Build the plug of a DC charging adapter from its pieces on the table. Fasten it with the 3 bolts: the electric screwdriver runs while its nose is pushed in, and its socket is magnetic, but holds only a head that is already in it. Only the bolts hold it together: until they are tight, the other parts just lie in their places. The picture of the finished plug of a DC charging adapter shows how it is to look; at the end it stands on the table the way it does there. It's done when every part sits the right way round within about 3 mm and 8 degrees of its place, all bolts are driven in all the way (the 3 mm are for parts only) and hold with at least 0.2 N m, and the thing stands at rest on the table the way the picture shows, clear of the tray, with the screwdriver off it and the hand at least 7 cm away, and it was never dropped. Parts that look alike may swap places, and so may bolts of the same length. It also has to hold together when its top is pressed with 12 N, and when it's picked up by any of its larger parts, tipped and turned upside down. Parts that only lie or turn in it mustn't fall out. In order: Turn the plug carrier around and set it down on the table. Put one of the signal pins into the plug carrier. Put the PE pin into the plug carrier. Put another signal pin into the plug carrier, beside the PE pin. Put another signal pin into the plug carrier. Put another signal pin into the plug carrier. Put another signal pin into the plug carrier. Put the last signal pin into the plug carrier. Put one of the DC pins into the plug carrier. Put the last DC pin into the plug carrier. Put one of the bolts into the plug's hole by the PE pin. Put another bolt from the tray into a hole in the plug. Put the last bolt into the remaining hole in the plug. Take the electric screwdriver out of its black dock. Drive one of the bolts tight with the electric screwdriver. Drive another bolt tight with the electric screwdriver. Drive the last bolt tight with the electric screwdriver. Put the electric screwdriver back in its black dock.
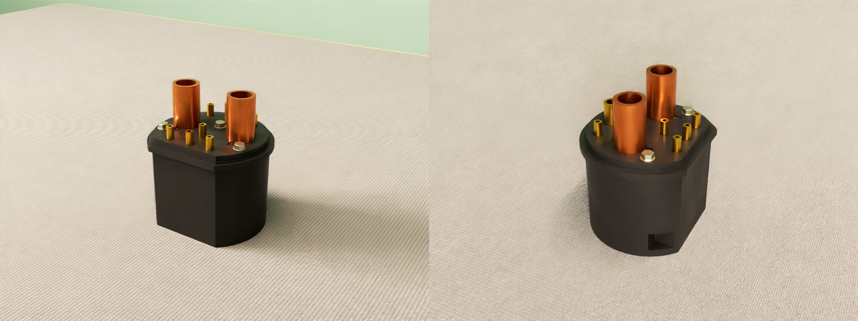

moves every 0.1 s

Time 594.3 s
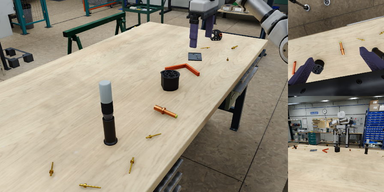C530 R549568451500600500444500417110e592536526

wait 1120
R499500501
R497499509500502503500
R493499519499505507500
R489502531499507508500
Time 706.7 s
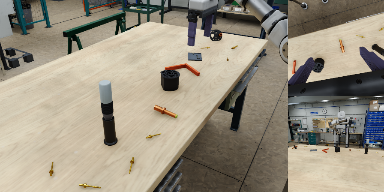C530 R547568455495600499441496419110e595537529

R487507540499509506496
R485511547498511504500
R484514550498512503500
R486517551499512502506
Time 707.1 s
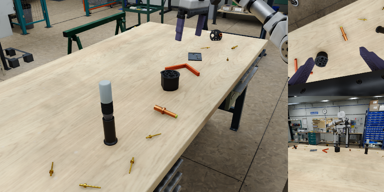C530 R541572475488599498430490430110e606545538

R488519550499512501500
R488522548499513499500
R489526546499514498500e521505507
R490529544499515498500e522496504
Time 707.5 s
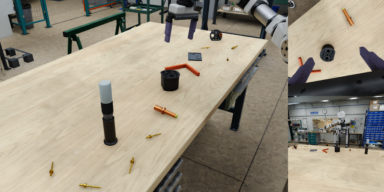C530 R536582496489599498417490445106e615552543

R492530543499516497500
R494533540499517496500
R496538536500518495500
R498539529501517495500
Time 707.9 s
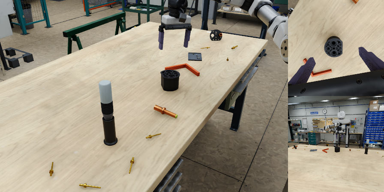C530 R534597513495600499405494468106e620555545

R499538521500515496500
R500535513500510497500
R501531508501506498500
R501526503
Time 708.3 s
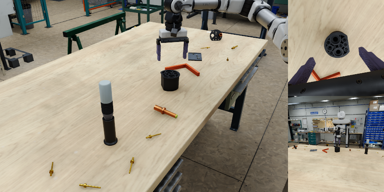C530 R534612520500600500401500484106e620561546

R501520502500501500500
R501510501
R500503500
hold
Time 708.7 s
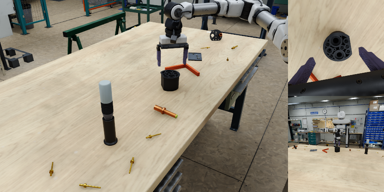C530 R534618520500600500401500485106e621563547

hold
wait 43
R500502500
R500508500
R499516500
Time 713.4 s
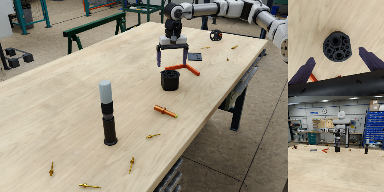C530 R534619520500600500401500485106e620564547

R499521501
R499524501
R499524500
R499522500
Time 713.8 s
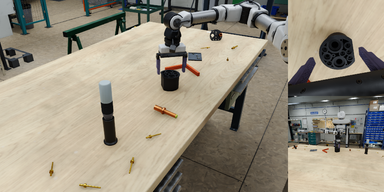C530 R533629521500600500401500485106e620569547

R499517500
R500512500
R500506499
hold
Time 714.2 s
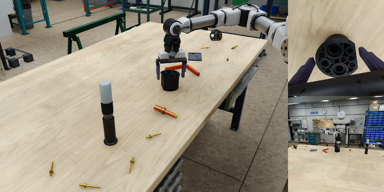C530 R533635521500600500401500485106e620571547

R500500500
R500500501500500500460
R500500500500500500460
R500500500500500500460
hold
R500500500500500500460
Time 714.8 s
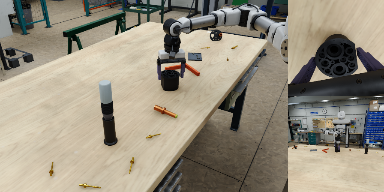C530 R533635521500600500401500485090e620572547

R500500500500500500460
R500500500500500500490
R500500500500500500490
R500500500500500500490
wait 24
R500497500
R501493500
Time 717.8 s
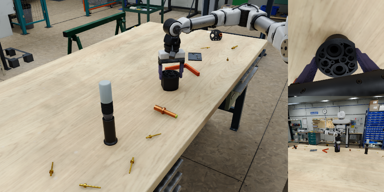C530 R533634521500600500401500485084e620571547

R500489501500504500500
R499488502500510500500
R498491502500515500500
R497495503500517500500
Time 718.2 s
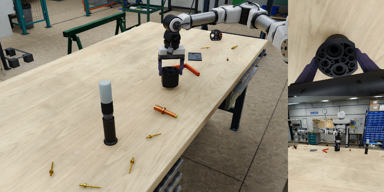C530 R533630521500600500400500498084e620569547

R497497503500518500500
R497497504500519500500
R497497504500519500500
R496497504500518500500
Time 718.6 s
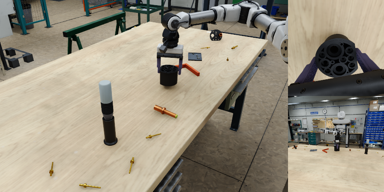C530 R532629523500600500403500526084e619568547

R496498504500518500500
R496499505501518500500
R496499505501518500500
R495498505500518500500
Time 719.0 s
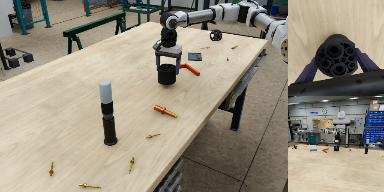C530 R530629525500600500414500551084e617567546

R495498506500519500500
R495498506500519500500
R495499506500518500500
R495499506500518500500
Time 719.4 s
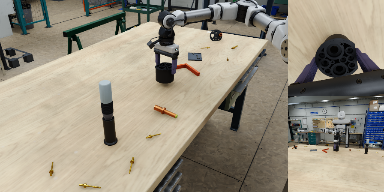C530 R528628528500600500432500573084e616566546

R495499506500518500500
R495499506500518500500
R495499506500519500500
R495499507501519500500
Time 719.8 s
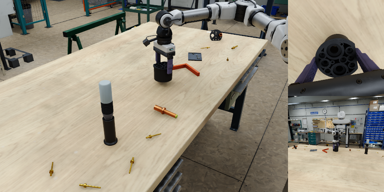C530 R526628530500600500455500589084e614565545

R495500507501518500500
R494500506500518501500
R494500506500518501500
R495500506500518500500e496503499
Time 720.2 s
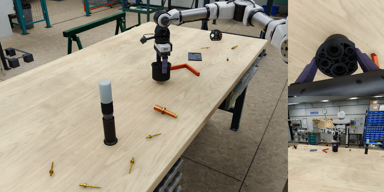C530 R523628533500600500481500598084e613565545

R495500506501518500500
R495500506501519500500
R495500506500519500500
R495500506500518500500
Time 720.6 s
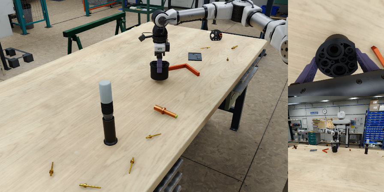C530 R521629535500600501509499600084e611565544

R495501505500518500500
R496501505500518500500
R496501505500518500500
R496500506500519500500
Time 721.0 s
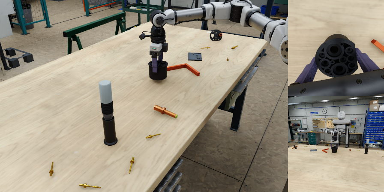C530 R519629538500600501536499593084e609565544

R496500505500519500500
R497501504501518500500
R497502503501517500500
R497502502500516500500
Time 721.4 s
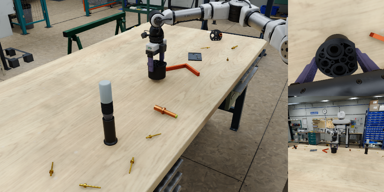C530 R518630540501600501560499580084e607565543

R498501502500515500500
R499501502500514500500
R499500502500512500500
R499501502500510500500
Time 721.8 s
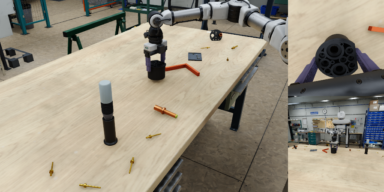C530 R517631540501600501576499565084e606565543

R499503502500508500500
R499505501500506500500
R500507501
R501508501
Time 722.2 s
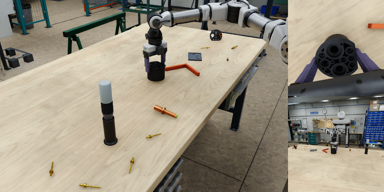C530 R517633541501600501581499558084e606566543

R501505500
R500502500
hold
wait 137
R500500500500501500520
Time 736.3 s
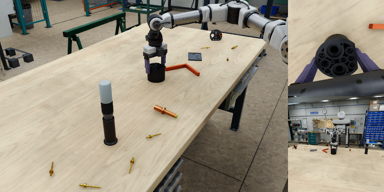C530 R517635541501600501581499558084e606566543

hold
hold
hold
hold
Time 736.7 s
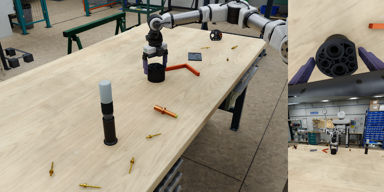C530 R517635541501600501582499558104e606566543

hold
R500495500
R500484499
R499472498500498501500
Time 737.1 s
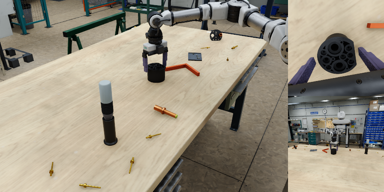C530 R517630541501600501581499558104e606565543

R499464496500494502500
R499463493499489502460
R499469490498485503460
R498474488498482504460
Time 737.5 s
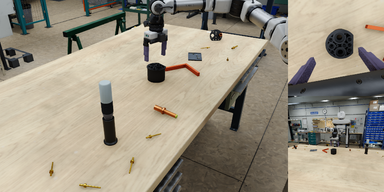C530 R516615538496600499569503572099e608558542

R498478485498481504500
R498479482499481504460
R498481479499481503460
R497482477499481503460
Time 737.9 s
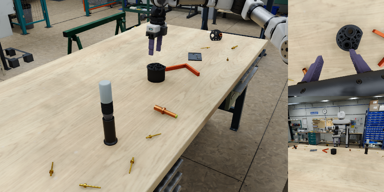C530 R515606529492600495546508589059e609556542

R495483474500481504500
R495485470500481504500
R496486466500481503500
R496487464500481503500
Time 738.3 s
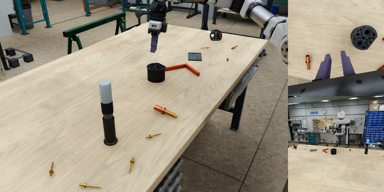C530 R513600516488599493518509598024e607554541

R496488461500481503500
R495489458500481503500e485501495
R493492455501481502500
R493495452501481502500
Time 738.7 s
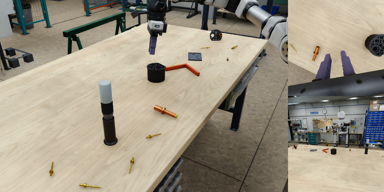C530 R510596497487599491489508599024e601554539

R494497450501481503500
R494498448501481503500
R493499446501481502500
R493502445501481502500
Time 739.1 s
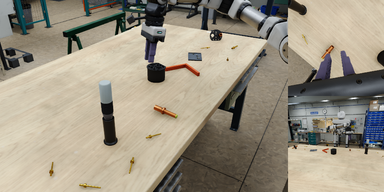C530 R507595474486598488461505592024e590553533

R494505445501482502500
R494507446501482501500
R493509446500482501500
R493511447500482502500
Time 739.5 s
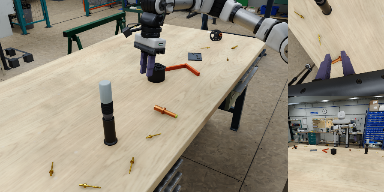C530 R504599451488598486437503578024e577554523

R493513448501482502500
R492516449501482501500
R491520449501481501500
R490522450501481501500
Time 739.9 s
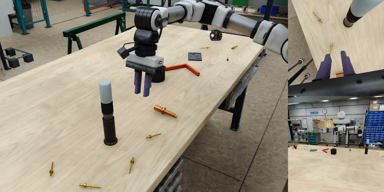C530 R500606429490598485418501557024e564557509

R491524452500481501500
R492525454500481501500
R492528459500481501500
R492531464500482501500
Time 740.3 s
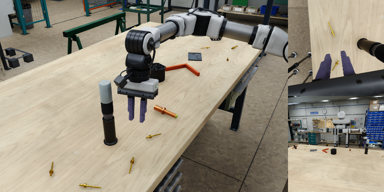C530 R496618410495598483405500531024e553564494

R491535471500485500500
R492536479500489500500
R495534487500493501500
R497529493
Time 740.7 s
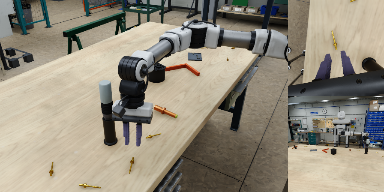C530 R493633402497599483401500517024e549573484

R499522497499499500500
R499515499
R500507500500500500500
R500501500
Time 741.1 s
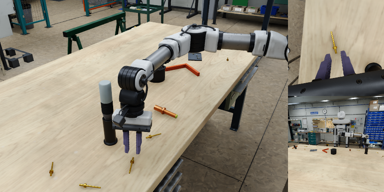C530 R493638401497598483401500516024e549576483

hold
hold
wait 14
R500500500500500500495
R500503499
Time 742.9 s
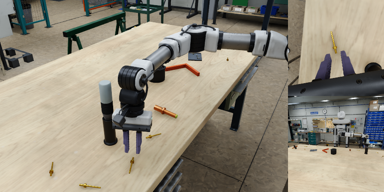C530 R493638401497598483401500517023e549576484

R500507499
R500510499
R500511499
R500510499
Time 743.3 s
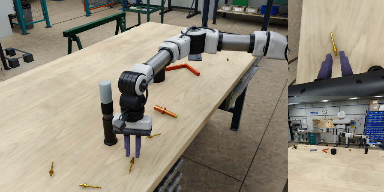C530 R493642401497598483401500516019e549578483

R500509500
R500508501
R500506501
R500503500
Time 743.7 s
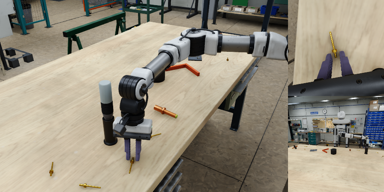C530 R493645401497598483401500517019e549580483

R500501500
R500500500500500500481
hold
hold
hold
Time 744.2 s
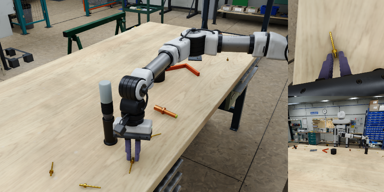C530 R493645401497598483401500517008e549580483

hold
hold
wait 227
R500499500
R500495500
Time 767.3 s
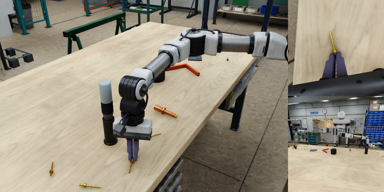C530 R493645401497598483401500517005e549580483

R501485502499501500500
R502469504497504500500
R504461507494508500500
R505464510491512499500e509494526
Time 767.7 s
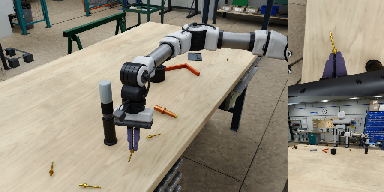C530 R494634402495598478403500523005e550575488

R505472512489514498500
R505477513488515497500
R504480513488515497500
R504483515488515497500
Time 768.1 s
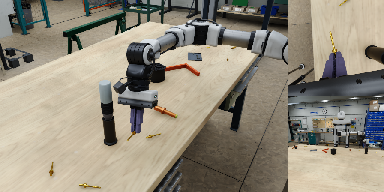C530 R496623408492593463410509543005e556575501

R504484517488514497500
R504484518488514496500
R504484519488514495500
R504486520488514495500
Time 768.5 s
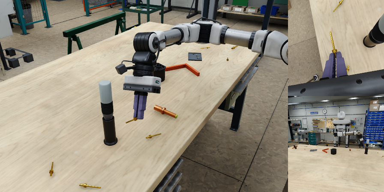C530 R498616416487585450422523558005e564579513

R504486521487514495500
R504487523487513494500
R503488525487513493500
R502488525488513493500
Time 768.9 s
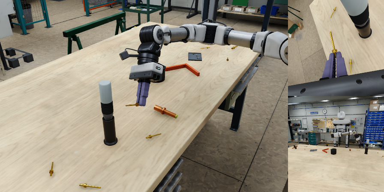C530 R500610426482576437438541567005e574584524

R503488526488513493500
R504490527487512493500
R504491529487512492500
R505491528487512492500
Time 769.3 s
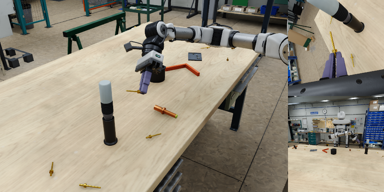C530 R502606437477565428456560567005e585591532

R506491528488512492500e527519513
R504492529488512491500
R503493529487511491500
R503494529487511491500
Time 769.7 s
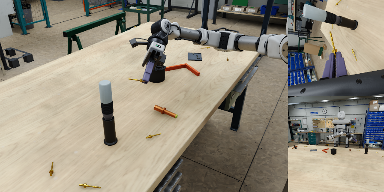C530 R504602450471554421477576560005e596598537

R503493529487511491500
R503494530488511491500
R503495531488511491500
R503495532487511490500
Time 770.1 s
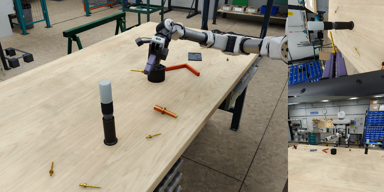C530 R505599463463543417497588547005e607604540

R503496531487510490500
R503497530488510490500
R503497530488511490500
R502497530487511490500
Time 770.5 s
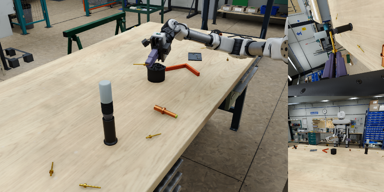C530 R507598476455533417517594528005e617608542

R502498530487510490500
R502498530488510490500
R503498529488510490500
R502499528488510489500
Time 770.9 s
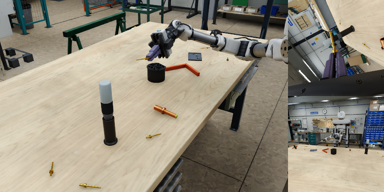C530 R508597489447524419534594506005e625611542

R501499528487510489500
R501500528487510490500
R501501527488510490500
R502501527488511489500
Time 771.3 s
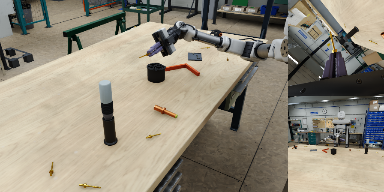C530 R509597501438518423547586482005e631612542

R502501527488511489500
R501502526488510490500
R501503525488510490500
R501503524487511490500
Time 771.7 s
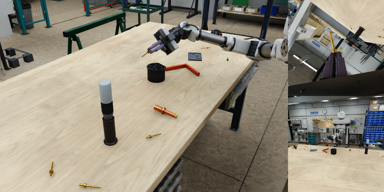C530 R509597512429515431555572459005e638611543

R501502523488511490500
R500503522488511490500
R500503522488511490500
R500504521488511490500
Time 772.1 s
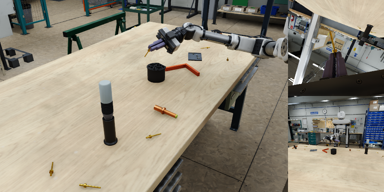C530 R510599522421514441556554437005e644608543

R500504520488511490500
R500505519488512490500
R500505518488512490500e511487502
R500506517489512490500
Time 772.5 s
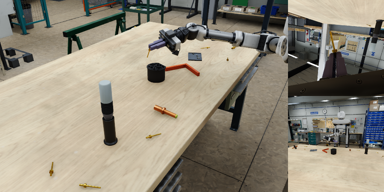C530 R510601531413516453550533420005e649603544

R500506516489511491500
R500506514490511491500
R499506513490511492500
R499506512491510493500
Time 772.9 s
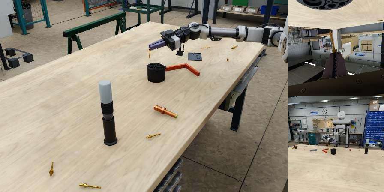C530 R510603537409521465538513409005e653594546

R498508511492509494500
R498510510494508494500
R498512507496506496500
R498515503498503498500
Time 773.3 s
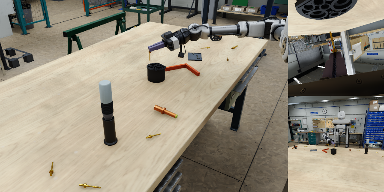C530 R509607541407525473528501404005e653587547

R499517501499501499500
R499514500
R499509500
hold
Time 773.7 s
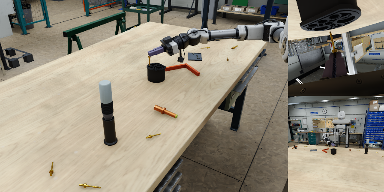C530 R508613542407526474527500404005e652590546

hold
hold
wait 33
R500501500
R500502500499500501500
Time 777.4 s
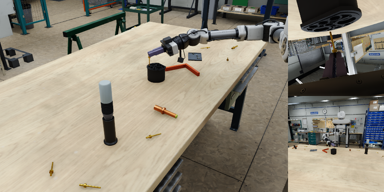C530 R508613542407526474527500404005e652590546

R499504500
R499504500
R500504500
R500503500
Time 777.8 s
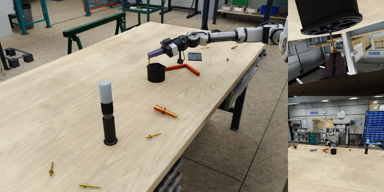C530 R508615541407525473527500404005e652593546

hold
R499501500
hold
R500500500
hold
R501500500
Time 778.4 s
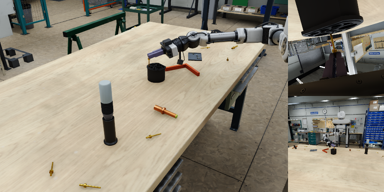C530 R508616541407525473527500404005e652593546

hold
R500500501
R500500501
R500501500
R500502499
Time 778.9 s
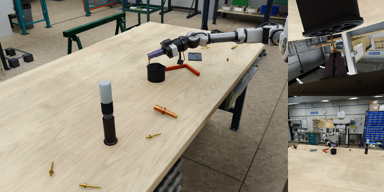C530 R508616542407525473527499404005e652593546

R500504499
R500505500
R500505501
R500505500
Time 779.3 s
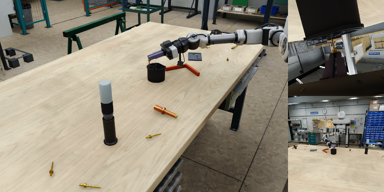C530 R508618542407525473527500404005e652595546

R500505500
R500506500
R500506500
R499505500
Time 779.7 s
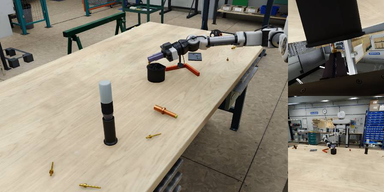C530 R508620542407525473527499404005e652597545

R500505500
R500505500
R500505500
R500505500
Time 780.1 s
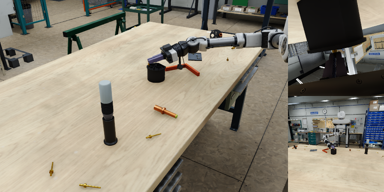C530 R508622542407525473527500404005e652598545

R500506500
R500506500
R500505500
R500505500
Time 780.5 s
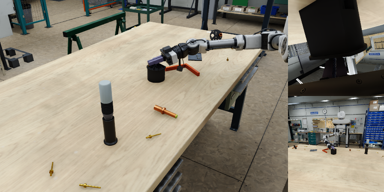C530 R508625542407525473527500404005e652600545

R500504500
R500503500
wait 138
R500500500500500500515
R500500500500500500504
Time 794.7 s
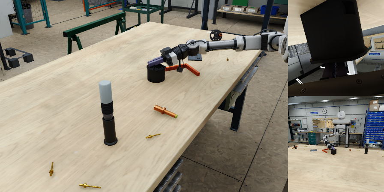C530 R508626542407525473527500404005e652601544

hold
R503498501
R507494503e507497499
R517486508503500497500
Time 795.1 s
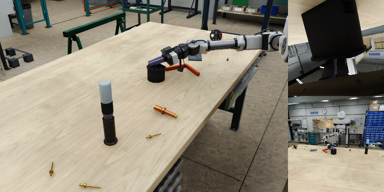C530 R509625542407525473527499404007e653600544

R528480513506500494523e523464503
R535481520510499491500
R537487526513498488500
R540490531513498487500
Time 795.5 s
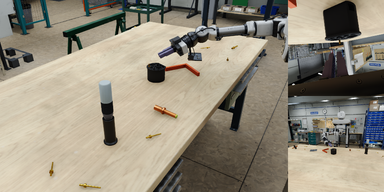C530 R523618550411540477529509405009e663582545

R543492534512497487500e521464493
R544494535511497487500
R545497535511497488500
R545498535510497488500e516482491
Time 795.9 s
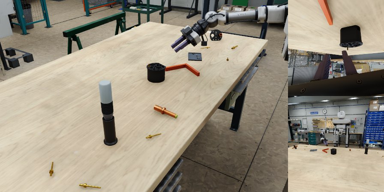C530 R543615565422560482535519408030e672568541

R545498536509497489500
R544499536509497489500
R543500536508497489500
R544501535508497488500
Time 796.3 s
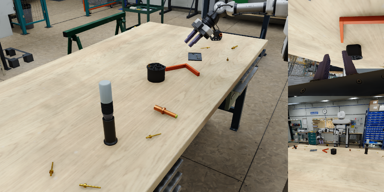C530 R562614580433574488543524413030e676562538

R545502535508497488500
R545501535507496489500
R545501535507496489500
R544503536507497488500
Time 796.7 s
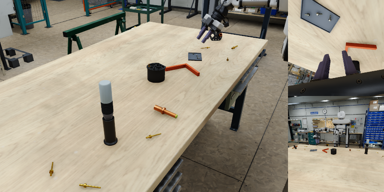C530 R582615595447585493552526418030e678557536

R544504536508497488500
R544506536507496487500
R545507536507496487500
R545507535507497487500
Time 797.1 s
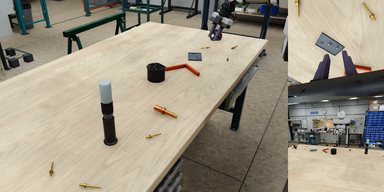C530 R602617610464593500561523424030e675555537

R545508534507497486500
R545509535508497485500
R545512534508496484500
R544514533507497483500
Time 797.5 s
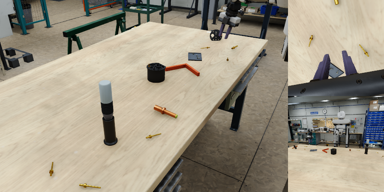C530 R622621625485598509569517430030e670555539

R541517531507497482500
R535518526507498483500
R529517520507498484500
R522519515506499487500
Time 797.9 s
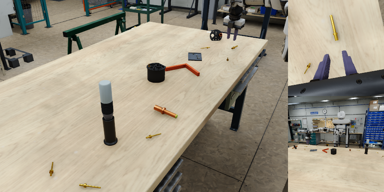C530 R638628636509598517574505433030e664558542

R517522511504499490500
R510522506502500493500
R504519502
R500511500
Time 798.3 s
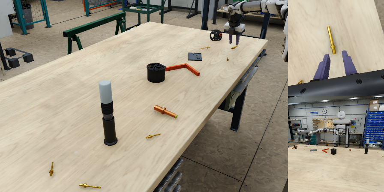C530 R643637639519596521575500434030e662562544

hold
hold
R500500500
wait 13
R500501500500500500495
R500504502
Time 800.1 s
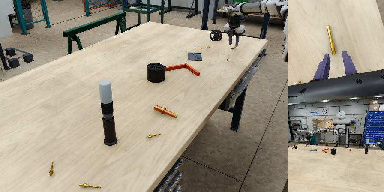C530 R643638639519596521575500434030e662562544

R500508504
R499510505501499500505
R499511505
R500510503
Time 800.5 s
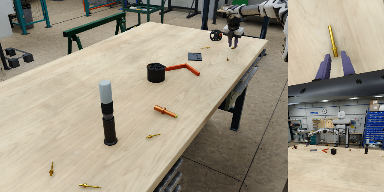C530 R642642641519596522575500434025e660566545

R500509501
R500507500
R500505500
hold
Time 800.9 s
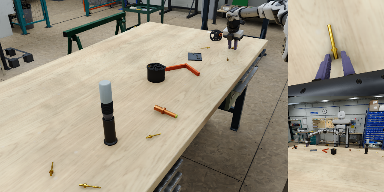C530 R643645641519596522575500434025e660567545

R500501500
R500500500500500500475
hold
hold
hold
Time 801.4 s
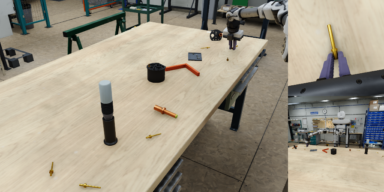C530 R643645641519596522575500434011e660568545

hold
hold
hold
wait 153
R500498500
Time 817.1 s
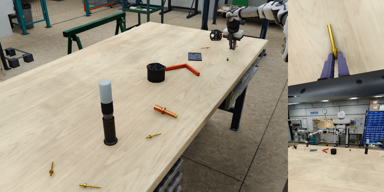C530 R643645641519596522575500434010e660568545

R500494500
R497482498499499501500
R494466496497498503500
R489459491494496507500
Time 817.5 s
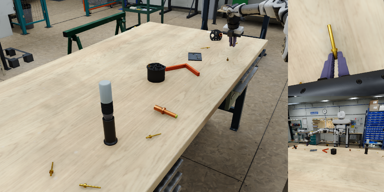C530 R641637640517596520576501435010e660564544

R483464485491493511500
R479473482489492513500
R477479482489492514500
R476482481490493515500
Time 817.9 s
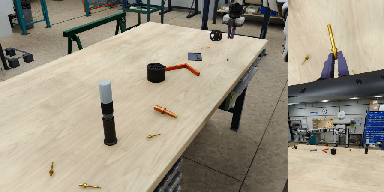C530 R633624633497600507582507443010e662560543

R475483479490494516500
R474484476490494516500
R472484475490495516500
R470484474490496517500
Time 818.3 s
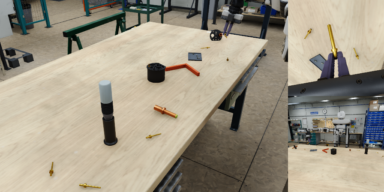C530 R621617624474596492584519449010e665561542

R468485472491497517500
R466485470491498517500
R465485469491498518500
R463485469491499518500
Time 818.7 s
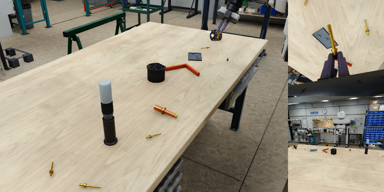C530 R607610611451585479579534449010e671564540

R461485469492501518500
R459486468492503518500
R458486467492504518500
R457487466492505518500
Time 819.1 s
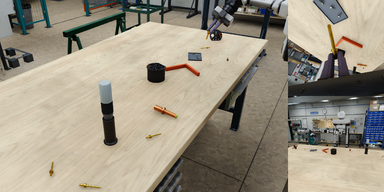C530 R589604598430566473567547442010e679570538

R456488466492506518500
R456489465492507517500
R456490465492508516500
R456491466492510515500
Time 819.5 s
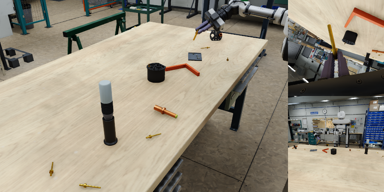C530 R570599583414544474548554431010e685580534

R455492466492511514500
R456494466492512513500
R457495465491512511500
R457496466490513509500
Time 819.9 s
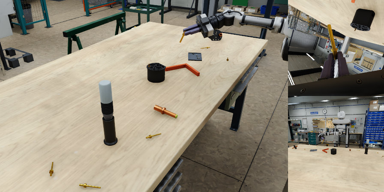C530 R551596568404524486525552418010e686587533

R457497467490514508500
R457499468489514506500
R457502467487514504500
R459505468486513501500
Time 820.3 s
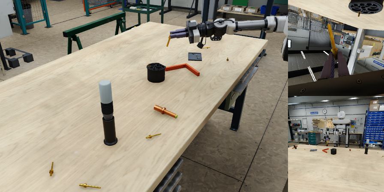C530 R532595555401514503503539408010e679577538

R462507471485512498500
R466507474485510495500
R471507477485507493500
R478507482486504492500
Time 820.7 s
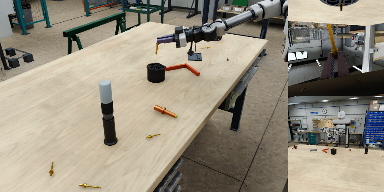C530 R517598544403521513491517402010e659556543

R484507486488501492500
R488509489490499493500
R490510491491498494500
R493513494494498495500
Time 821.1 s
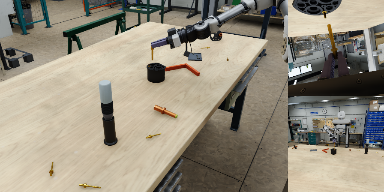C530 R511602539406533508492502400010e649547543

R496517497
R499517499
R500512500
R500507500
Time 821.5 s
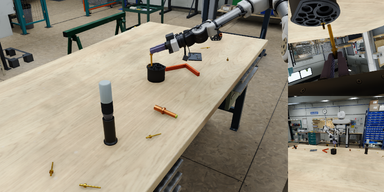C530 R510608538407535507493500400010e647551544

R500503500
Re499497499
R500500500499500500500
hold
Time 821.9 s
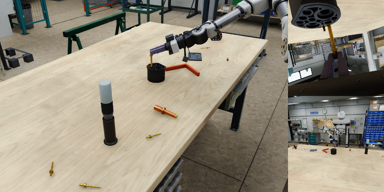C530 R510609538407535507493500400010e647551544

R500499500500500500500
hold
hold
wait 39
R500501500
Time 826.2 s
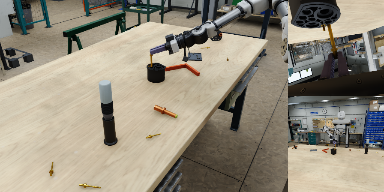C530 R510609538407535507493500400010e647550544

R500503500500500502500
R500504500500500503500
R501505500500500503500
R501505500
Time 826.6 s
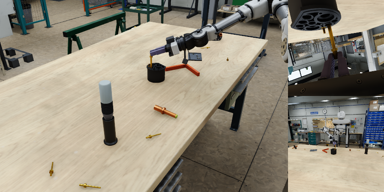C530 R511611538406532507493499400010e648556545

R501504500
R500503500
R500502501
hold
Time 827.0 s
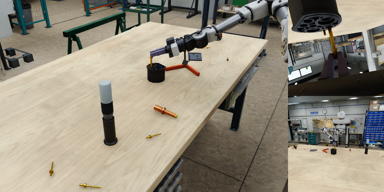C530 R511612538405532507493499400010e648558546

R500501500
hold
hold
R501501500
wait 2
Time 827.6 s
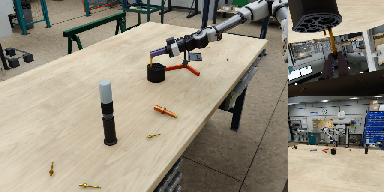C530 R511612538405531507493499400010e649559546

hold
R500502500
R500504500
R500506500
R500508500
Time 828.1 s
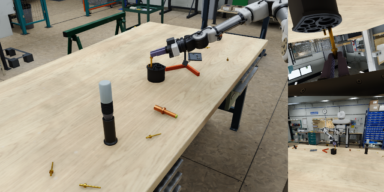C530 R511612538405531507493500400010e649560546

R500501500
hold
R499501500
hold
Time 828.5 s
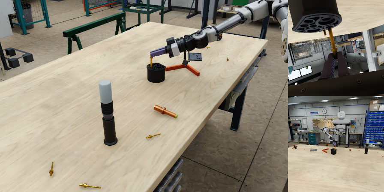C530 R511612538405532507493500400010e649558546

hold
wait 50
R500500500500500499500
R500499500500500498500
hold
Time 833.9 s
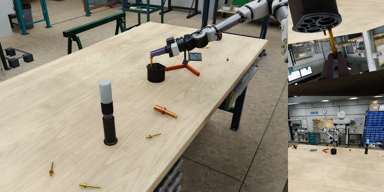C530 R511612538406533507493500400010e648556546

R500500500
R499501501
hold
hold
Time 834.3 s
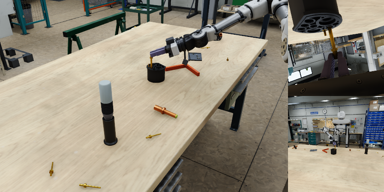C530 R511612538406534507493499400010e648556546

R500500499
R501500499
hold
R501500500
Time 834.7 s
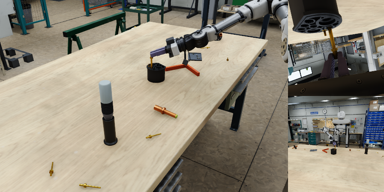C530 R511612538406533507493500400010e648556546

R501500501
R500501501
hold
R500502500
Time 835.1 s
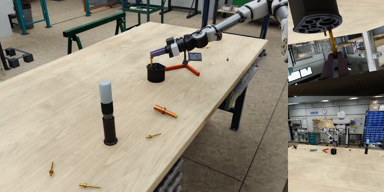C530 R511612538406533507493499400010e648557546

R500504500
R500506500
R500506500
R500505500
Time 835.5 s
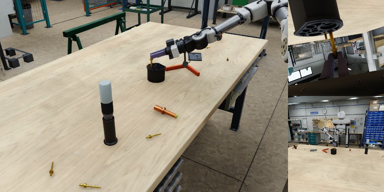C530 R511614538406533507493500400010e648559546

R500505499
R500505499
R500506499
R500506500
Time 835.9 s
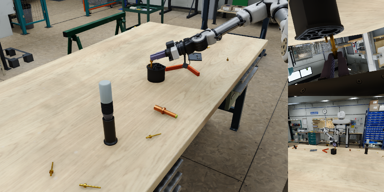C530 R511617538406533507493500400010e648561547

R500505500
R500505500
R500505500
R500505500
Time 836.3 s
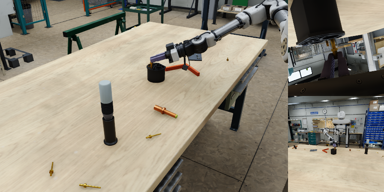C530 R511619538406533507493500400010e648563547

R500505500
R500505500
R500505500
R500505500
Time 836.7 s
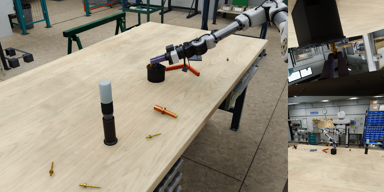C530 R511621538406533507493500400010e648566547

R500505500
R500505500
R500505500
R500506500
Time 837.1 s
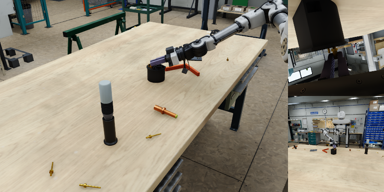C530 R511623538406533507493500400010e648568548

R500506500
R500504500
R500503500
hold
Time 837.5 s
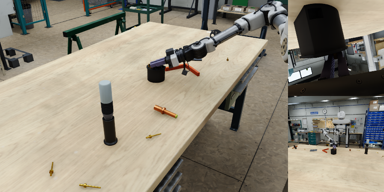C530 R511625538406533507493500400010e648570548

hold
hold
hold
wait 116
R500501500500500500514
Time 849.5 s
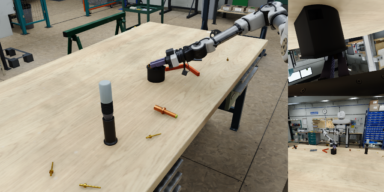C530 R511625538406533507493500400010e648570548

R500501500500500500504
hold
hold
R502498500
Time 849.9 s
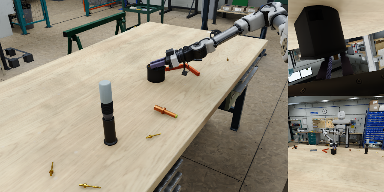C530 R511626538406533507493500400015e648571548

R505495500
R511488499500498501500
R520478499500495503500
R526474500501490505510
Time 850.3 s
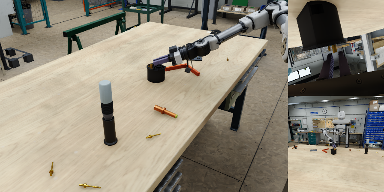C530 R516620537405532504496500400014e655569546

R528479504502486507500
R531486508504484508500
R536491513507483508500
R541494517509483506500e538544479
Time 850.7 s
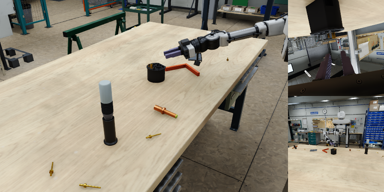C530 R529613540404522484518507402024e674583540

R545497520511485504500
R547501523513486502500
R549503526514486500500
R549505527515487498500
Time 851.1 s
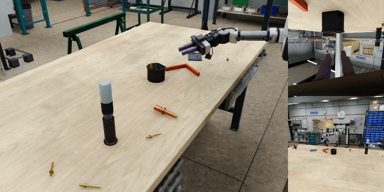C530 R550613550408524468538525411024e686592532

R548507527515489496500
R545508526515490494500
R542508525516491492500
R539508524516491492500
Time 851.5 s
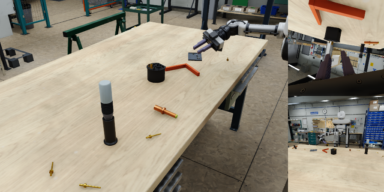C530 R570616560416539462553540425024e691587529

R538510524515492491500
R536512524515493489500
R534511522515494489500
R531510520515495488500
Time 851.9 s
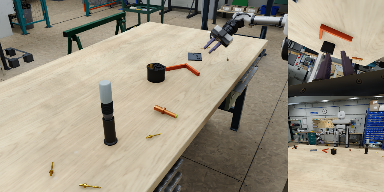C530 R586621570428559465567546442024e693578529

R530511519514495487500
R528510518514495487500
R525510517514496487500
R524509517514497486500
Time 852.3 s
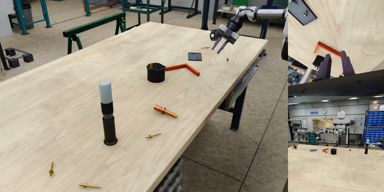C530 R598625578443578475579543456024e693568528

R523509516514498486500
R521509515513498486500
R520509514513498486500
R519508513513499485500
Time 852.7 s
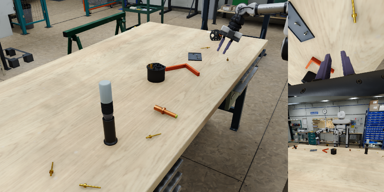C530 R608629585462592490588533467024e692558527

R518507512512500485500
R516507511512500485500e491479499
R515506510512500485500e493487500
R514505508512501485500e496496501
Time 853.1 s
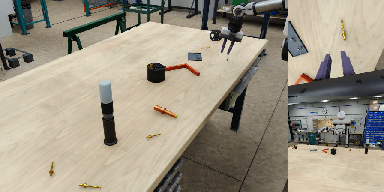C530 R615632589484598507594518472024e689550526

R512505507511501486500e497500502
R510505506509501488500e496500503
R509505505508502489500e495499504
R508507504506502492500e497504504
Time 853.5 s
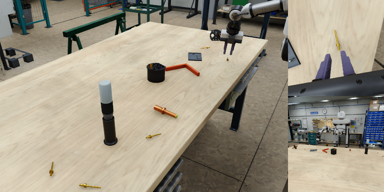C530 R620634592503598521596504471024e687550528

R505511502504501495500e500510504
R502510501502500497500
R501505500
hold
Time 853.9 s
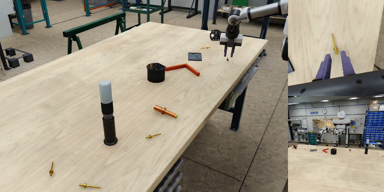C530 R621638593508597525596500470024e687553529

R500500500
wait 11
R500500500500500500496
R500503500
R500506500
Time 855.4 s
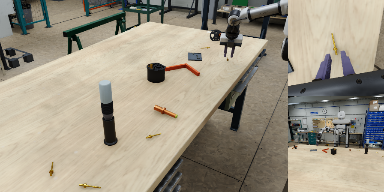C530 R621639593508597525596500470024e687553529

R500510500500500500506
R500512500
R499511499
R499509500
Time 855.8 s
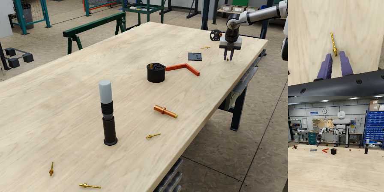C530 R621643593508597525596500471020e687555530

R500508500
R501507500
hold
R500501500
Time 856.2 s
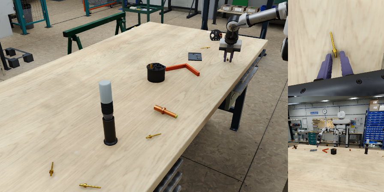C530 R621645593508597525596500470020e686557530

R500500500500500500480
hold
hold
hold
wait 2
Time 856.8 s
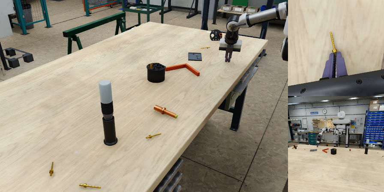C530 R621645593508597525596500470005e686557530

hold
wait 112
R500497500
R500493500
R497483499498499503500
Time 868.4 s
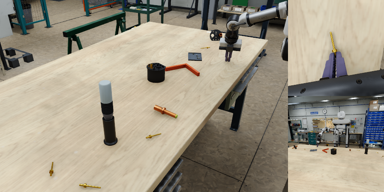C530 R621644593508597525596500470005e687556530

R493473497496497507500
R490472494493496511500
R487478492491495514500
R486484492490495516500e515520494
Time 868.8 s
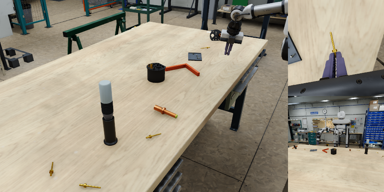C530 R617633590492598516596512475005e691556527

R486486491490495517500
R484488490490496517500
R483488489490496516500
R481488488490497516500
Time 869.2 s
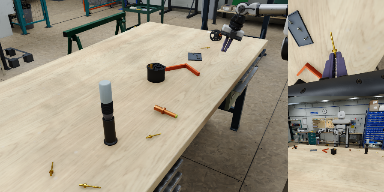C530 R610627586467595500592532478005e696565525

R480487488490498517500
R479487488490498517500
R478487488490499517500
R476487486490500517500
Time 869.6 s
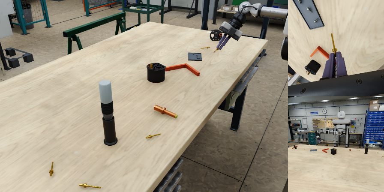C530 R601622581445582486582551474004e697575525

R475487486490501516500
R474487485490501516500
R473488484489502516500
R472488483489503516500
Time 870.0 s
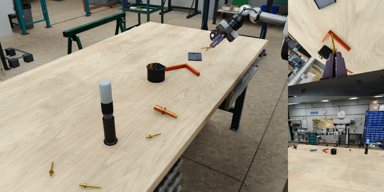C530 R590616574427564476568564464004e696586525

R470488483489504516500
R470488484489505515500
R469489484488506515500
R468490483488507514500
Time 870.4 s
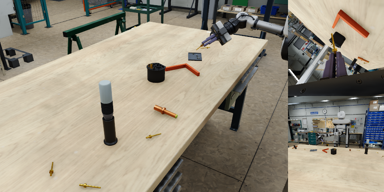C530 R577611568413541473549571449004e695598524

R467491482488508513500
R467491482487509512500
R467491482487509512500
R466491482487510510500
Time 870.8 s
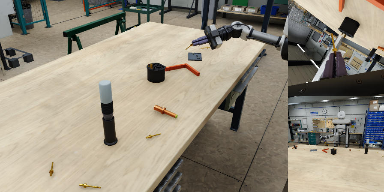C530 R562607560404519480528566431004e692608522

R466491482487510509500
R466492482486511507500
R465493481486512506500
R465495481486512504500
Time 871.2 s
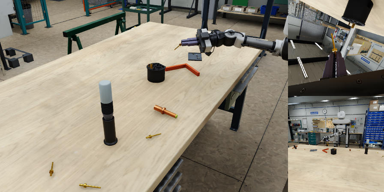C530 R547603552400505493508552415004e689609524

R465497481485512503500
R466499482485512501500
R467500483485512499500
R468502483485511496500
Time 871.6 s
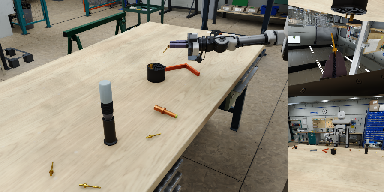C530 R532602544401503510492532406004e680589537

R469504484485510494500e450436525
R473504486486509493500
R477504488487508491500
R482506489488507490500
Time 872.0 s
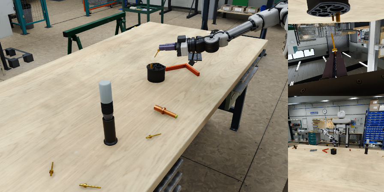C530 R520604538404516521481512403004e659565545

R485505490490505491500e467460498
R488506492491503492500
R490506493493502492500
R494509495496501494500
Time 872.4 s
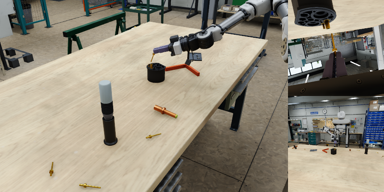C530 R514607535408531523476502403004e647551544

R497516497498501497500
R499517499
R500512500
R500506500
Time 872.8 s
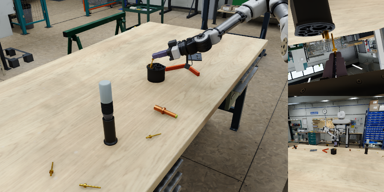C530 R513613534409534524475501403004e644554546

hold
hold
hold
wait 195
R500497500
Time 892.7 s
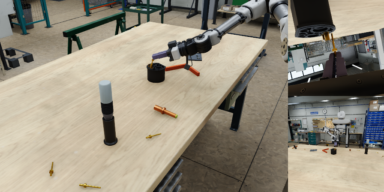C530 R513613534409534524475501403004e644555546

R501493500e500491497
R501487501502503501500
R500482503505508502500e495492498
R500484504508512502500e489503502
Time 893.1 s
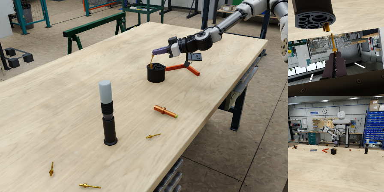C530 R513607535411531532468505405004e643551545

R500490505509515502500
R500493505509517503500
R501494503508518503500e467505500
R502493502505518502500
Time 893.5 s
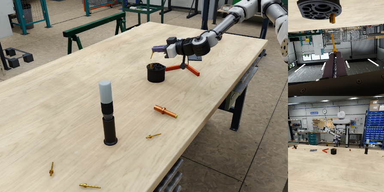C530 R514604536421523556446514417004e633554546

R502493501502518500500
R501496498495513496500
R500501496488507493500e493492497
R500504496486501492500
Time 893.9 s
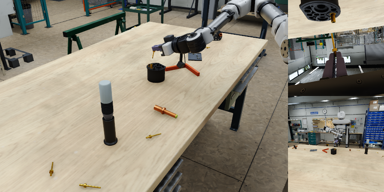C530 R514603536432534565434511426004e624553545

R500505496486496491500
R499506497487494492500
R499505498488494493500
R499505498490495494500
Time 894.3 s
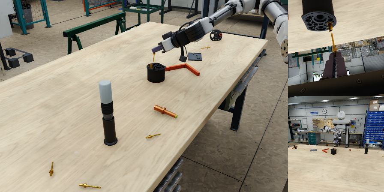C530 R514606534433553552441503419005e630551545

R499506499492496495500e509503502
R499511500495497497500e506517506
R499515501
R500515501499500500500
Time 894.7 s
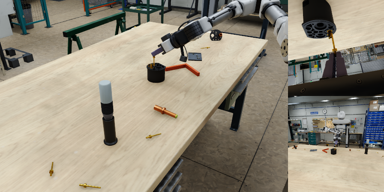C530 R514611534433559546444500417005e632556546

R500511499
R500505499
R500502499
hold
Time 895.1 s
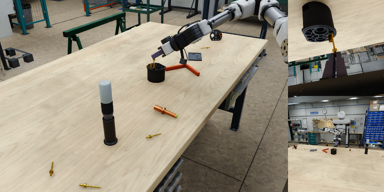C530 R514613534433559546444500417005e632558547

R500500500
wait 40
R500502500
R500505500
R500506500
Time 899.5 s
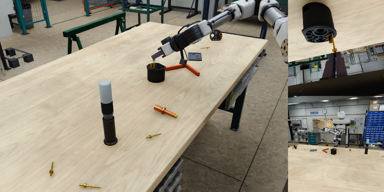C530 R514614534433559546444500417005e631559547

R500505501
R500504501
hold
R500501500
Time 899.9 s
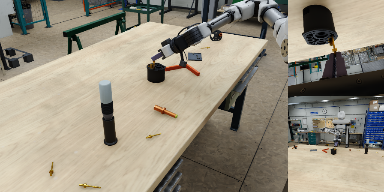C530 R514616534433559546444500417005e631560547

hold
hold
R500500499
hold
R501501500
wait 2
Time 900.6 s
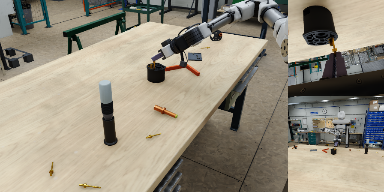C530 R514616534433559546444500417005e632561547

hold
R500501500
R500503500
R500505500
R500505500
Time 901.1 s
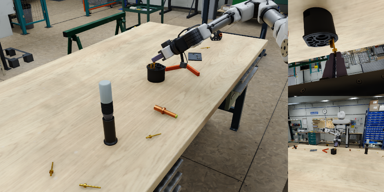C530 R514618534433559546444500417005e631562547

R500505500
R500505500
R500505500
R500505500
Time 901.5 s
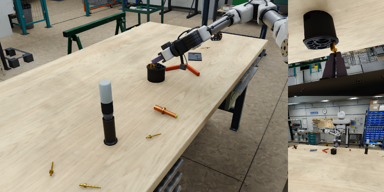C530 R514620534433559546444500417005e631563548

R500505500
R500505500
R500505500
R500505500e499500500
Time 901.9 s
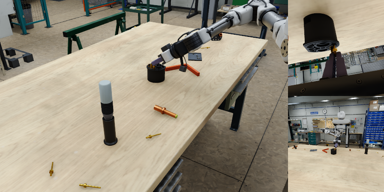C530 R514622534433559546444500417005e631565548

R500506500
R500505500
R500505500
R500505500
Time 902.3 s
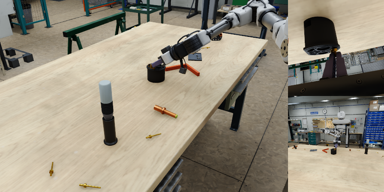C530 R514624534433559546444500417005e630566548

R500505500
R500505500
R500504500
R500502500
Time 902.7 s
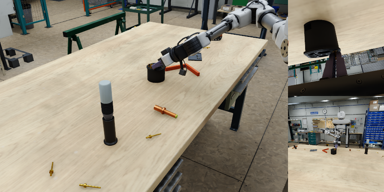C530 R514626534433559546444500417005e630568548

hold
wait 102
R500500500500500500514
R500500500500500500504
R501499500
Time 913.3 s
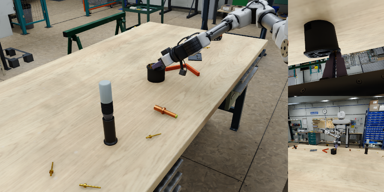C530 R514626534433559546444500417008e630568548

R503496498
R507490494499499498500
R513482487496499495500e509475497
R516479480492498492517
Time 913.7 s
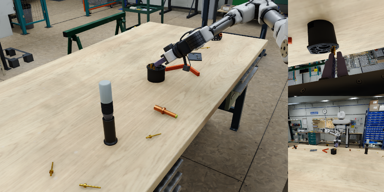C530 R518621530435564542445499417007e632563548

R512483472489495489500
R506489463488493488500e493474494
R501492455489491487500
R497494448491489487500
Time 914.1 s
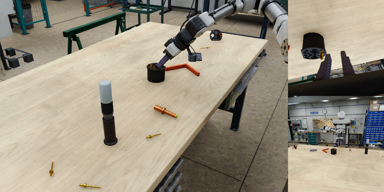C530 R520616513445580524454494412024e630552545

R494497444493487488500e468490493
R492499443494486489500
R491501443496486490500e459496490
R490503444497486491500
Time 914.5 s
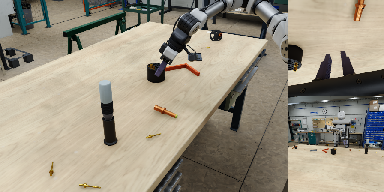C530 R516615489455589507472493404024e614549541

R489504445498486491500e455500485
R489506446499486491500
R490507445500485492500
R490509446500484492500e454505475
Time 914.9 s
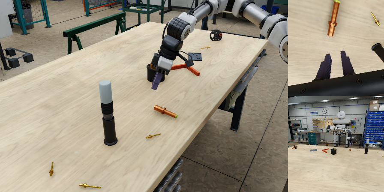C530 R511618465467594497493495400024e594550534

R488509447501484492500
R488510450502484492500
R489513453503483491500e458510466
R491514457503483491500
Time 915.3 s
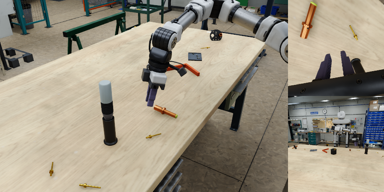C530 R506623444481598494517498402024e574553520

R493514462504484491500
R495514468504484492500
R496514473504485492500
R497515478504488493500e481508472
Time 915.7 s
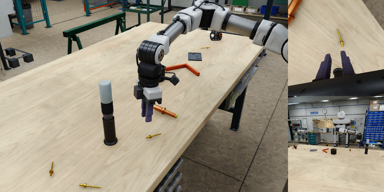C530 R504630430495600497539499408024e561559506

R499518482503490494500
R501519487503492496500
R502518493
R502514498500499499500
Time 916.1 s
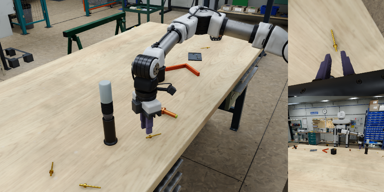C530 R504637426500600500547500412024e556563498

R501507499
R500502499500500500500
R500500500
hold
hold
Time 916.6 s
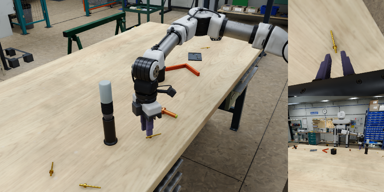C530 R504638425501600500547500412024e556565498

hold
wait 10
R500502500500500500496
R499506499
R499510499
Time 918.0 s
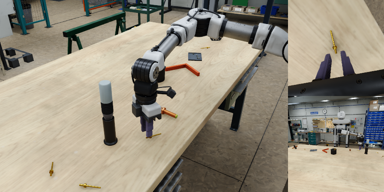C530 R504640425501600500547500412023e555565498

R500511500500500500506e499502499
R500511501
R500510501
R500508500
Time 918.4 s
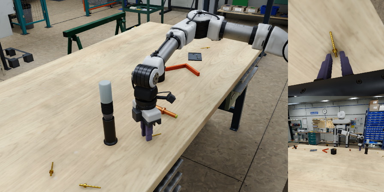C530 R504645425501600500547500412020e555567498

R500506499
R500504499
hold
hold
R500500500500500500481
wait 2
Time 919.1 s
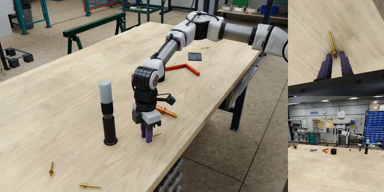C530 R504646425501600500547500412020e555568498

hold
hold
hold
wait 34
R500499500
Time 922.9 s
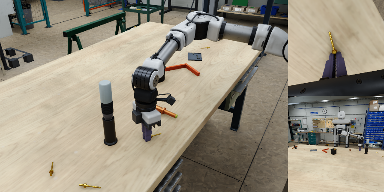C530 R504646425501600500547500412005e555568498

R500496500
R500489499499500502500
R500478497497498505500
R503476492497496506500e506485508
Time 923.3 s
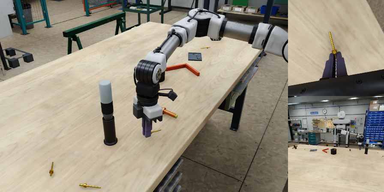C530 R504639424496600497549500413005e556566500

R509487485497496505500
R511500481499499502500
R509510484501502497500
R506515489503504494500
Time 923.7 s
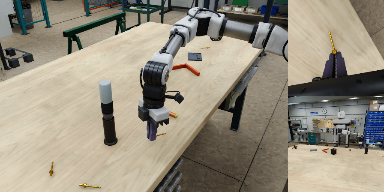C530 R508640417496600497549500413005e555564497

R503515494503503495500
R501513497502502497500e496504490
R500511499
R500507500
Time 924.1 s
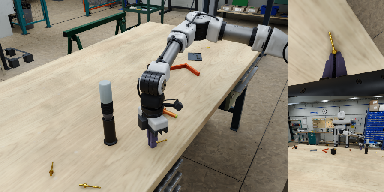C530 R509646416500600500547500412005e553567493

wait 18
R500501500500500500520
hold
hold
hold
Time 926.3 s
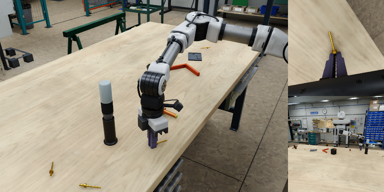C530 R509646416500600500547500412005e553568493

hold
hold
hold
R500497499
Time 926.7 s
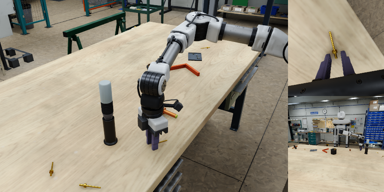C530 R509646416500600500547500412025e553568493

R500493499
R500485501502499497500
R500479503506496494500
R499478502508495491500
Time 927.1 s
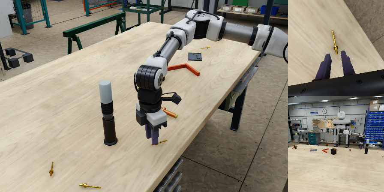C530 R509639417506600505550502414025e552565491

R500481501509496489500e492490474
R500487501508500489500
R500494499504504491500
R500504498501505493500
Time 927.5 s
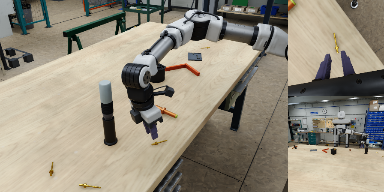C530 R509635417521597513549501413025e549563482

R500511499500504497500
R501511499500502499500
hold
hold
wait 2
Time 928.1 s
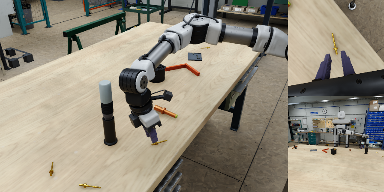C530 R509638416523597512547500412025e549566481

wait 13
R500501500500500500495
R500503500
R500507500
R500510500500500500505
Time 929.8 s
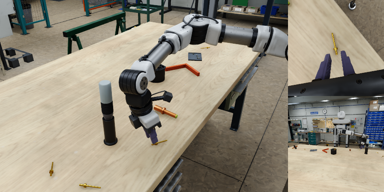C530 R509639416523597512547500412025e549567481

R500511500
R500511500
R500509500
R500507500
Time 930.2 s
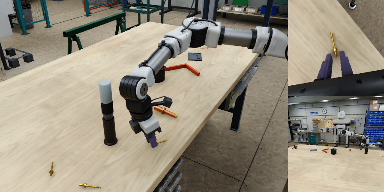C530 R509644416523597512547500412020e548570481

R500506500500501500500e500500499
hold
R499501500
hold
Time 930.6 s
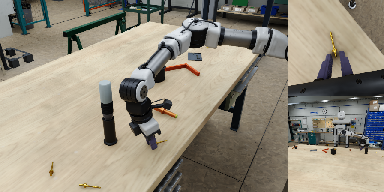C530 R509645416523597512546500411020e548570480

R500500500500500500481
hold
hold
hold
hold
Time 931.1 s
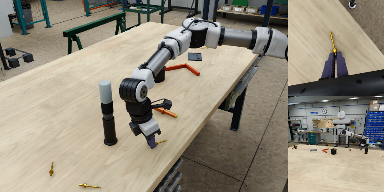C530 R509645416523597512546500411005e548570480

hold
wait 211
R500499500
R500495500
R500486501499501501500
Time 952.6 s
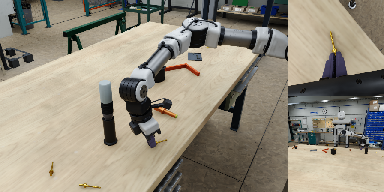C530 R509644416523597512546500411005e548570480

R500471503497503503500
R500463507495506506500e510477525
R500465513492509510500
R500470518491511512500
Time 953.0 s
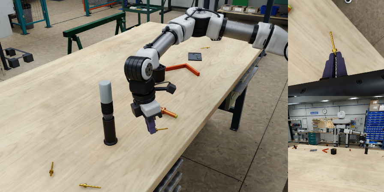C530 R509631419514599503538498408005e553561491

R499473524491511512500e526481544
R499473529492511513500
R500473535493510514500
R500474540493510514500
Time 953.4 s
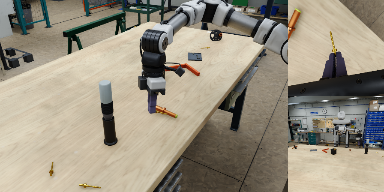C530 R508619432493599491524493403005e566553510

R501477544494509514500
R502478547495509514500e547490543
R503480550496508514500
R505482551497507513500e553497536
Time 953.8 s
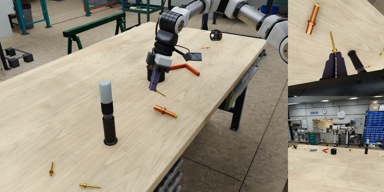C530 R510609452470594486513489401005e586550529

R505485552497506513500
R504486553498506513500e554505528
R504488554498506512500
R504489555499506512500e553511520
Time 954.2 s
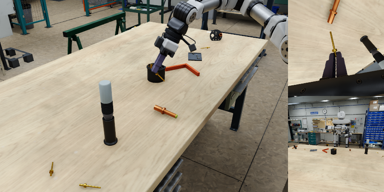C530 R512603475452586486506487401005e610552541

R503491554500505513500
R503492553500505513500e549516513
R504494554500505513500
R505495556501504513500
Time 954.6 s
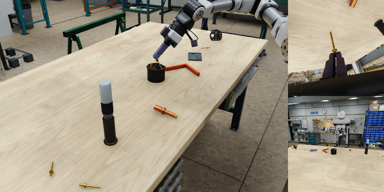C530 R514599498435575490501488401005e632560547

R505496556502504513500e545524503
R505497556503504513500
R505498555503504514500e539527498
R505500553503504515500
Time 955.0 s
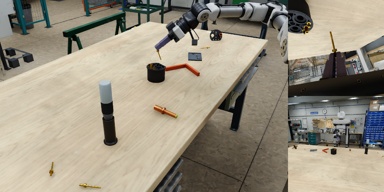C530 R516598523421561497498491400005e650571547

R505504550504504515500e531533495
R504507545504504514500
R503511539504503513500
R503515531504502511500e516531492
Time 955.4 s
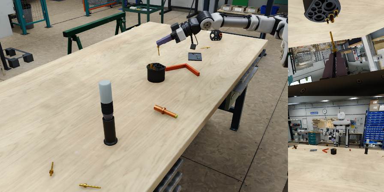C530 R518601542410543504494497400005e661586545

R503520522504501508500
R503522514503501505500
R501523506e504518494
R501518502
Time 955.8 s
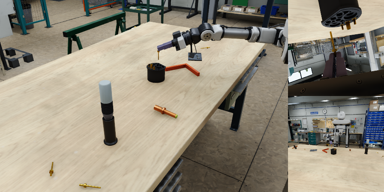C530 R519610549407535507493500400005e665596542

R501513500
R500509500
hold
hold
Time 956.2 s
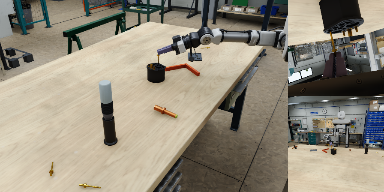C530 R520614549407535507493500400005e665598542

hold
hold
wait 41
R500502500500500501500
R500504500499500503500
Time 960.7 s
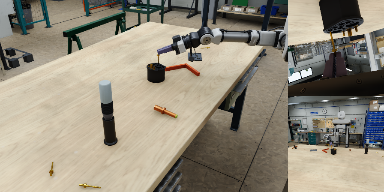C530 R520614549407535507493500400005e665598541

R500505500
R500504500
R500503500
hold
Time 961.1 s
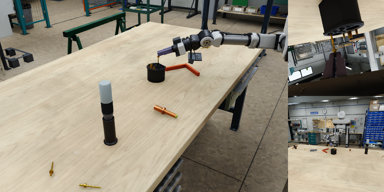C530 R520616549406533506493499400005e665601541

R500501500
R499501500
hold
R500501499
hold
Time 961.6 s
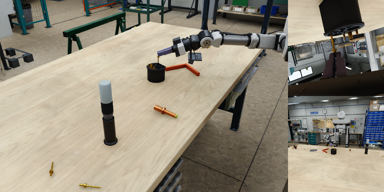C530 R520616549406533507493499400005e665601540

hold
R500501500
R500501501
hold
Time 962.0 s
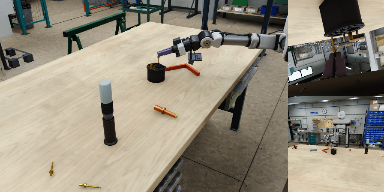C530 R520616549406533506493499400005e665601540

hold
R500501500
R499504500
R499505500
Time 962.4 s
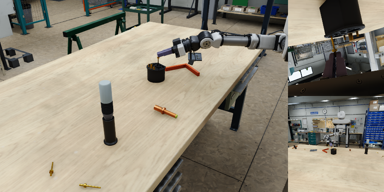C530 R519617549406533506493499400005e665602540

R500505500
R501505500
R501505500
R500505500
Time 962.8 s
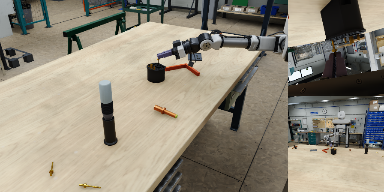C530 R520619549406533506493499400005e665603540

R500506500
R500506500
R500505500
R500505500
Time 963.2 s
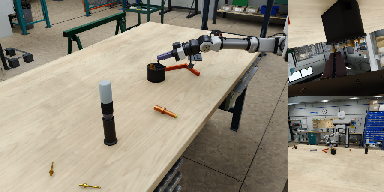C530 R519622549406533506493499400005e665605539

R500506500
R500506500
R500505500
R500505500
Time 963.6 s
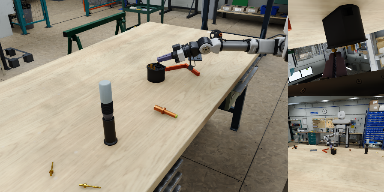C530 R519624549406533506493499400005e665606539

R500506501
R500505501
R500504500
hold
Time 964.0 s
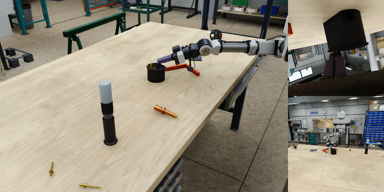C530 R519626549406533506493499400005e665607539

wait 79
R500501500500500500515
R500501500500500500504
R500500500
R502499500
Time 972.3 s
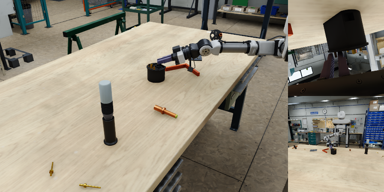C530 R520626549406533506493499400018e665607538

R505496500
R508492500
R510488500
R511483499
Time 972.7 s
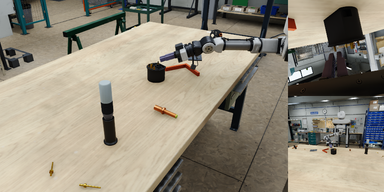C530 R523622549406533506493499400007e668605538

R509482500500500500524
R504483500e505485503
R501488500
hold
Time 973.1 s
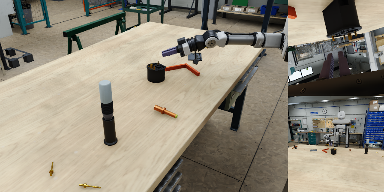C530 R525616549406533507493499400021e671599539

hold
hold
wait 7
B500501500
B499504500
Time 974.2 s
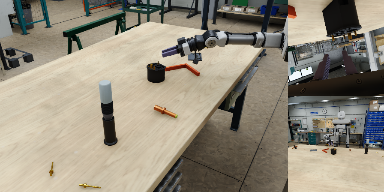C530 R525616549406533506493499400031e671599539

B498510500
B497516500
B495521500
B494526500
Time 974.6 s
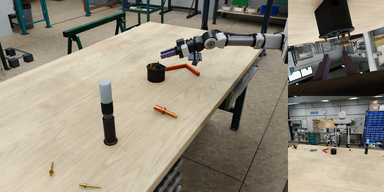C530 R523616543406533506493499400031e668599533

B494530500
B493534500
B492537500
B491539500
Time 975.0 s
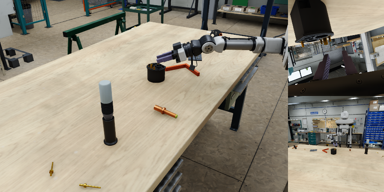C530 R517616530406533506493499400031e663599519

B491541500
B491542500
B491542500
B491542500
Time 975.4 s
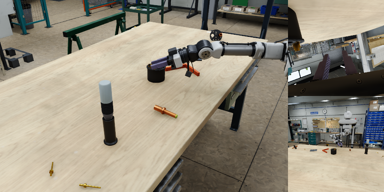C530 R510616512406533506493499400031e656599502

B492541500
B492539500
B492536500
B493533500
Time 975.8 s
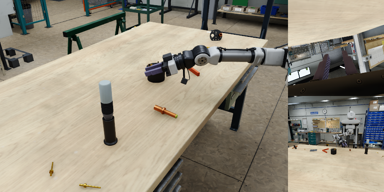C530 R504616496406533507493499400031e649599486

B494529500
B495524500
B496519500
B497515500
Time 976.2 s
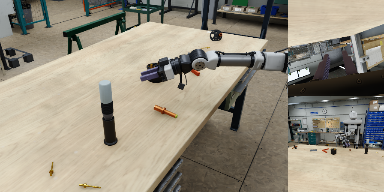C530 R499616486406533507493499400031e645599476

B498509500
hold
hold
hold
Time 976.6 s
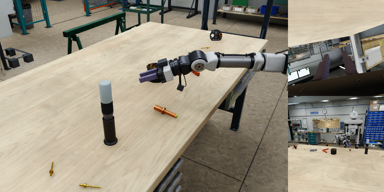C530 R499616484406533507493499400031e644599474

hold
hold
hold
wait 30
R496493501500499498500
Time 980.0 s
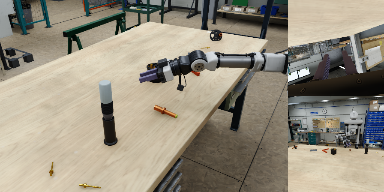C530 R499616484406533506493499400031e644599474

R491484502501498496500
R487480499503495493500
R486482495504492489493
R485483492505491487500
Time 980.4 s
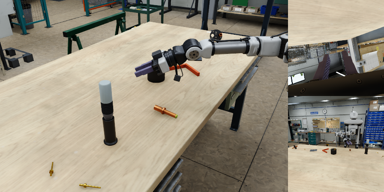C530 R494609483409542501500503400031e637580479

R484485490505489486500
R483487488506488486500
R483487485506487487500
R482487481507487488500
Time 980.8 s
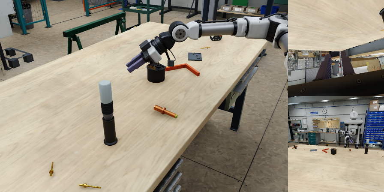C530 R486602478421560491519509402024e623567482

R481488479507486489500e463482501
R480489478507486489500
R479490477507486490500
R478491475508485491500
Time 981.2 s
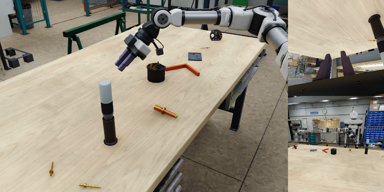C530 R478597469435574482541515410024e606561482

R478493472508485491500e456485493
R478495470508485491500
R477496469508484492500
R475498468508484493500e454490484
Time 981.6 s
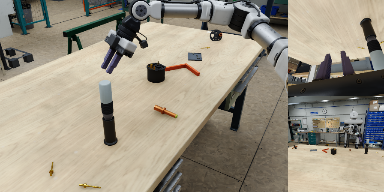C530 R468595456450584478563518424024e587556478

R474497466508484494500
R475498465509484494500
R476500465509484494500e456493475
R476502463509484495500
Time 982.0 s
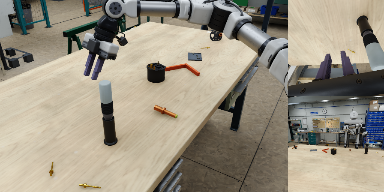C530 R457594441464591478581519445024e567552469

R476503460509484495500
R476506459510485495500e457496465
R476509460510485495500
R476510461510485496500
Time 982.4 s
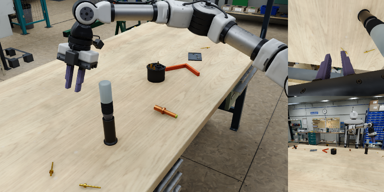C530 R446597424476596484593518468024e548551454

R477513461511485496500e463502457
R479516461512485496500
R480519461512485496500
R482523462512486496500
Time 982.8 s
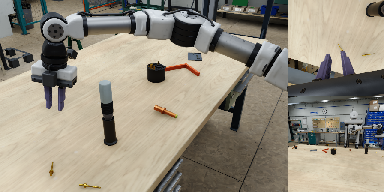C530 R437604407485599496599514493024e532554435

R484525463513487496500
R489530465514488496500e480513447
R494535467515488495500
R497537473513491496500
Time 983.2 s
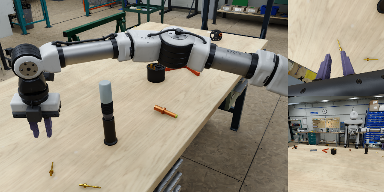C530 R432617392492599514599506514024e522561412

R500538478510494497500
R503536484507496498500
R506532488505498499500
R506526492502499500500e499507500
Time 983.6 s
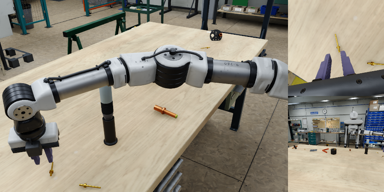C530 R433632384495597525598500521024e520569403

R505520496
R503512498
hold
R500501500
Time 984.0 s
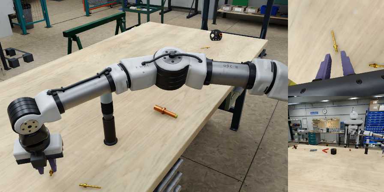C530 R434638383494597525598500522024e520570404

hold
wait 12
R500500500500500500496
R500503501
R500506502
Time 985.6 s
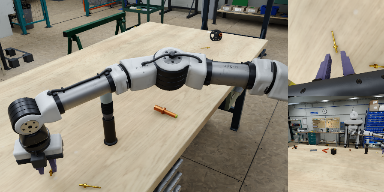C530 R434639383494597525598500522023e520571404

R501510504500500499506
R501511504
R500511502
R500509500
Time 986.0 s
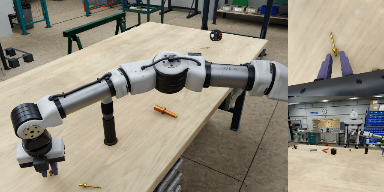C530 R434643384495597525598499522020e520573405

R500507500
R500506500
hold
hold
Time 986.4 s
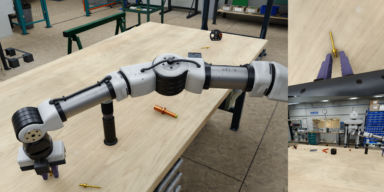C530 R434645384495597525598499522020e519575405

R500500500500500501481
hold
hold
hold
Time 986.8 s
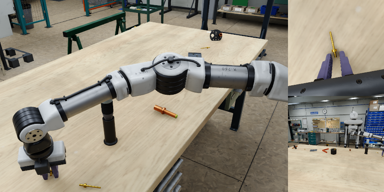C530 R434645384494597525598500522012e520574405

hold
hold
hold
hold
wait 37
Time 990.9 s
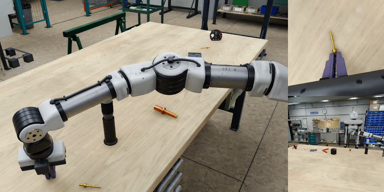C530 R434645384494597525598500522005e520574405

hold
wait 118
R500497500
R500494500
R499482503500501499500
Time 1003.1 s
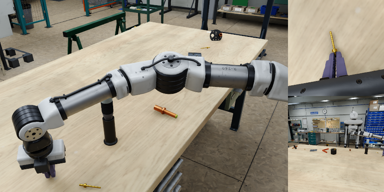C530 R434643384495597525598500522005e520574405

R498467506499501499500
R500457512496503498500e503478507
R505454520492506497500
R509457528489509496500
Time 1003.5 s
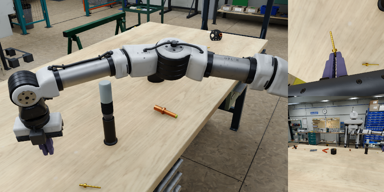C530 R435625391499599517599499515005e521566409

R513463531486510495500
R516467535486511495500e513486534
R519470538486512496500
R521473540487513496500
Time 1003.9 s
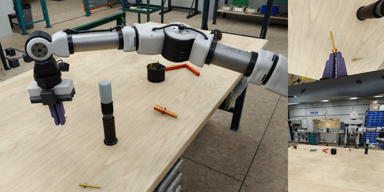C530 R442611407506600496600494499005e527560425

R522475543487513497500
R523479543488512498500e525492543
R523482543489512498500
R524485543490512498500
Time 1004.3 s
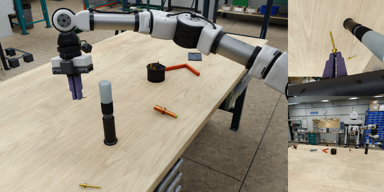C530 R453602425506597477598490482005e537557443

R526487544491512499500e532497540
R527489546492513500500
R526490546492513501500e534499533
R524492546492512501500
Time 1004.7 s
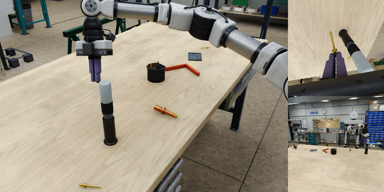C530 R464598445499594465593487465005e552556459

R524492546492512501500e532502526
R525493546493512501500
R526496547494513502500
R525499548494513503500e536505521
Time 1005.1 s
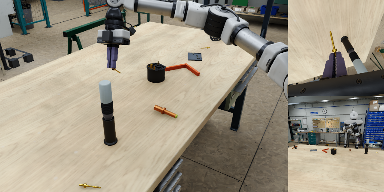C530 R475595465489589457585486449005e567558470

R525499548494513503500
R525498548495514504500
R524498548495514504500e533506514
R524498549495515505500
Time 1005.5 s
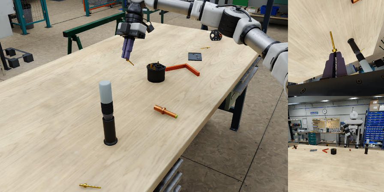C530 R486594486474585453573486434005e582560477

R524499549496515506500e531506510
R524502548496516506500
R525503547496516507500
R525504545497516508500e537511508
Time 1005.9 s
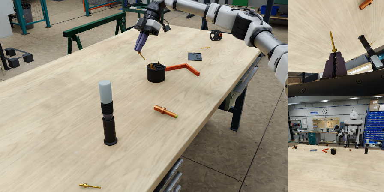C530 R497595506455578457557488419005e595565481

R524505543498517510500
R521505540498517510500
R519507539498516510500e531516502
R517507536499516511500
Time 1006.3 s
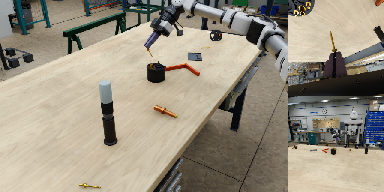C530 R506597524435569469537493407005e610571483

R517507533499516512500
R515506529499515512500e531519498
R513507526500515512500
R512508522500514512500
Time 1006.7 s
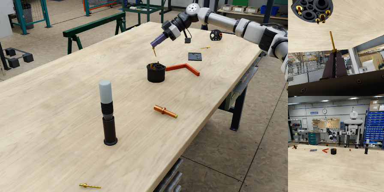C530 R513600536418555485516497401005e624579482

R510508519500513513500
R508507515501512512500e524523494
R508506512501511511500
R508508509500509510500
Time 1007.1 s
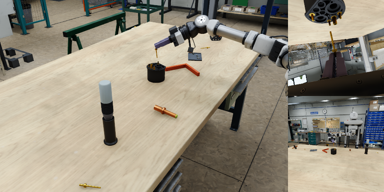C530 R516603542408540501499499400005e634590480

R507510507500507509500
R505515504500504506500
R502518501e504513496
R501517500500501500500
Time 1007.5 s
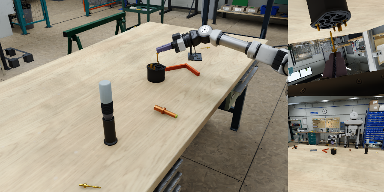C530 R518610543406534506493499400005e638598477

R500513500
R500507500
R500503500
hold
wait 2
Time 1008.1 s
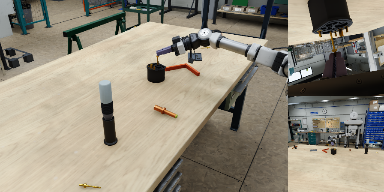C530 R518613543406534506493499400005e638600477

hold
R500500500
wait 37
R501502500501500502500
R501504500502500504500
R501505500
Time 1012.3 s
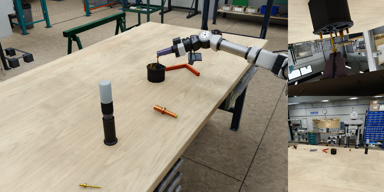C530 R519614543405531507493500400005e638603476

R500505500
R500504500
R500504500
hold
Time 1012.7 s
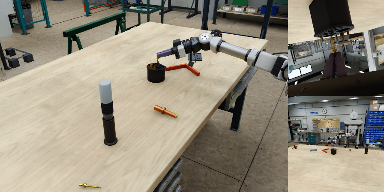C530 R519616543405530507493500400005e638604475

R499501500
R499500499
hold
R501500499
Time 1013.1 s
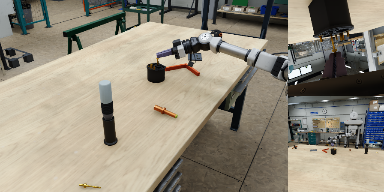C530 R518616543405531507493500400005e638605475

hold
R501500500
R500500501
R500501501
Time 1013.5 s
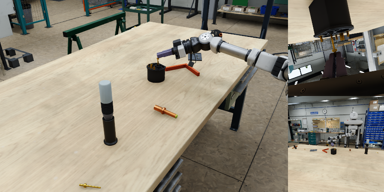C530 R519616543405531507493500400005e638605475

hold
R500503500
R499505500
R499506500
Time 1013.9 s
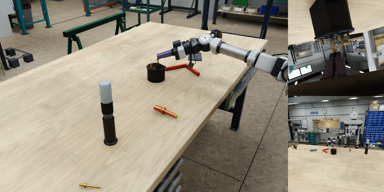C530 R519617543405531507493500400005e638605475

R500505500
R500505500
R500505500
R500505499
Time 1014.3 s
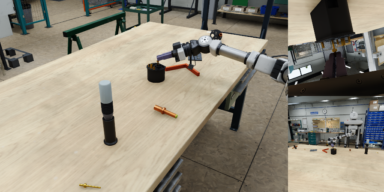C530 R519619543405531507493500400005e638607475

R500506500
R500506500
R500505500
R500505500e500499500
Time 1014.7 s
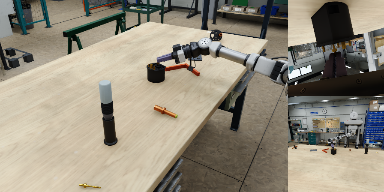C530 R519622543405531507493501400005e637609474

R500505500
R500505500
R500506500
R499506500
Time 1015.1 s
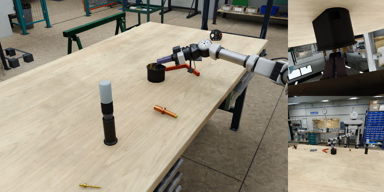C530 R519624543405531507493500400005e637609474

R499505500
R499504500
R500504500
hold
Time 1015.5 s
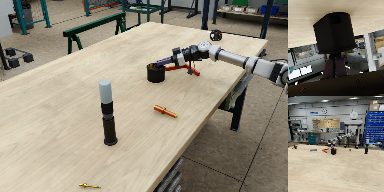C530 R519626543405531507493501400005e637610474

hold
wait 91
R499500500500500500514
R499500500500500500504
R500500500
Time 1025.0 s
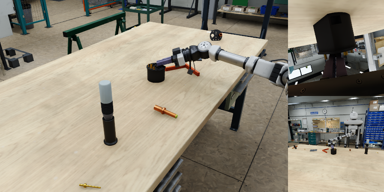C530 R519626543405531507493500400005e637610474

R503498500
R506495500499500500500
R507490500495500501500
R506487499490501502500
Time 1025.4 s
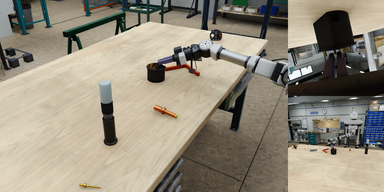C530 R520624543405530506493497400007e638610474

R503487499485501502500
R499488498482501503500e498491504
R496488497481500502500
R494486495481498501517
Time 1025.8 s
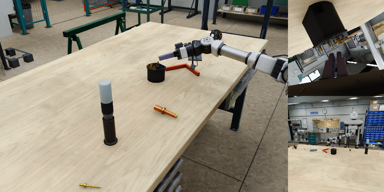C530 R521618542404528500492472404007e637606475

R492482492481497499500
R490480490482496497500
R485479484483494495500
R481478478484493492500
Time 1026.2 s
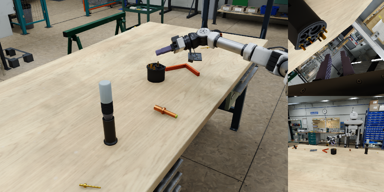C530 R516610538405529486496447415024e632599479

R476478470487492490500
R474480464489491488500
R472483459491491487500
R471485457494492486500
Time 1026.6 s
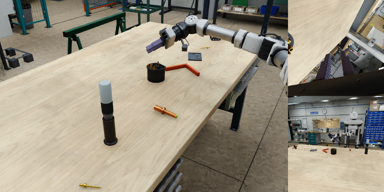C530 R505601523414541469496434425024e623587482

R471488455496493486500e477469504
R471490454498493486500
R472492454499493487500
R473495455499494487500e472473498
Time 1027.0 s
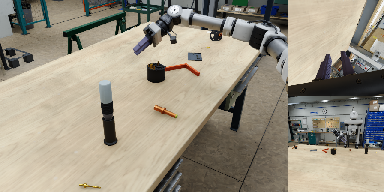C530 R492597503428556459489432427024e612575483

R473495455500495487500
R473495455501495488500
R473497453502495488500e466475493
R475501453503495488500
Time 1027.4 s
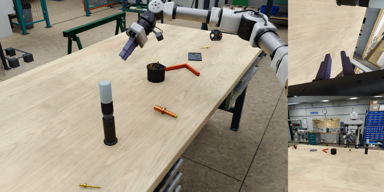C530 R480595484443569454482436426024e599564481

R475502453503495488500e463478489
R475504453503495488500
R476504452504495489500
R477505452504495489500e460496484
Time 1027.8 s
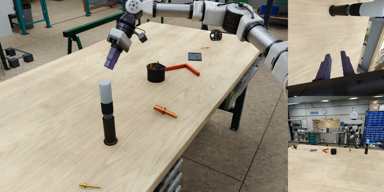C530 R469597463460579454477443421024e582556476

R478506453505495489500
R479508453506495489500
R480508452506495489500e458491473
R481509452506496489500
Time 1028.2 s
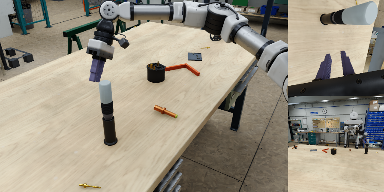C530 R459600443478588458474454415024e563554467

R482510452507495490500
R483511451507495490500e458497462
R483513451508495490500
R483514451509494490500
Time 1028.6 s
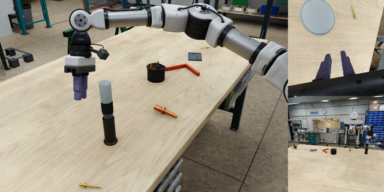C530 R452605422495594467474467409024e545553451

R486516452509494490500e460507448
R490519453509494489500
R494521453510493490500
R498525454510493491500
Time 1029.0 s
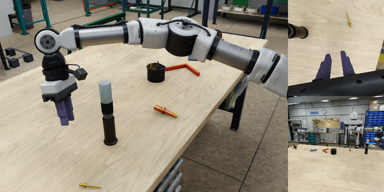C530 R447612401513597481480484403024e528558427

R502528456509494492500
R506530457508494494500e486513462
R512531463507495496500
R516529469504497497500
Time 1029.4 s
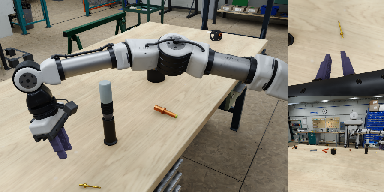C530 R449625382524597494487497401024e522564412

R518526479502498498500
R517522486501499499500
R513518492e502500508
R509516495
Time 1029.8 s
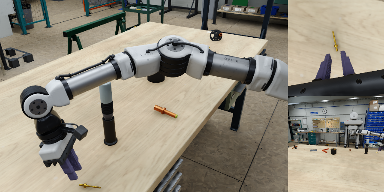C530 R456635375526597497489500401024e522566415

R504510498500500500500
hold
hold
hold
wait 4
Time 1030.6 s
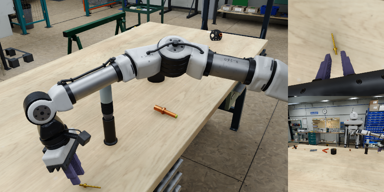C530 R457638375526597497489500401024e523566415

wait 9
R500501500500500500496
R500504500
R500508500
R499511500
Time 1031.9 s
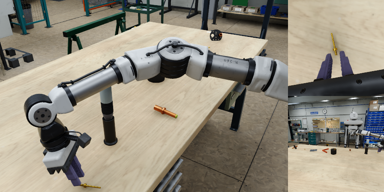C530 R457640375526597497489500401020e522567415

R499511500
R500510500
R500509501
R500507501
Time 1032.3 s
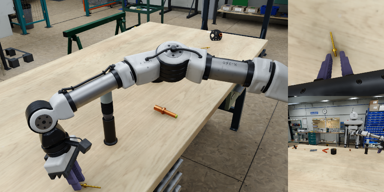C530 R457644375526597497489500401020e522570415

R500505500
hold
R500501500
R500500500500500500481
hold
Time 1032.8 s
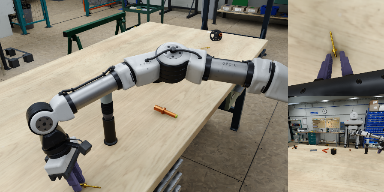C530 R457645375526597497489500401020e522571415

R500500500
hold
hold
hold
hold
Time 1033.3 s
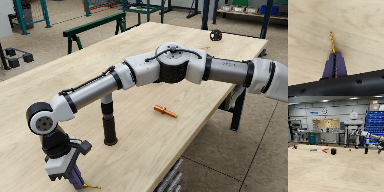C530 R457645375526596497489500401005e522571415

hold
hold
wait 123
R500498500
R500495500
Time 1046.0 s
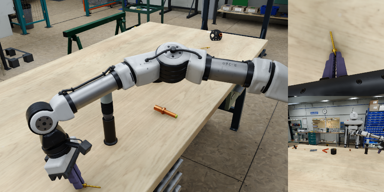C530 R457645375526597497489500401005e522571415

R498483502
R494467505500500501500e502482498
R490456510501501504500
R487451515502501508500
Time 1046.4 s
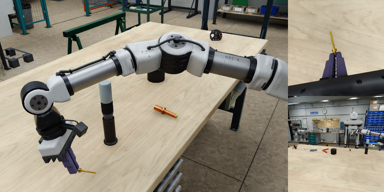C530 R454630378522598498488500401004e523564415

R487453521502501512500e513466519
R489457524501502516500
R492463526501502518500e523472538
R494470526501502519500e524485542
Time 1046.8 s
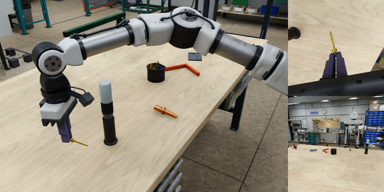C530 R450612389498600500486500401005e531550427

R495474526500503519500e525493544
R497475528500503519500e526499544
R498476530500503519500e527505543
R498477530499503519500e528510541
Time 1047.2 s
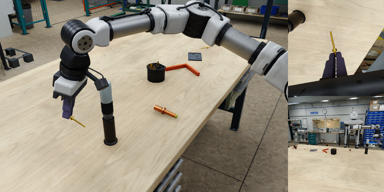C530 R448601401469595501482495402005e542549446

R500477532498503519500e531509539
R502477534498503519500
R504477536498503519500
R505479537497503519500
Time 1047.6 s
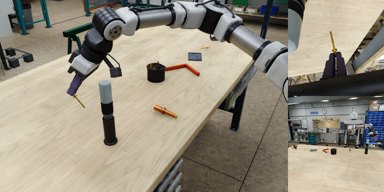C530 R450591416443582501480487403005e557551462

R507481539497503519500
R508483542497503519500e545510529
R509483544496503519500
R510484545496503518500
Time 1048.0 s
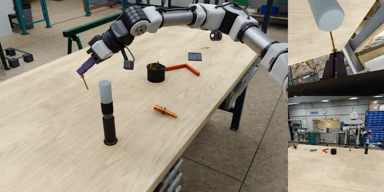C530 R454584434422563500481477405005e577556474

R511485547496503519500e546525521
R513486548496502519500
R515486548496502519500
R517487549496503518500e543537511
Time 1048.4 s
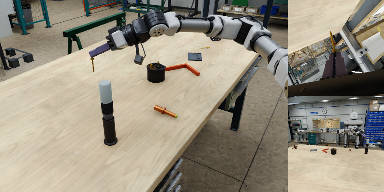C530 R460577455408539500485467407005e596570482

R518490551497503518500
R519492551497502517500e538536503
R520495552497502517500e536531500
R522496552498502516500
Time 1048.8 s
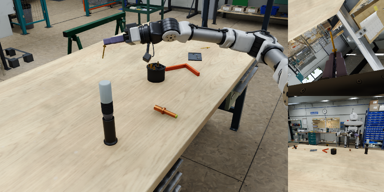C530 R469575477401515503492460409004e613584484

R523495551499502515500e532514496
R524497550499501514500
R524501549500501513500
R524503550501502511500
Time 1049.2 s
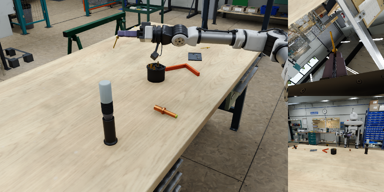C530 R480574499400494505498459409004e626582482

R525503549502502510500e514470496
R527505548503502509500
R528510547504502507500
R529512546506502504500e506493499
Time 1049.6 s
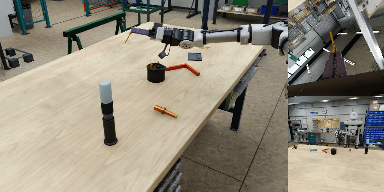C530 R492577520402483507500463407004e631574480

R530514544508502501500
R531519543509503497500
R530525540509503493500e502488498
R528525534510504488500
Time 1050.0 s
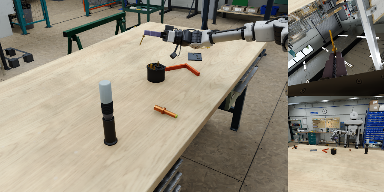C530 R505586537401488508495477403004e633569480

R525524526510504485500
R520523519508505483500
R516521513507505482500
R513519509505505483500
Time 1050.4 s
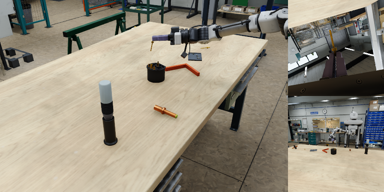C530 R514595545402512515484491402004e634559478

R512518507504504484500
R512518505503504485500
R513519503502504488500
R514521500501503490500e505495496
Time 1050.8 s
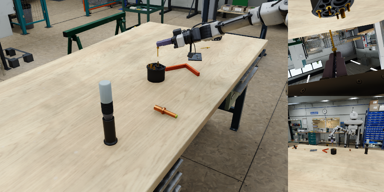C530 R519604546407530521477499403004e632550476

R512522499501502493500
R506520499
R501517499
R499513500
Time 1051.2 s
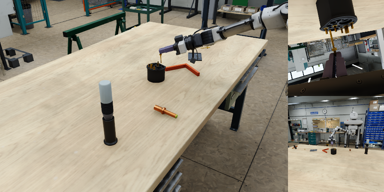C530 R522612546409534523476500403004e635554476

R500508500
hold
hold
hold
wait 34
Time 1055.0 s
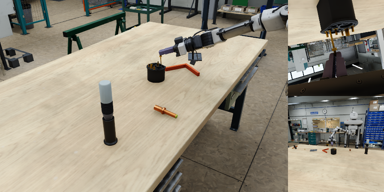C530 R522613546409534523476500403004e635555476

R499500500500500501500
R499500500501500504500
R500500501502500507500
R501502501
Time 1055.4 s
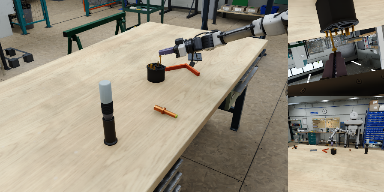C530 R522613546407528523476500403004e637560477

R500503500500500502500
R500504499
R501504500
R501503500
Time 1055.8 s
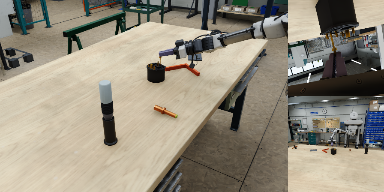C530 R522615546407527523476500403004e638563477

hold
R500501500
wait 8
R500501500
R500504500
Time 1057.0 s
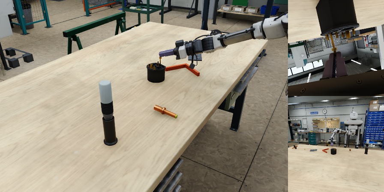C530 R522615546407527523476500403004e638563477

R500505500
R499505500
R500505500
R500506500
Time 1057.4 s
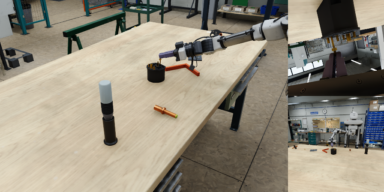C530 R522617546407527523476500403004e638565477

R500506500
R500505500
R500505500
R500505500
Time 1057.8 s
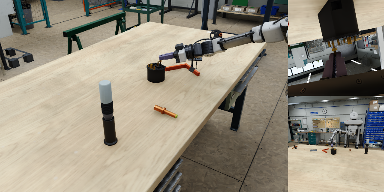C530 R522620546407527523476500403004e638567478

R500505500
R500505500e499502501
R500506500
R500506500
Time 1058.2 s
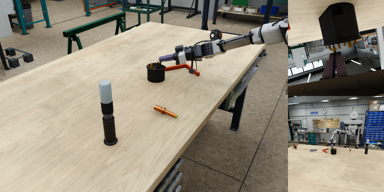C530 R522622546407527523476500403004e638568478

R500506500
R500505500
R500505500
R500504500
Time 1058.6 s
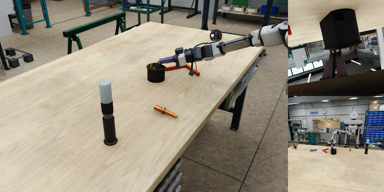C530 R522625546407527523476500403004e638570478

R500503500
R500502500
hold
hold
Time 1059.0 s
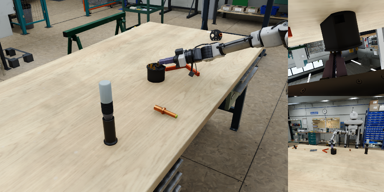C530 R522625546407527523476500403004e638571478

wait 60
R500501500500500500514
R500501500500500500505
R501500500
R502499499
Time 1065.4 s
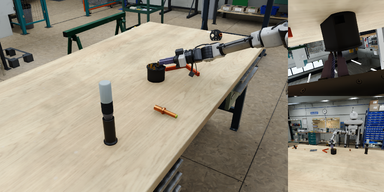C530 R522625546407527523476500403009e638571478

R504496499
R507493498
R510489498
R510484497
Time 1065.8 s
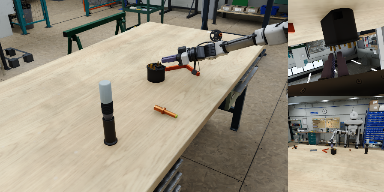C530 R525622545407527523476500403009e641569477

R509481497500500500522
R506482499
R503487500
R501494500
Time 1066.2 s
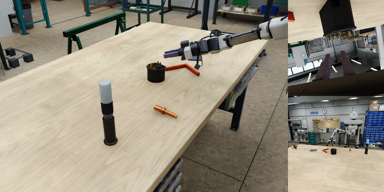C530 R528615544407527523476500403030e643563475

hold
hold
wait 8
B500498500
B501495500
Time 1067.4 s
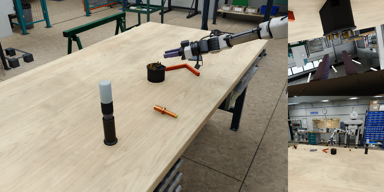C530 R528615545407527523476500403031e644562475

R500500500 B501491500
B501487500
B501484500
B502481500
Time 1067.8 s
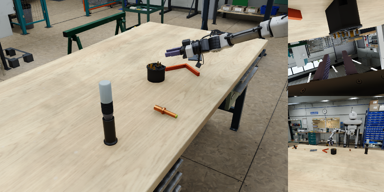C530 R530615549407527523476500403031e646562480

B502478500
B502475500
B503473500
B503470500
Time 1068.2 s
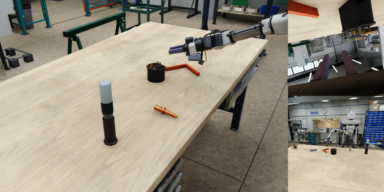C530 R535615558407527523476500403031e651562489

B503467500
B503465499
B503463499
B504461500
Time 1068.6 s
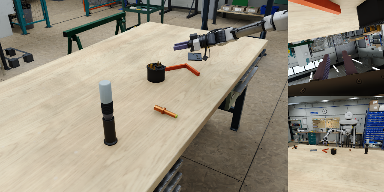C530 R543615572407527524476500403031e659562502

B504460500
B504458500
B504457500
B504456500
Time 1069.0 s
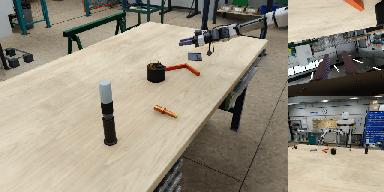C530 R552615588407527523476500403031e667562518

B504455500
B504455500
B504455499
B504455499
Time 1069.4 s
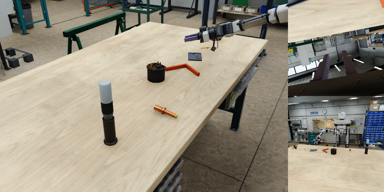C530 R561615605407527524476500403031e677562535

B505455500
B505456500
B504457500
B503458500
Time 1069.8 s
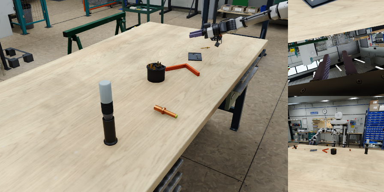C530 R571615622407527524475500403031e686562552

B504459500
B504461500
B504463500
B503465500
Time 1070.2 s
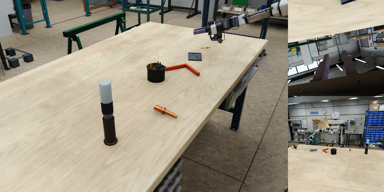C530 R579615637407527524476500403031e695562567

B503467499
B503470499
B503472500
B502475500
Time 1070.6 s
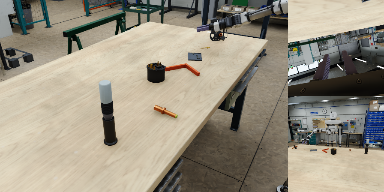C530 R586615649407527524475500403031e701562579

B502478500
B502481500
B501484500
B501487500
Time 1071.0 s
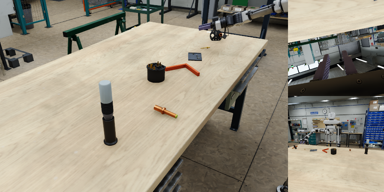C530 R590615657407527524475500403031e706562587

B501491500
B501494500
hold
hold
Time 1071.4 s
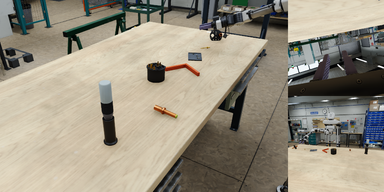C530 R591615659407527524475500403031e707562589

hold
hold
hold
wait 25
R500500500499501500500
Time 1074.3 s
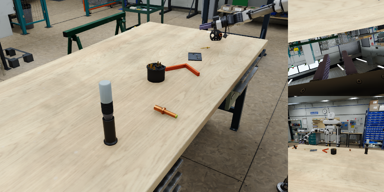C530 R591615659407527524475500403031e707562589

R500498499497504500500
R501497499496508500500
R502498500494511501500
R502500500492513501500
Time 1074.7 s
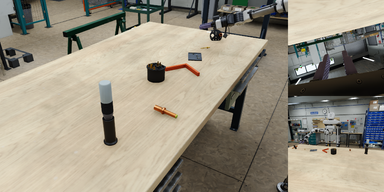C530 R592614659409528532465494406031e710563588

R503500501490514501500
R503499500489515502500
R504500500489515503500
R504501500489515504500
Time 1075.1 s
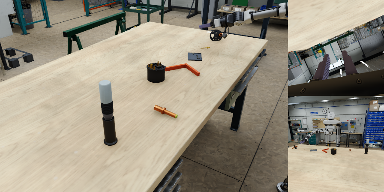C530 R593614659417532546446479418031e716572586

R504501500489515504500
R504501500489515504500
R505502500489514504500
R505502500488514504500
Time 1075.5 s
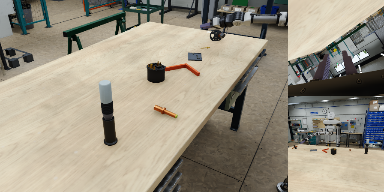C530 R595615659427536558432463437031e719589584

R505502499488514504500e497521499
R505503498488514505500
R505503499488514505500
R505503499488513505494
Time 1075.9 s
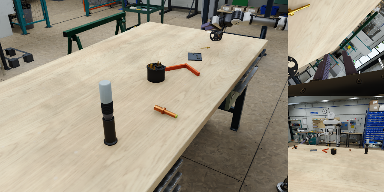C530 R598616658437542565424448461031e717598584

R505503499488513505500e493507501
R505503500488513505500
R505504499488513504500
R505505499487513504500
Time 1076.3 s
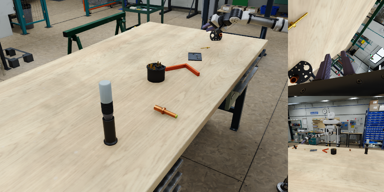C530 R600617658447550568423437486025e714601584

R506504499487513505500
R506504499487513505500e493502503
R505505498487512504500
R505505498487512504500
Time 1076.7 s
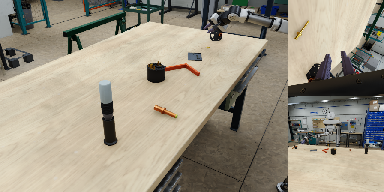C530 R602619657455560567428432513025e711602586

R505506497487513504500
R504506497486513504500e491500504
R504506497486512504500
R505505498486512504500
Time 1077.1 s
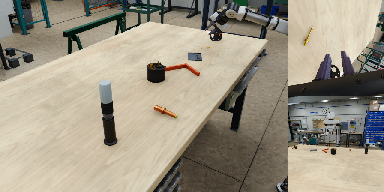C530 R604622656463570561438433540025e707603587

R505506497486512504500
R505506498486512503500e492498504
R504506498486511503500
R503506498486511503500
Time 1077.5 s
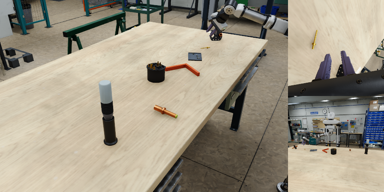C530 R606624655469580551451441564025e703603589

R503507497485511503500
R503506497485511503500
R503506497485511502500
R502507497485511502500e490497504
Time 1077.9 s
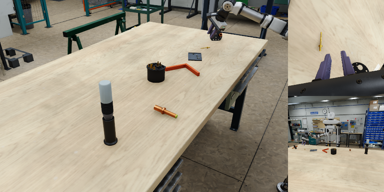C530 R608627654473589537466455583025e698604590

R502507497485511502500
R503506497485510502500
R502506497485510502500
R502507497485510501500
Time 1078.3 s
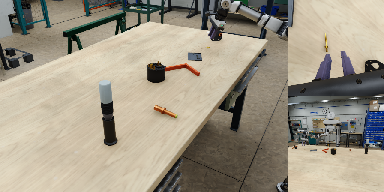C530 R609630652474595520481475595025e694604592

R502507497485509501500
R502507497487507501500
R501507498489506501500
R501509500491505500500
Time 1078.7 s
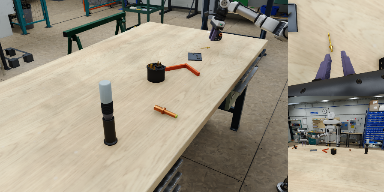C530 R609633651474596504493494600025e690604593

R502512500494503500500e498501500
R501513500
R501508501
hold
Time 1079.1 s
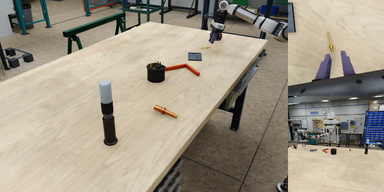C530 R610638651474596499495500600025e689605592

hold
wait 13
R500501499500501500495
R499504497
R497507495
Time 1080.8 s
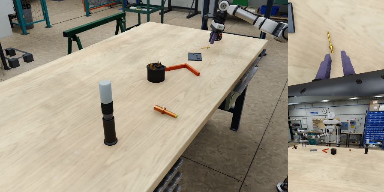C530 R610638651474596500496499600025e689606592

R495510493500500500505
R496511493
R498510496
R499509499
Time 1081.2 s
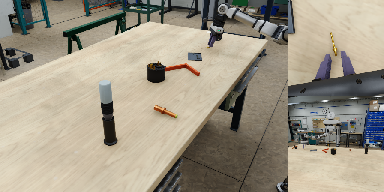C530 R608643648474596500496499600025e689609591

R500508500
R500506500
R500503500
hold
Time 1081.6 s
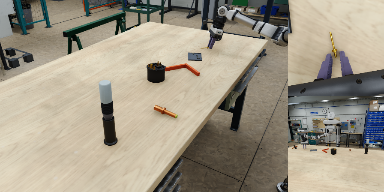C530 R608645648474596500496499600020e689610591

R500500500500500500481
hold
hold
hold
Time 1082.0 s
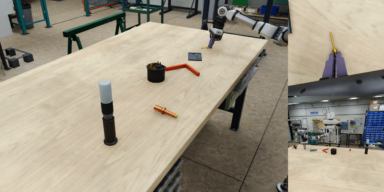C530 R608645648474596500496499600005e689610591

hold
hold
hold
hold
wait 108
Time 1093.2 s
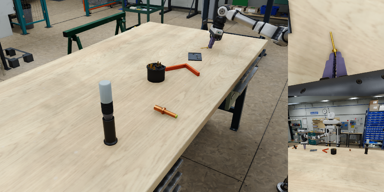C530 R608645648474596500496499600004e689610591

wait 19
R500497500
R500492500500499499500
R498481499502496498500e498485506
R496471497504492496500
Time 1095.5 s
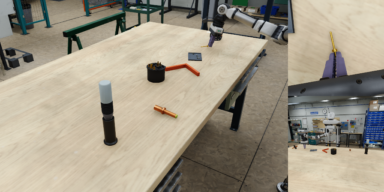C530 R608641648475597500494499600004e689607592

R495472496507488494500
R494480495508486493500
R493485494509485493500
R492484492509485493500
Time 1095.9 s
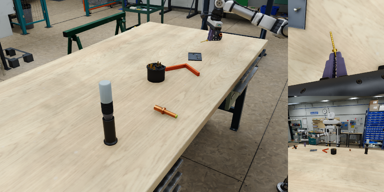C530 R605631646484598507474489596004e687600594

R491484489509485494500
R490485488509484494500e498485503
R489485486510484494500
R487484484510485494500
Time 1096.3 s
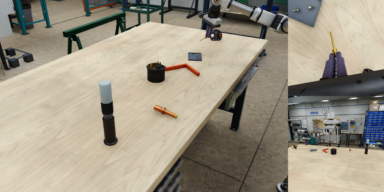C530 R601624641490598518451479584004e685594596

R485484481510485495500
R484484479510485495500
R483484478510484495500e494485503
R481485477510484495500
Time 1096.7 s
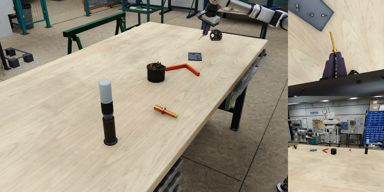C530 R594617632492595531431472567004e683588597

R479485475510485496500
R477485472511485496500e487485502
R476486470511485496500
R476486469511485496500
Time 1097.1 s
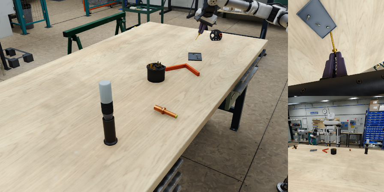C530 R584611621490589545416468544004e677583598

R474486468511484497500e481485500
R472488466511484497500
R470488464511485497500e474484499
R470489462512485498500
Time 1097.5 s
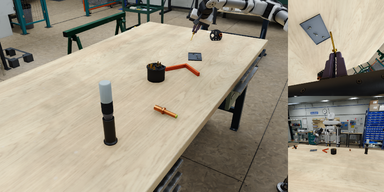C530 R572605606482581556407468518004e667576598

R470490461512485498500e470484496
R469492460512485498500
R468491460512485498500e465484492
R469493459512485498500
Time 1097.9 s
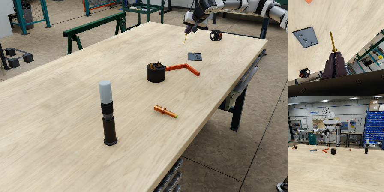C530 R558601589471571565405470491004e653569595

R470494459512485498500e465485488
R470496459512486499500
R469495460513486499500e465487484
R469496460513485499500
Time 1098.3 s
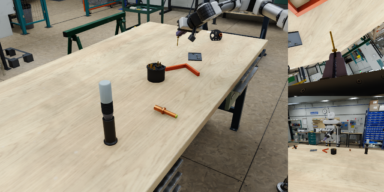C530 R545599571459559569409477465004e637564589

R471498461513485499500e468489481
R473501463513486499500
R475502466512487499500e474493482
R478504470512487500500
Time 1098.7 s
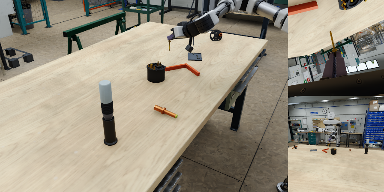C530 R532599555445546570418488444004e624560581

R481507474511488500500
R484510477510490500500e483498487
R488515482508492500500
R491519485506494500500
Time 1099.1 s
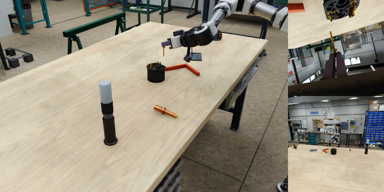C530 R525603545435536567428498431004e617560576

R495521491503496500500
R499519496e494508497
R501516500
R501511500
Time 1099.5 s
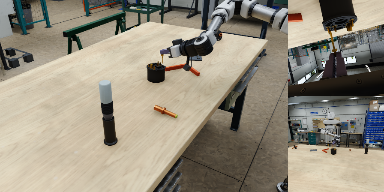C530 R524611543432534565430499428004e614564575

R500507500
hold
hold
hold
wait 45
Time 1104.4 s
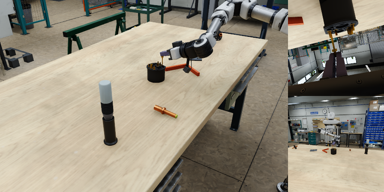C530 R524613543432534565430499428004e613565575

R501502500501500500500
R502504499502500501500
R501504499502500502500
R500504500
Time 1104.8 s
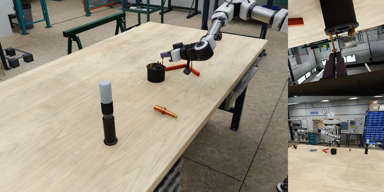C530 R524615543432532566430500428004e613566574

R500504500
hold
R500501500
R499500501
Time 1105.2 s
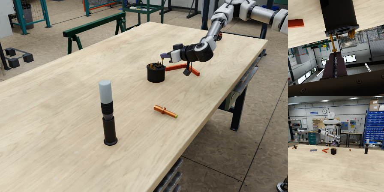C530 R524615543432531566430500428004e612566574

hold
R500500500
hold
R501501500
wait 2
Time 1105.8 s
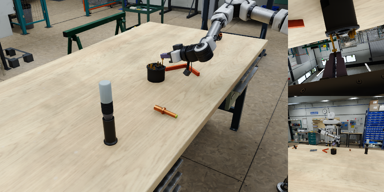C530 R525616543432532566430500428004e613567574

R500500501
hold
R500502500
R500504500
R499506500e497500497
R499506500
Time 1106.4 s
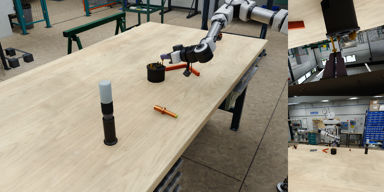C530 R524617543432532566430500428004e612567574

R500506500
R500506500
R500505500
R500505500
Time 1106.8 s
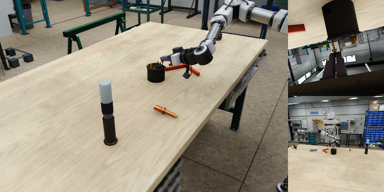C530 R524619543432532566430500428004e612568574

R500505500
R500505500
R500505500
R500506500
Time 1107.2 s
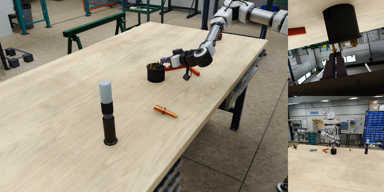C530 R524622543432532566430500428004e611570574

R500506499
R500506499
R500505500
R500505500
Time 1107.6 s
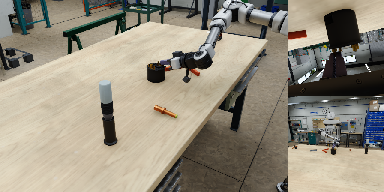C530 R524624543432531566430500428004e611571574

R500504500e498499498
R500504500
hold
hold
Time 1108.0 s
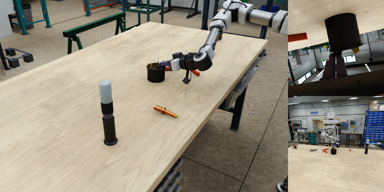C530 R525626543432531566430500428004e610572573

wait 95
R500500500500500500514
R500500500500500500505
hold
R501498499
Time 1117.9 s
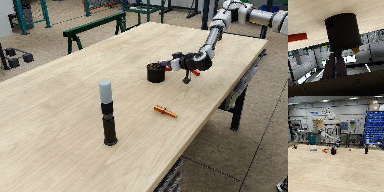C530 R524626543432532566430500428008e611572573

R504495496
R510489489498499498500
R516484481494498496500e505490503
R514485477490497494500
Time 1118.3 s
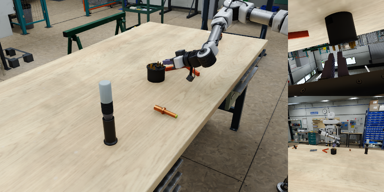C530 R529621538432536564431499427009e612569574

R507491475487495491536
R501497472486494489500
R498499468486494489500e497502497
R496500464487493488500
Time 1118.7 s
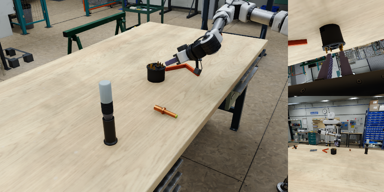C530 R530619526434557549437493423025e613569575

R494501462488493487500
R493502462488494487500e485505486
R492504460488494487500
R491505460489494486500
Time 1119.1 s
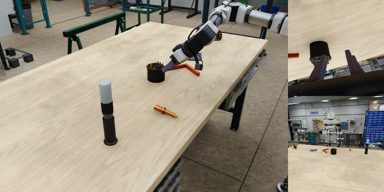C530 R527620509443577531443491418045e606572569

R489506461490494485500e480507477
R488505462491495485500
R488506463491496485500
R488507464491496484500
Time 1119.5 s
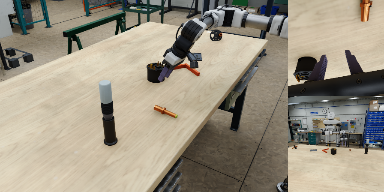C530 R522622493461591515447491416045e597575557

R490508466491496484500e481507468
R492509469492497484500
R493509472492498484500
R493511476493499483500
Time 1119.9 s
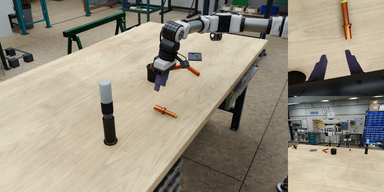C530 R518626479484599501449493414045e589579543

R494510479493500483500
R496509482494501485500
R497509486495501486500
R498509489495501488500
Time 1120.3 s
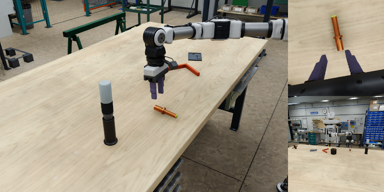C530 R515630471508599492447498415045e584582528

R499509492496502490500
R499511495498501493500
R498513497499501496500
R499510499
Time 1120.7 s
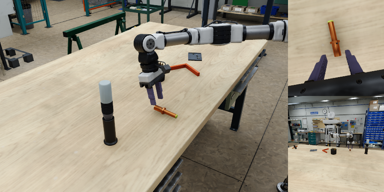C530 R515635469520597487445500416045e583584519

hold
hold
hold
hold
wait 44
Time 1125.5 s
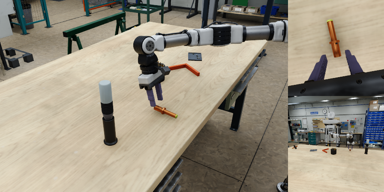C530 R515636469520597487445500416045e583584519

R500503500500500500490
R499507499
R499510499
R500510499500499500500
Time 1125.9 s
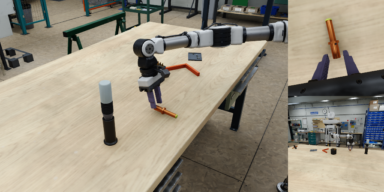C530 R515639468520597488445500416035e583586518

R500510499
R500509499
R500508500
R500506501
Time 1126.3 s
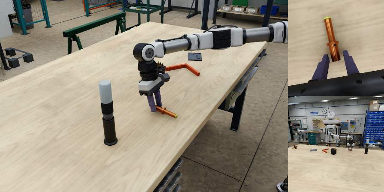C530 R515643468520597488446500416035e583588518

R500504500
hold
hold
R500500501500500500466
hold
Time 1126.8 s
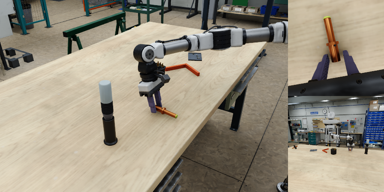C530 R515644468520597488446500416035e583588518

R500500500
hold
hold
hold
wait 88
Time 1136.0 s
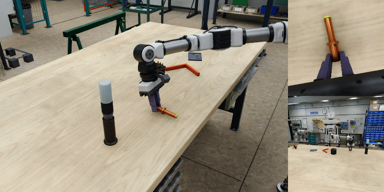C530 R515644468520597488446500416020e583588518

R500499500
R500496500
R500490501500501501500
R499480502501502505500
R498473504503502510500
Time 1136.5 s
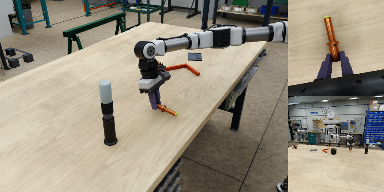C530 R514640469516598488444499417020e583587521

R497475505504502514500e504488529
R496482507504503517500
R497486508504503518500
R496485508504502518500
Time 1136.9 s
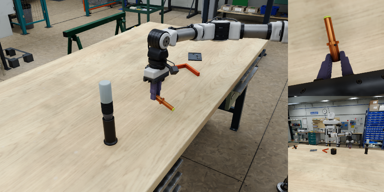C530 R513631471491599495442491419020e586583534

R497487509504500518500
R497487511504500518500
R497487512504499518500
R497486512504498518500e510491523
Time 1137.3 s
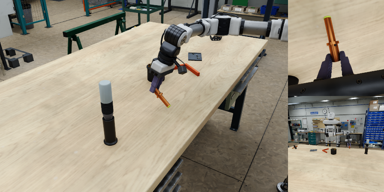C530 R512625476464593501446481418020e590580544

R498486513505497518500
R498486514504497518500
R498487514504496518500
R498486515504495518500
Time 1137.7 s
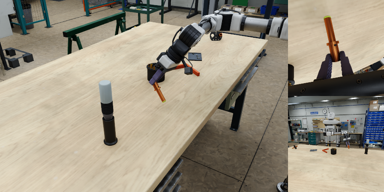C530 R511619482440580505457473414020e595578554

R498486516504494518500
R499486516504493518500e517498525
R500486517505492517500
R500486518505491516500
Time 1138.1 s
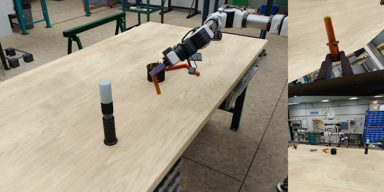C530 R510613489420561503474470408020e603577565

R499488519504490516500
R499487519504490516500e525504526
R500487520505489515500
R501487521506488514500
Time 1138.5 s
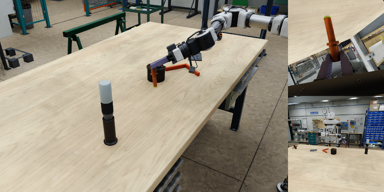C530 R510608497409541493495473404020e614580576

R502487521505487513500
R502489521505486512500e533504523
R502490522506485512500
R503490523506485511500
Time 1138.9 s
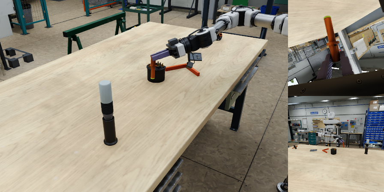C530 R511603506406525476520483403020e628581586

R504492523506484509500
R504491523506483508500
R505492523506483506500
R505493523506483505500
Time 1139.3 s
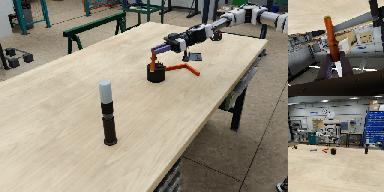C530 R513599516412517456544496410020e639578592

R505495522506482503500
R505496521506482502500
R505497520506482500500e500478498
R506498519506482498500
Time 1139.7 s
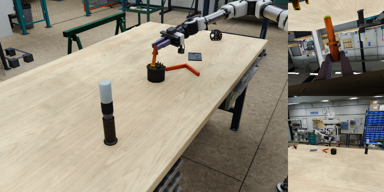C530 R515598526426520435567505425020e642568592

R506499516505482496500
R505499513504483496500
R504500511503486495500
R504501509503488495500
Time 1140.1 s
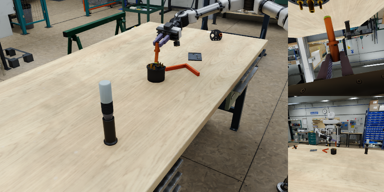C530 R518598532446529421583504444020e637561589

R504502508502489495500
R504504507501491496500
R502510503501495497500
R500515500
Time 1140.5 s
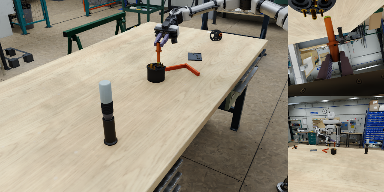C530 R519600535458534416590500455020e632561587

R500514499
R501510500
R501505500
hold
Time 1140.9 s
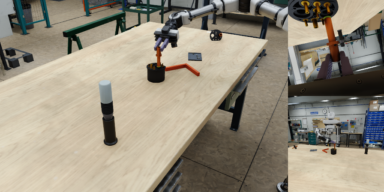C530 R519605535458534416590500456020e632563587

hold
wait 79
R500501500500501501500
R500503500500502501500
R500505500499503500500
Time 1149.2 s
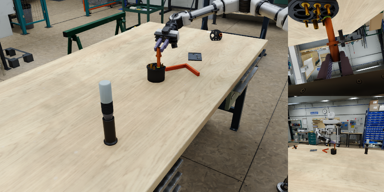C530 R519606535457534416589500454020e632564587

R500505500
R500505500
R500503500
hold
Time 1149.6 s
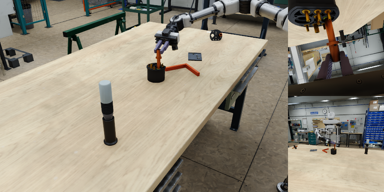C530 R519608535456533417588500453020e633565588

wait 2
R500500500
hold
R501500500
R502500500
R501500501
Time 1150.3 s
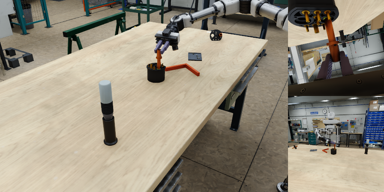C530 R520608535455533417588500453020e633565588

hold
R499500500
R499501499
R500503500
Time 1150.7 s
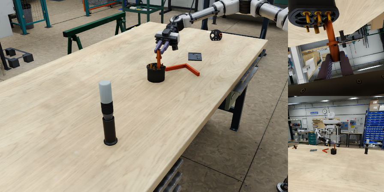C530 R519608535456534417588500453020e633565588

R500505500
R500505500
R500505500
R500505500500500501500
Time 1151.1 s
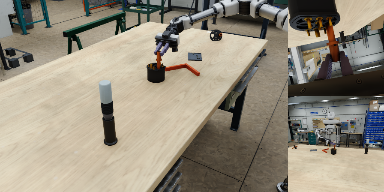C530 R520611535456533417588500453020e633567588

R500505500
R500505500
R499505499
R499505499
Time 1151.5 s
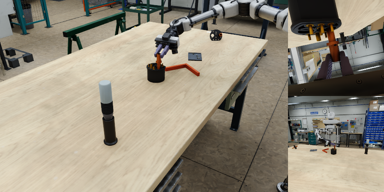C530 R519613535456533417588500453020e632568588

R500505500
R500505500
R500504500
R500505500
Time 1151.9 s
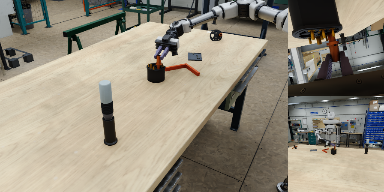C530 R519615535455533417588500453020e632570588

R500505500
R500505500
R500505500
R500505500
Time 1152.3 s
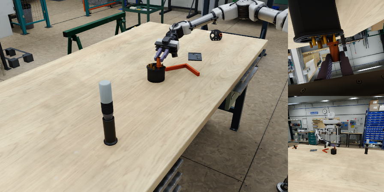C530 R519618535455533417588500453020e632571588

R500505500
R500505500
R501505500
R501505500
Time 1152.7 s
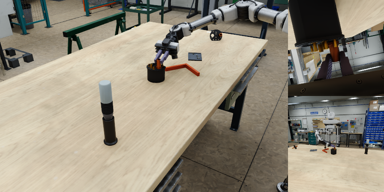C530 R520620535455533417588500453020e632573588

R500505500
R500504500
R500505500
hold
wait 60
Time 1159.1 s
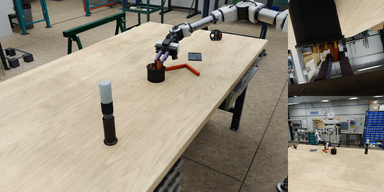C530 R520620535455533417588500453020e632574588

R499504500501500499500
R499502499
R499500498502501499500
R499499498
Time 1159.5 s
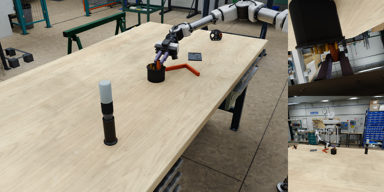C530 R519621534455535418588500452020e631573588

R500500499
R500503500
R500503500
R500501500
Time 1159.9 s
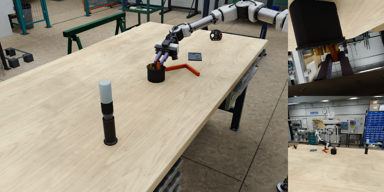C530 R519622534455535418588500452020e631573588

hold
hold
hold
hold
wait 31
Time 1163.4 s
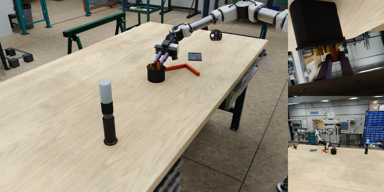C530 R519622534455535418588500452020e631573588

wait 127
R500500500500500500515
R500500500500500500505
hold
hold
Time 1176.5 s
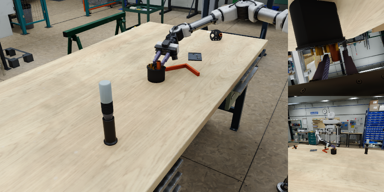C530 R519622534455535418588500452025e631573588

hold
R501498501
R502495504
R505484510501500501500
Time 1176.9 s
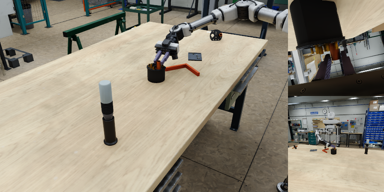C530 R520621535455535418588500452025e632572588

R510471517
R517468526504499504500
R525475535507497507519e528478509
R530483541509497508500
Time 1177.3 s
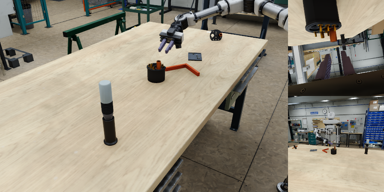C530 R527609546454537419588508454025e641563591

R533488542510498508500
R534492543510498508500
R533494545510498507500
R533497545510498506500
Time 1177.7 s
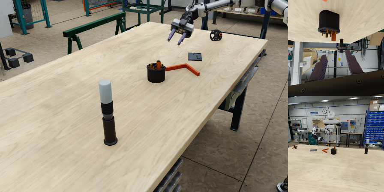C530 R541605564452544424587525459044e657558595

R533498544509498505500
R533500543509499504500
R532501542509499503500
R532501542509499503500e521493499
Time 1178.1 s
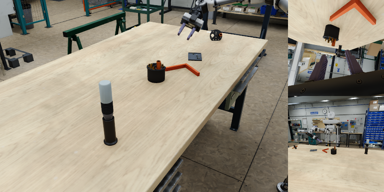C530 R556605583450551430586536464044e669556595

R532502544509499502500
R533503544509499502500
R533504544509499502500
R534506544509499501500
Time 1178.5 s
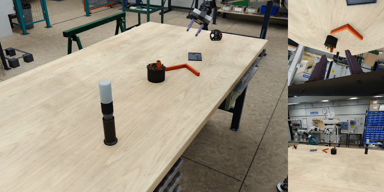C530 R571606602449558437585544471044e678555595

R534508544509500500500
R534507544510500500500
R534506545510499500500
R534506545510499499500e504498499
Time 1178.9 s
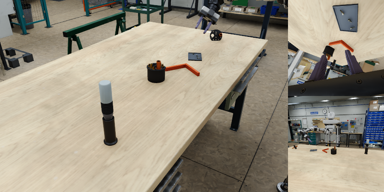C530 R586609621449567446585548478044e683556595

R533508545511500498500
R534509545511500497500
R535510544511500497500
R535510544512500496500
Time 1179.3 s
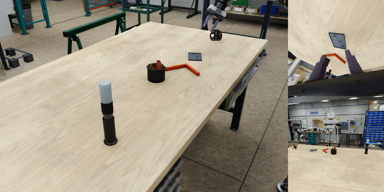C530 R601612641452576457587547486044e684557595

R534510545513500494500
R534511545514501493500
R535513545515501491500
R533512543515501489500
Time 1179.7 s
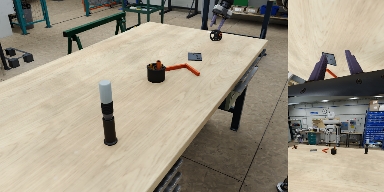C530 R617617660460588474591540494044e681558595

R530512539515501488500
R526512533515501487500
R521512528514502486500
R517511523513502486500
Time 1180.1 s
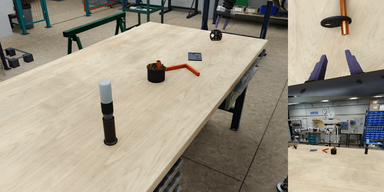C530 R629622674477597493597523499044e677558596

R513510518511502486500
R510508513509502487500
R507508510507502489500e494501500
R504511508505502492500
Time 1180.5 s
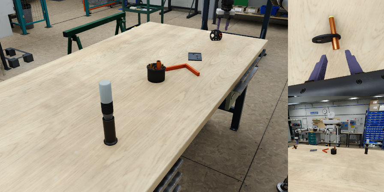C530 R634626681496600507600504498044e674557596

R501514505503501496500e498510502
R500511502502501498500
hold
hold
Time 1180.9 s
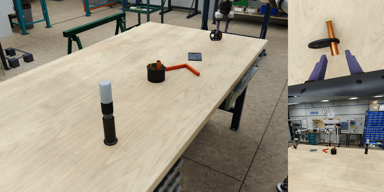C530 R634630682501599510600500497044e673560596

R500500500
hold
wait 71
R500502500500500500490
R499505501
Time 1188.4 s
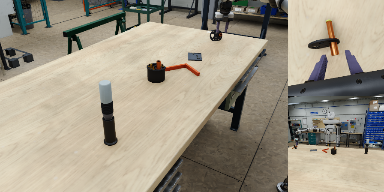C530 R634631682501599510600500497044e674560596

R498509501
R498511501
R499511501
R500510500
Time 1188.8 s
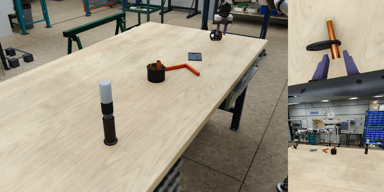C530 R633635682501599510600500497034e672562597

R500509500
R500507500
R499504500
hold
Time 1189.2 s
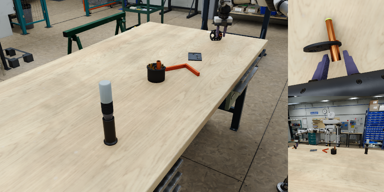C530 R633638682501599510600500497034e672564597

hold
R500500500500500500466
hold
hold
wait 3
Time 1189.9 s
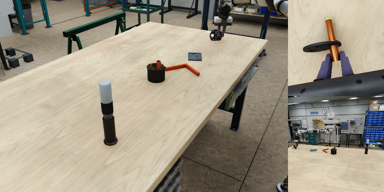C530 R633638682501599510600500497020e672564597

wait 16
R500499500
R500497501
R500493501
R500484501
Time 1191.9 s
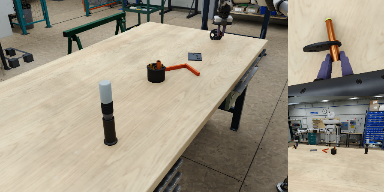C530 R633636683501600510600500497020e672564597

R500477500
R500476500
R500481500
R500489500
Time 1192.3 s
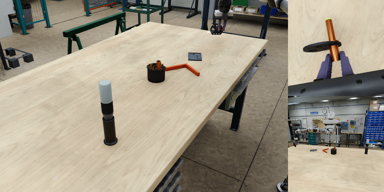C530 R633627683501599510600500497020e672560596

R500496500
hold
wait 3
B500502500
B500505500
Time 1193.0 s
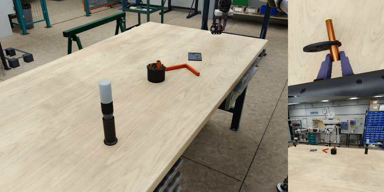C530 R633627682501600510600500497020e672559596

B500508500
B500511500
B500514500
B500517500
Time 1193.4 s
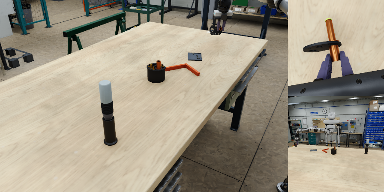C530 R630627679501600510600500497020e669559592

B500520500
B500523500
B500526500
B500528500
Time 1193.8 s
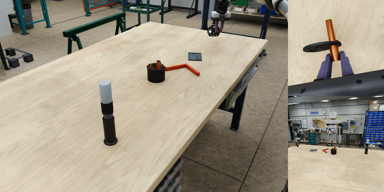C530 R625627671501600510600500497020e664559584

B500530500
B500533500
B499535500
B499537500
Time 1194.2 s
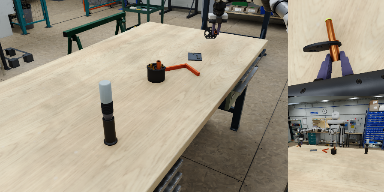C530 R617627659501600510600500497020e656559572

B500539500
B500540500
B500542500
B500543500
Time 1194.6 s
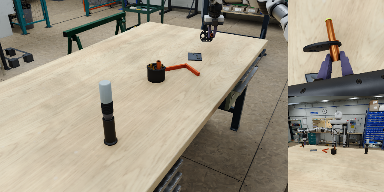C530 R607627645501600510600500497020e646559558

B500544500
B500544500
B500545500
B500545500
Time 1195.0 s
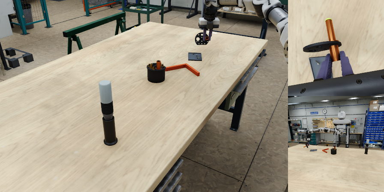C530 R596627629501600510600500497020e635559542

B499546500
B499545500
B500545500
B500544501
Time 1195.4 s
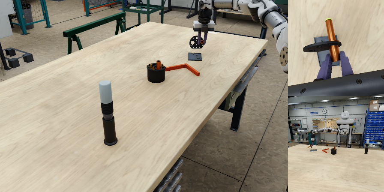C530 R585627612501599510600500497020e624559526

B500544501
B500543500
B500541499
B500540500
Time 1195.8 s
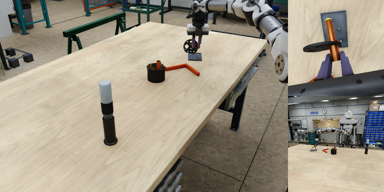C530 R575627597501599510600500497020e613559510

B500538500
B500537500
B499535500
B499532500
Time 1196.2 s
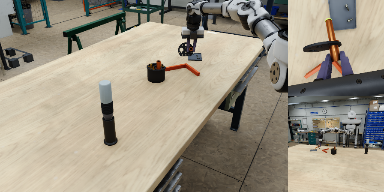C530 R566627583501600510600500497020e604559497

B500530500
B500528500
B500525500
B500522500
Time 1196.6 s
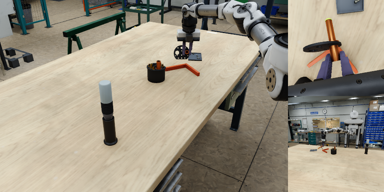C530 R559627573501599510600500497020e598559487

B500519500
B500516500
B500514500
B500511500
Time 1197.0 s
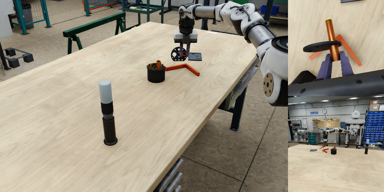C530 R555627567501600510600500497020e593559481

B500507500
B500504500
hold
hold
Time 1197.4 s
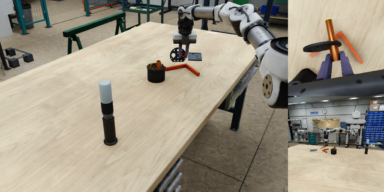C530 R554627565501600510600500497020e592559479

hold
hold
hold
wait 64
R500496500500499500500
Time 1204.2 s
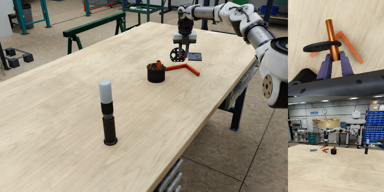C530 R554627566501600510600500497020e592559479

R498488499500496498500
R497481498500493496500
R496481498500489494500
R497483498500486492500
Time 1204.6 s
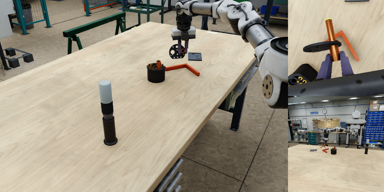C530 R552621565505599510600494507020e589557478

R496486497500484491500
R494486496499483491500
R493486496499483491500e488499499
R492487496499484491500
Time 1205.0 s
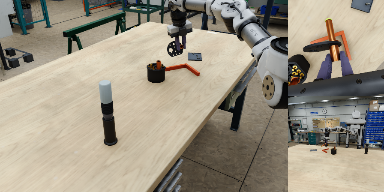C530 R550615563516598511593481532020e583555478

R492489495499484491500
R491489495498484491500
R490489494498484490500
R489490494498484490500
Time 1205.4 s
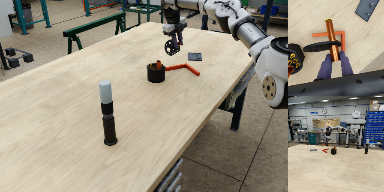C530 R546610561527595513579470554020e577554476

R488490494497484490500
R488490494497484490500
R487490493497484490500
R487490493497484490500
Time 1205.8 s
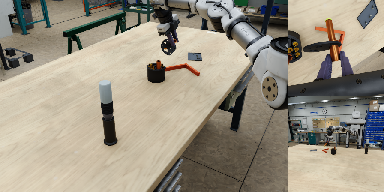C530 R541606559537591517558463572020e570553475

R487490493497485490500e488502497
R486491492496485490500
R486493492496485489500
R486493491496485489500
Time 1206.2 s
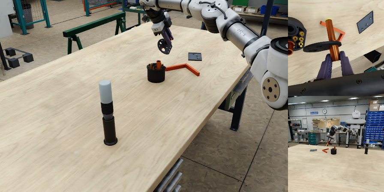C530 R535603555547586521534460585020e564554473

R486493492496485489500
R487493493496485489500
R487494493495486489500
R488495494495486488500
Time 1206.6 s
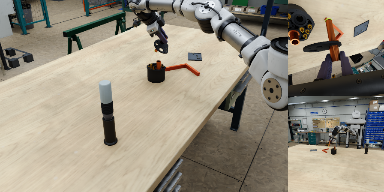C530 R529600552555579527507463593020e559553471

R487496494495486488500
R487496494495487487500
R488496494495487487500
R489497495495487487500
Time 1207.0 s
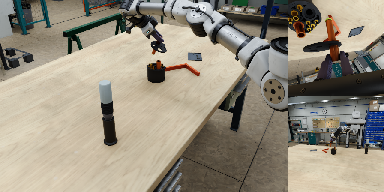C530 R524598550563570533482472594020e552555468

R490497496495487487500e490507496
R490498496495488487500
R491498497495489487500
R493497498495490488500
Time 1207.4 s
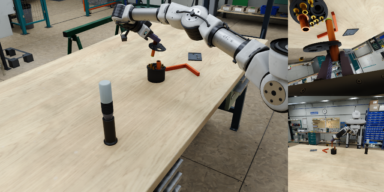C530 R520597549569559541460485590020e547558466

R494499498495491489500
R495500499496493490500
R495502500497494492500
R496506500498495494500e498508501
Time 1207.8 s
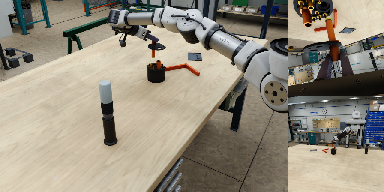C530 R517598548573552545449497586020e544560464

R498512500
R500515500499500499500
R500513500
R500508499
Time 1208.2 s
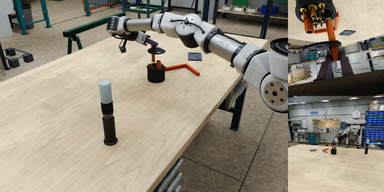C530 R517603548573550546447500585020e543564465

R500504499
R500501500
hold
hold
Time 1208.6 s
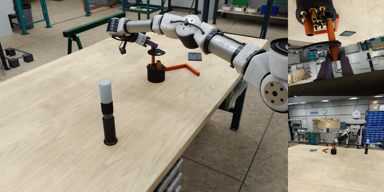C530 R517604548573551546447500585020e543564465

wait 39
R501502499500501499500
R501504499500502499500
R500506499500502500500
R499505500
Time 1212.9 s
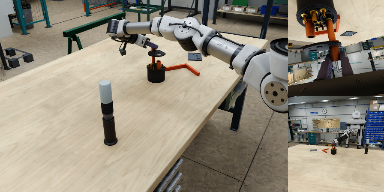C530 R517606548575550544449500586020e542567464

R499505500
R500504500
R500503500
hold
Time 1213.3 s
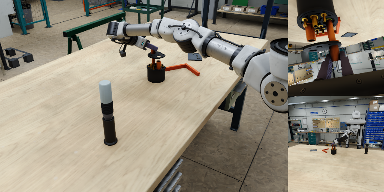C530 R517608548574550544449500586020e542568464

R499500500
hold
R499500499
R500500499
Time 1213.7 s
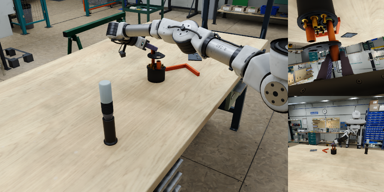C530 R516608548574550544449500586020e541568464

R501500499
hold
R501499500
R501499501
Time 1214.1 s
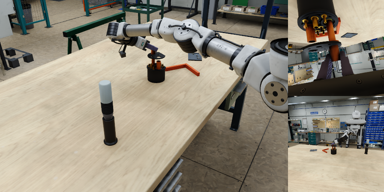C530 R517609548574550544449500586020e542568464

hold
R500500500
R500502499
R500504499
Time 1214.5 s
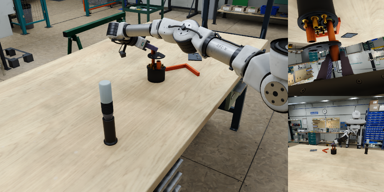C530 R517609548574550544449500586020e542568464

R500505500
R500504500
R500503500
R500503500
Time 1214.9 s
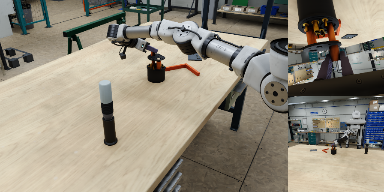C530 R517611548574550544449500586020e541569464

hold
hold
hold
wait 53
R500500500
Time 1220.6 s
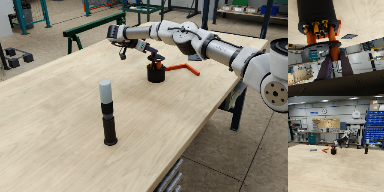C530 R517611548574550544449500586020e541570464

R500502500500501500500
R500503499
R500504499
R500504500
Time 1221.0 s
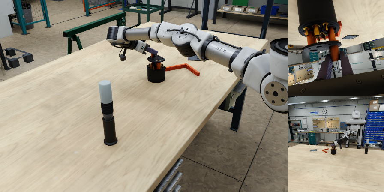C530 R517613548575550543450500586020e541571464

R500505500
R500505500
R500505500
R500505500
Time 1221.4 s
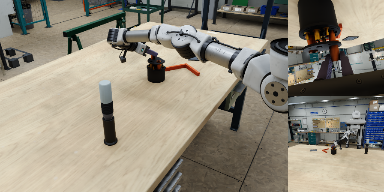C530 R517615548575550543450500587020e540573464

R500505500
R500505500
R500504500
R500504500
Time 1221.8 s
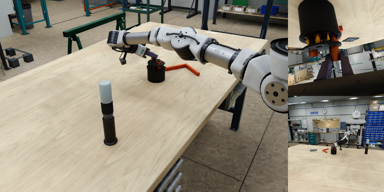C530 R517618548575550543450500587020e540574464

R500504500
R500505500
R500505499
R500505499
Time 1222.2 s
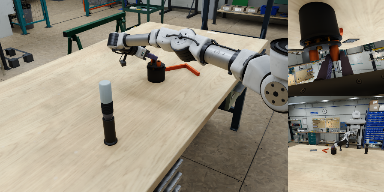C530 R517620548575550543450500587020e540575464

R500504500
R500505500
R501504500
R501504500
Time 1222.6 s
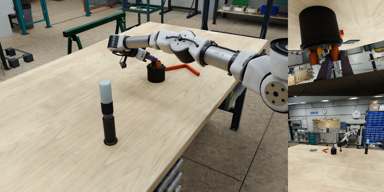C530 R517622548575550543450500586020e540577464

hold
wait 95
R500502500500500500514
R500502500500500500505
hold
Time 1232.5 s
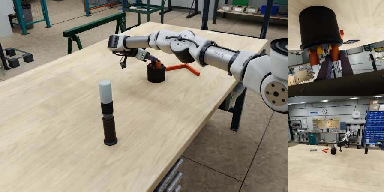C530 R517622548575550543450500587020e539577463

hold
hold
hold
hold
R499498499
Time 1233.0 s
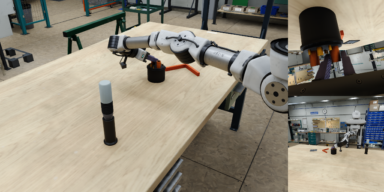C530 R517623548575550543450500587025e539577463

R498494498
R495488497
R493482496
R492477495
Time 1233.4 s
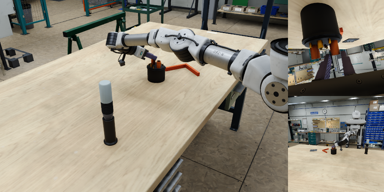C530 R515618547575550543450500586025e538575463

R493476496500500500505
R495479497
R498485499
R499492500
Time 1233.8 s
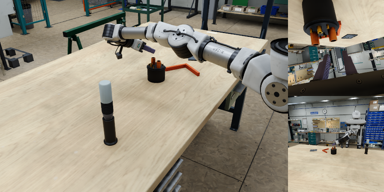C530 R513609545575550543450500586030e537571461

R500497500
hold
hold
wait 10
B500498500
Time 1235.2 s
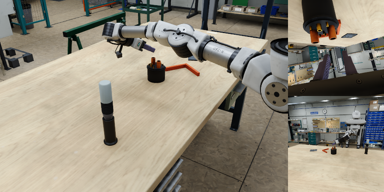C530 R513608545575550543450500586030e537571461

B500494500
B500489500
B500484500
B500479500
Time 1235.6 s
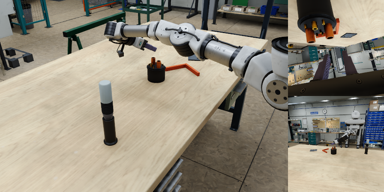C530 R515608549575550543450500586030e539571465

B500475500
B500471500
B500467500
B500464500
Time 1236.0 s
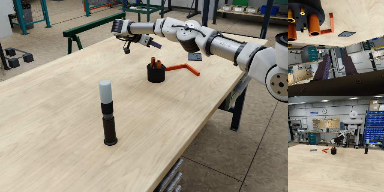C530 R522608559575550543450500586030e546571475

B500461500
B501459500
B501458500
B500458500
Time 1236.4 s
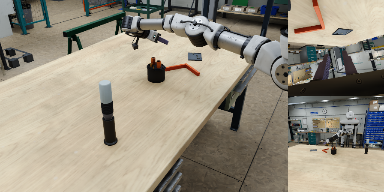C530 R532608574575550543450500586030e556571489

B500457500
B500457500
B500458499
B500460499
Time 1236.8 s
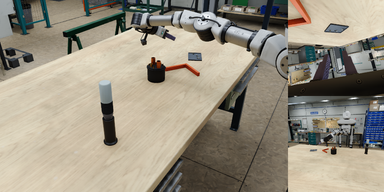C530 R542608589575550543450500587030e567571505

B500462500
B500464500
B500467500
B500471500
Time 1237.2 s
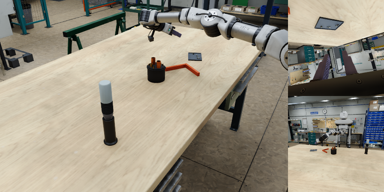C530 R552608602575550543450500587030e576571518

B500475500
B500479500
B500484500
B500489500
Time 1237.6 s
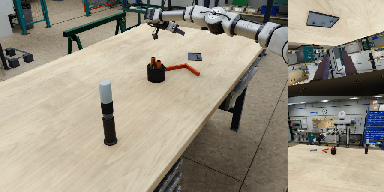C530 R557608610575550543450500587030e581571526

B500494500
hold
hold
hold
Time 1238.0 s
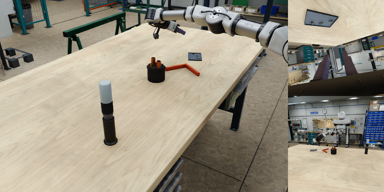C530 R558608611575550543450500587030e582571527

hold
hold
hold
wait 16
R501499499500501502500
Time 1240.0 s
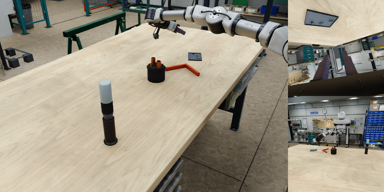C530 R558608611575551543450500587030e582571527

R503498497501503505500
R505498497502505508500
R507500499503507511500
R507502500503509514500
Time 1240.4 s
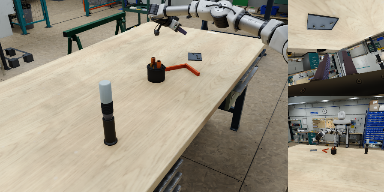C530 R560608610571559539458490590030e587566530

R508503501503510515500
R509503502503511516500
R509505504503512515500
R509505505503513515490
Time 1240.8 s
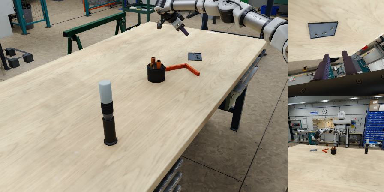C530 R564610611562572531478478595030e595562534

R510506506502513514500
R511506507502513514500
R511507507502513514500
R511508506502514513500
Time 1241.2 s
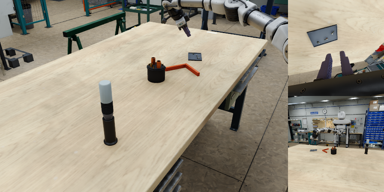C530 R568612614550583523502473596020e602561538

R511508506502514513500
R510509506502515513500
R510509507502515512500
R510510507501515511500
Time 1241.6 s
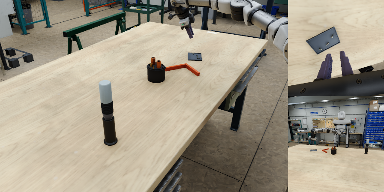C530 R573616617539591515529472592020e610562540

R510511506501515512500
R509512505501515512500
R508511505500516511500
R507512504500516511500
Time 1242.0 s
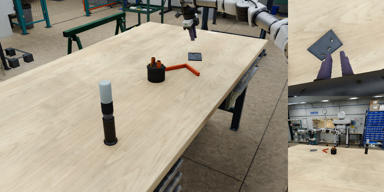C530 R577621619525596508554479582020e617564543

R506513504500516510500
R507513504499516510500
R505513504499516510500
R504514503500516510500
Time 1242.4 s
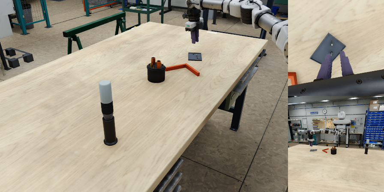C530 R579627620512599503574489566020e623567545

R503514501499515509500
R504513500499513507500
R503515500499511506500
R502517499499508505500
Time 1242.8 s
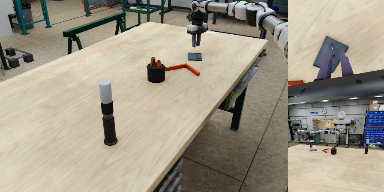C530 R581634620502600501586498551020e630570546

R501518499499505503500
R500514499500502501500
hold
R501501500
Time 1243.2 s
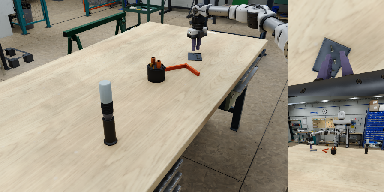C530 R581638620500600501588500548020e632573546

hold
R500500500
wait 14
R500501500500500500493
R498503499
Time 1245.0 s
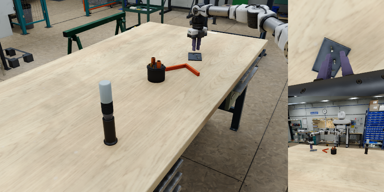C530 R581639620500600501588500548020e632573546

R497505498
R496508497500499500500
R496510497
R497510498
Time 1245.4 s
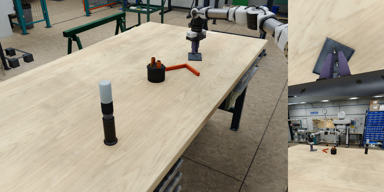C530 R579642619500600501587500549013e632574546

R498509500
R500507500
R500505500
hold
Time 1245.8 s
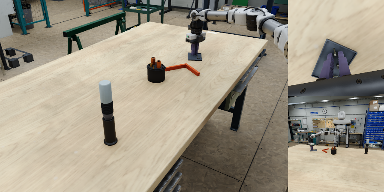C530 R579645619500600501587500549013e631576546

R500501500
R500500500500500500487
hold
hold
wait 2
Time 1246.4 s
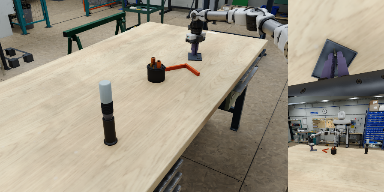C530 R579645619500600501587500549009e631576546

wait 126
R500499500
R501496500
R501491500500499499500
R500482498501495498500
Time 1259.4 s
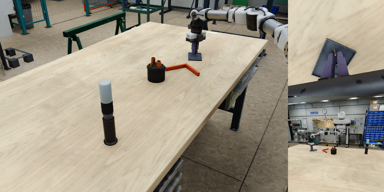C530 R579643619501600501587499550009e631575546

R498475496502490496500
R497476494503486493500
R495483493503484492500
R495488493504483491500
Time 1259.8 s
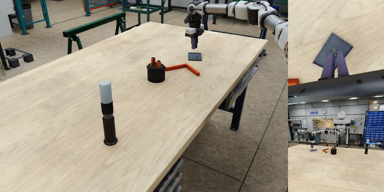C530 R577634617509599505575490565009e631568546

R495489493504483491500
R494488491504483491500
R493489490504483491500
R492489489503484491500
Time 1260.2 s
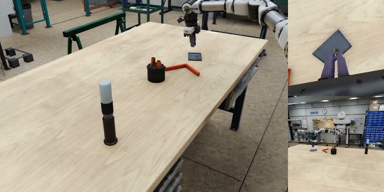C530 R575629613520597515554476581009e631562545

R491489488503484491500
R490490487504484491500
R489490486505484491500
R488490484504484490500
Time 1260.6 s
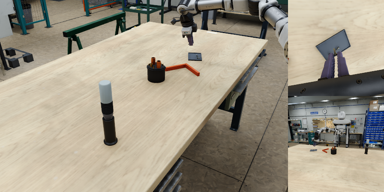C530 R571624608528592527529465589009e629556543

R487489484504483490500
R486489484504484490500
R485490483504485490500
R484490480505485490500
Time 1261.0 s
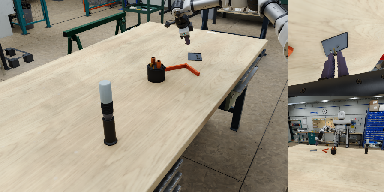C530 R564619600533586540501458591009e625550541

R484491478505484490500e493493496
R483491478505484490500e492498498
R482492479504485490500
R481492478505485489500
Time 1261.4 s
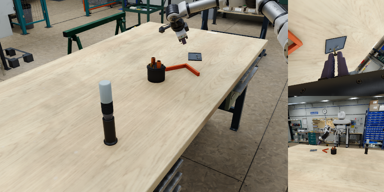C530 R557616591534577554473453584009e622548540

R482492476505485489500
R481492476505485489500
R481493476505485489500e486500496
R479493475506485489500e486505498
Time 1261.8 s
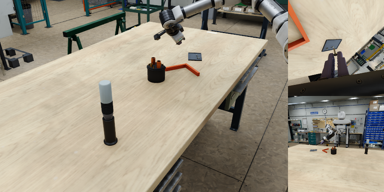C530 R548612581532567567447454571009e615545537

R479493475506485490500
R478493474506486489500
R478495474506486489500
R477496473506485489500
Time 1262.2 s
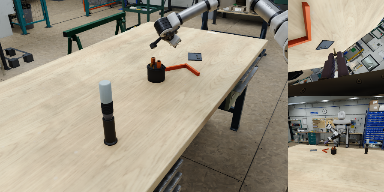C530 R539609570526555579426459553009e607543534

R477496473506485489500
R478497474507486489500
R479497475507486489500
R479498475507486489500
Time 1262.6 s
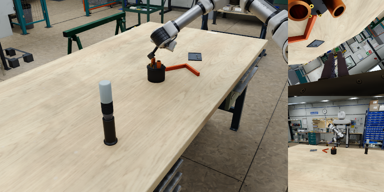C530 R529608558516543589410468531009e597542528

R479498475507486489500
R480499477507485490500
R482500479507486490500e488506495
R484502481507487490500e490513500
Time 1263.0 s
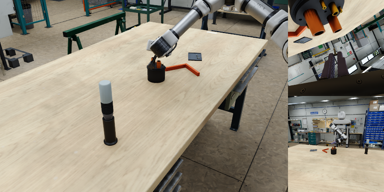C530 R520607548502532595402481508009e590542524

R484505483506487490500
R486505485506488491500
R489505487506490493500
R490507489505491494500
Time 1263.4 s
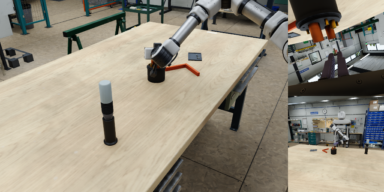C530 R514609542489524597401495490009e585544521

R492510491504492495500
R495514494502495497500
R497517496501498498500
R499515498
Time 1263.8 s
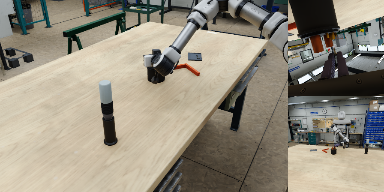C530 R512615539483521596402501482009e582547520

R500510500
hold
R500501500
hold
hold
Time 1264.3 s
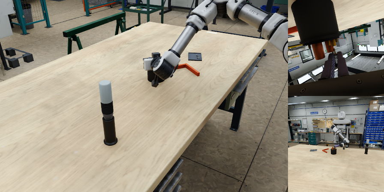C530 R512618539483521596402501482009e581549520

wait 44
R500501500
R500504500499500499500
R500505501
R500504501
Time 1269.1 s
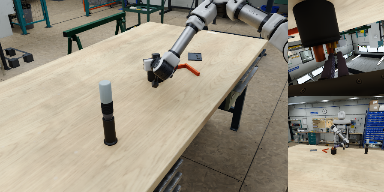C530 R512619539483522596402502482009e581549520

R500502500499500500500
R499502499
R500502500
R500504500
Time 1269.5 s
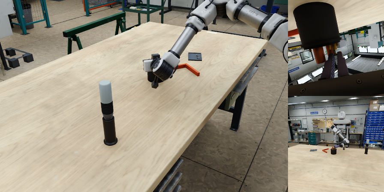C530 R512620539483522596402502482009e580550520

R500504500
R500504499
hold
R500501500
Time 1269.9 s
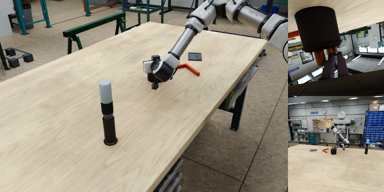C530 R512621539483522596402502482009e580551520

hold
hold
hold
hold
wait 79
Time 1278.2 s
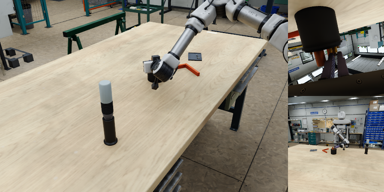C530 R512621539483522596402502482009e580551520

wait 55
R500500500500500500515
R500500500500500500503
hold
R501499498
R501496495
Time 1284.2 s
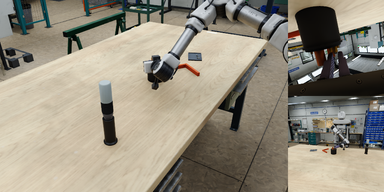C530 R512621538483522596402502482012e580551520

R502493491497501503500
R504492489494504506500
R505493492491507509500
R504496496489509511500
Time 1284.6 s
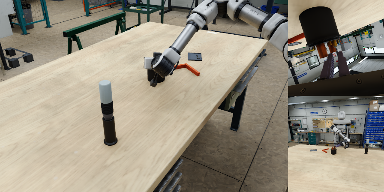C530 R513618534487531594401490490012e582549521

R504499498489510512500e509507510
R503500498489510512500
R503500499489510512500
R503500500489511512500
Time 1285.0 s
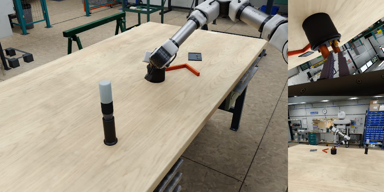C530 R515618534494544590404472508012e585552525

R503501499490511512500
R503500499490512511500
R503499498490512511500
R504500498491512511500
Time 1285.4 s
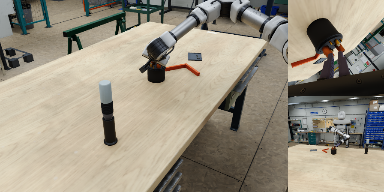C530 R516618533501557582414458529012e588554528

R504500499491513511500e505499504
R504500500491514511500e505493501
R504499500491514510500
R505499500492514510509
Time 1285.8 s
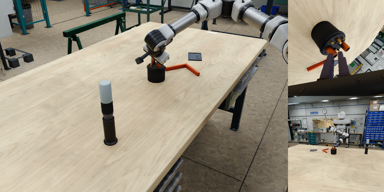C530 R518618533507568573430451552012e591554529

R505499500492514510500
R505499500492515509500
R506499501493515509500e506497503
R505500501493515509500e506491501
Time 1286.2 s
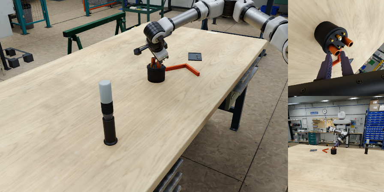C530 R521617533512576563451449571021e594555532

R506499501493516508500
R506499501494517508500
R506500502494517508500
R506500503494516507500
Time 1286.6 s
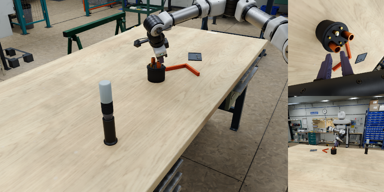C530 R523617534517584552477452585021e597554533

R507499504494517507500
R508499503495517507500e509499504
R508499503495517506500e508490501
R507499504496518506500
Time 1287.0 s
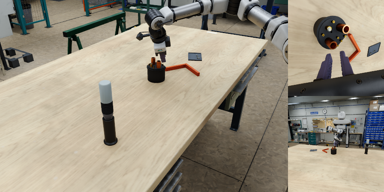C530 R526617535520589541504458591021e601554535

R508499504496518505500
R509500505496518505500
R509499507496518505500
R509499507496518505500
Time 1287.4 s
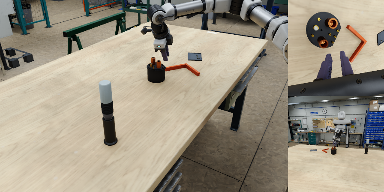C530 R530616537522593529532464588021e605554537

R509500507497518504500
R509501508498519503500
R510501509498519503500
R511501510498519503500
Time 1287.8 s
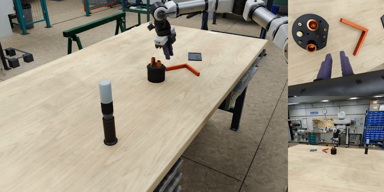C530 R534617541524595519557470576021e609556539

R511500511498519503500
R511500511498519503500
R511500512499519503500
R512501513499519502500
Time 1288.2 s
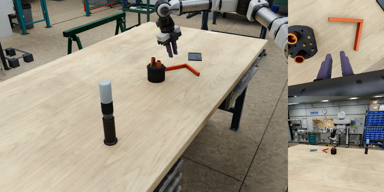C530 R539617546524596510578474557021e615557541

R512501514499519501500
R512502514499519501500
R513502515500519502500
R513502516500519501500
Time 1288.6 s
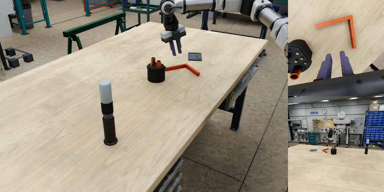C530 R545617552524597502592477532021e620557542

R513502517500519501500
R514503517501519501500
R515503517501519501500
R515503518501519501500
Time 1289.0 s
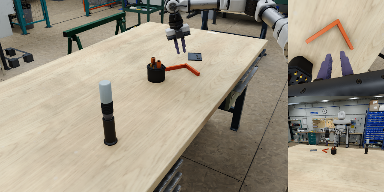C530 R551619559522597496597478504021e626558543

R514504519501519500500
R514504519502519500500
R514505520502519500500
R515505520502519501500
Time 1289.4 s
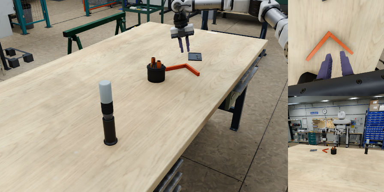C530 R557621568520598492595478476021e630559544

R515505520502519501500
R515505520502519501500
R514506521503519501500
R514506522503519500500
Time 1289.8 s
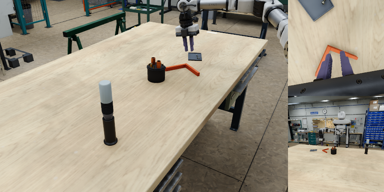C530 R564623577516598491584481449021e636560545

R514505521503519501500
R513505521503519501500
R513506521503519501500
R513507521504518502500
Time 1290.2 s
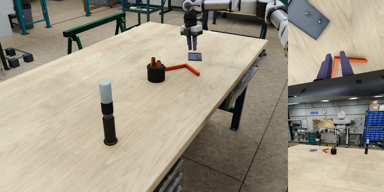C530 R569626586512599491566485426021e639561545

R514507521504518502500
R513507520504519502500
R511508519504519502500
R510509518504518503500
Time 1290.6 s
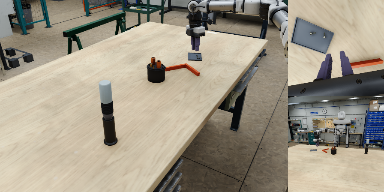C530 R575629595507600494543492410021e643563545

R509509517504517503500
R509509517504516503500
R509510516503514503500
R508512514503511502500
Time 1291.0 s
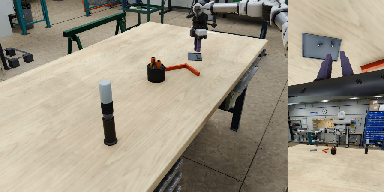C530 R579633602502600498522498402021e647565545

R505514510502507502500
R502516505501504501500
R501511502
R500504501
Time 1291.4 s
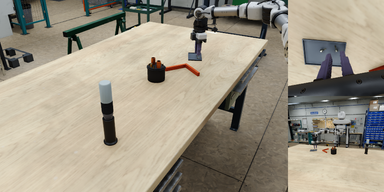C530 R580638604501600499517499401021e647568545

hold
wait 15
R500501500500500500492
R499503500497500500500
R498507499494500499500
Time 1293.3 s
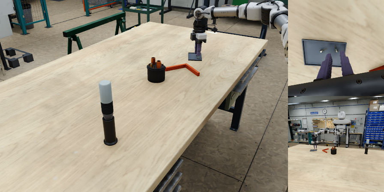C530 R580639604501600497517497401021e647569545

R497510498493499498500
R498511498493499498500
R499510498495499499500
R500509499
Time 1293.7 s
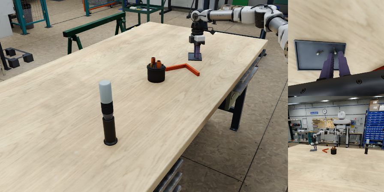C530 R579644603503599488518488402013e641573546

R500507499
R500505500
R500503500
hold
R500502500500500500488
hold
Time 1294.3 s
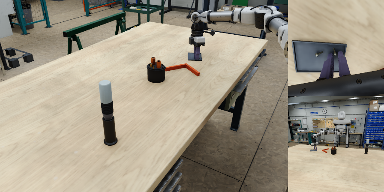C530 R579645603503599488518488402012e641574546

hold
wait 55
R500501499
R500498500
R499491499498500501500
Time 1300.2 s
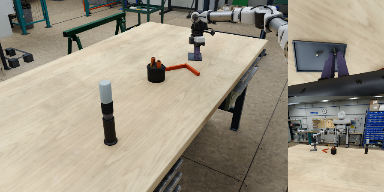C530 R579644603502599488518488402009e641573546

R495478496496497504500
R492470493494494507500
R489472490491492510500
R485478487489490512500
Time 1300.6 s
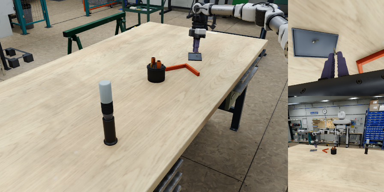C530 R575633600492597477529481406009e641571546

R482480485489490512500
R480480484489490512500
R478481481489490513500
R475482479490490513500
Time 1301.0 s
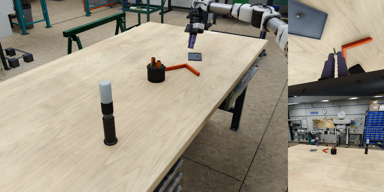C530 R566624592479589460547474416009e637573546

R472483477490490513500
R470485475489490513500
R468486473489490513500
R467486472489491513500
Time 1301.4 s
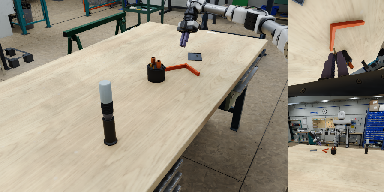C530 R552617581470577443564473429009e630576546

R467487471489492514500
R467489470489492514500
R465491471490492514500
R464492472490492514500
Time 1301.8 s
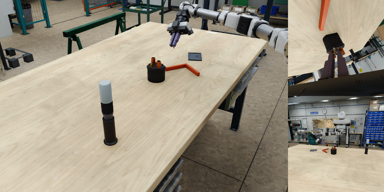C530 R537613569464560429578478441009e622582545

R465494472489493515500
R468497473489494515500
R471499476489495514500
R475501478490496513500
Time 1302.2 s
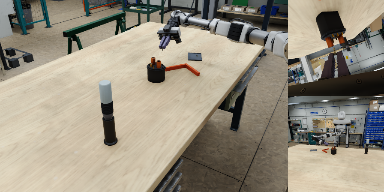C530 R524612558460539417587487452009e612589542

R480503482491497512500
R484506485492497511500
R488509488493498510500
R491513490495499508500
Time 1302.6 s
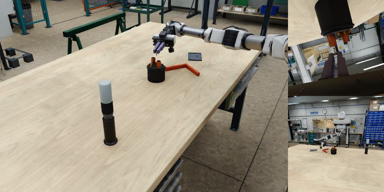C530 R517615552458523412590496456009e605596539

R495515494497499504500
R498516497
R499514499500500500500
R500510500
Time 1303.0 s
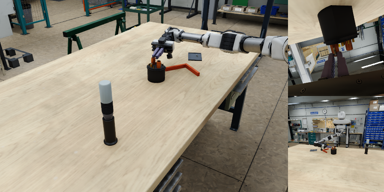C530 R516621550458521412590497457009e603599537

hold
R500501500
hold
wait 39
R500500500500500501500
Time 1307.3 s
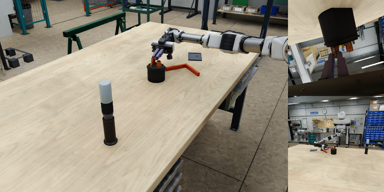C530 R516621550458521412590498457009e603600537

R500501498500500503500
R499502496500500504500
R499502497
R499502499
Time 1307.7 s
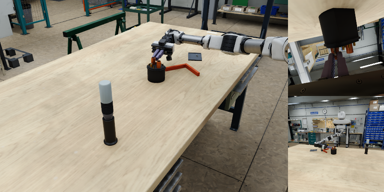C530 R516622549457519412590501457009e604601537

hold
R500501500
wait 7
R500501500
R500503500
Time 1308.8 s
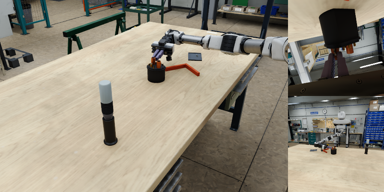C530 R516622549457519412590501457009e604601537

R500505500
R500500500
hold
hold
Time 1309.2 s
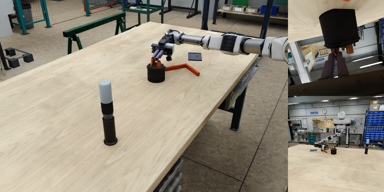C530 R516622549457519412590501457009e604601537

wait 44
R501500500
R501499499501500501500
hold
R500501500
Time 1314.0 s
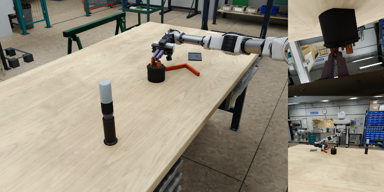C530 R516622549457520412590502457009e605602537

R500502501
hold
hold
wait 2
R501501500
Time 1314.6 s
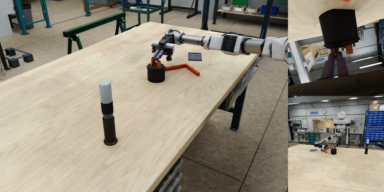C530 R516622549457519412590502457009e604602537

hold
R500501501
hold
hold
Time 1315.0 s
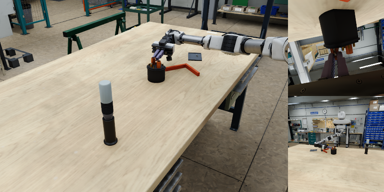C530 R516622549457519412590502457009e604602537

R499502500
R499503500
R500500500
hold
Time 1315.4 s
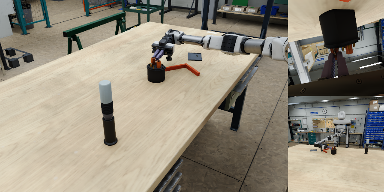C530 R516622549457519412590502457009e604602537

hold
hold
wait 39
R500500500499500500500
R500499501
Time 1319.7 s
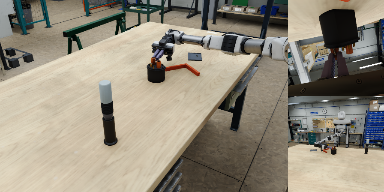C530 R516622549457519412590502457009e604602537

R499499501499500500500
R499500500
hold
R499501500
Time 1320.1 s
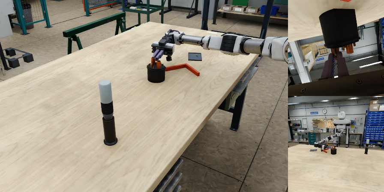C530 R516622549457518412590502457009e604601537

hold
R500500499
hold
R502501499
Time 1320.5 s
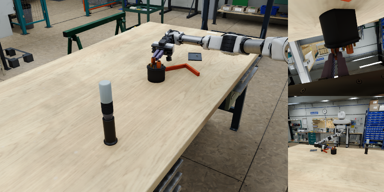C530 R516622549457518412590502457009e604601537

R501501500
R500501501
hold
R500502500
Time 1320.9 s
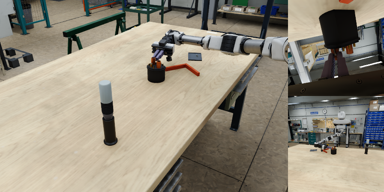C530 R516623549457518412590502457009e604602537

R500502500
R500503500
R500503500
R500503499
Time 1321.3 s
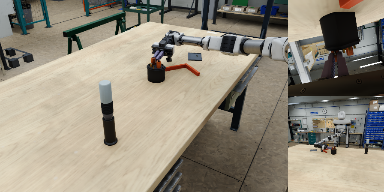C530 R516624549457518412590502457009e603602536

hold
R500501500
hold
hold
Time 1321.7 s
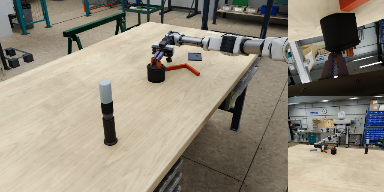C530 R516624549457518412590502456009e603602536

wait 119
R500500500500500500515
R500500500500500500503
hold
R501499501
R502497504
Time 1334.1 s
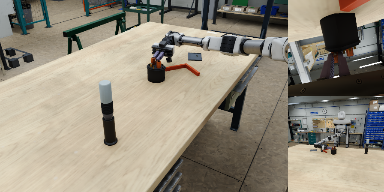C530 R516624549457518412590502457012e603602536

R504493509502500502500
R506490513506499506500
R508492513510498509500
R507496509512497512500
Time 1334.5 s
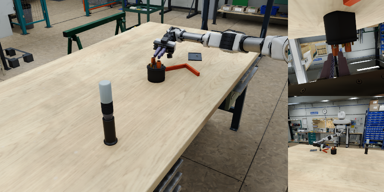C530 R519621554457522413590512458012e603598537

R506498507513497513500
R505499505513497513500
R505499506513496513500
R505500507514496513509
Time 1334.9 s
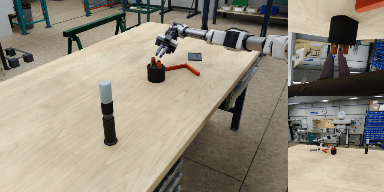C530 R521620557456531416587537468012e607597539

R507500508514496513500
R508501508514495513500
R508501508514494512500
R508500508513494512500
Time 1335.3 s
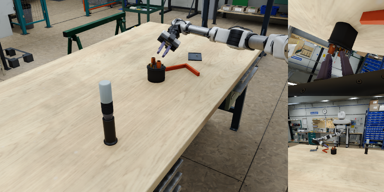C530 R524621560456540420580558485021e612596541

R509500509513494512500
R509501509514493512500
R509501510514493511500
R509502511513493511500
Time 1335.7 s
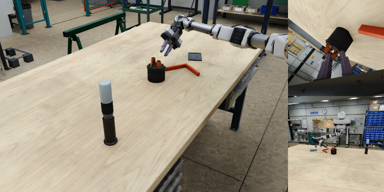C530 R528621564456548425569572506021e616595542

R510501510513492511500
R510501510514491510500
R511501510514491510500
R511501510513491510500
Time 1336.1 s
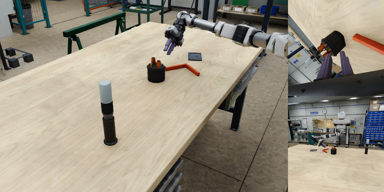C530 R533622568457557430554578530021e619593543

R511501511513491510500
R511502512513490510500
R511502511513489509500
R511501511513489508500
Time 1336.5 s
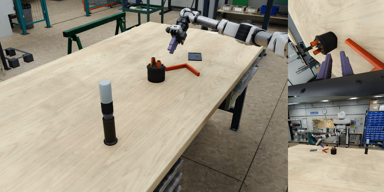C530 R538622573458564435537577552021e622591544

R512501511513489508500
R512501512513489509500
R512502512513488508500
R512503512513488507500
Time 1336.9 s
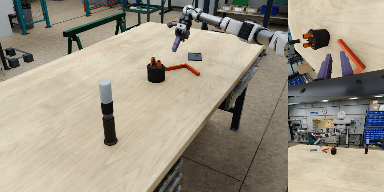C530 R543623578460571442517568571021e625590545

R512504513512488507500
R513503513512487507500
R513502512512487507500
R513502513512487506500
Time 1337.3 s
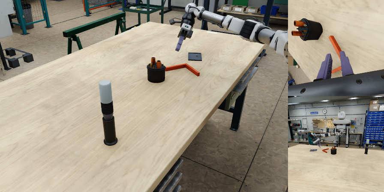C530 R549624584463577448495554584021e628588545

R512503513512486506500
R512503512512486506500
R513503512512486505500
R513503513511485504500
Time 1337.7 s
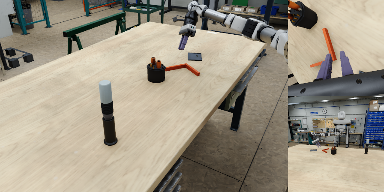C530 R554625589467583455473537589021e630587546

R513503513511485504500
R512503512511485504500
R513503512511484504500
R512504512511484504500
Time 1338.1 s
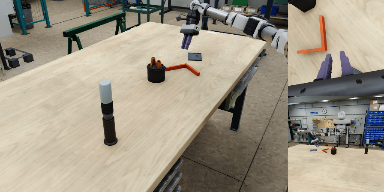C530 R560627595471588462450520584021e632585546

R512504512510484503500
R511504512510484502500
R511503511510484502500
R512503511509484502500
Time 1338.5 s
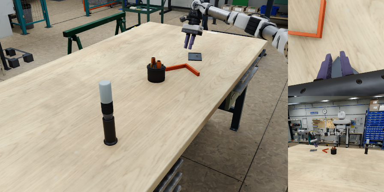C530 R565628600476592470431506572021e633584546

R512503511509483502500
R511504511509483501500
R510504510509483501500
R510504510509483500500
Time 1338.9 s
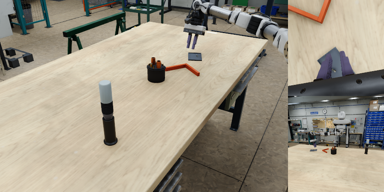C530 R570630604481595477415496552021e635583546

R510503510508483500500
R510503509508483500500
R509504509507483499500
R508504509507482499500
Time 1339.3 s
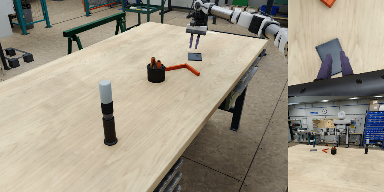C530 R574631608487598484404492527021e637582546

R507504508507482499500
R508504507507482498500
R508504507507482498500
R507504507506483498500
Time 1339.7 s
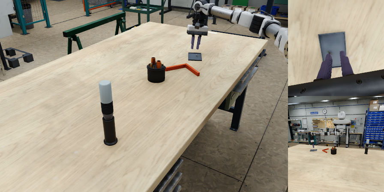C530 R577633612493599491400492499021e638582546

R506504507505483497500
R506503507505484497500
R505504506505486498500
R505505504504489498500
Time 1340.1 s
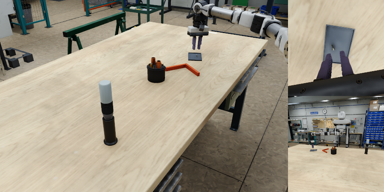C530 R580635615498600498403497475021e639581546

R504508503502492498500
R502511502501495499500
R501509501
R500504500500499500500
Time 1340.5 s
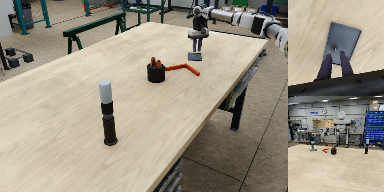C530 R581639615500600500406500467021e639583546

hold
hold
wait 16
R500501500500500500492
R500504500
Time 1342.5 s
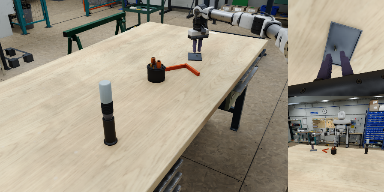C530 R581639615500600499406499467021e639583546

R500508500
R499510500
R499510500
R499509500
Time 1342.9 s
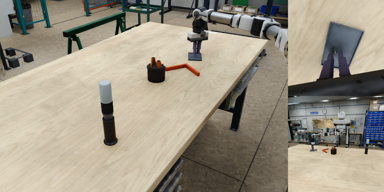C530 R580643615500600499406499467013e639584546

R500507500
R500505500
R500504500
R499502500
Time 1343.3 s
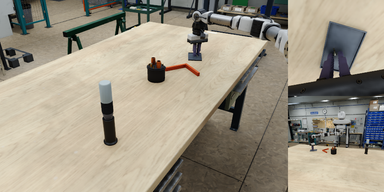C530 R580645615500600499406500467013e639586546

hold
R500500500500500500488
R500500500
hold
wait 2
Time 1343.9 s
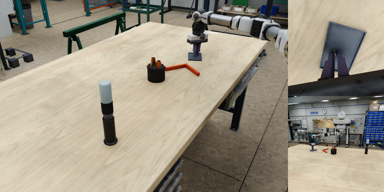C530 R580645615500600499406500467009e639586546

hold
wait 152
R500497500
R500493500501500500500
R498480498503499502500
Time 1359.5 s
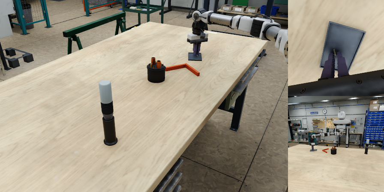C530 R580644615500600500406500467009e639585546

R497465495505498505500
R494463492508496508500
R490470490511495511500
R486477487512494513500
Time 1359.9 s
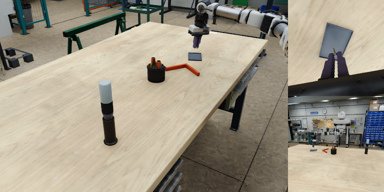C530 R577630612489599512408494461009e652581545

R485480485512494514500e535510493
R484482482513493513500
R482483481513493513500
R479483478513493513500
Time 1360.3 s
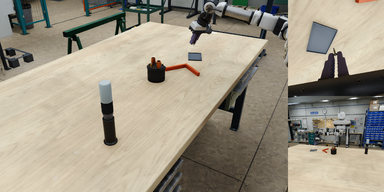C530 R570621605468590529414486450009e665585542

R478486475513493513500e519516491
R476487471512493513500
R475487469512492513500
R474490467513491512500
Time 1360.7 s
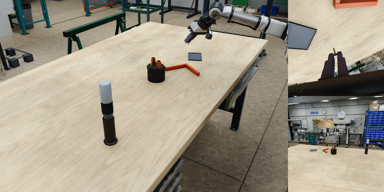C530 R560615593448576540424481438009e673591538

R474489465513491512500
R473491463512491512500e504524493
R473493464511490511500
R473495463511488510500
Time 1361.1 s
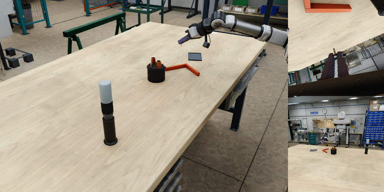C530 R548611577431557544437482425009e675601535

R473495461511488510500e496528493
R473497460511487510500
R473498459510486510500
R475500460509485509500
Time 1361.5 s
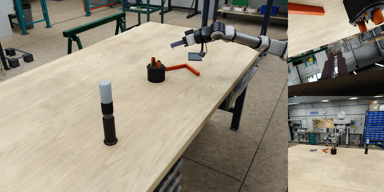C530 R536610560416539537455487412009e673611533

R476502461508485508500
R479504465507484507500
R483505470506484506500
R488506476504485505500
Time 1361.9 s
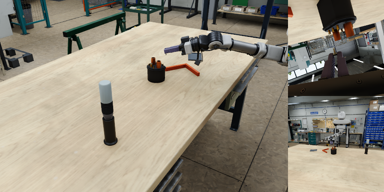C530 R527611545406526520478494403009e671614532

R490507480503486504500
R493508483502488503500
R495510486501489502500
R498513490501492501500e500474509
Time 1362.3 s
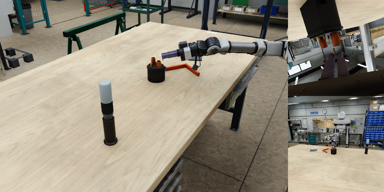C530 R524615537402521503496497400009e671606535

R500515494500496500500
R500514498500498500500
R500512500
R500507500
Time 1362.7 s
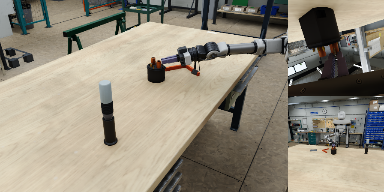C530 R523621536402521499501497400009e671603536

hold
hold
hold
hold
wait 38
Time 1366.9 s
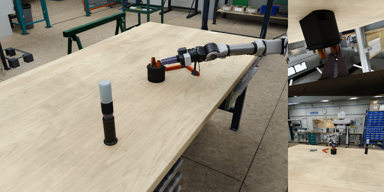C530 R523621536402521499501497400009e671603536

R501502500500500502500
R501504501501500504500
R501504501501500504500
R500503500
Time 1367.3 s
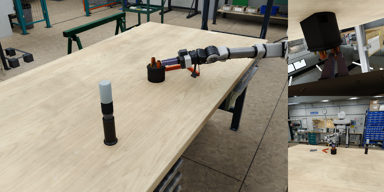C530 R524622536401516499501498400009e672607535

R500502500
hold
hold
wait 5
R500501500
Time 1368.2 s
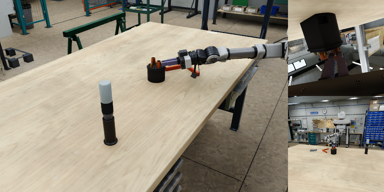C530 R524623536401517499501498400009e672608534

hold
R500501500
hold
R500501500
R500502500
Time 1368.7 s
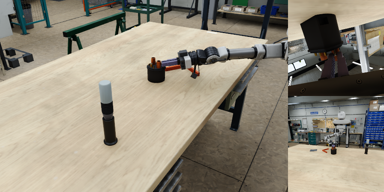C530 R524623536401517499501498400009e672608534

R500502500
hold
hold
hold
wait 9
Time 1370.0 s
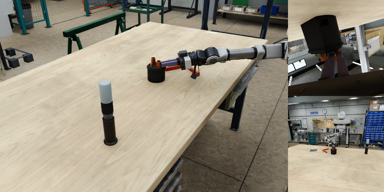C530 R524624536401517499501498400009e672608534

hold
hold
hold
hold
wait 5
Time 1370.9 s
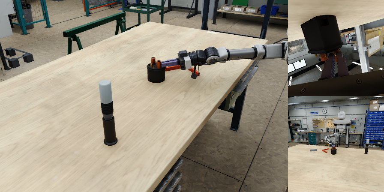C530 R524624536401517499501498400009e672608534

hold
hold
hold
hold
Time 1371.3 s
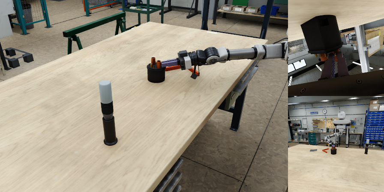C530 R524624536401517499501498400009e672608534

hold
hold
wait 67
R500500500500500500514
R500500500500500500503
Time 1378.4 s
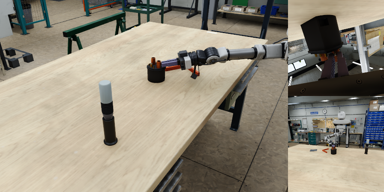C530 R524624536401517499501498400009e672608534

hold
R503499500
R506497501
R513486498499501500500
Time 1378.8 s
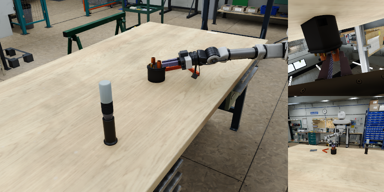C530 R525623536401517499501498400012e673607534

R520474492497501499540
R519467483493501496540
R513464476488502494540
R505466470486503492540
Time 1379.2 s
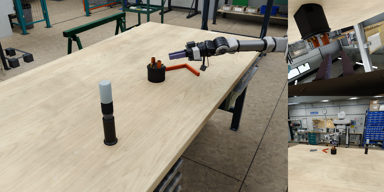C530 R532610529402521499498487401031e680601533

R499469467485502490527
R492472462486501489500
R487475459488501489500
R482478457490500489500
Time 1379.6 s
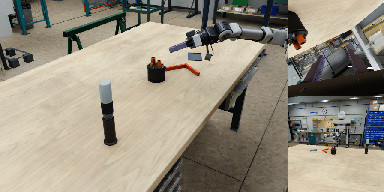C530 R529598513407536496492468406058e669595539

R479479457492500489500
R477481456493500490500
R475483455495499490500
R474485456496498490500
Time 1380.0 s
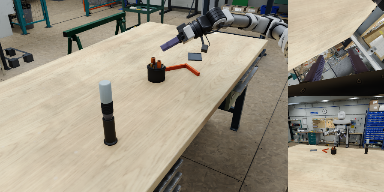C530 R519589494414550491486460409058e645582546

R474486457497499490500
R473488457498499490500
R472490457499498489500
R472491457500498489500
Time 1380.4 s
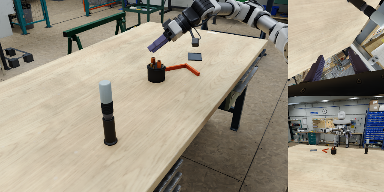C530 R507584476423563488481459411058e617566543

R472491457501498489500
R472492457501497489500
R471493458502497488500
R470495459503496487500
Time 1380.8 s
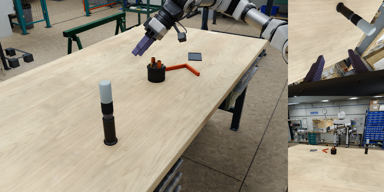C530 R495581457436575486478464409058e593554531

R470496459504495486500
R472498461505495485500
R475499464505494485500
R479501468506494485500
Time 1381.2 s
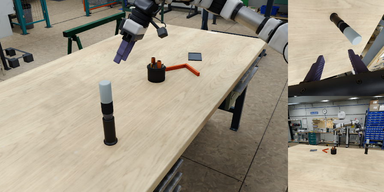C530 R482580440456589487479475405058e571548510

R482502473506494484500
R485501477506493485500
R487501481507493485500
R491501485507494486500
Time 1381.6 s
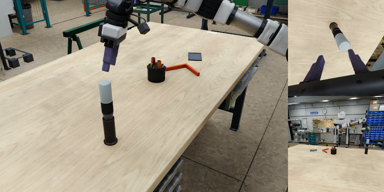C530 R475580430479598493484489402058e558547486

R494501487506494487500
R496503490505495489500
R498504492504496491500
R499508495503497494500
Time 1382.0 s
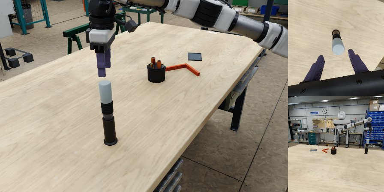C530 R474582425497600499491498400058e553548466

R500512497
R500510499501500499500
hold
R500500499
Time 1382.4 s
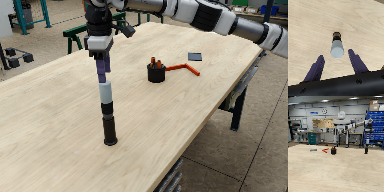C530 R473585424500600500492500400058e552550463

hold
hold
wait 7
R500502500
R500508499
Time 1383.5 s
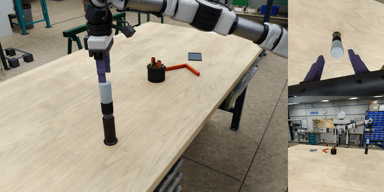C530 R473585424500600500492500400058e552550463

R499516498
R499524499
R499529500
R500528500
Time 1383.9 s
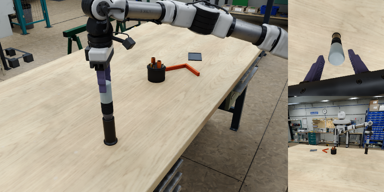C530 R473595424500600500492500400058e551554466

R500526499
R500521499
R500518501
R500513501
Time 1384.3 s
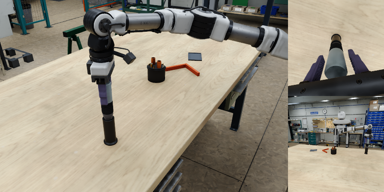C530 R473604424500600500492500400058e550559469

R500510500
hold
R500502500
R500500500500500500460
R500500500500500500460
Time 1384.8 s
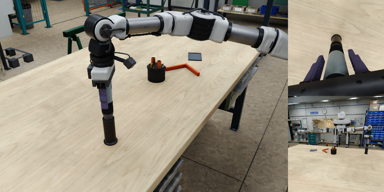C530 R473607424500600500492500400058e550560470

R500499500500500500460
hold
hold
R500500500500500500460
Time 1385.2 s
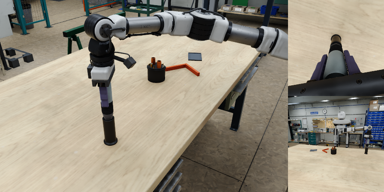C530 R473607424500600500492500400038e550560470

R500501501500500500490
R500501501500500500490
R500501501500500500490
hold
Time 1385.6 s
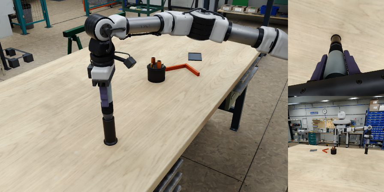C530 R473607424500600499492499400038e550560471

hold
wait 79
R500499500
R500495500
R500483500
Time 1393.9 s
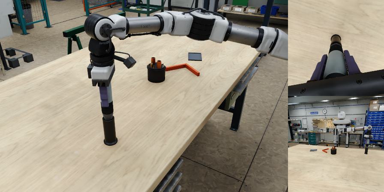C530 R473607424500600499492499400038e550560470

R501465500
R502452499
R501446500
R499451499499500503500
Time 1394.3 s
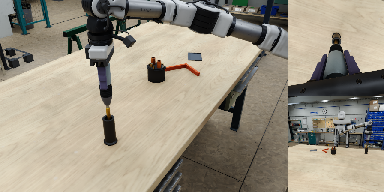C530 R473589424500600500492500400038e552552465

R498464500497500508500
R497478502494500513500
R497486503492501516500
R499489504491502516500
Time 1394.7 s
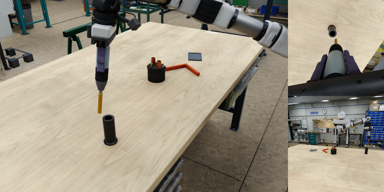C530 R472578424483598493492491401038e555546476

R500489505490502516500
R501488510490502516500
R503487517489503515500
R507486525489504513500
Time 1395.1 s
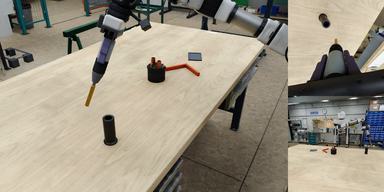C530 R472573429459589480493475403038e563547496

R512486536489505511500
R516487544490506508500
R519490549493506503500
R520493549495506500500
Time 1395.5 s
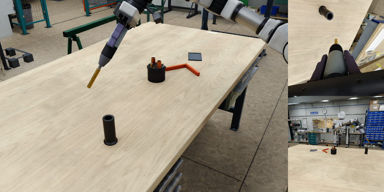C530 R479568446447580472489461409038e577549517

R519494549496506498500
R519495550497506496500
R520498551498506494500
R520499552499506494500
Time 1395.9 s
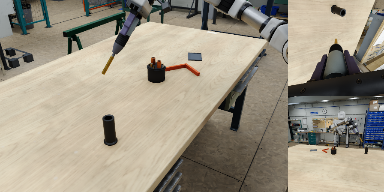C530 R488566468449582473478458412038e590551528

R520500553500507493500
R521500553500507492500
R522500551501507491500
R522502550502507490500
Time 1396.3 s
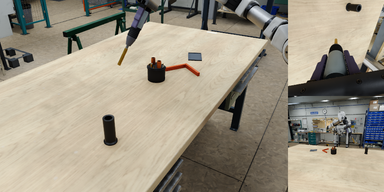C530 R497567490456587478465461415038e600552534

R523505550502507489500
R524507550502508488500
R526507549503509487500
R526507547504509487500
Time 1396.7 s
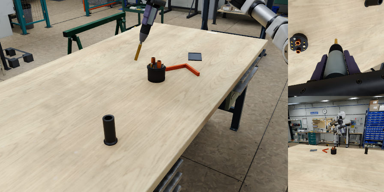C530 R508570512470594486449471419038e608550536

R524507543505508487500
R521506538505508487500
R518505532504507488500
R517505526504506489500
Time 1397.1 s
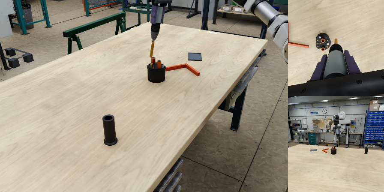C530 R517573528487599494436487425038e610547536

R516507522504506490500
R515509517503505492500
R513510512502503495500
R509510506501501497500
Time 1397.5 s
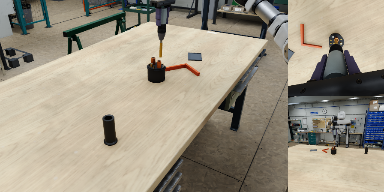C530 R524577536498600499430498429038e611546536

R504509502
R501507500
hold
hold
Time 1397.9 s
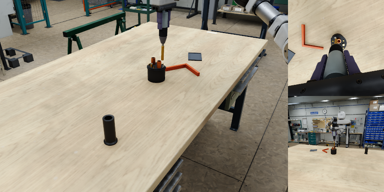C530 R525581536499600499430499429038e612548537

hold
hold
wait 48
R501500500
R502502500
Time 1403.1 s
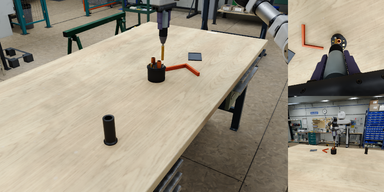C530 R525581536499600499430499429038e612548537

R503504500
R502507500
R501509500
R501509500
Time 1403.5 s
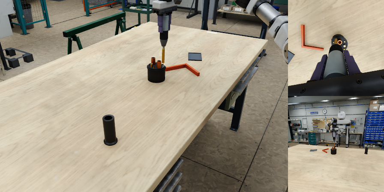C530 R526585536499600499430499429038e614549538

R501508500
R501506500
R501504500
R501503500
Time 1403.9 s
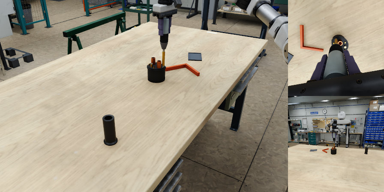C530 R526588537499600499430499429038e614551539

R500502500
R500502500
R499504500
R499505500
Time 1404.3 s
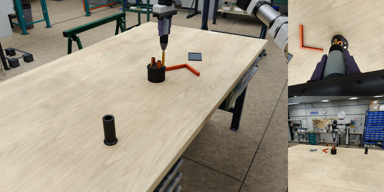C530 R526588536499600499430499429038e615551539

R499505500
R500506500
R500507500
R500508500
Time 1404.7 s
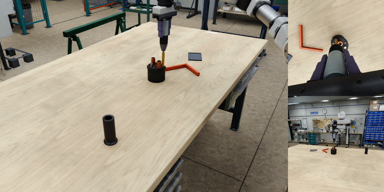C530 R526590536499600500430499429038e614552539

R500509500
R499510500
R499511501
hold
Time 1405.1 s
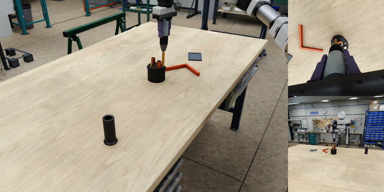C530 R526590536499600500430499429038e614552539

hold
hold
hold
hold
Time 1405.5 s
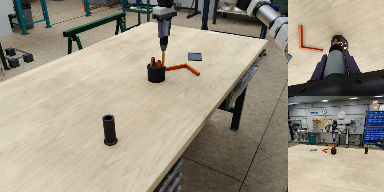C530 R526590536499600500430499429038e614552539

R499511500
R499512500
R499514501
R499516501
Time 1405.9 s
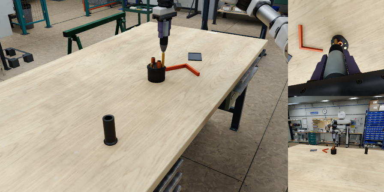C530 R526590536499600500430499429038e614552539

R499517501
R499518501
hold
R499518501
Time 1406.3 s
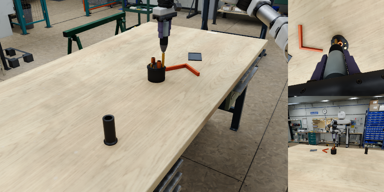C530 R526590536499600500430499429038e614553539

R499519501
hold
R499519501
hold
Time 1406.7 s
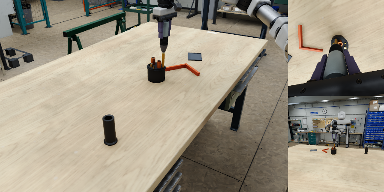C530 R526591536498600500430499429038e614553540

R499519502
hold
R499519501
R499519501
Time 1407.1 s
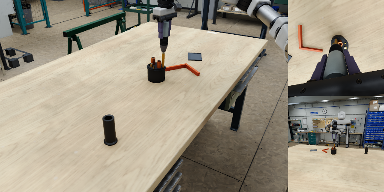C530 R526591536498600500430499429038e615553540

hold
R499519501
hold
hold
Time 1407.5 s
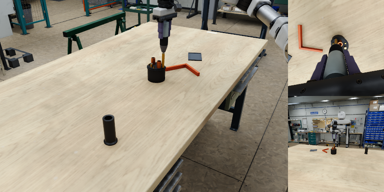C530 R526591536498600500430499429038e615553540

hold
hold
hold
hold
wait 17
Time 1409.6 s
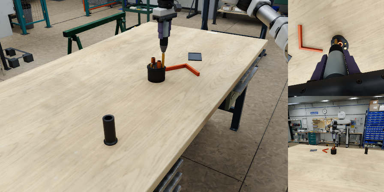C530 R526591536499600500430499429038e614553540

hold
hold
hold
hold
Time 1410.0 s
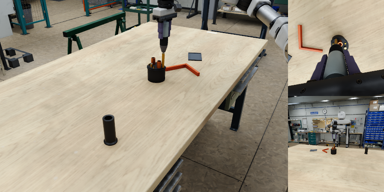C530 R526591536498600500430499429038e615553540

hold
hold
hold
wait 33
R499513501
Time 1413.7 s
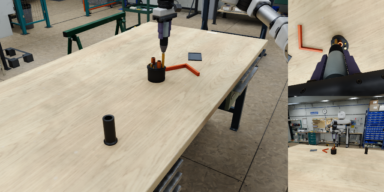C530 R526591536499600500430499429038e615553540

R499503502
R500489502
R501471501
R500459500500499501500
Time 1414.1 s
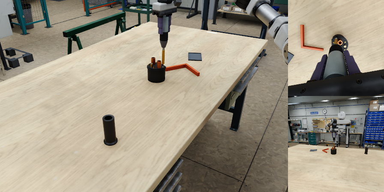C530 R526584537499600499430499429038e614550539

R497458499497495505500
R494467501494491508500
R493476504493489510500
R491484509493489510500
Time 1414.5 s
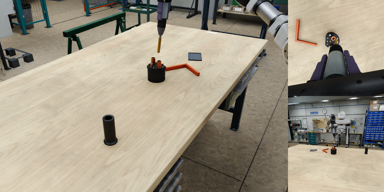C530 R523571538488599490441484421038e614547537

R486494517494490509500
R483503522496493505500
R486512522502501498500
R492514517506507493500
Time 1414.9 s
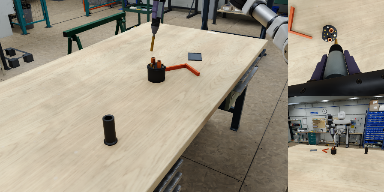C530 R517573547486598487445481419038e608550537

R497511512507509492500
R499508508507508493500
R499506504506507493500
R500505503504506494500
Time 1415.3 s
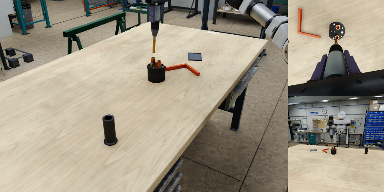C530 R516577550496600497435495424038e603549534

R501505503503505496500
R501506503503504497500
R500506501
R499505499
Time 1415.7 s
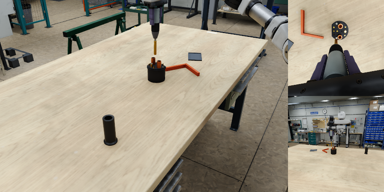C530 R517580551500600500431500427038e601549533

R500503500
hold
hold
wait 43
R500501499
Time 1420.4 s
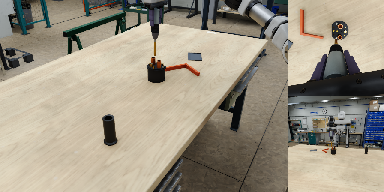C530 R517581551500600500431500427038e602549534

R500503499
R500506500
R500508500
R499510500
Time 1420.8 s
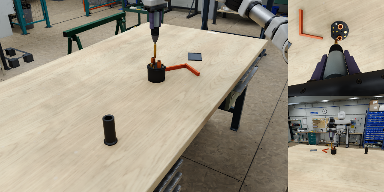C530 R516585551500600500432500427038e602551534

R498509501
R499507500
R500505500
R501503500
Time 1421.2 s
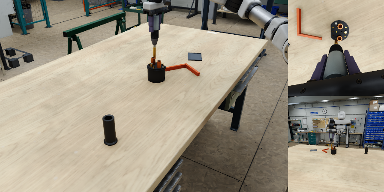C530 R516588551500600500431500427038e602553535

R501502500
R501502499
R501502499
R501503499
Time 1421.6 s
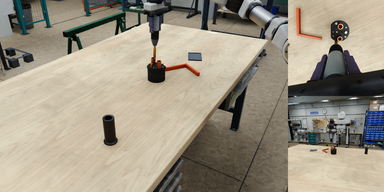C530 R516589551499600500431500427038e603553536

R501504499
R500505499
R500506499
R500508499
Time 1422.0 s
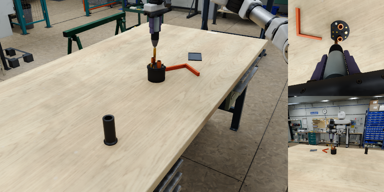C530 R516590550499600501431500427038e604553536

R500510500
R500511500
R500513500
hold
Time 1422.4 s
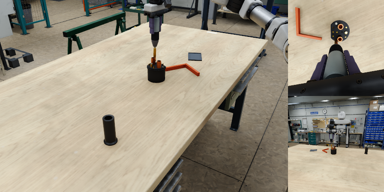C530 R516590550498600501431500427038e604554536

hold
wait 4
R500515500
R500517500
R500519500
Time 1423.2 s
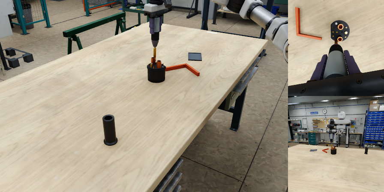C530 R517590550498600502431500427038e604554536

R500520501
R500521501
R500522501
R499523502
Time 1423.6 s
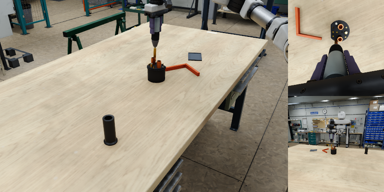C530 R517590550498600502431500427038e604554537

hold
R499524501
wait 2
R499525502
hold
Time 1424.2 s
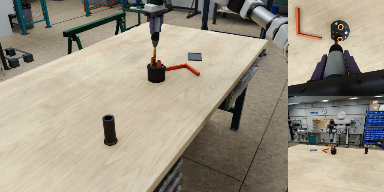C530 R517590550498600502431500427038e604554536

R499526501
hold
R499526502
hold
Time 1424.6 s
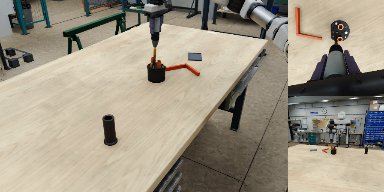C530 R517590550498600502431500427038e604554536

hold
hold
hold
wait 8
R499519501
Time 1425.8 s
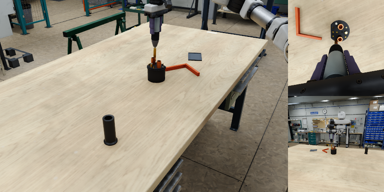C530 R517590550498600502431500427038e604554536

R499510501
R499498501
R500485501
R501475499
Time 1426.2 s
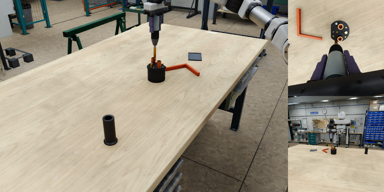C530 R516587551500600500431500427038e603553535

R500472499
R500476500
R500481500
R500487500
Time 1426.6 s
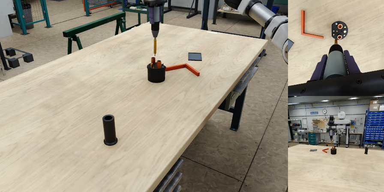C530 R516578551500600500431500427038e601548533

hold
hold
hold
hold
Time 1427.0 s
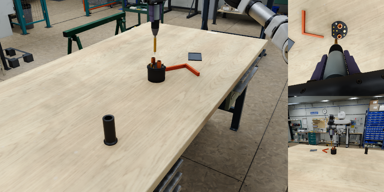C530 R516576551500600500431500427038e601547532

hold
hold
hold
hold
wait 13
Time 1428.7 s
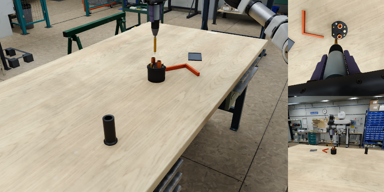C530 R516576551500600500431500427038e601547532

hold
hold
hold
hold
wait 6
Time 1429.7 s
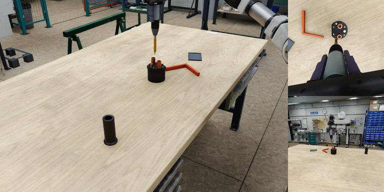C530 R516576551500600500431500427038e601547532

hold
hold
hold
hold
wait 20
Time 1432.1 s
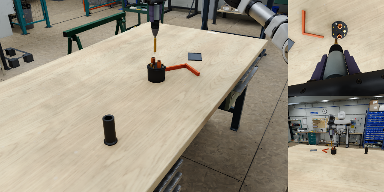C530 R516576551500600500431500427038e601547532

hold
hold
hold
hold
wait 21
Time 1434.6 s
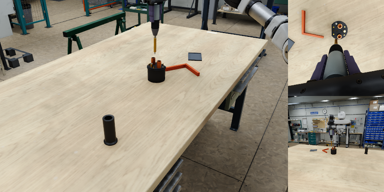C530 R516576551500600500431500427038e601547532

hold
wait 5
R500500500
R500502500
R500505500
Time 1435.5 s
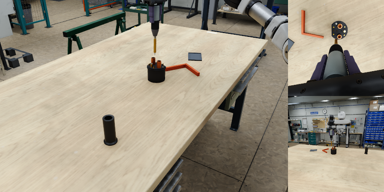C530 R516577551500600500432500427038e601547532

R500506500
R500508499
R500508499
R500508499
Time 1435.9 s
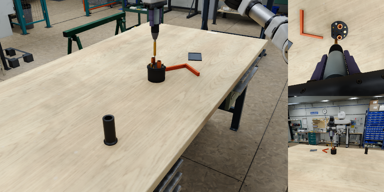C530 R516581550500600500431500427038e602549534

R500508500
R501507500
R501505500
R500503500
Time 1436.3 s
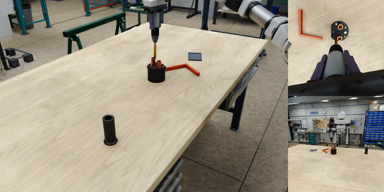C530 R516585550500600500432500427038e602551535

R500502500
hold
hold
hold
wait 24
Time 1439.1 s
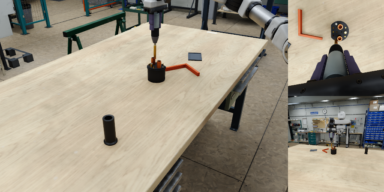C530 R516585550500600500431500427038e603551535

hold
hold
hold
hold
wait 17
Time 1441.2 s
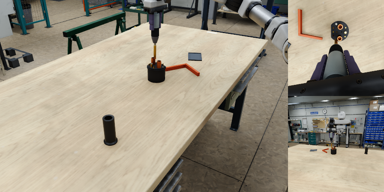C530 R516585550500600500431500427038e603551535

hold
R500500501
R499502501
R499503500499500499500
R499502499
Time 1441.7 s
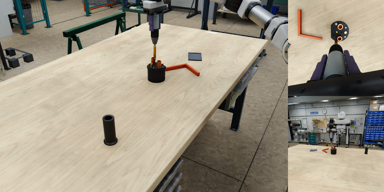C530 R516587551500600499431500427038e602552535

R500502500500500500500
hold
R501500501
hold
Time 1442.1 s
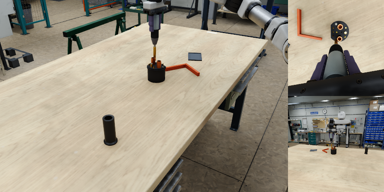C530 R516587551500600499432499427038e602552535

R500500500
R500501499
hold
R500499500
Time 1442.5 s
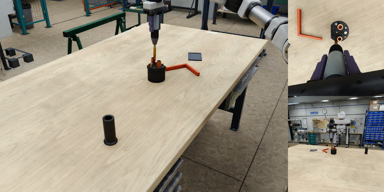C530 R516587550500600500431500427038e602552535

R500500500
hold
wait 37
R501501500
R501502500
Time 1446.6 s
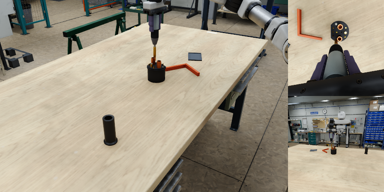C530 R516587550500600500432500427038e602552535

R500502500
R499502500
R499501499
hold
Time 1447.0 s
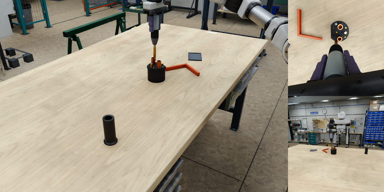C530 R516587550500600500431500427038e602552535

R501501499
R502501500
R501501501
R500502501
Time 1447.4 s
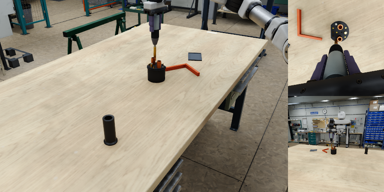C530 R516587550500600499431499427038e603553535

hold
R499502500
R499503500
R500505500
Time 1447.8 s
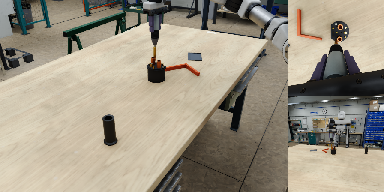C530 R516588550500600499431500427038e602553535

R500505500
R500499500
hold
hold
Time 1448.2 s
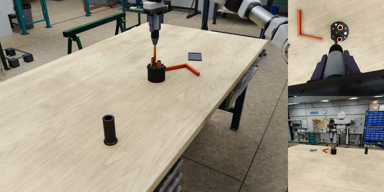C530 R516587550500600499432499427038e602553535

hold
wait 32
R499501501
R499499501
R499498501
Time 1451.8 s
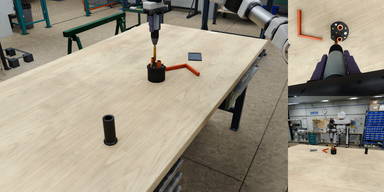C530 R516587550500600499431499427038e602553535

R499498502
R500498502
R500499501
R500500500
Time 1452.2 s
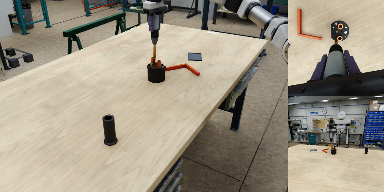C530 R516587551500600499431500427038e602552535

R500501500
R500502500
hold
R500499500
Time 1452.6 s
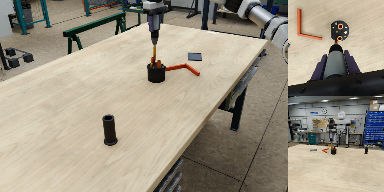C530 R516587551500600499431500427038e602553535

hold
hold
R500499500
hold
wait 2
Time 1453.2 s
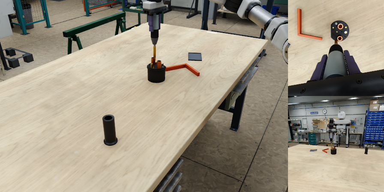C530 R516587551500600499431500427038e602552535

hold
hold
hold
hold
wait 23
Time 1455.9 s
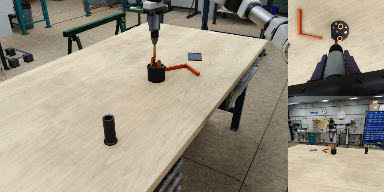C530 R516587551500600499431500427038e602552535

R501500499
R502500499501500501500
R501500499
R499500500
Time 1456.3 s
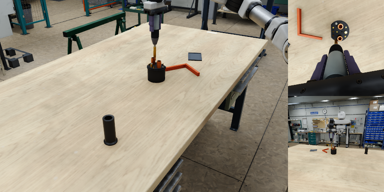C530 R516587551499600500431500427038e603552535

hold
R500500498
R502501498
R502501500
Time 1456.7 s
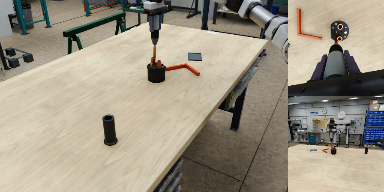C530 R516587550499600500432500427038e603552535

R502501502
R501501503
R499501501
R499499499
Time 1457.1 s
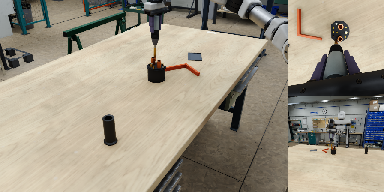C530 R516588551500600499431499427038e603553536

R499499499
R500501500
R500502500
R500502500
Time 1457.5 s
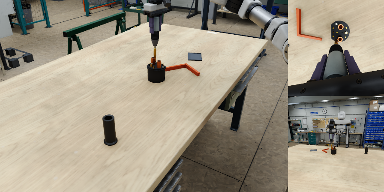C530 R516589551500600500432500427038e603553536

hold
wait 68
R500501500
R500502500
R499504500
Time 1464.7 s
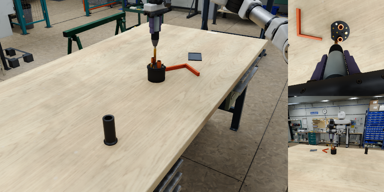C530 R516589551500600500431500427038e603553536

R499506500
R499508500
R499509500
R499510500
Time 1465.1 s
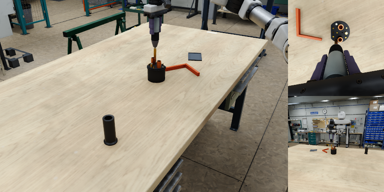C530 R516590550500600500431500427038e603554536

R499512501
R499512501
hold
hold
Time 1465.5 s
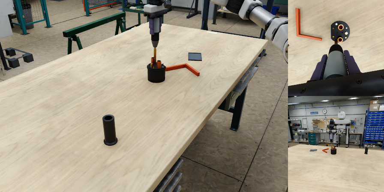C530 R516591550499600500431500427038e603554536

hold
hold
hold
hold
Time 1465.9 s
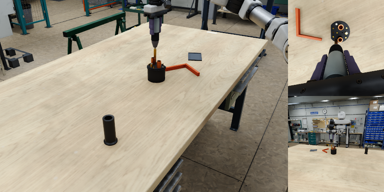C530 R516591550499600500431500427038e603554536

hold
R498512501
R498514500
R499515500
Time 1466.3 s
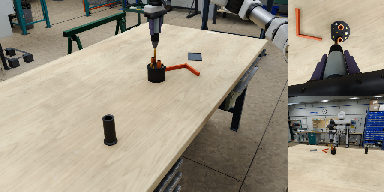C530 R516591550500600501431500427038e603554536

R499517501
R498518502
R498518502
R498519502
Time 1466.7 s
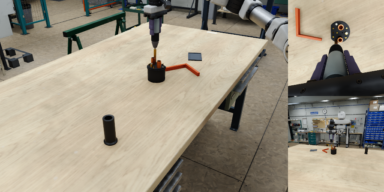C530 R516591550499600501431500427038e603554536

hold
hold
R498520502
hold
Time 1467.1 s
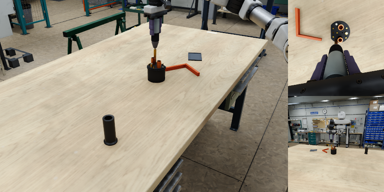C530 R516591550499600500431500427038e603555536

R499520501
hold
R498520501
hold
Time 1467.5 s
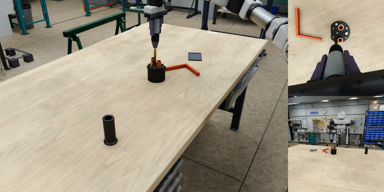C530 R517592550499600501431500427038e604555536

hold
hold
hold
hold
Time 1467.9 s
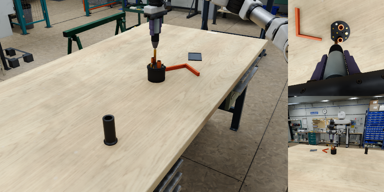C530 R517592550499600501432500427038e603555536

hold
hold
hold
hold
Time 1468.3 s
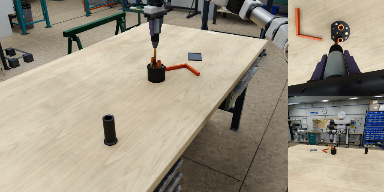C530 R517592550499600501431500427038e604555536

hold
hold
hold
hold
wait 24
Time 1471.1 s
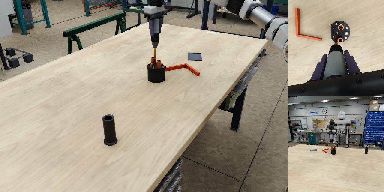C530 R517592550499600501431500427038e604555536

hold
hold
hold
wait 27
R498517501
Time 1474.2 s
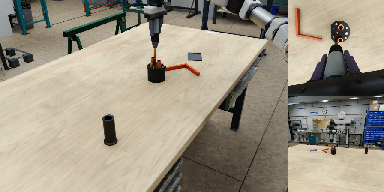C530 R516592550499600501431500427038e604555536

R498507502
R498495502
R500478501
R500465499501500503500
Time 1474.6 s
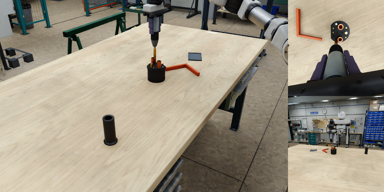C530 R516588551500600500431500427038e603553535

R500461498500499507500
R497468497498499512500
R495475494498498515500
R494479488498498514500
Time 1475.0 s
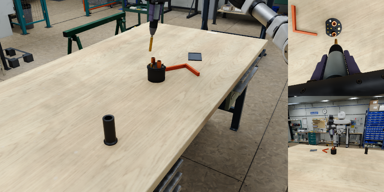C530 R515574549484599498434488426038e608549536

R495487479499499505500
R495496475500500496500
R496505480501501491500
R499509488502501490500
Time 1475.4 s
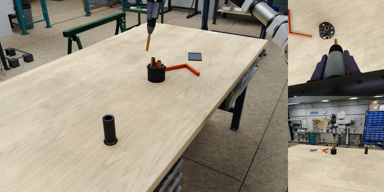C530 R513572540485599498434489426038e606547534

R500510493501501490500
R500510496501501492500
R499512497501501494500
R499513499501500496500
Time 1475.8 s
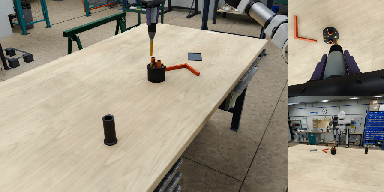C530 R512577538498600500432498427038e600547532

R499512500500500498500
R500508500
R500503500
hold
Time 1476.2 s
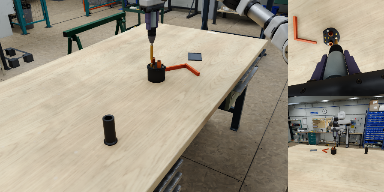C530 R512582538499600500432500427038e599549532

hold
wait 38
R500499499
R501501500
R501504501
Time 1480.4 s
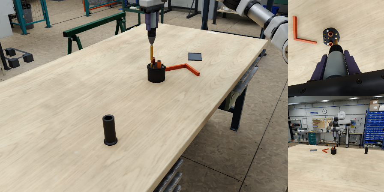C530 R512582538499600500432499427038e599549532

R500506501
R500507500
R500506499
R500505499
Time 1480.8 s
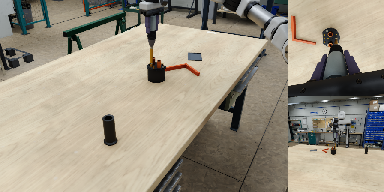C530 R512586538499600500432499427038e600551533

R500503499
R500503500
R501503500
R501505500
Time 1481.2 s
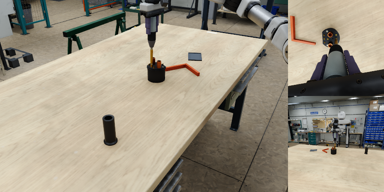C530 R512587538499600500432499427038e600551534

R500505500
hold
R499504499
R499505500
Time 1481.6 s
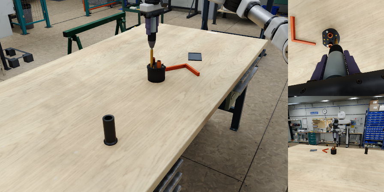C530 R512587538499600500432499427038e600552534

hold
hold
hold
hold
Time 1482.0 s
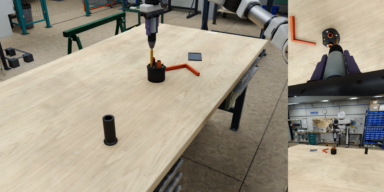C530 R512588538499600500432499427038e600552534

hold
hold
R500501499
R499499499
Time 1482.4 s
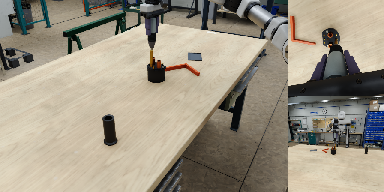C530 R512587538499600500432500427038e600552534

R499496499
R500494500
R501491500
R501489500
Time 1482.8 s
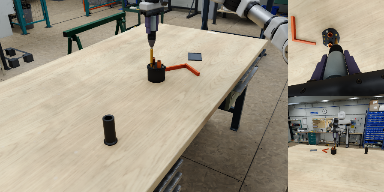C530 R512585538499600500432499427038e600551533

R501490500
R502492501
R504495503
R506498504
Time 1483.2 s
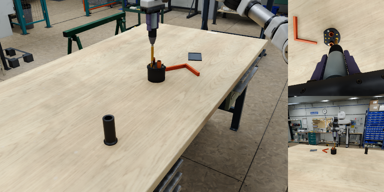C530 R513583539499600500432499427038e600549533

R506501504
R506503503
R504504502
R502504501
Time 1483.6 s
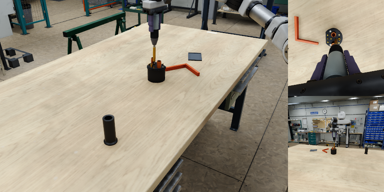C530 R515585540499600500432499427038e603550535

R500503500
R500501500
R500500500
hold
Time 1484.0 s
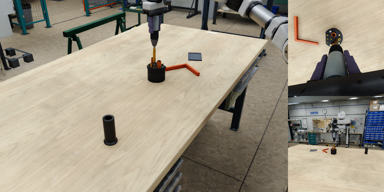C530 R515586540499600500432499427038e603551535

hold
hold
hold
hold
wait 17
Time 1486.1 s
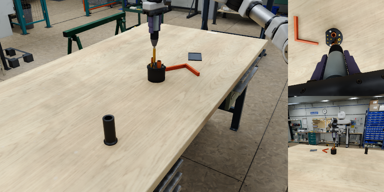C530 R515586540499600500432499427038e603551535

hold
hold
hold
hold
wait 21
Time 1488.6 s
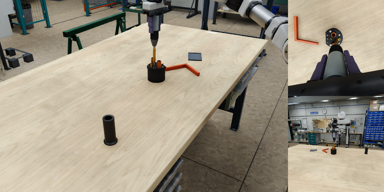C530 R515586540499600500432499427038e603551535

hold
hold
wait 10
R500500500
R499502501500500499500
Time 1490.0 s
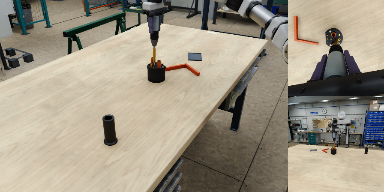C530 R515586540499600500432500427038e603551535

R499503501
R500502500
R501501500
R500500500
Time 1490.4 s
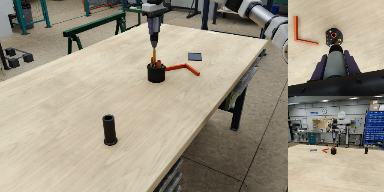C530 R515588540500600500432500427038e602552535

hold
R499500500
hold
R500500499
R501500498
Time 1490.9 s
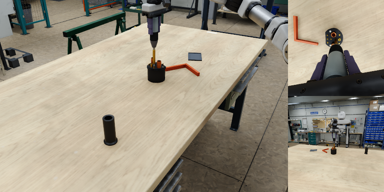C530 R515587540500600500432500427038e602552535

R502500499
hold
R501500501
R500499501
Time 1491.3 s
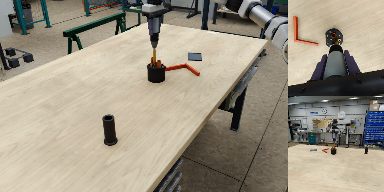C530 R515588540500600500432500427038e603552535

R499499500
R499500499
R500502500
R500502500
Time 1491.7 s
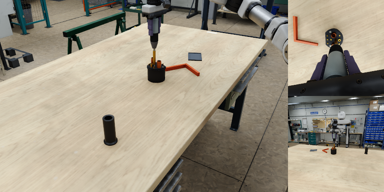C530 R515589540501600500432500427038e602552535

R500501500
R500500500
hold
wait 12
R500500500500500501500
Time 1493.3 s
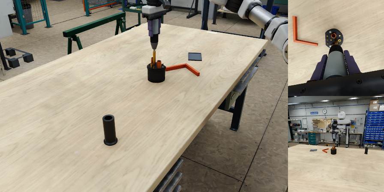C530 R515590540501600500432500427038e603553535

R501501499
R500503499501500501500
R500505499
R499507500
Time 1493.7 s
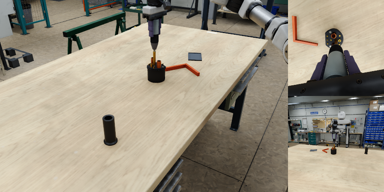C530 R515590540500600501432500427038e603553536

R500509501
R500510501
R499511501
R499512501
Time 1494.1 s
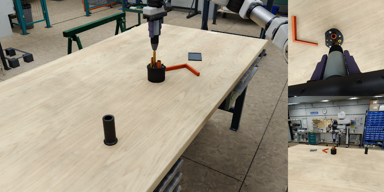C530 R515591540499600501432500427038e604553536

hold
hold
hold
hold
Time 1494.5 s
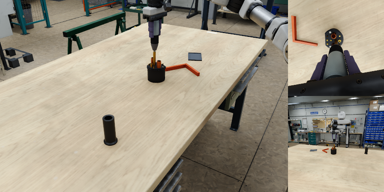C530 R515591540499600501432500427038e604553536

R499511501
R499512501
R499514501
R499516501
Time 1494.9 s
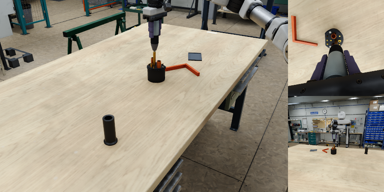C530 R515591540499600501432500427038e604554536

R499517501
R499518501
R498519501
hold
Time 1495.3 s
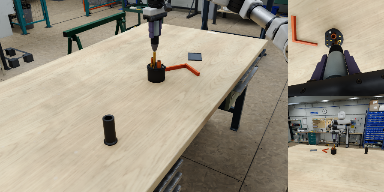C530 R516591539499600501432500427038e604554536

R498520502
R499520502
hold
R499521501
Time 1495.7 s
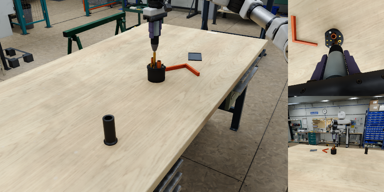C530 R516591539499600501432500427038e604554536

hold
R498521502
hold
hold
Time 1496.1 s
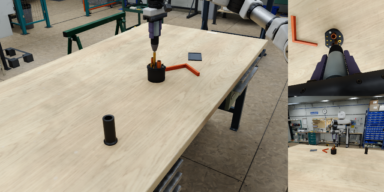C530 R516592539499600501432500427038e604554536

R499521502
hold
hold
hold
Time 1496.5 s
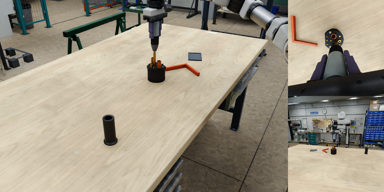C530 R516592539499600501432500427038e604554536

hold
hold
hold
hold
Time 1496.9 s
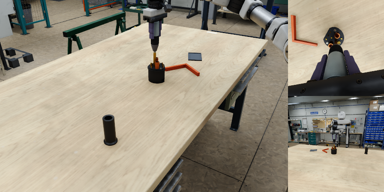C530 R516592540499600501432500426038e604554536

hold
R498517501
hold
hold
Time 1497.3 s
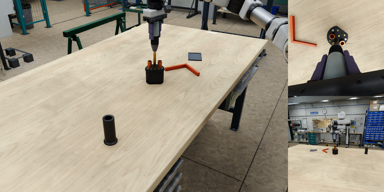C530 R515593539499600500433499426038e604555537

hold
R500517503
R501520503
R501523502
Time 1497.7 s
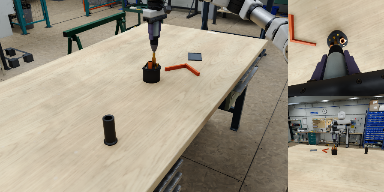C530 R515593540497600501433499426038e604555537

hold
R500522501
hold
hold
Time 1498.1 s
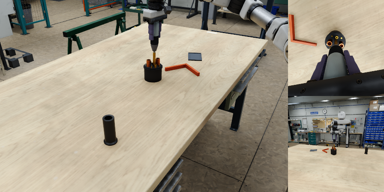C530 R515593540498600502432500427038e604555537

hold
hold
hold
hold
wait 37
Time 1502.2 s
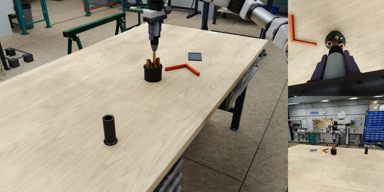C530 R515593540498600502432500427038e604555537

hold
hold
hold
hold
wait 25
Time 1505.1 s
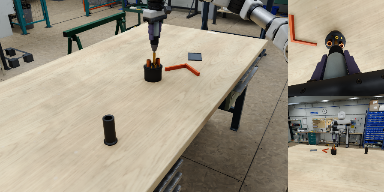C530 R515593540498600502432500427038e604555537

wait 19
R499515501
R500504501
R500488501
R502468501
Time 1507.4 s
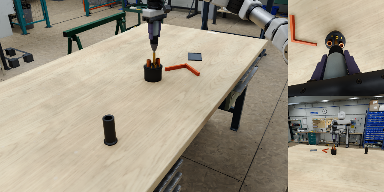C530 R515592540499600501432500427038e604554536

R501463499496502502500
R498472496490505505500
R496483495486508506500
R495486494485509507500
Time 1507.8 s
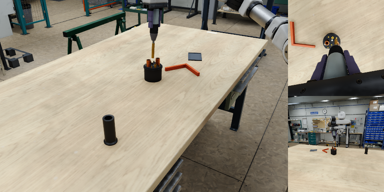C530 R514580539493599488427487433038e604551535

R494482488485508508500
R492477481485507508500
R488474471488506507500
R485475460492503505500
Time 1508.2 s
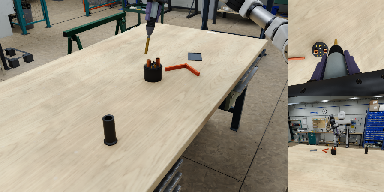C530 R510571531480593469423465446038e604553536

R483480452496501503500
R484486449498499501500
R485490449500498501500
R486493450502498500500
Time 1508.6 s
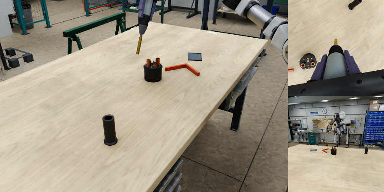C530 R503564510477591466425462447038e598550532

R485495449503497500500
R484497449503496499500
R484500449503496499500
R485502450504496499500
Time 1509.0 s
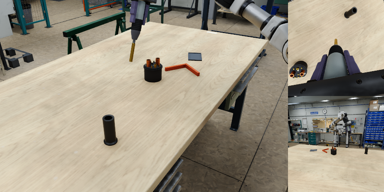C530 R496563487480593469427465441038e588546524

R486504450505496499500
R486504450505496498500e474490471
R486506450505496498500
R486506450506495498500
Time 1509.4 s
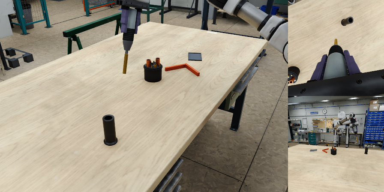C530 R489566466485596476430473434038e576543512

R486508451507495498500
R486508451507494497500
R486509453507494497500
R486510456508494497500
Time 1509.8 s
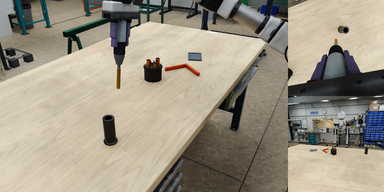C530 R483570445492599485435483426038e564542493

R487510461508494497500
R488510465507494497500
R490511471506495498500
R490512476505496498500
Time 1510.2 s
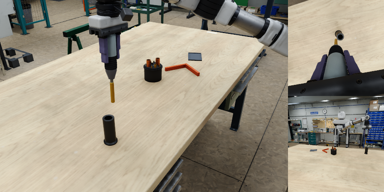C530 R477575429497600495441495420038e556544472

R491512482504497499500
R491512487503498499500
R493510494
R497508498
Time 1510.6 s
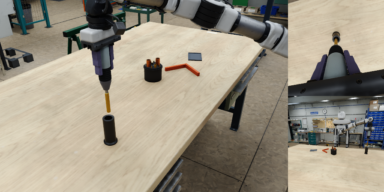C530 R474581423500600500443500418038e553547461

R499505501
hold
hold
hold
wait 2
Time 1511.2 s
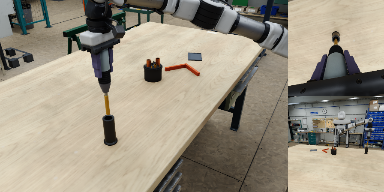C530 R473582424499600500443499418038e553548462

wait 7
R501500500
R500503500
R499506500
R499509500
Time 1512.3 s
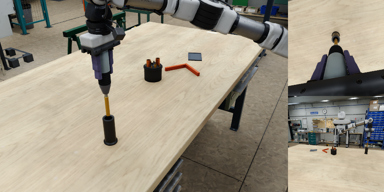C530 R473584424499600500443499418038e552549462

R499511500
R500514501
R501517501
R501519501
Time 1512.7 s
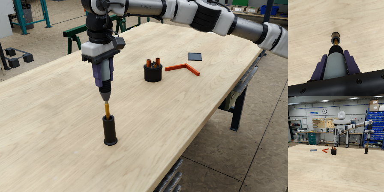C530 R473591424499600500443499418038e552551465

R501520501
R500519501
R500518500
R500516500
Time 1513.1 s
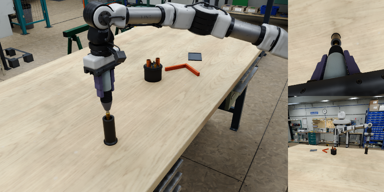C530 R473600424499600500443499418038e551555469

R500513500
R500511500
R500509499
R500507499
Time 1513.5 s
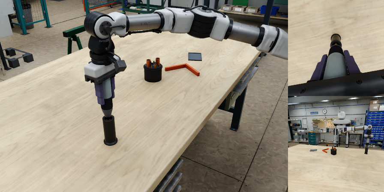C530 R473606424499600500443499418038e551558470

R501505500
R501505501
R500504501
R500503500
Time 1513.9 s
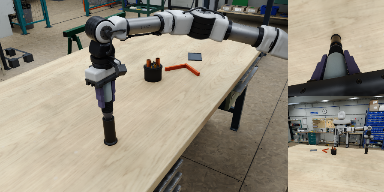C530 R473609424499600500443499418038e550559471

R500503500
hold
R500501501
hold
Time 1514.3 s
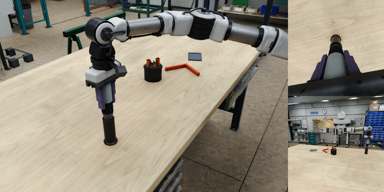C530 R473609424499600499443499418038e550560471

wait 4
R500503501501500500518
hold
hold
hold
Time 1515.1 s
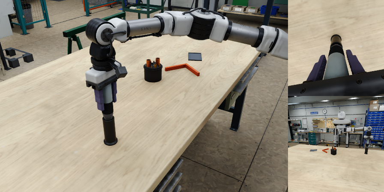C530 R473610424499600500443499418056e550560472

R500499499
R500490499
R500481500
R500471500
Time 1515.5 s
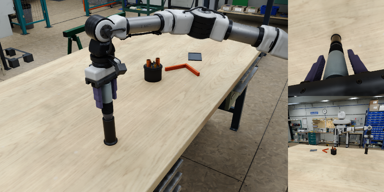C530 R473606424499600500443500418056e551558471

R500465500
R500462499
R500463500
R500467501
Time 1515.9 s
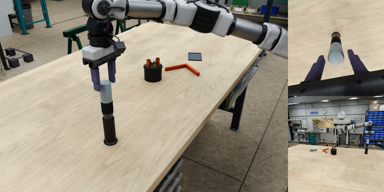C530 R473591424499600500443499418056e552551465

R500471501
R500477500
R500481500
R500489500
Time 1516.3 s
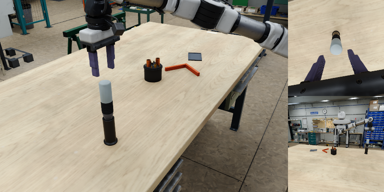C530 R473580424499600500443499418056e553547460

hold
R500500500
hold
hold
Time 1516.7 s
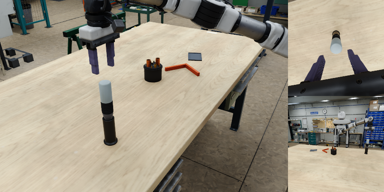C530 R473579424499600500443500418056e553547459

hold
hold
hold
hold
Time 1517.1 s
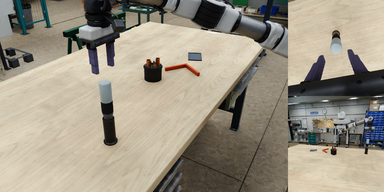C530 R473579424499600500443500418056e553547459

done
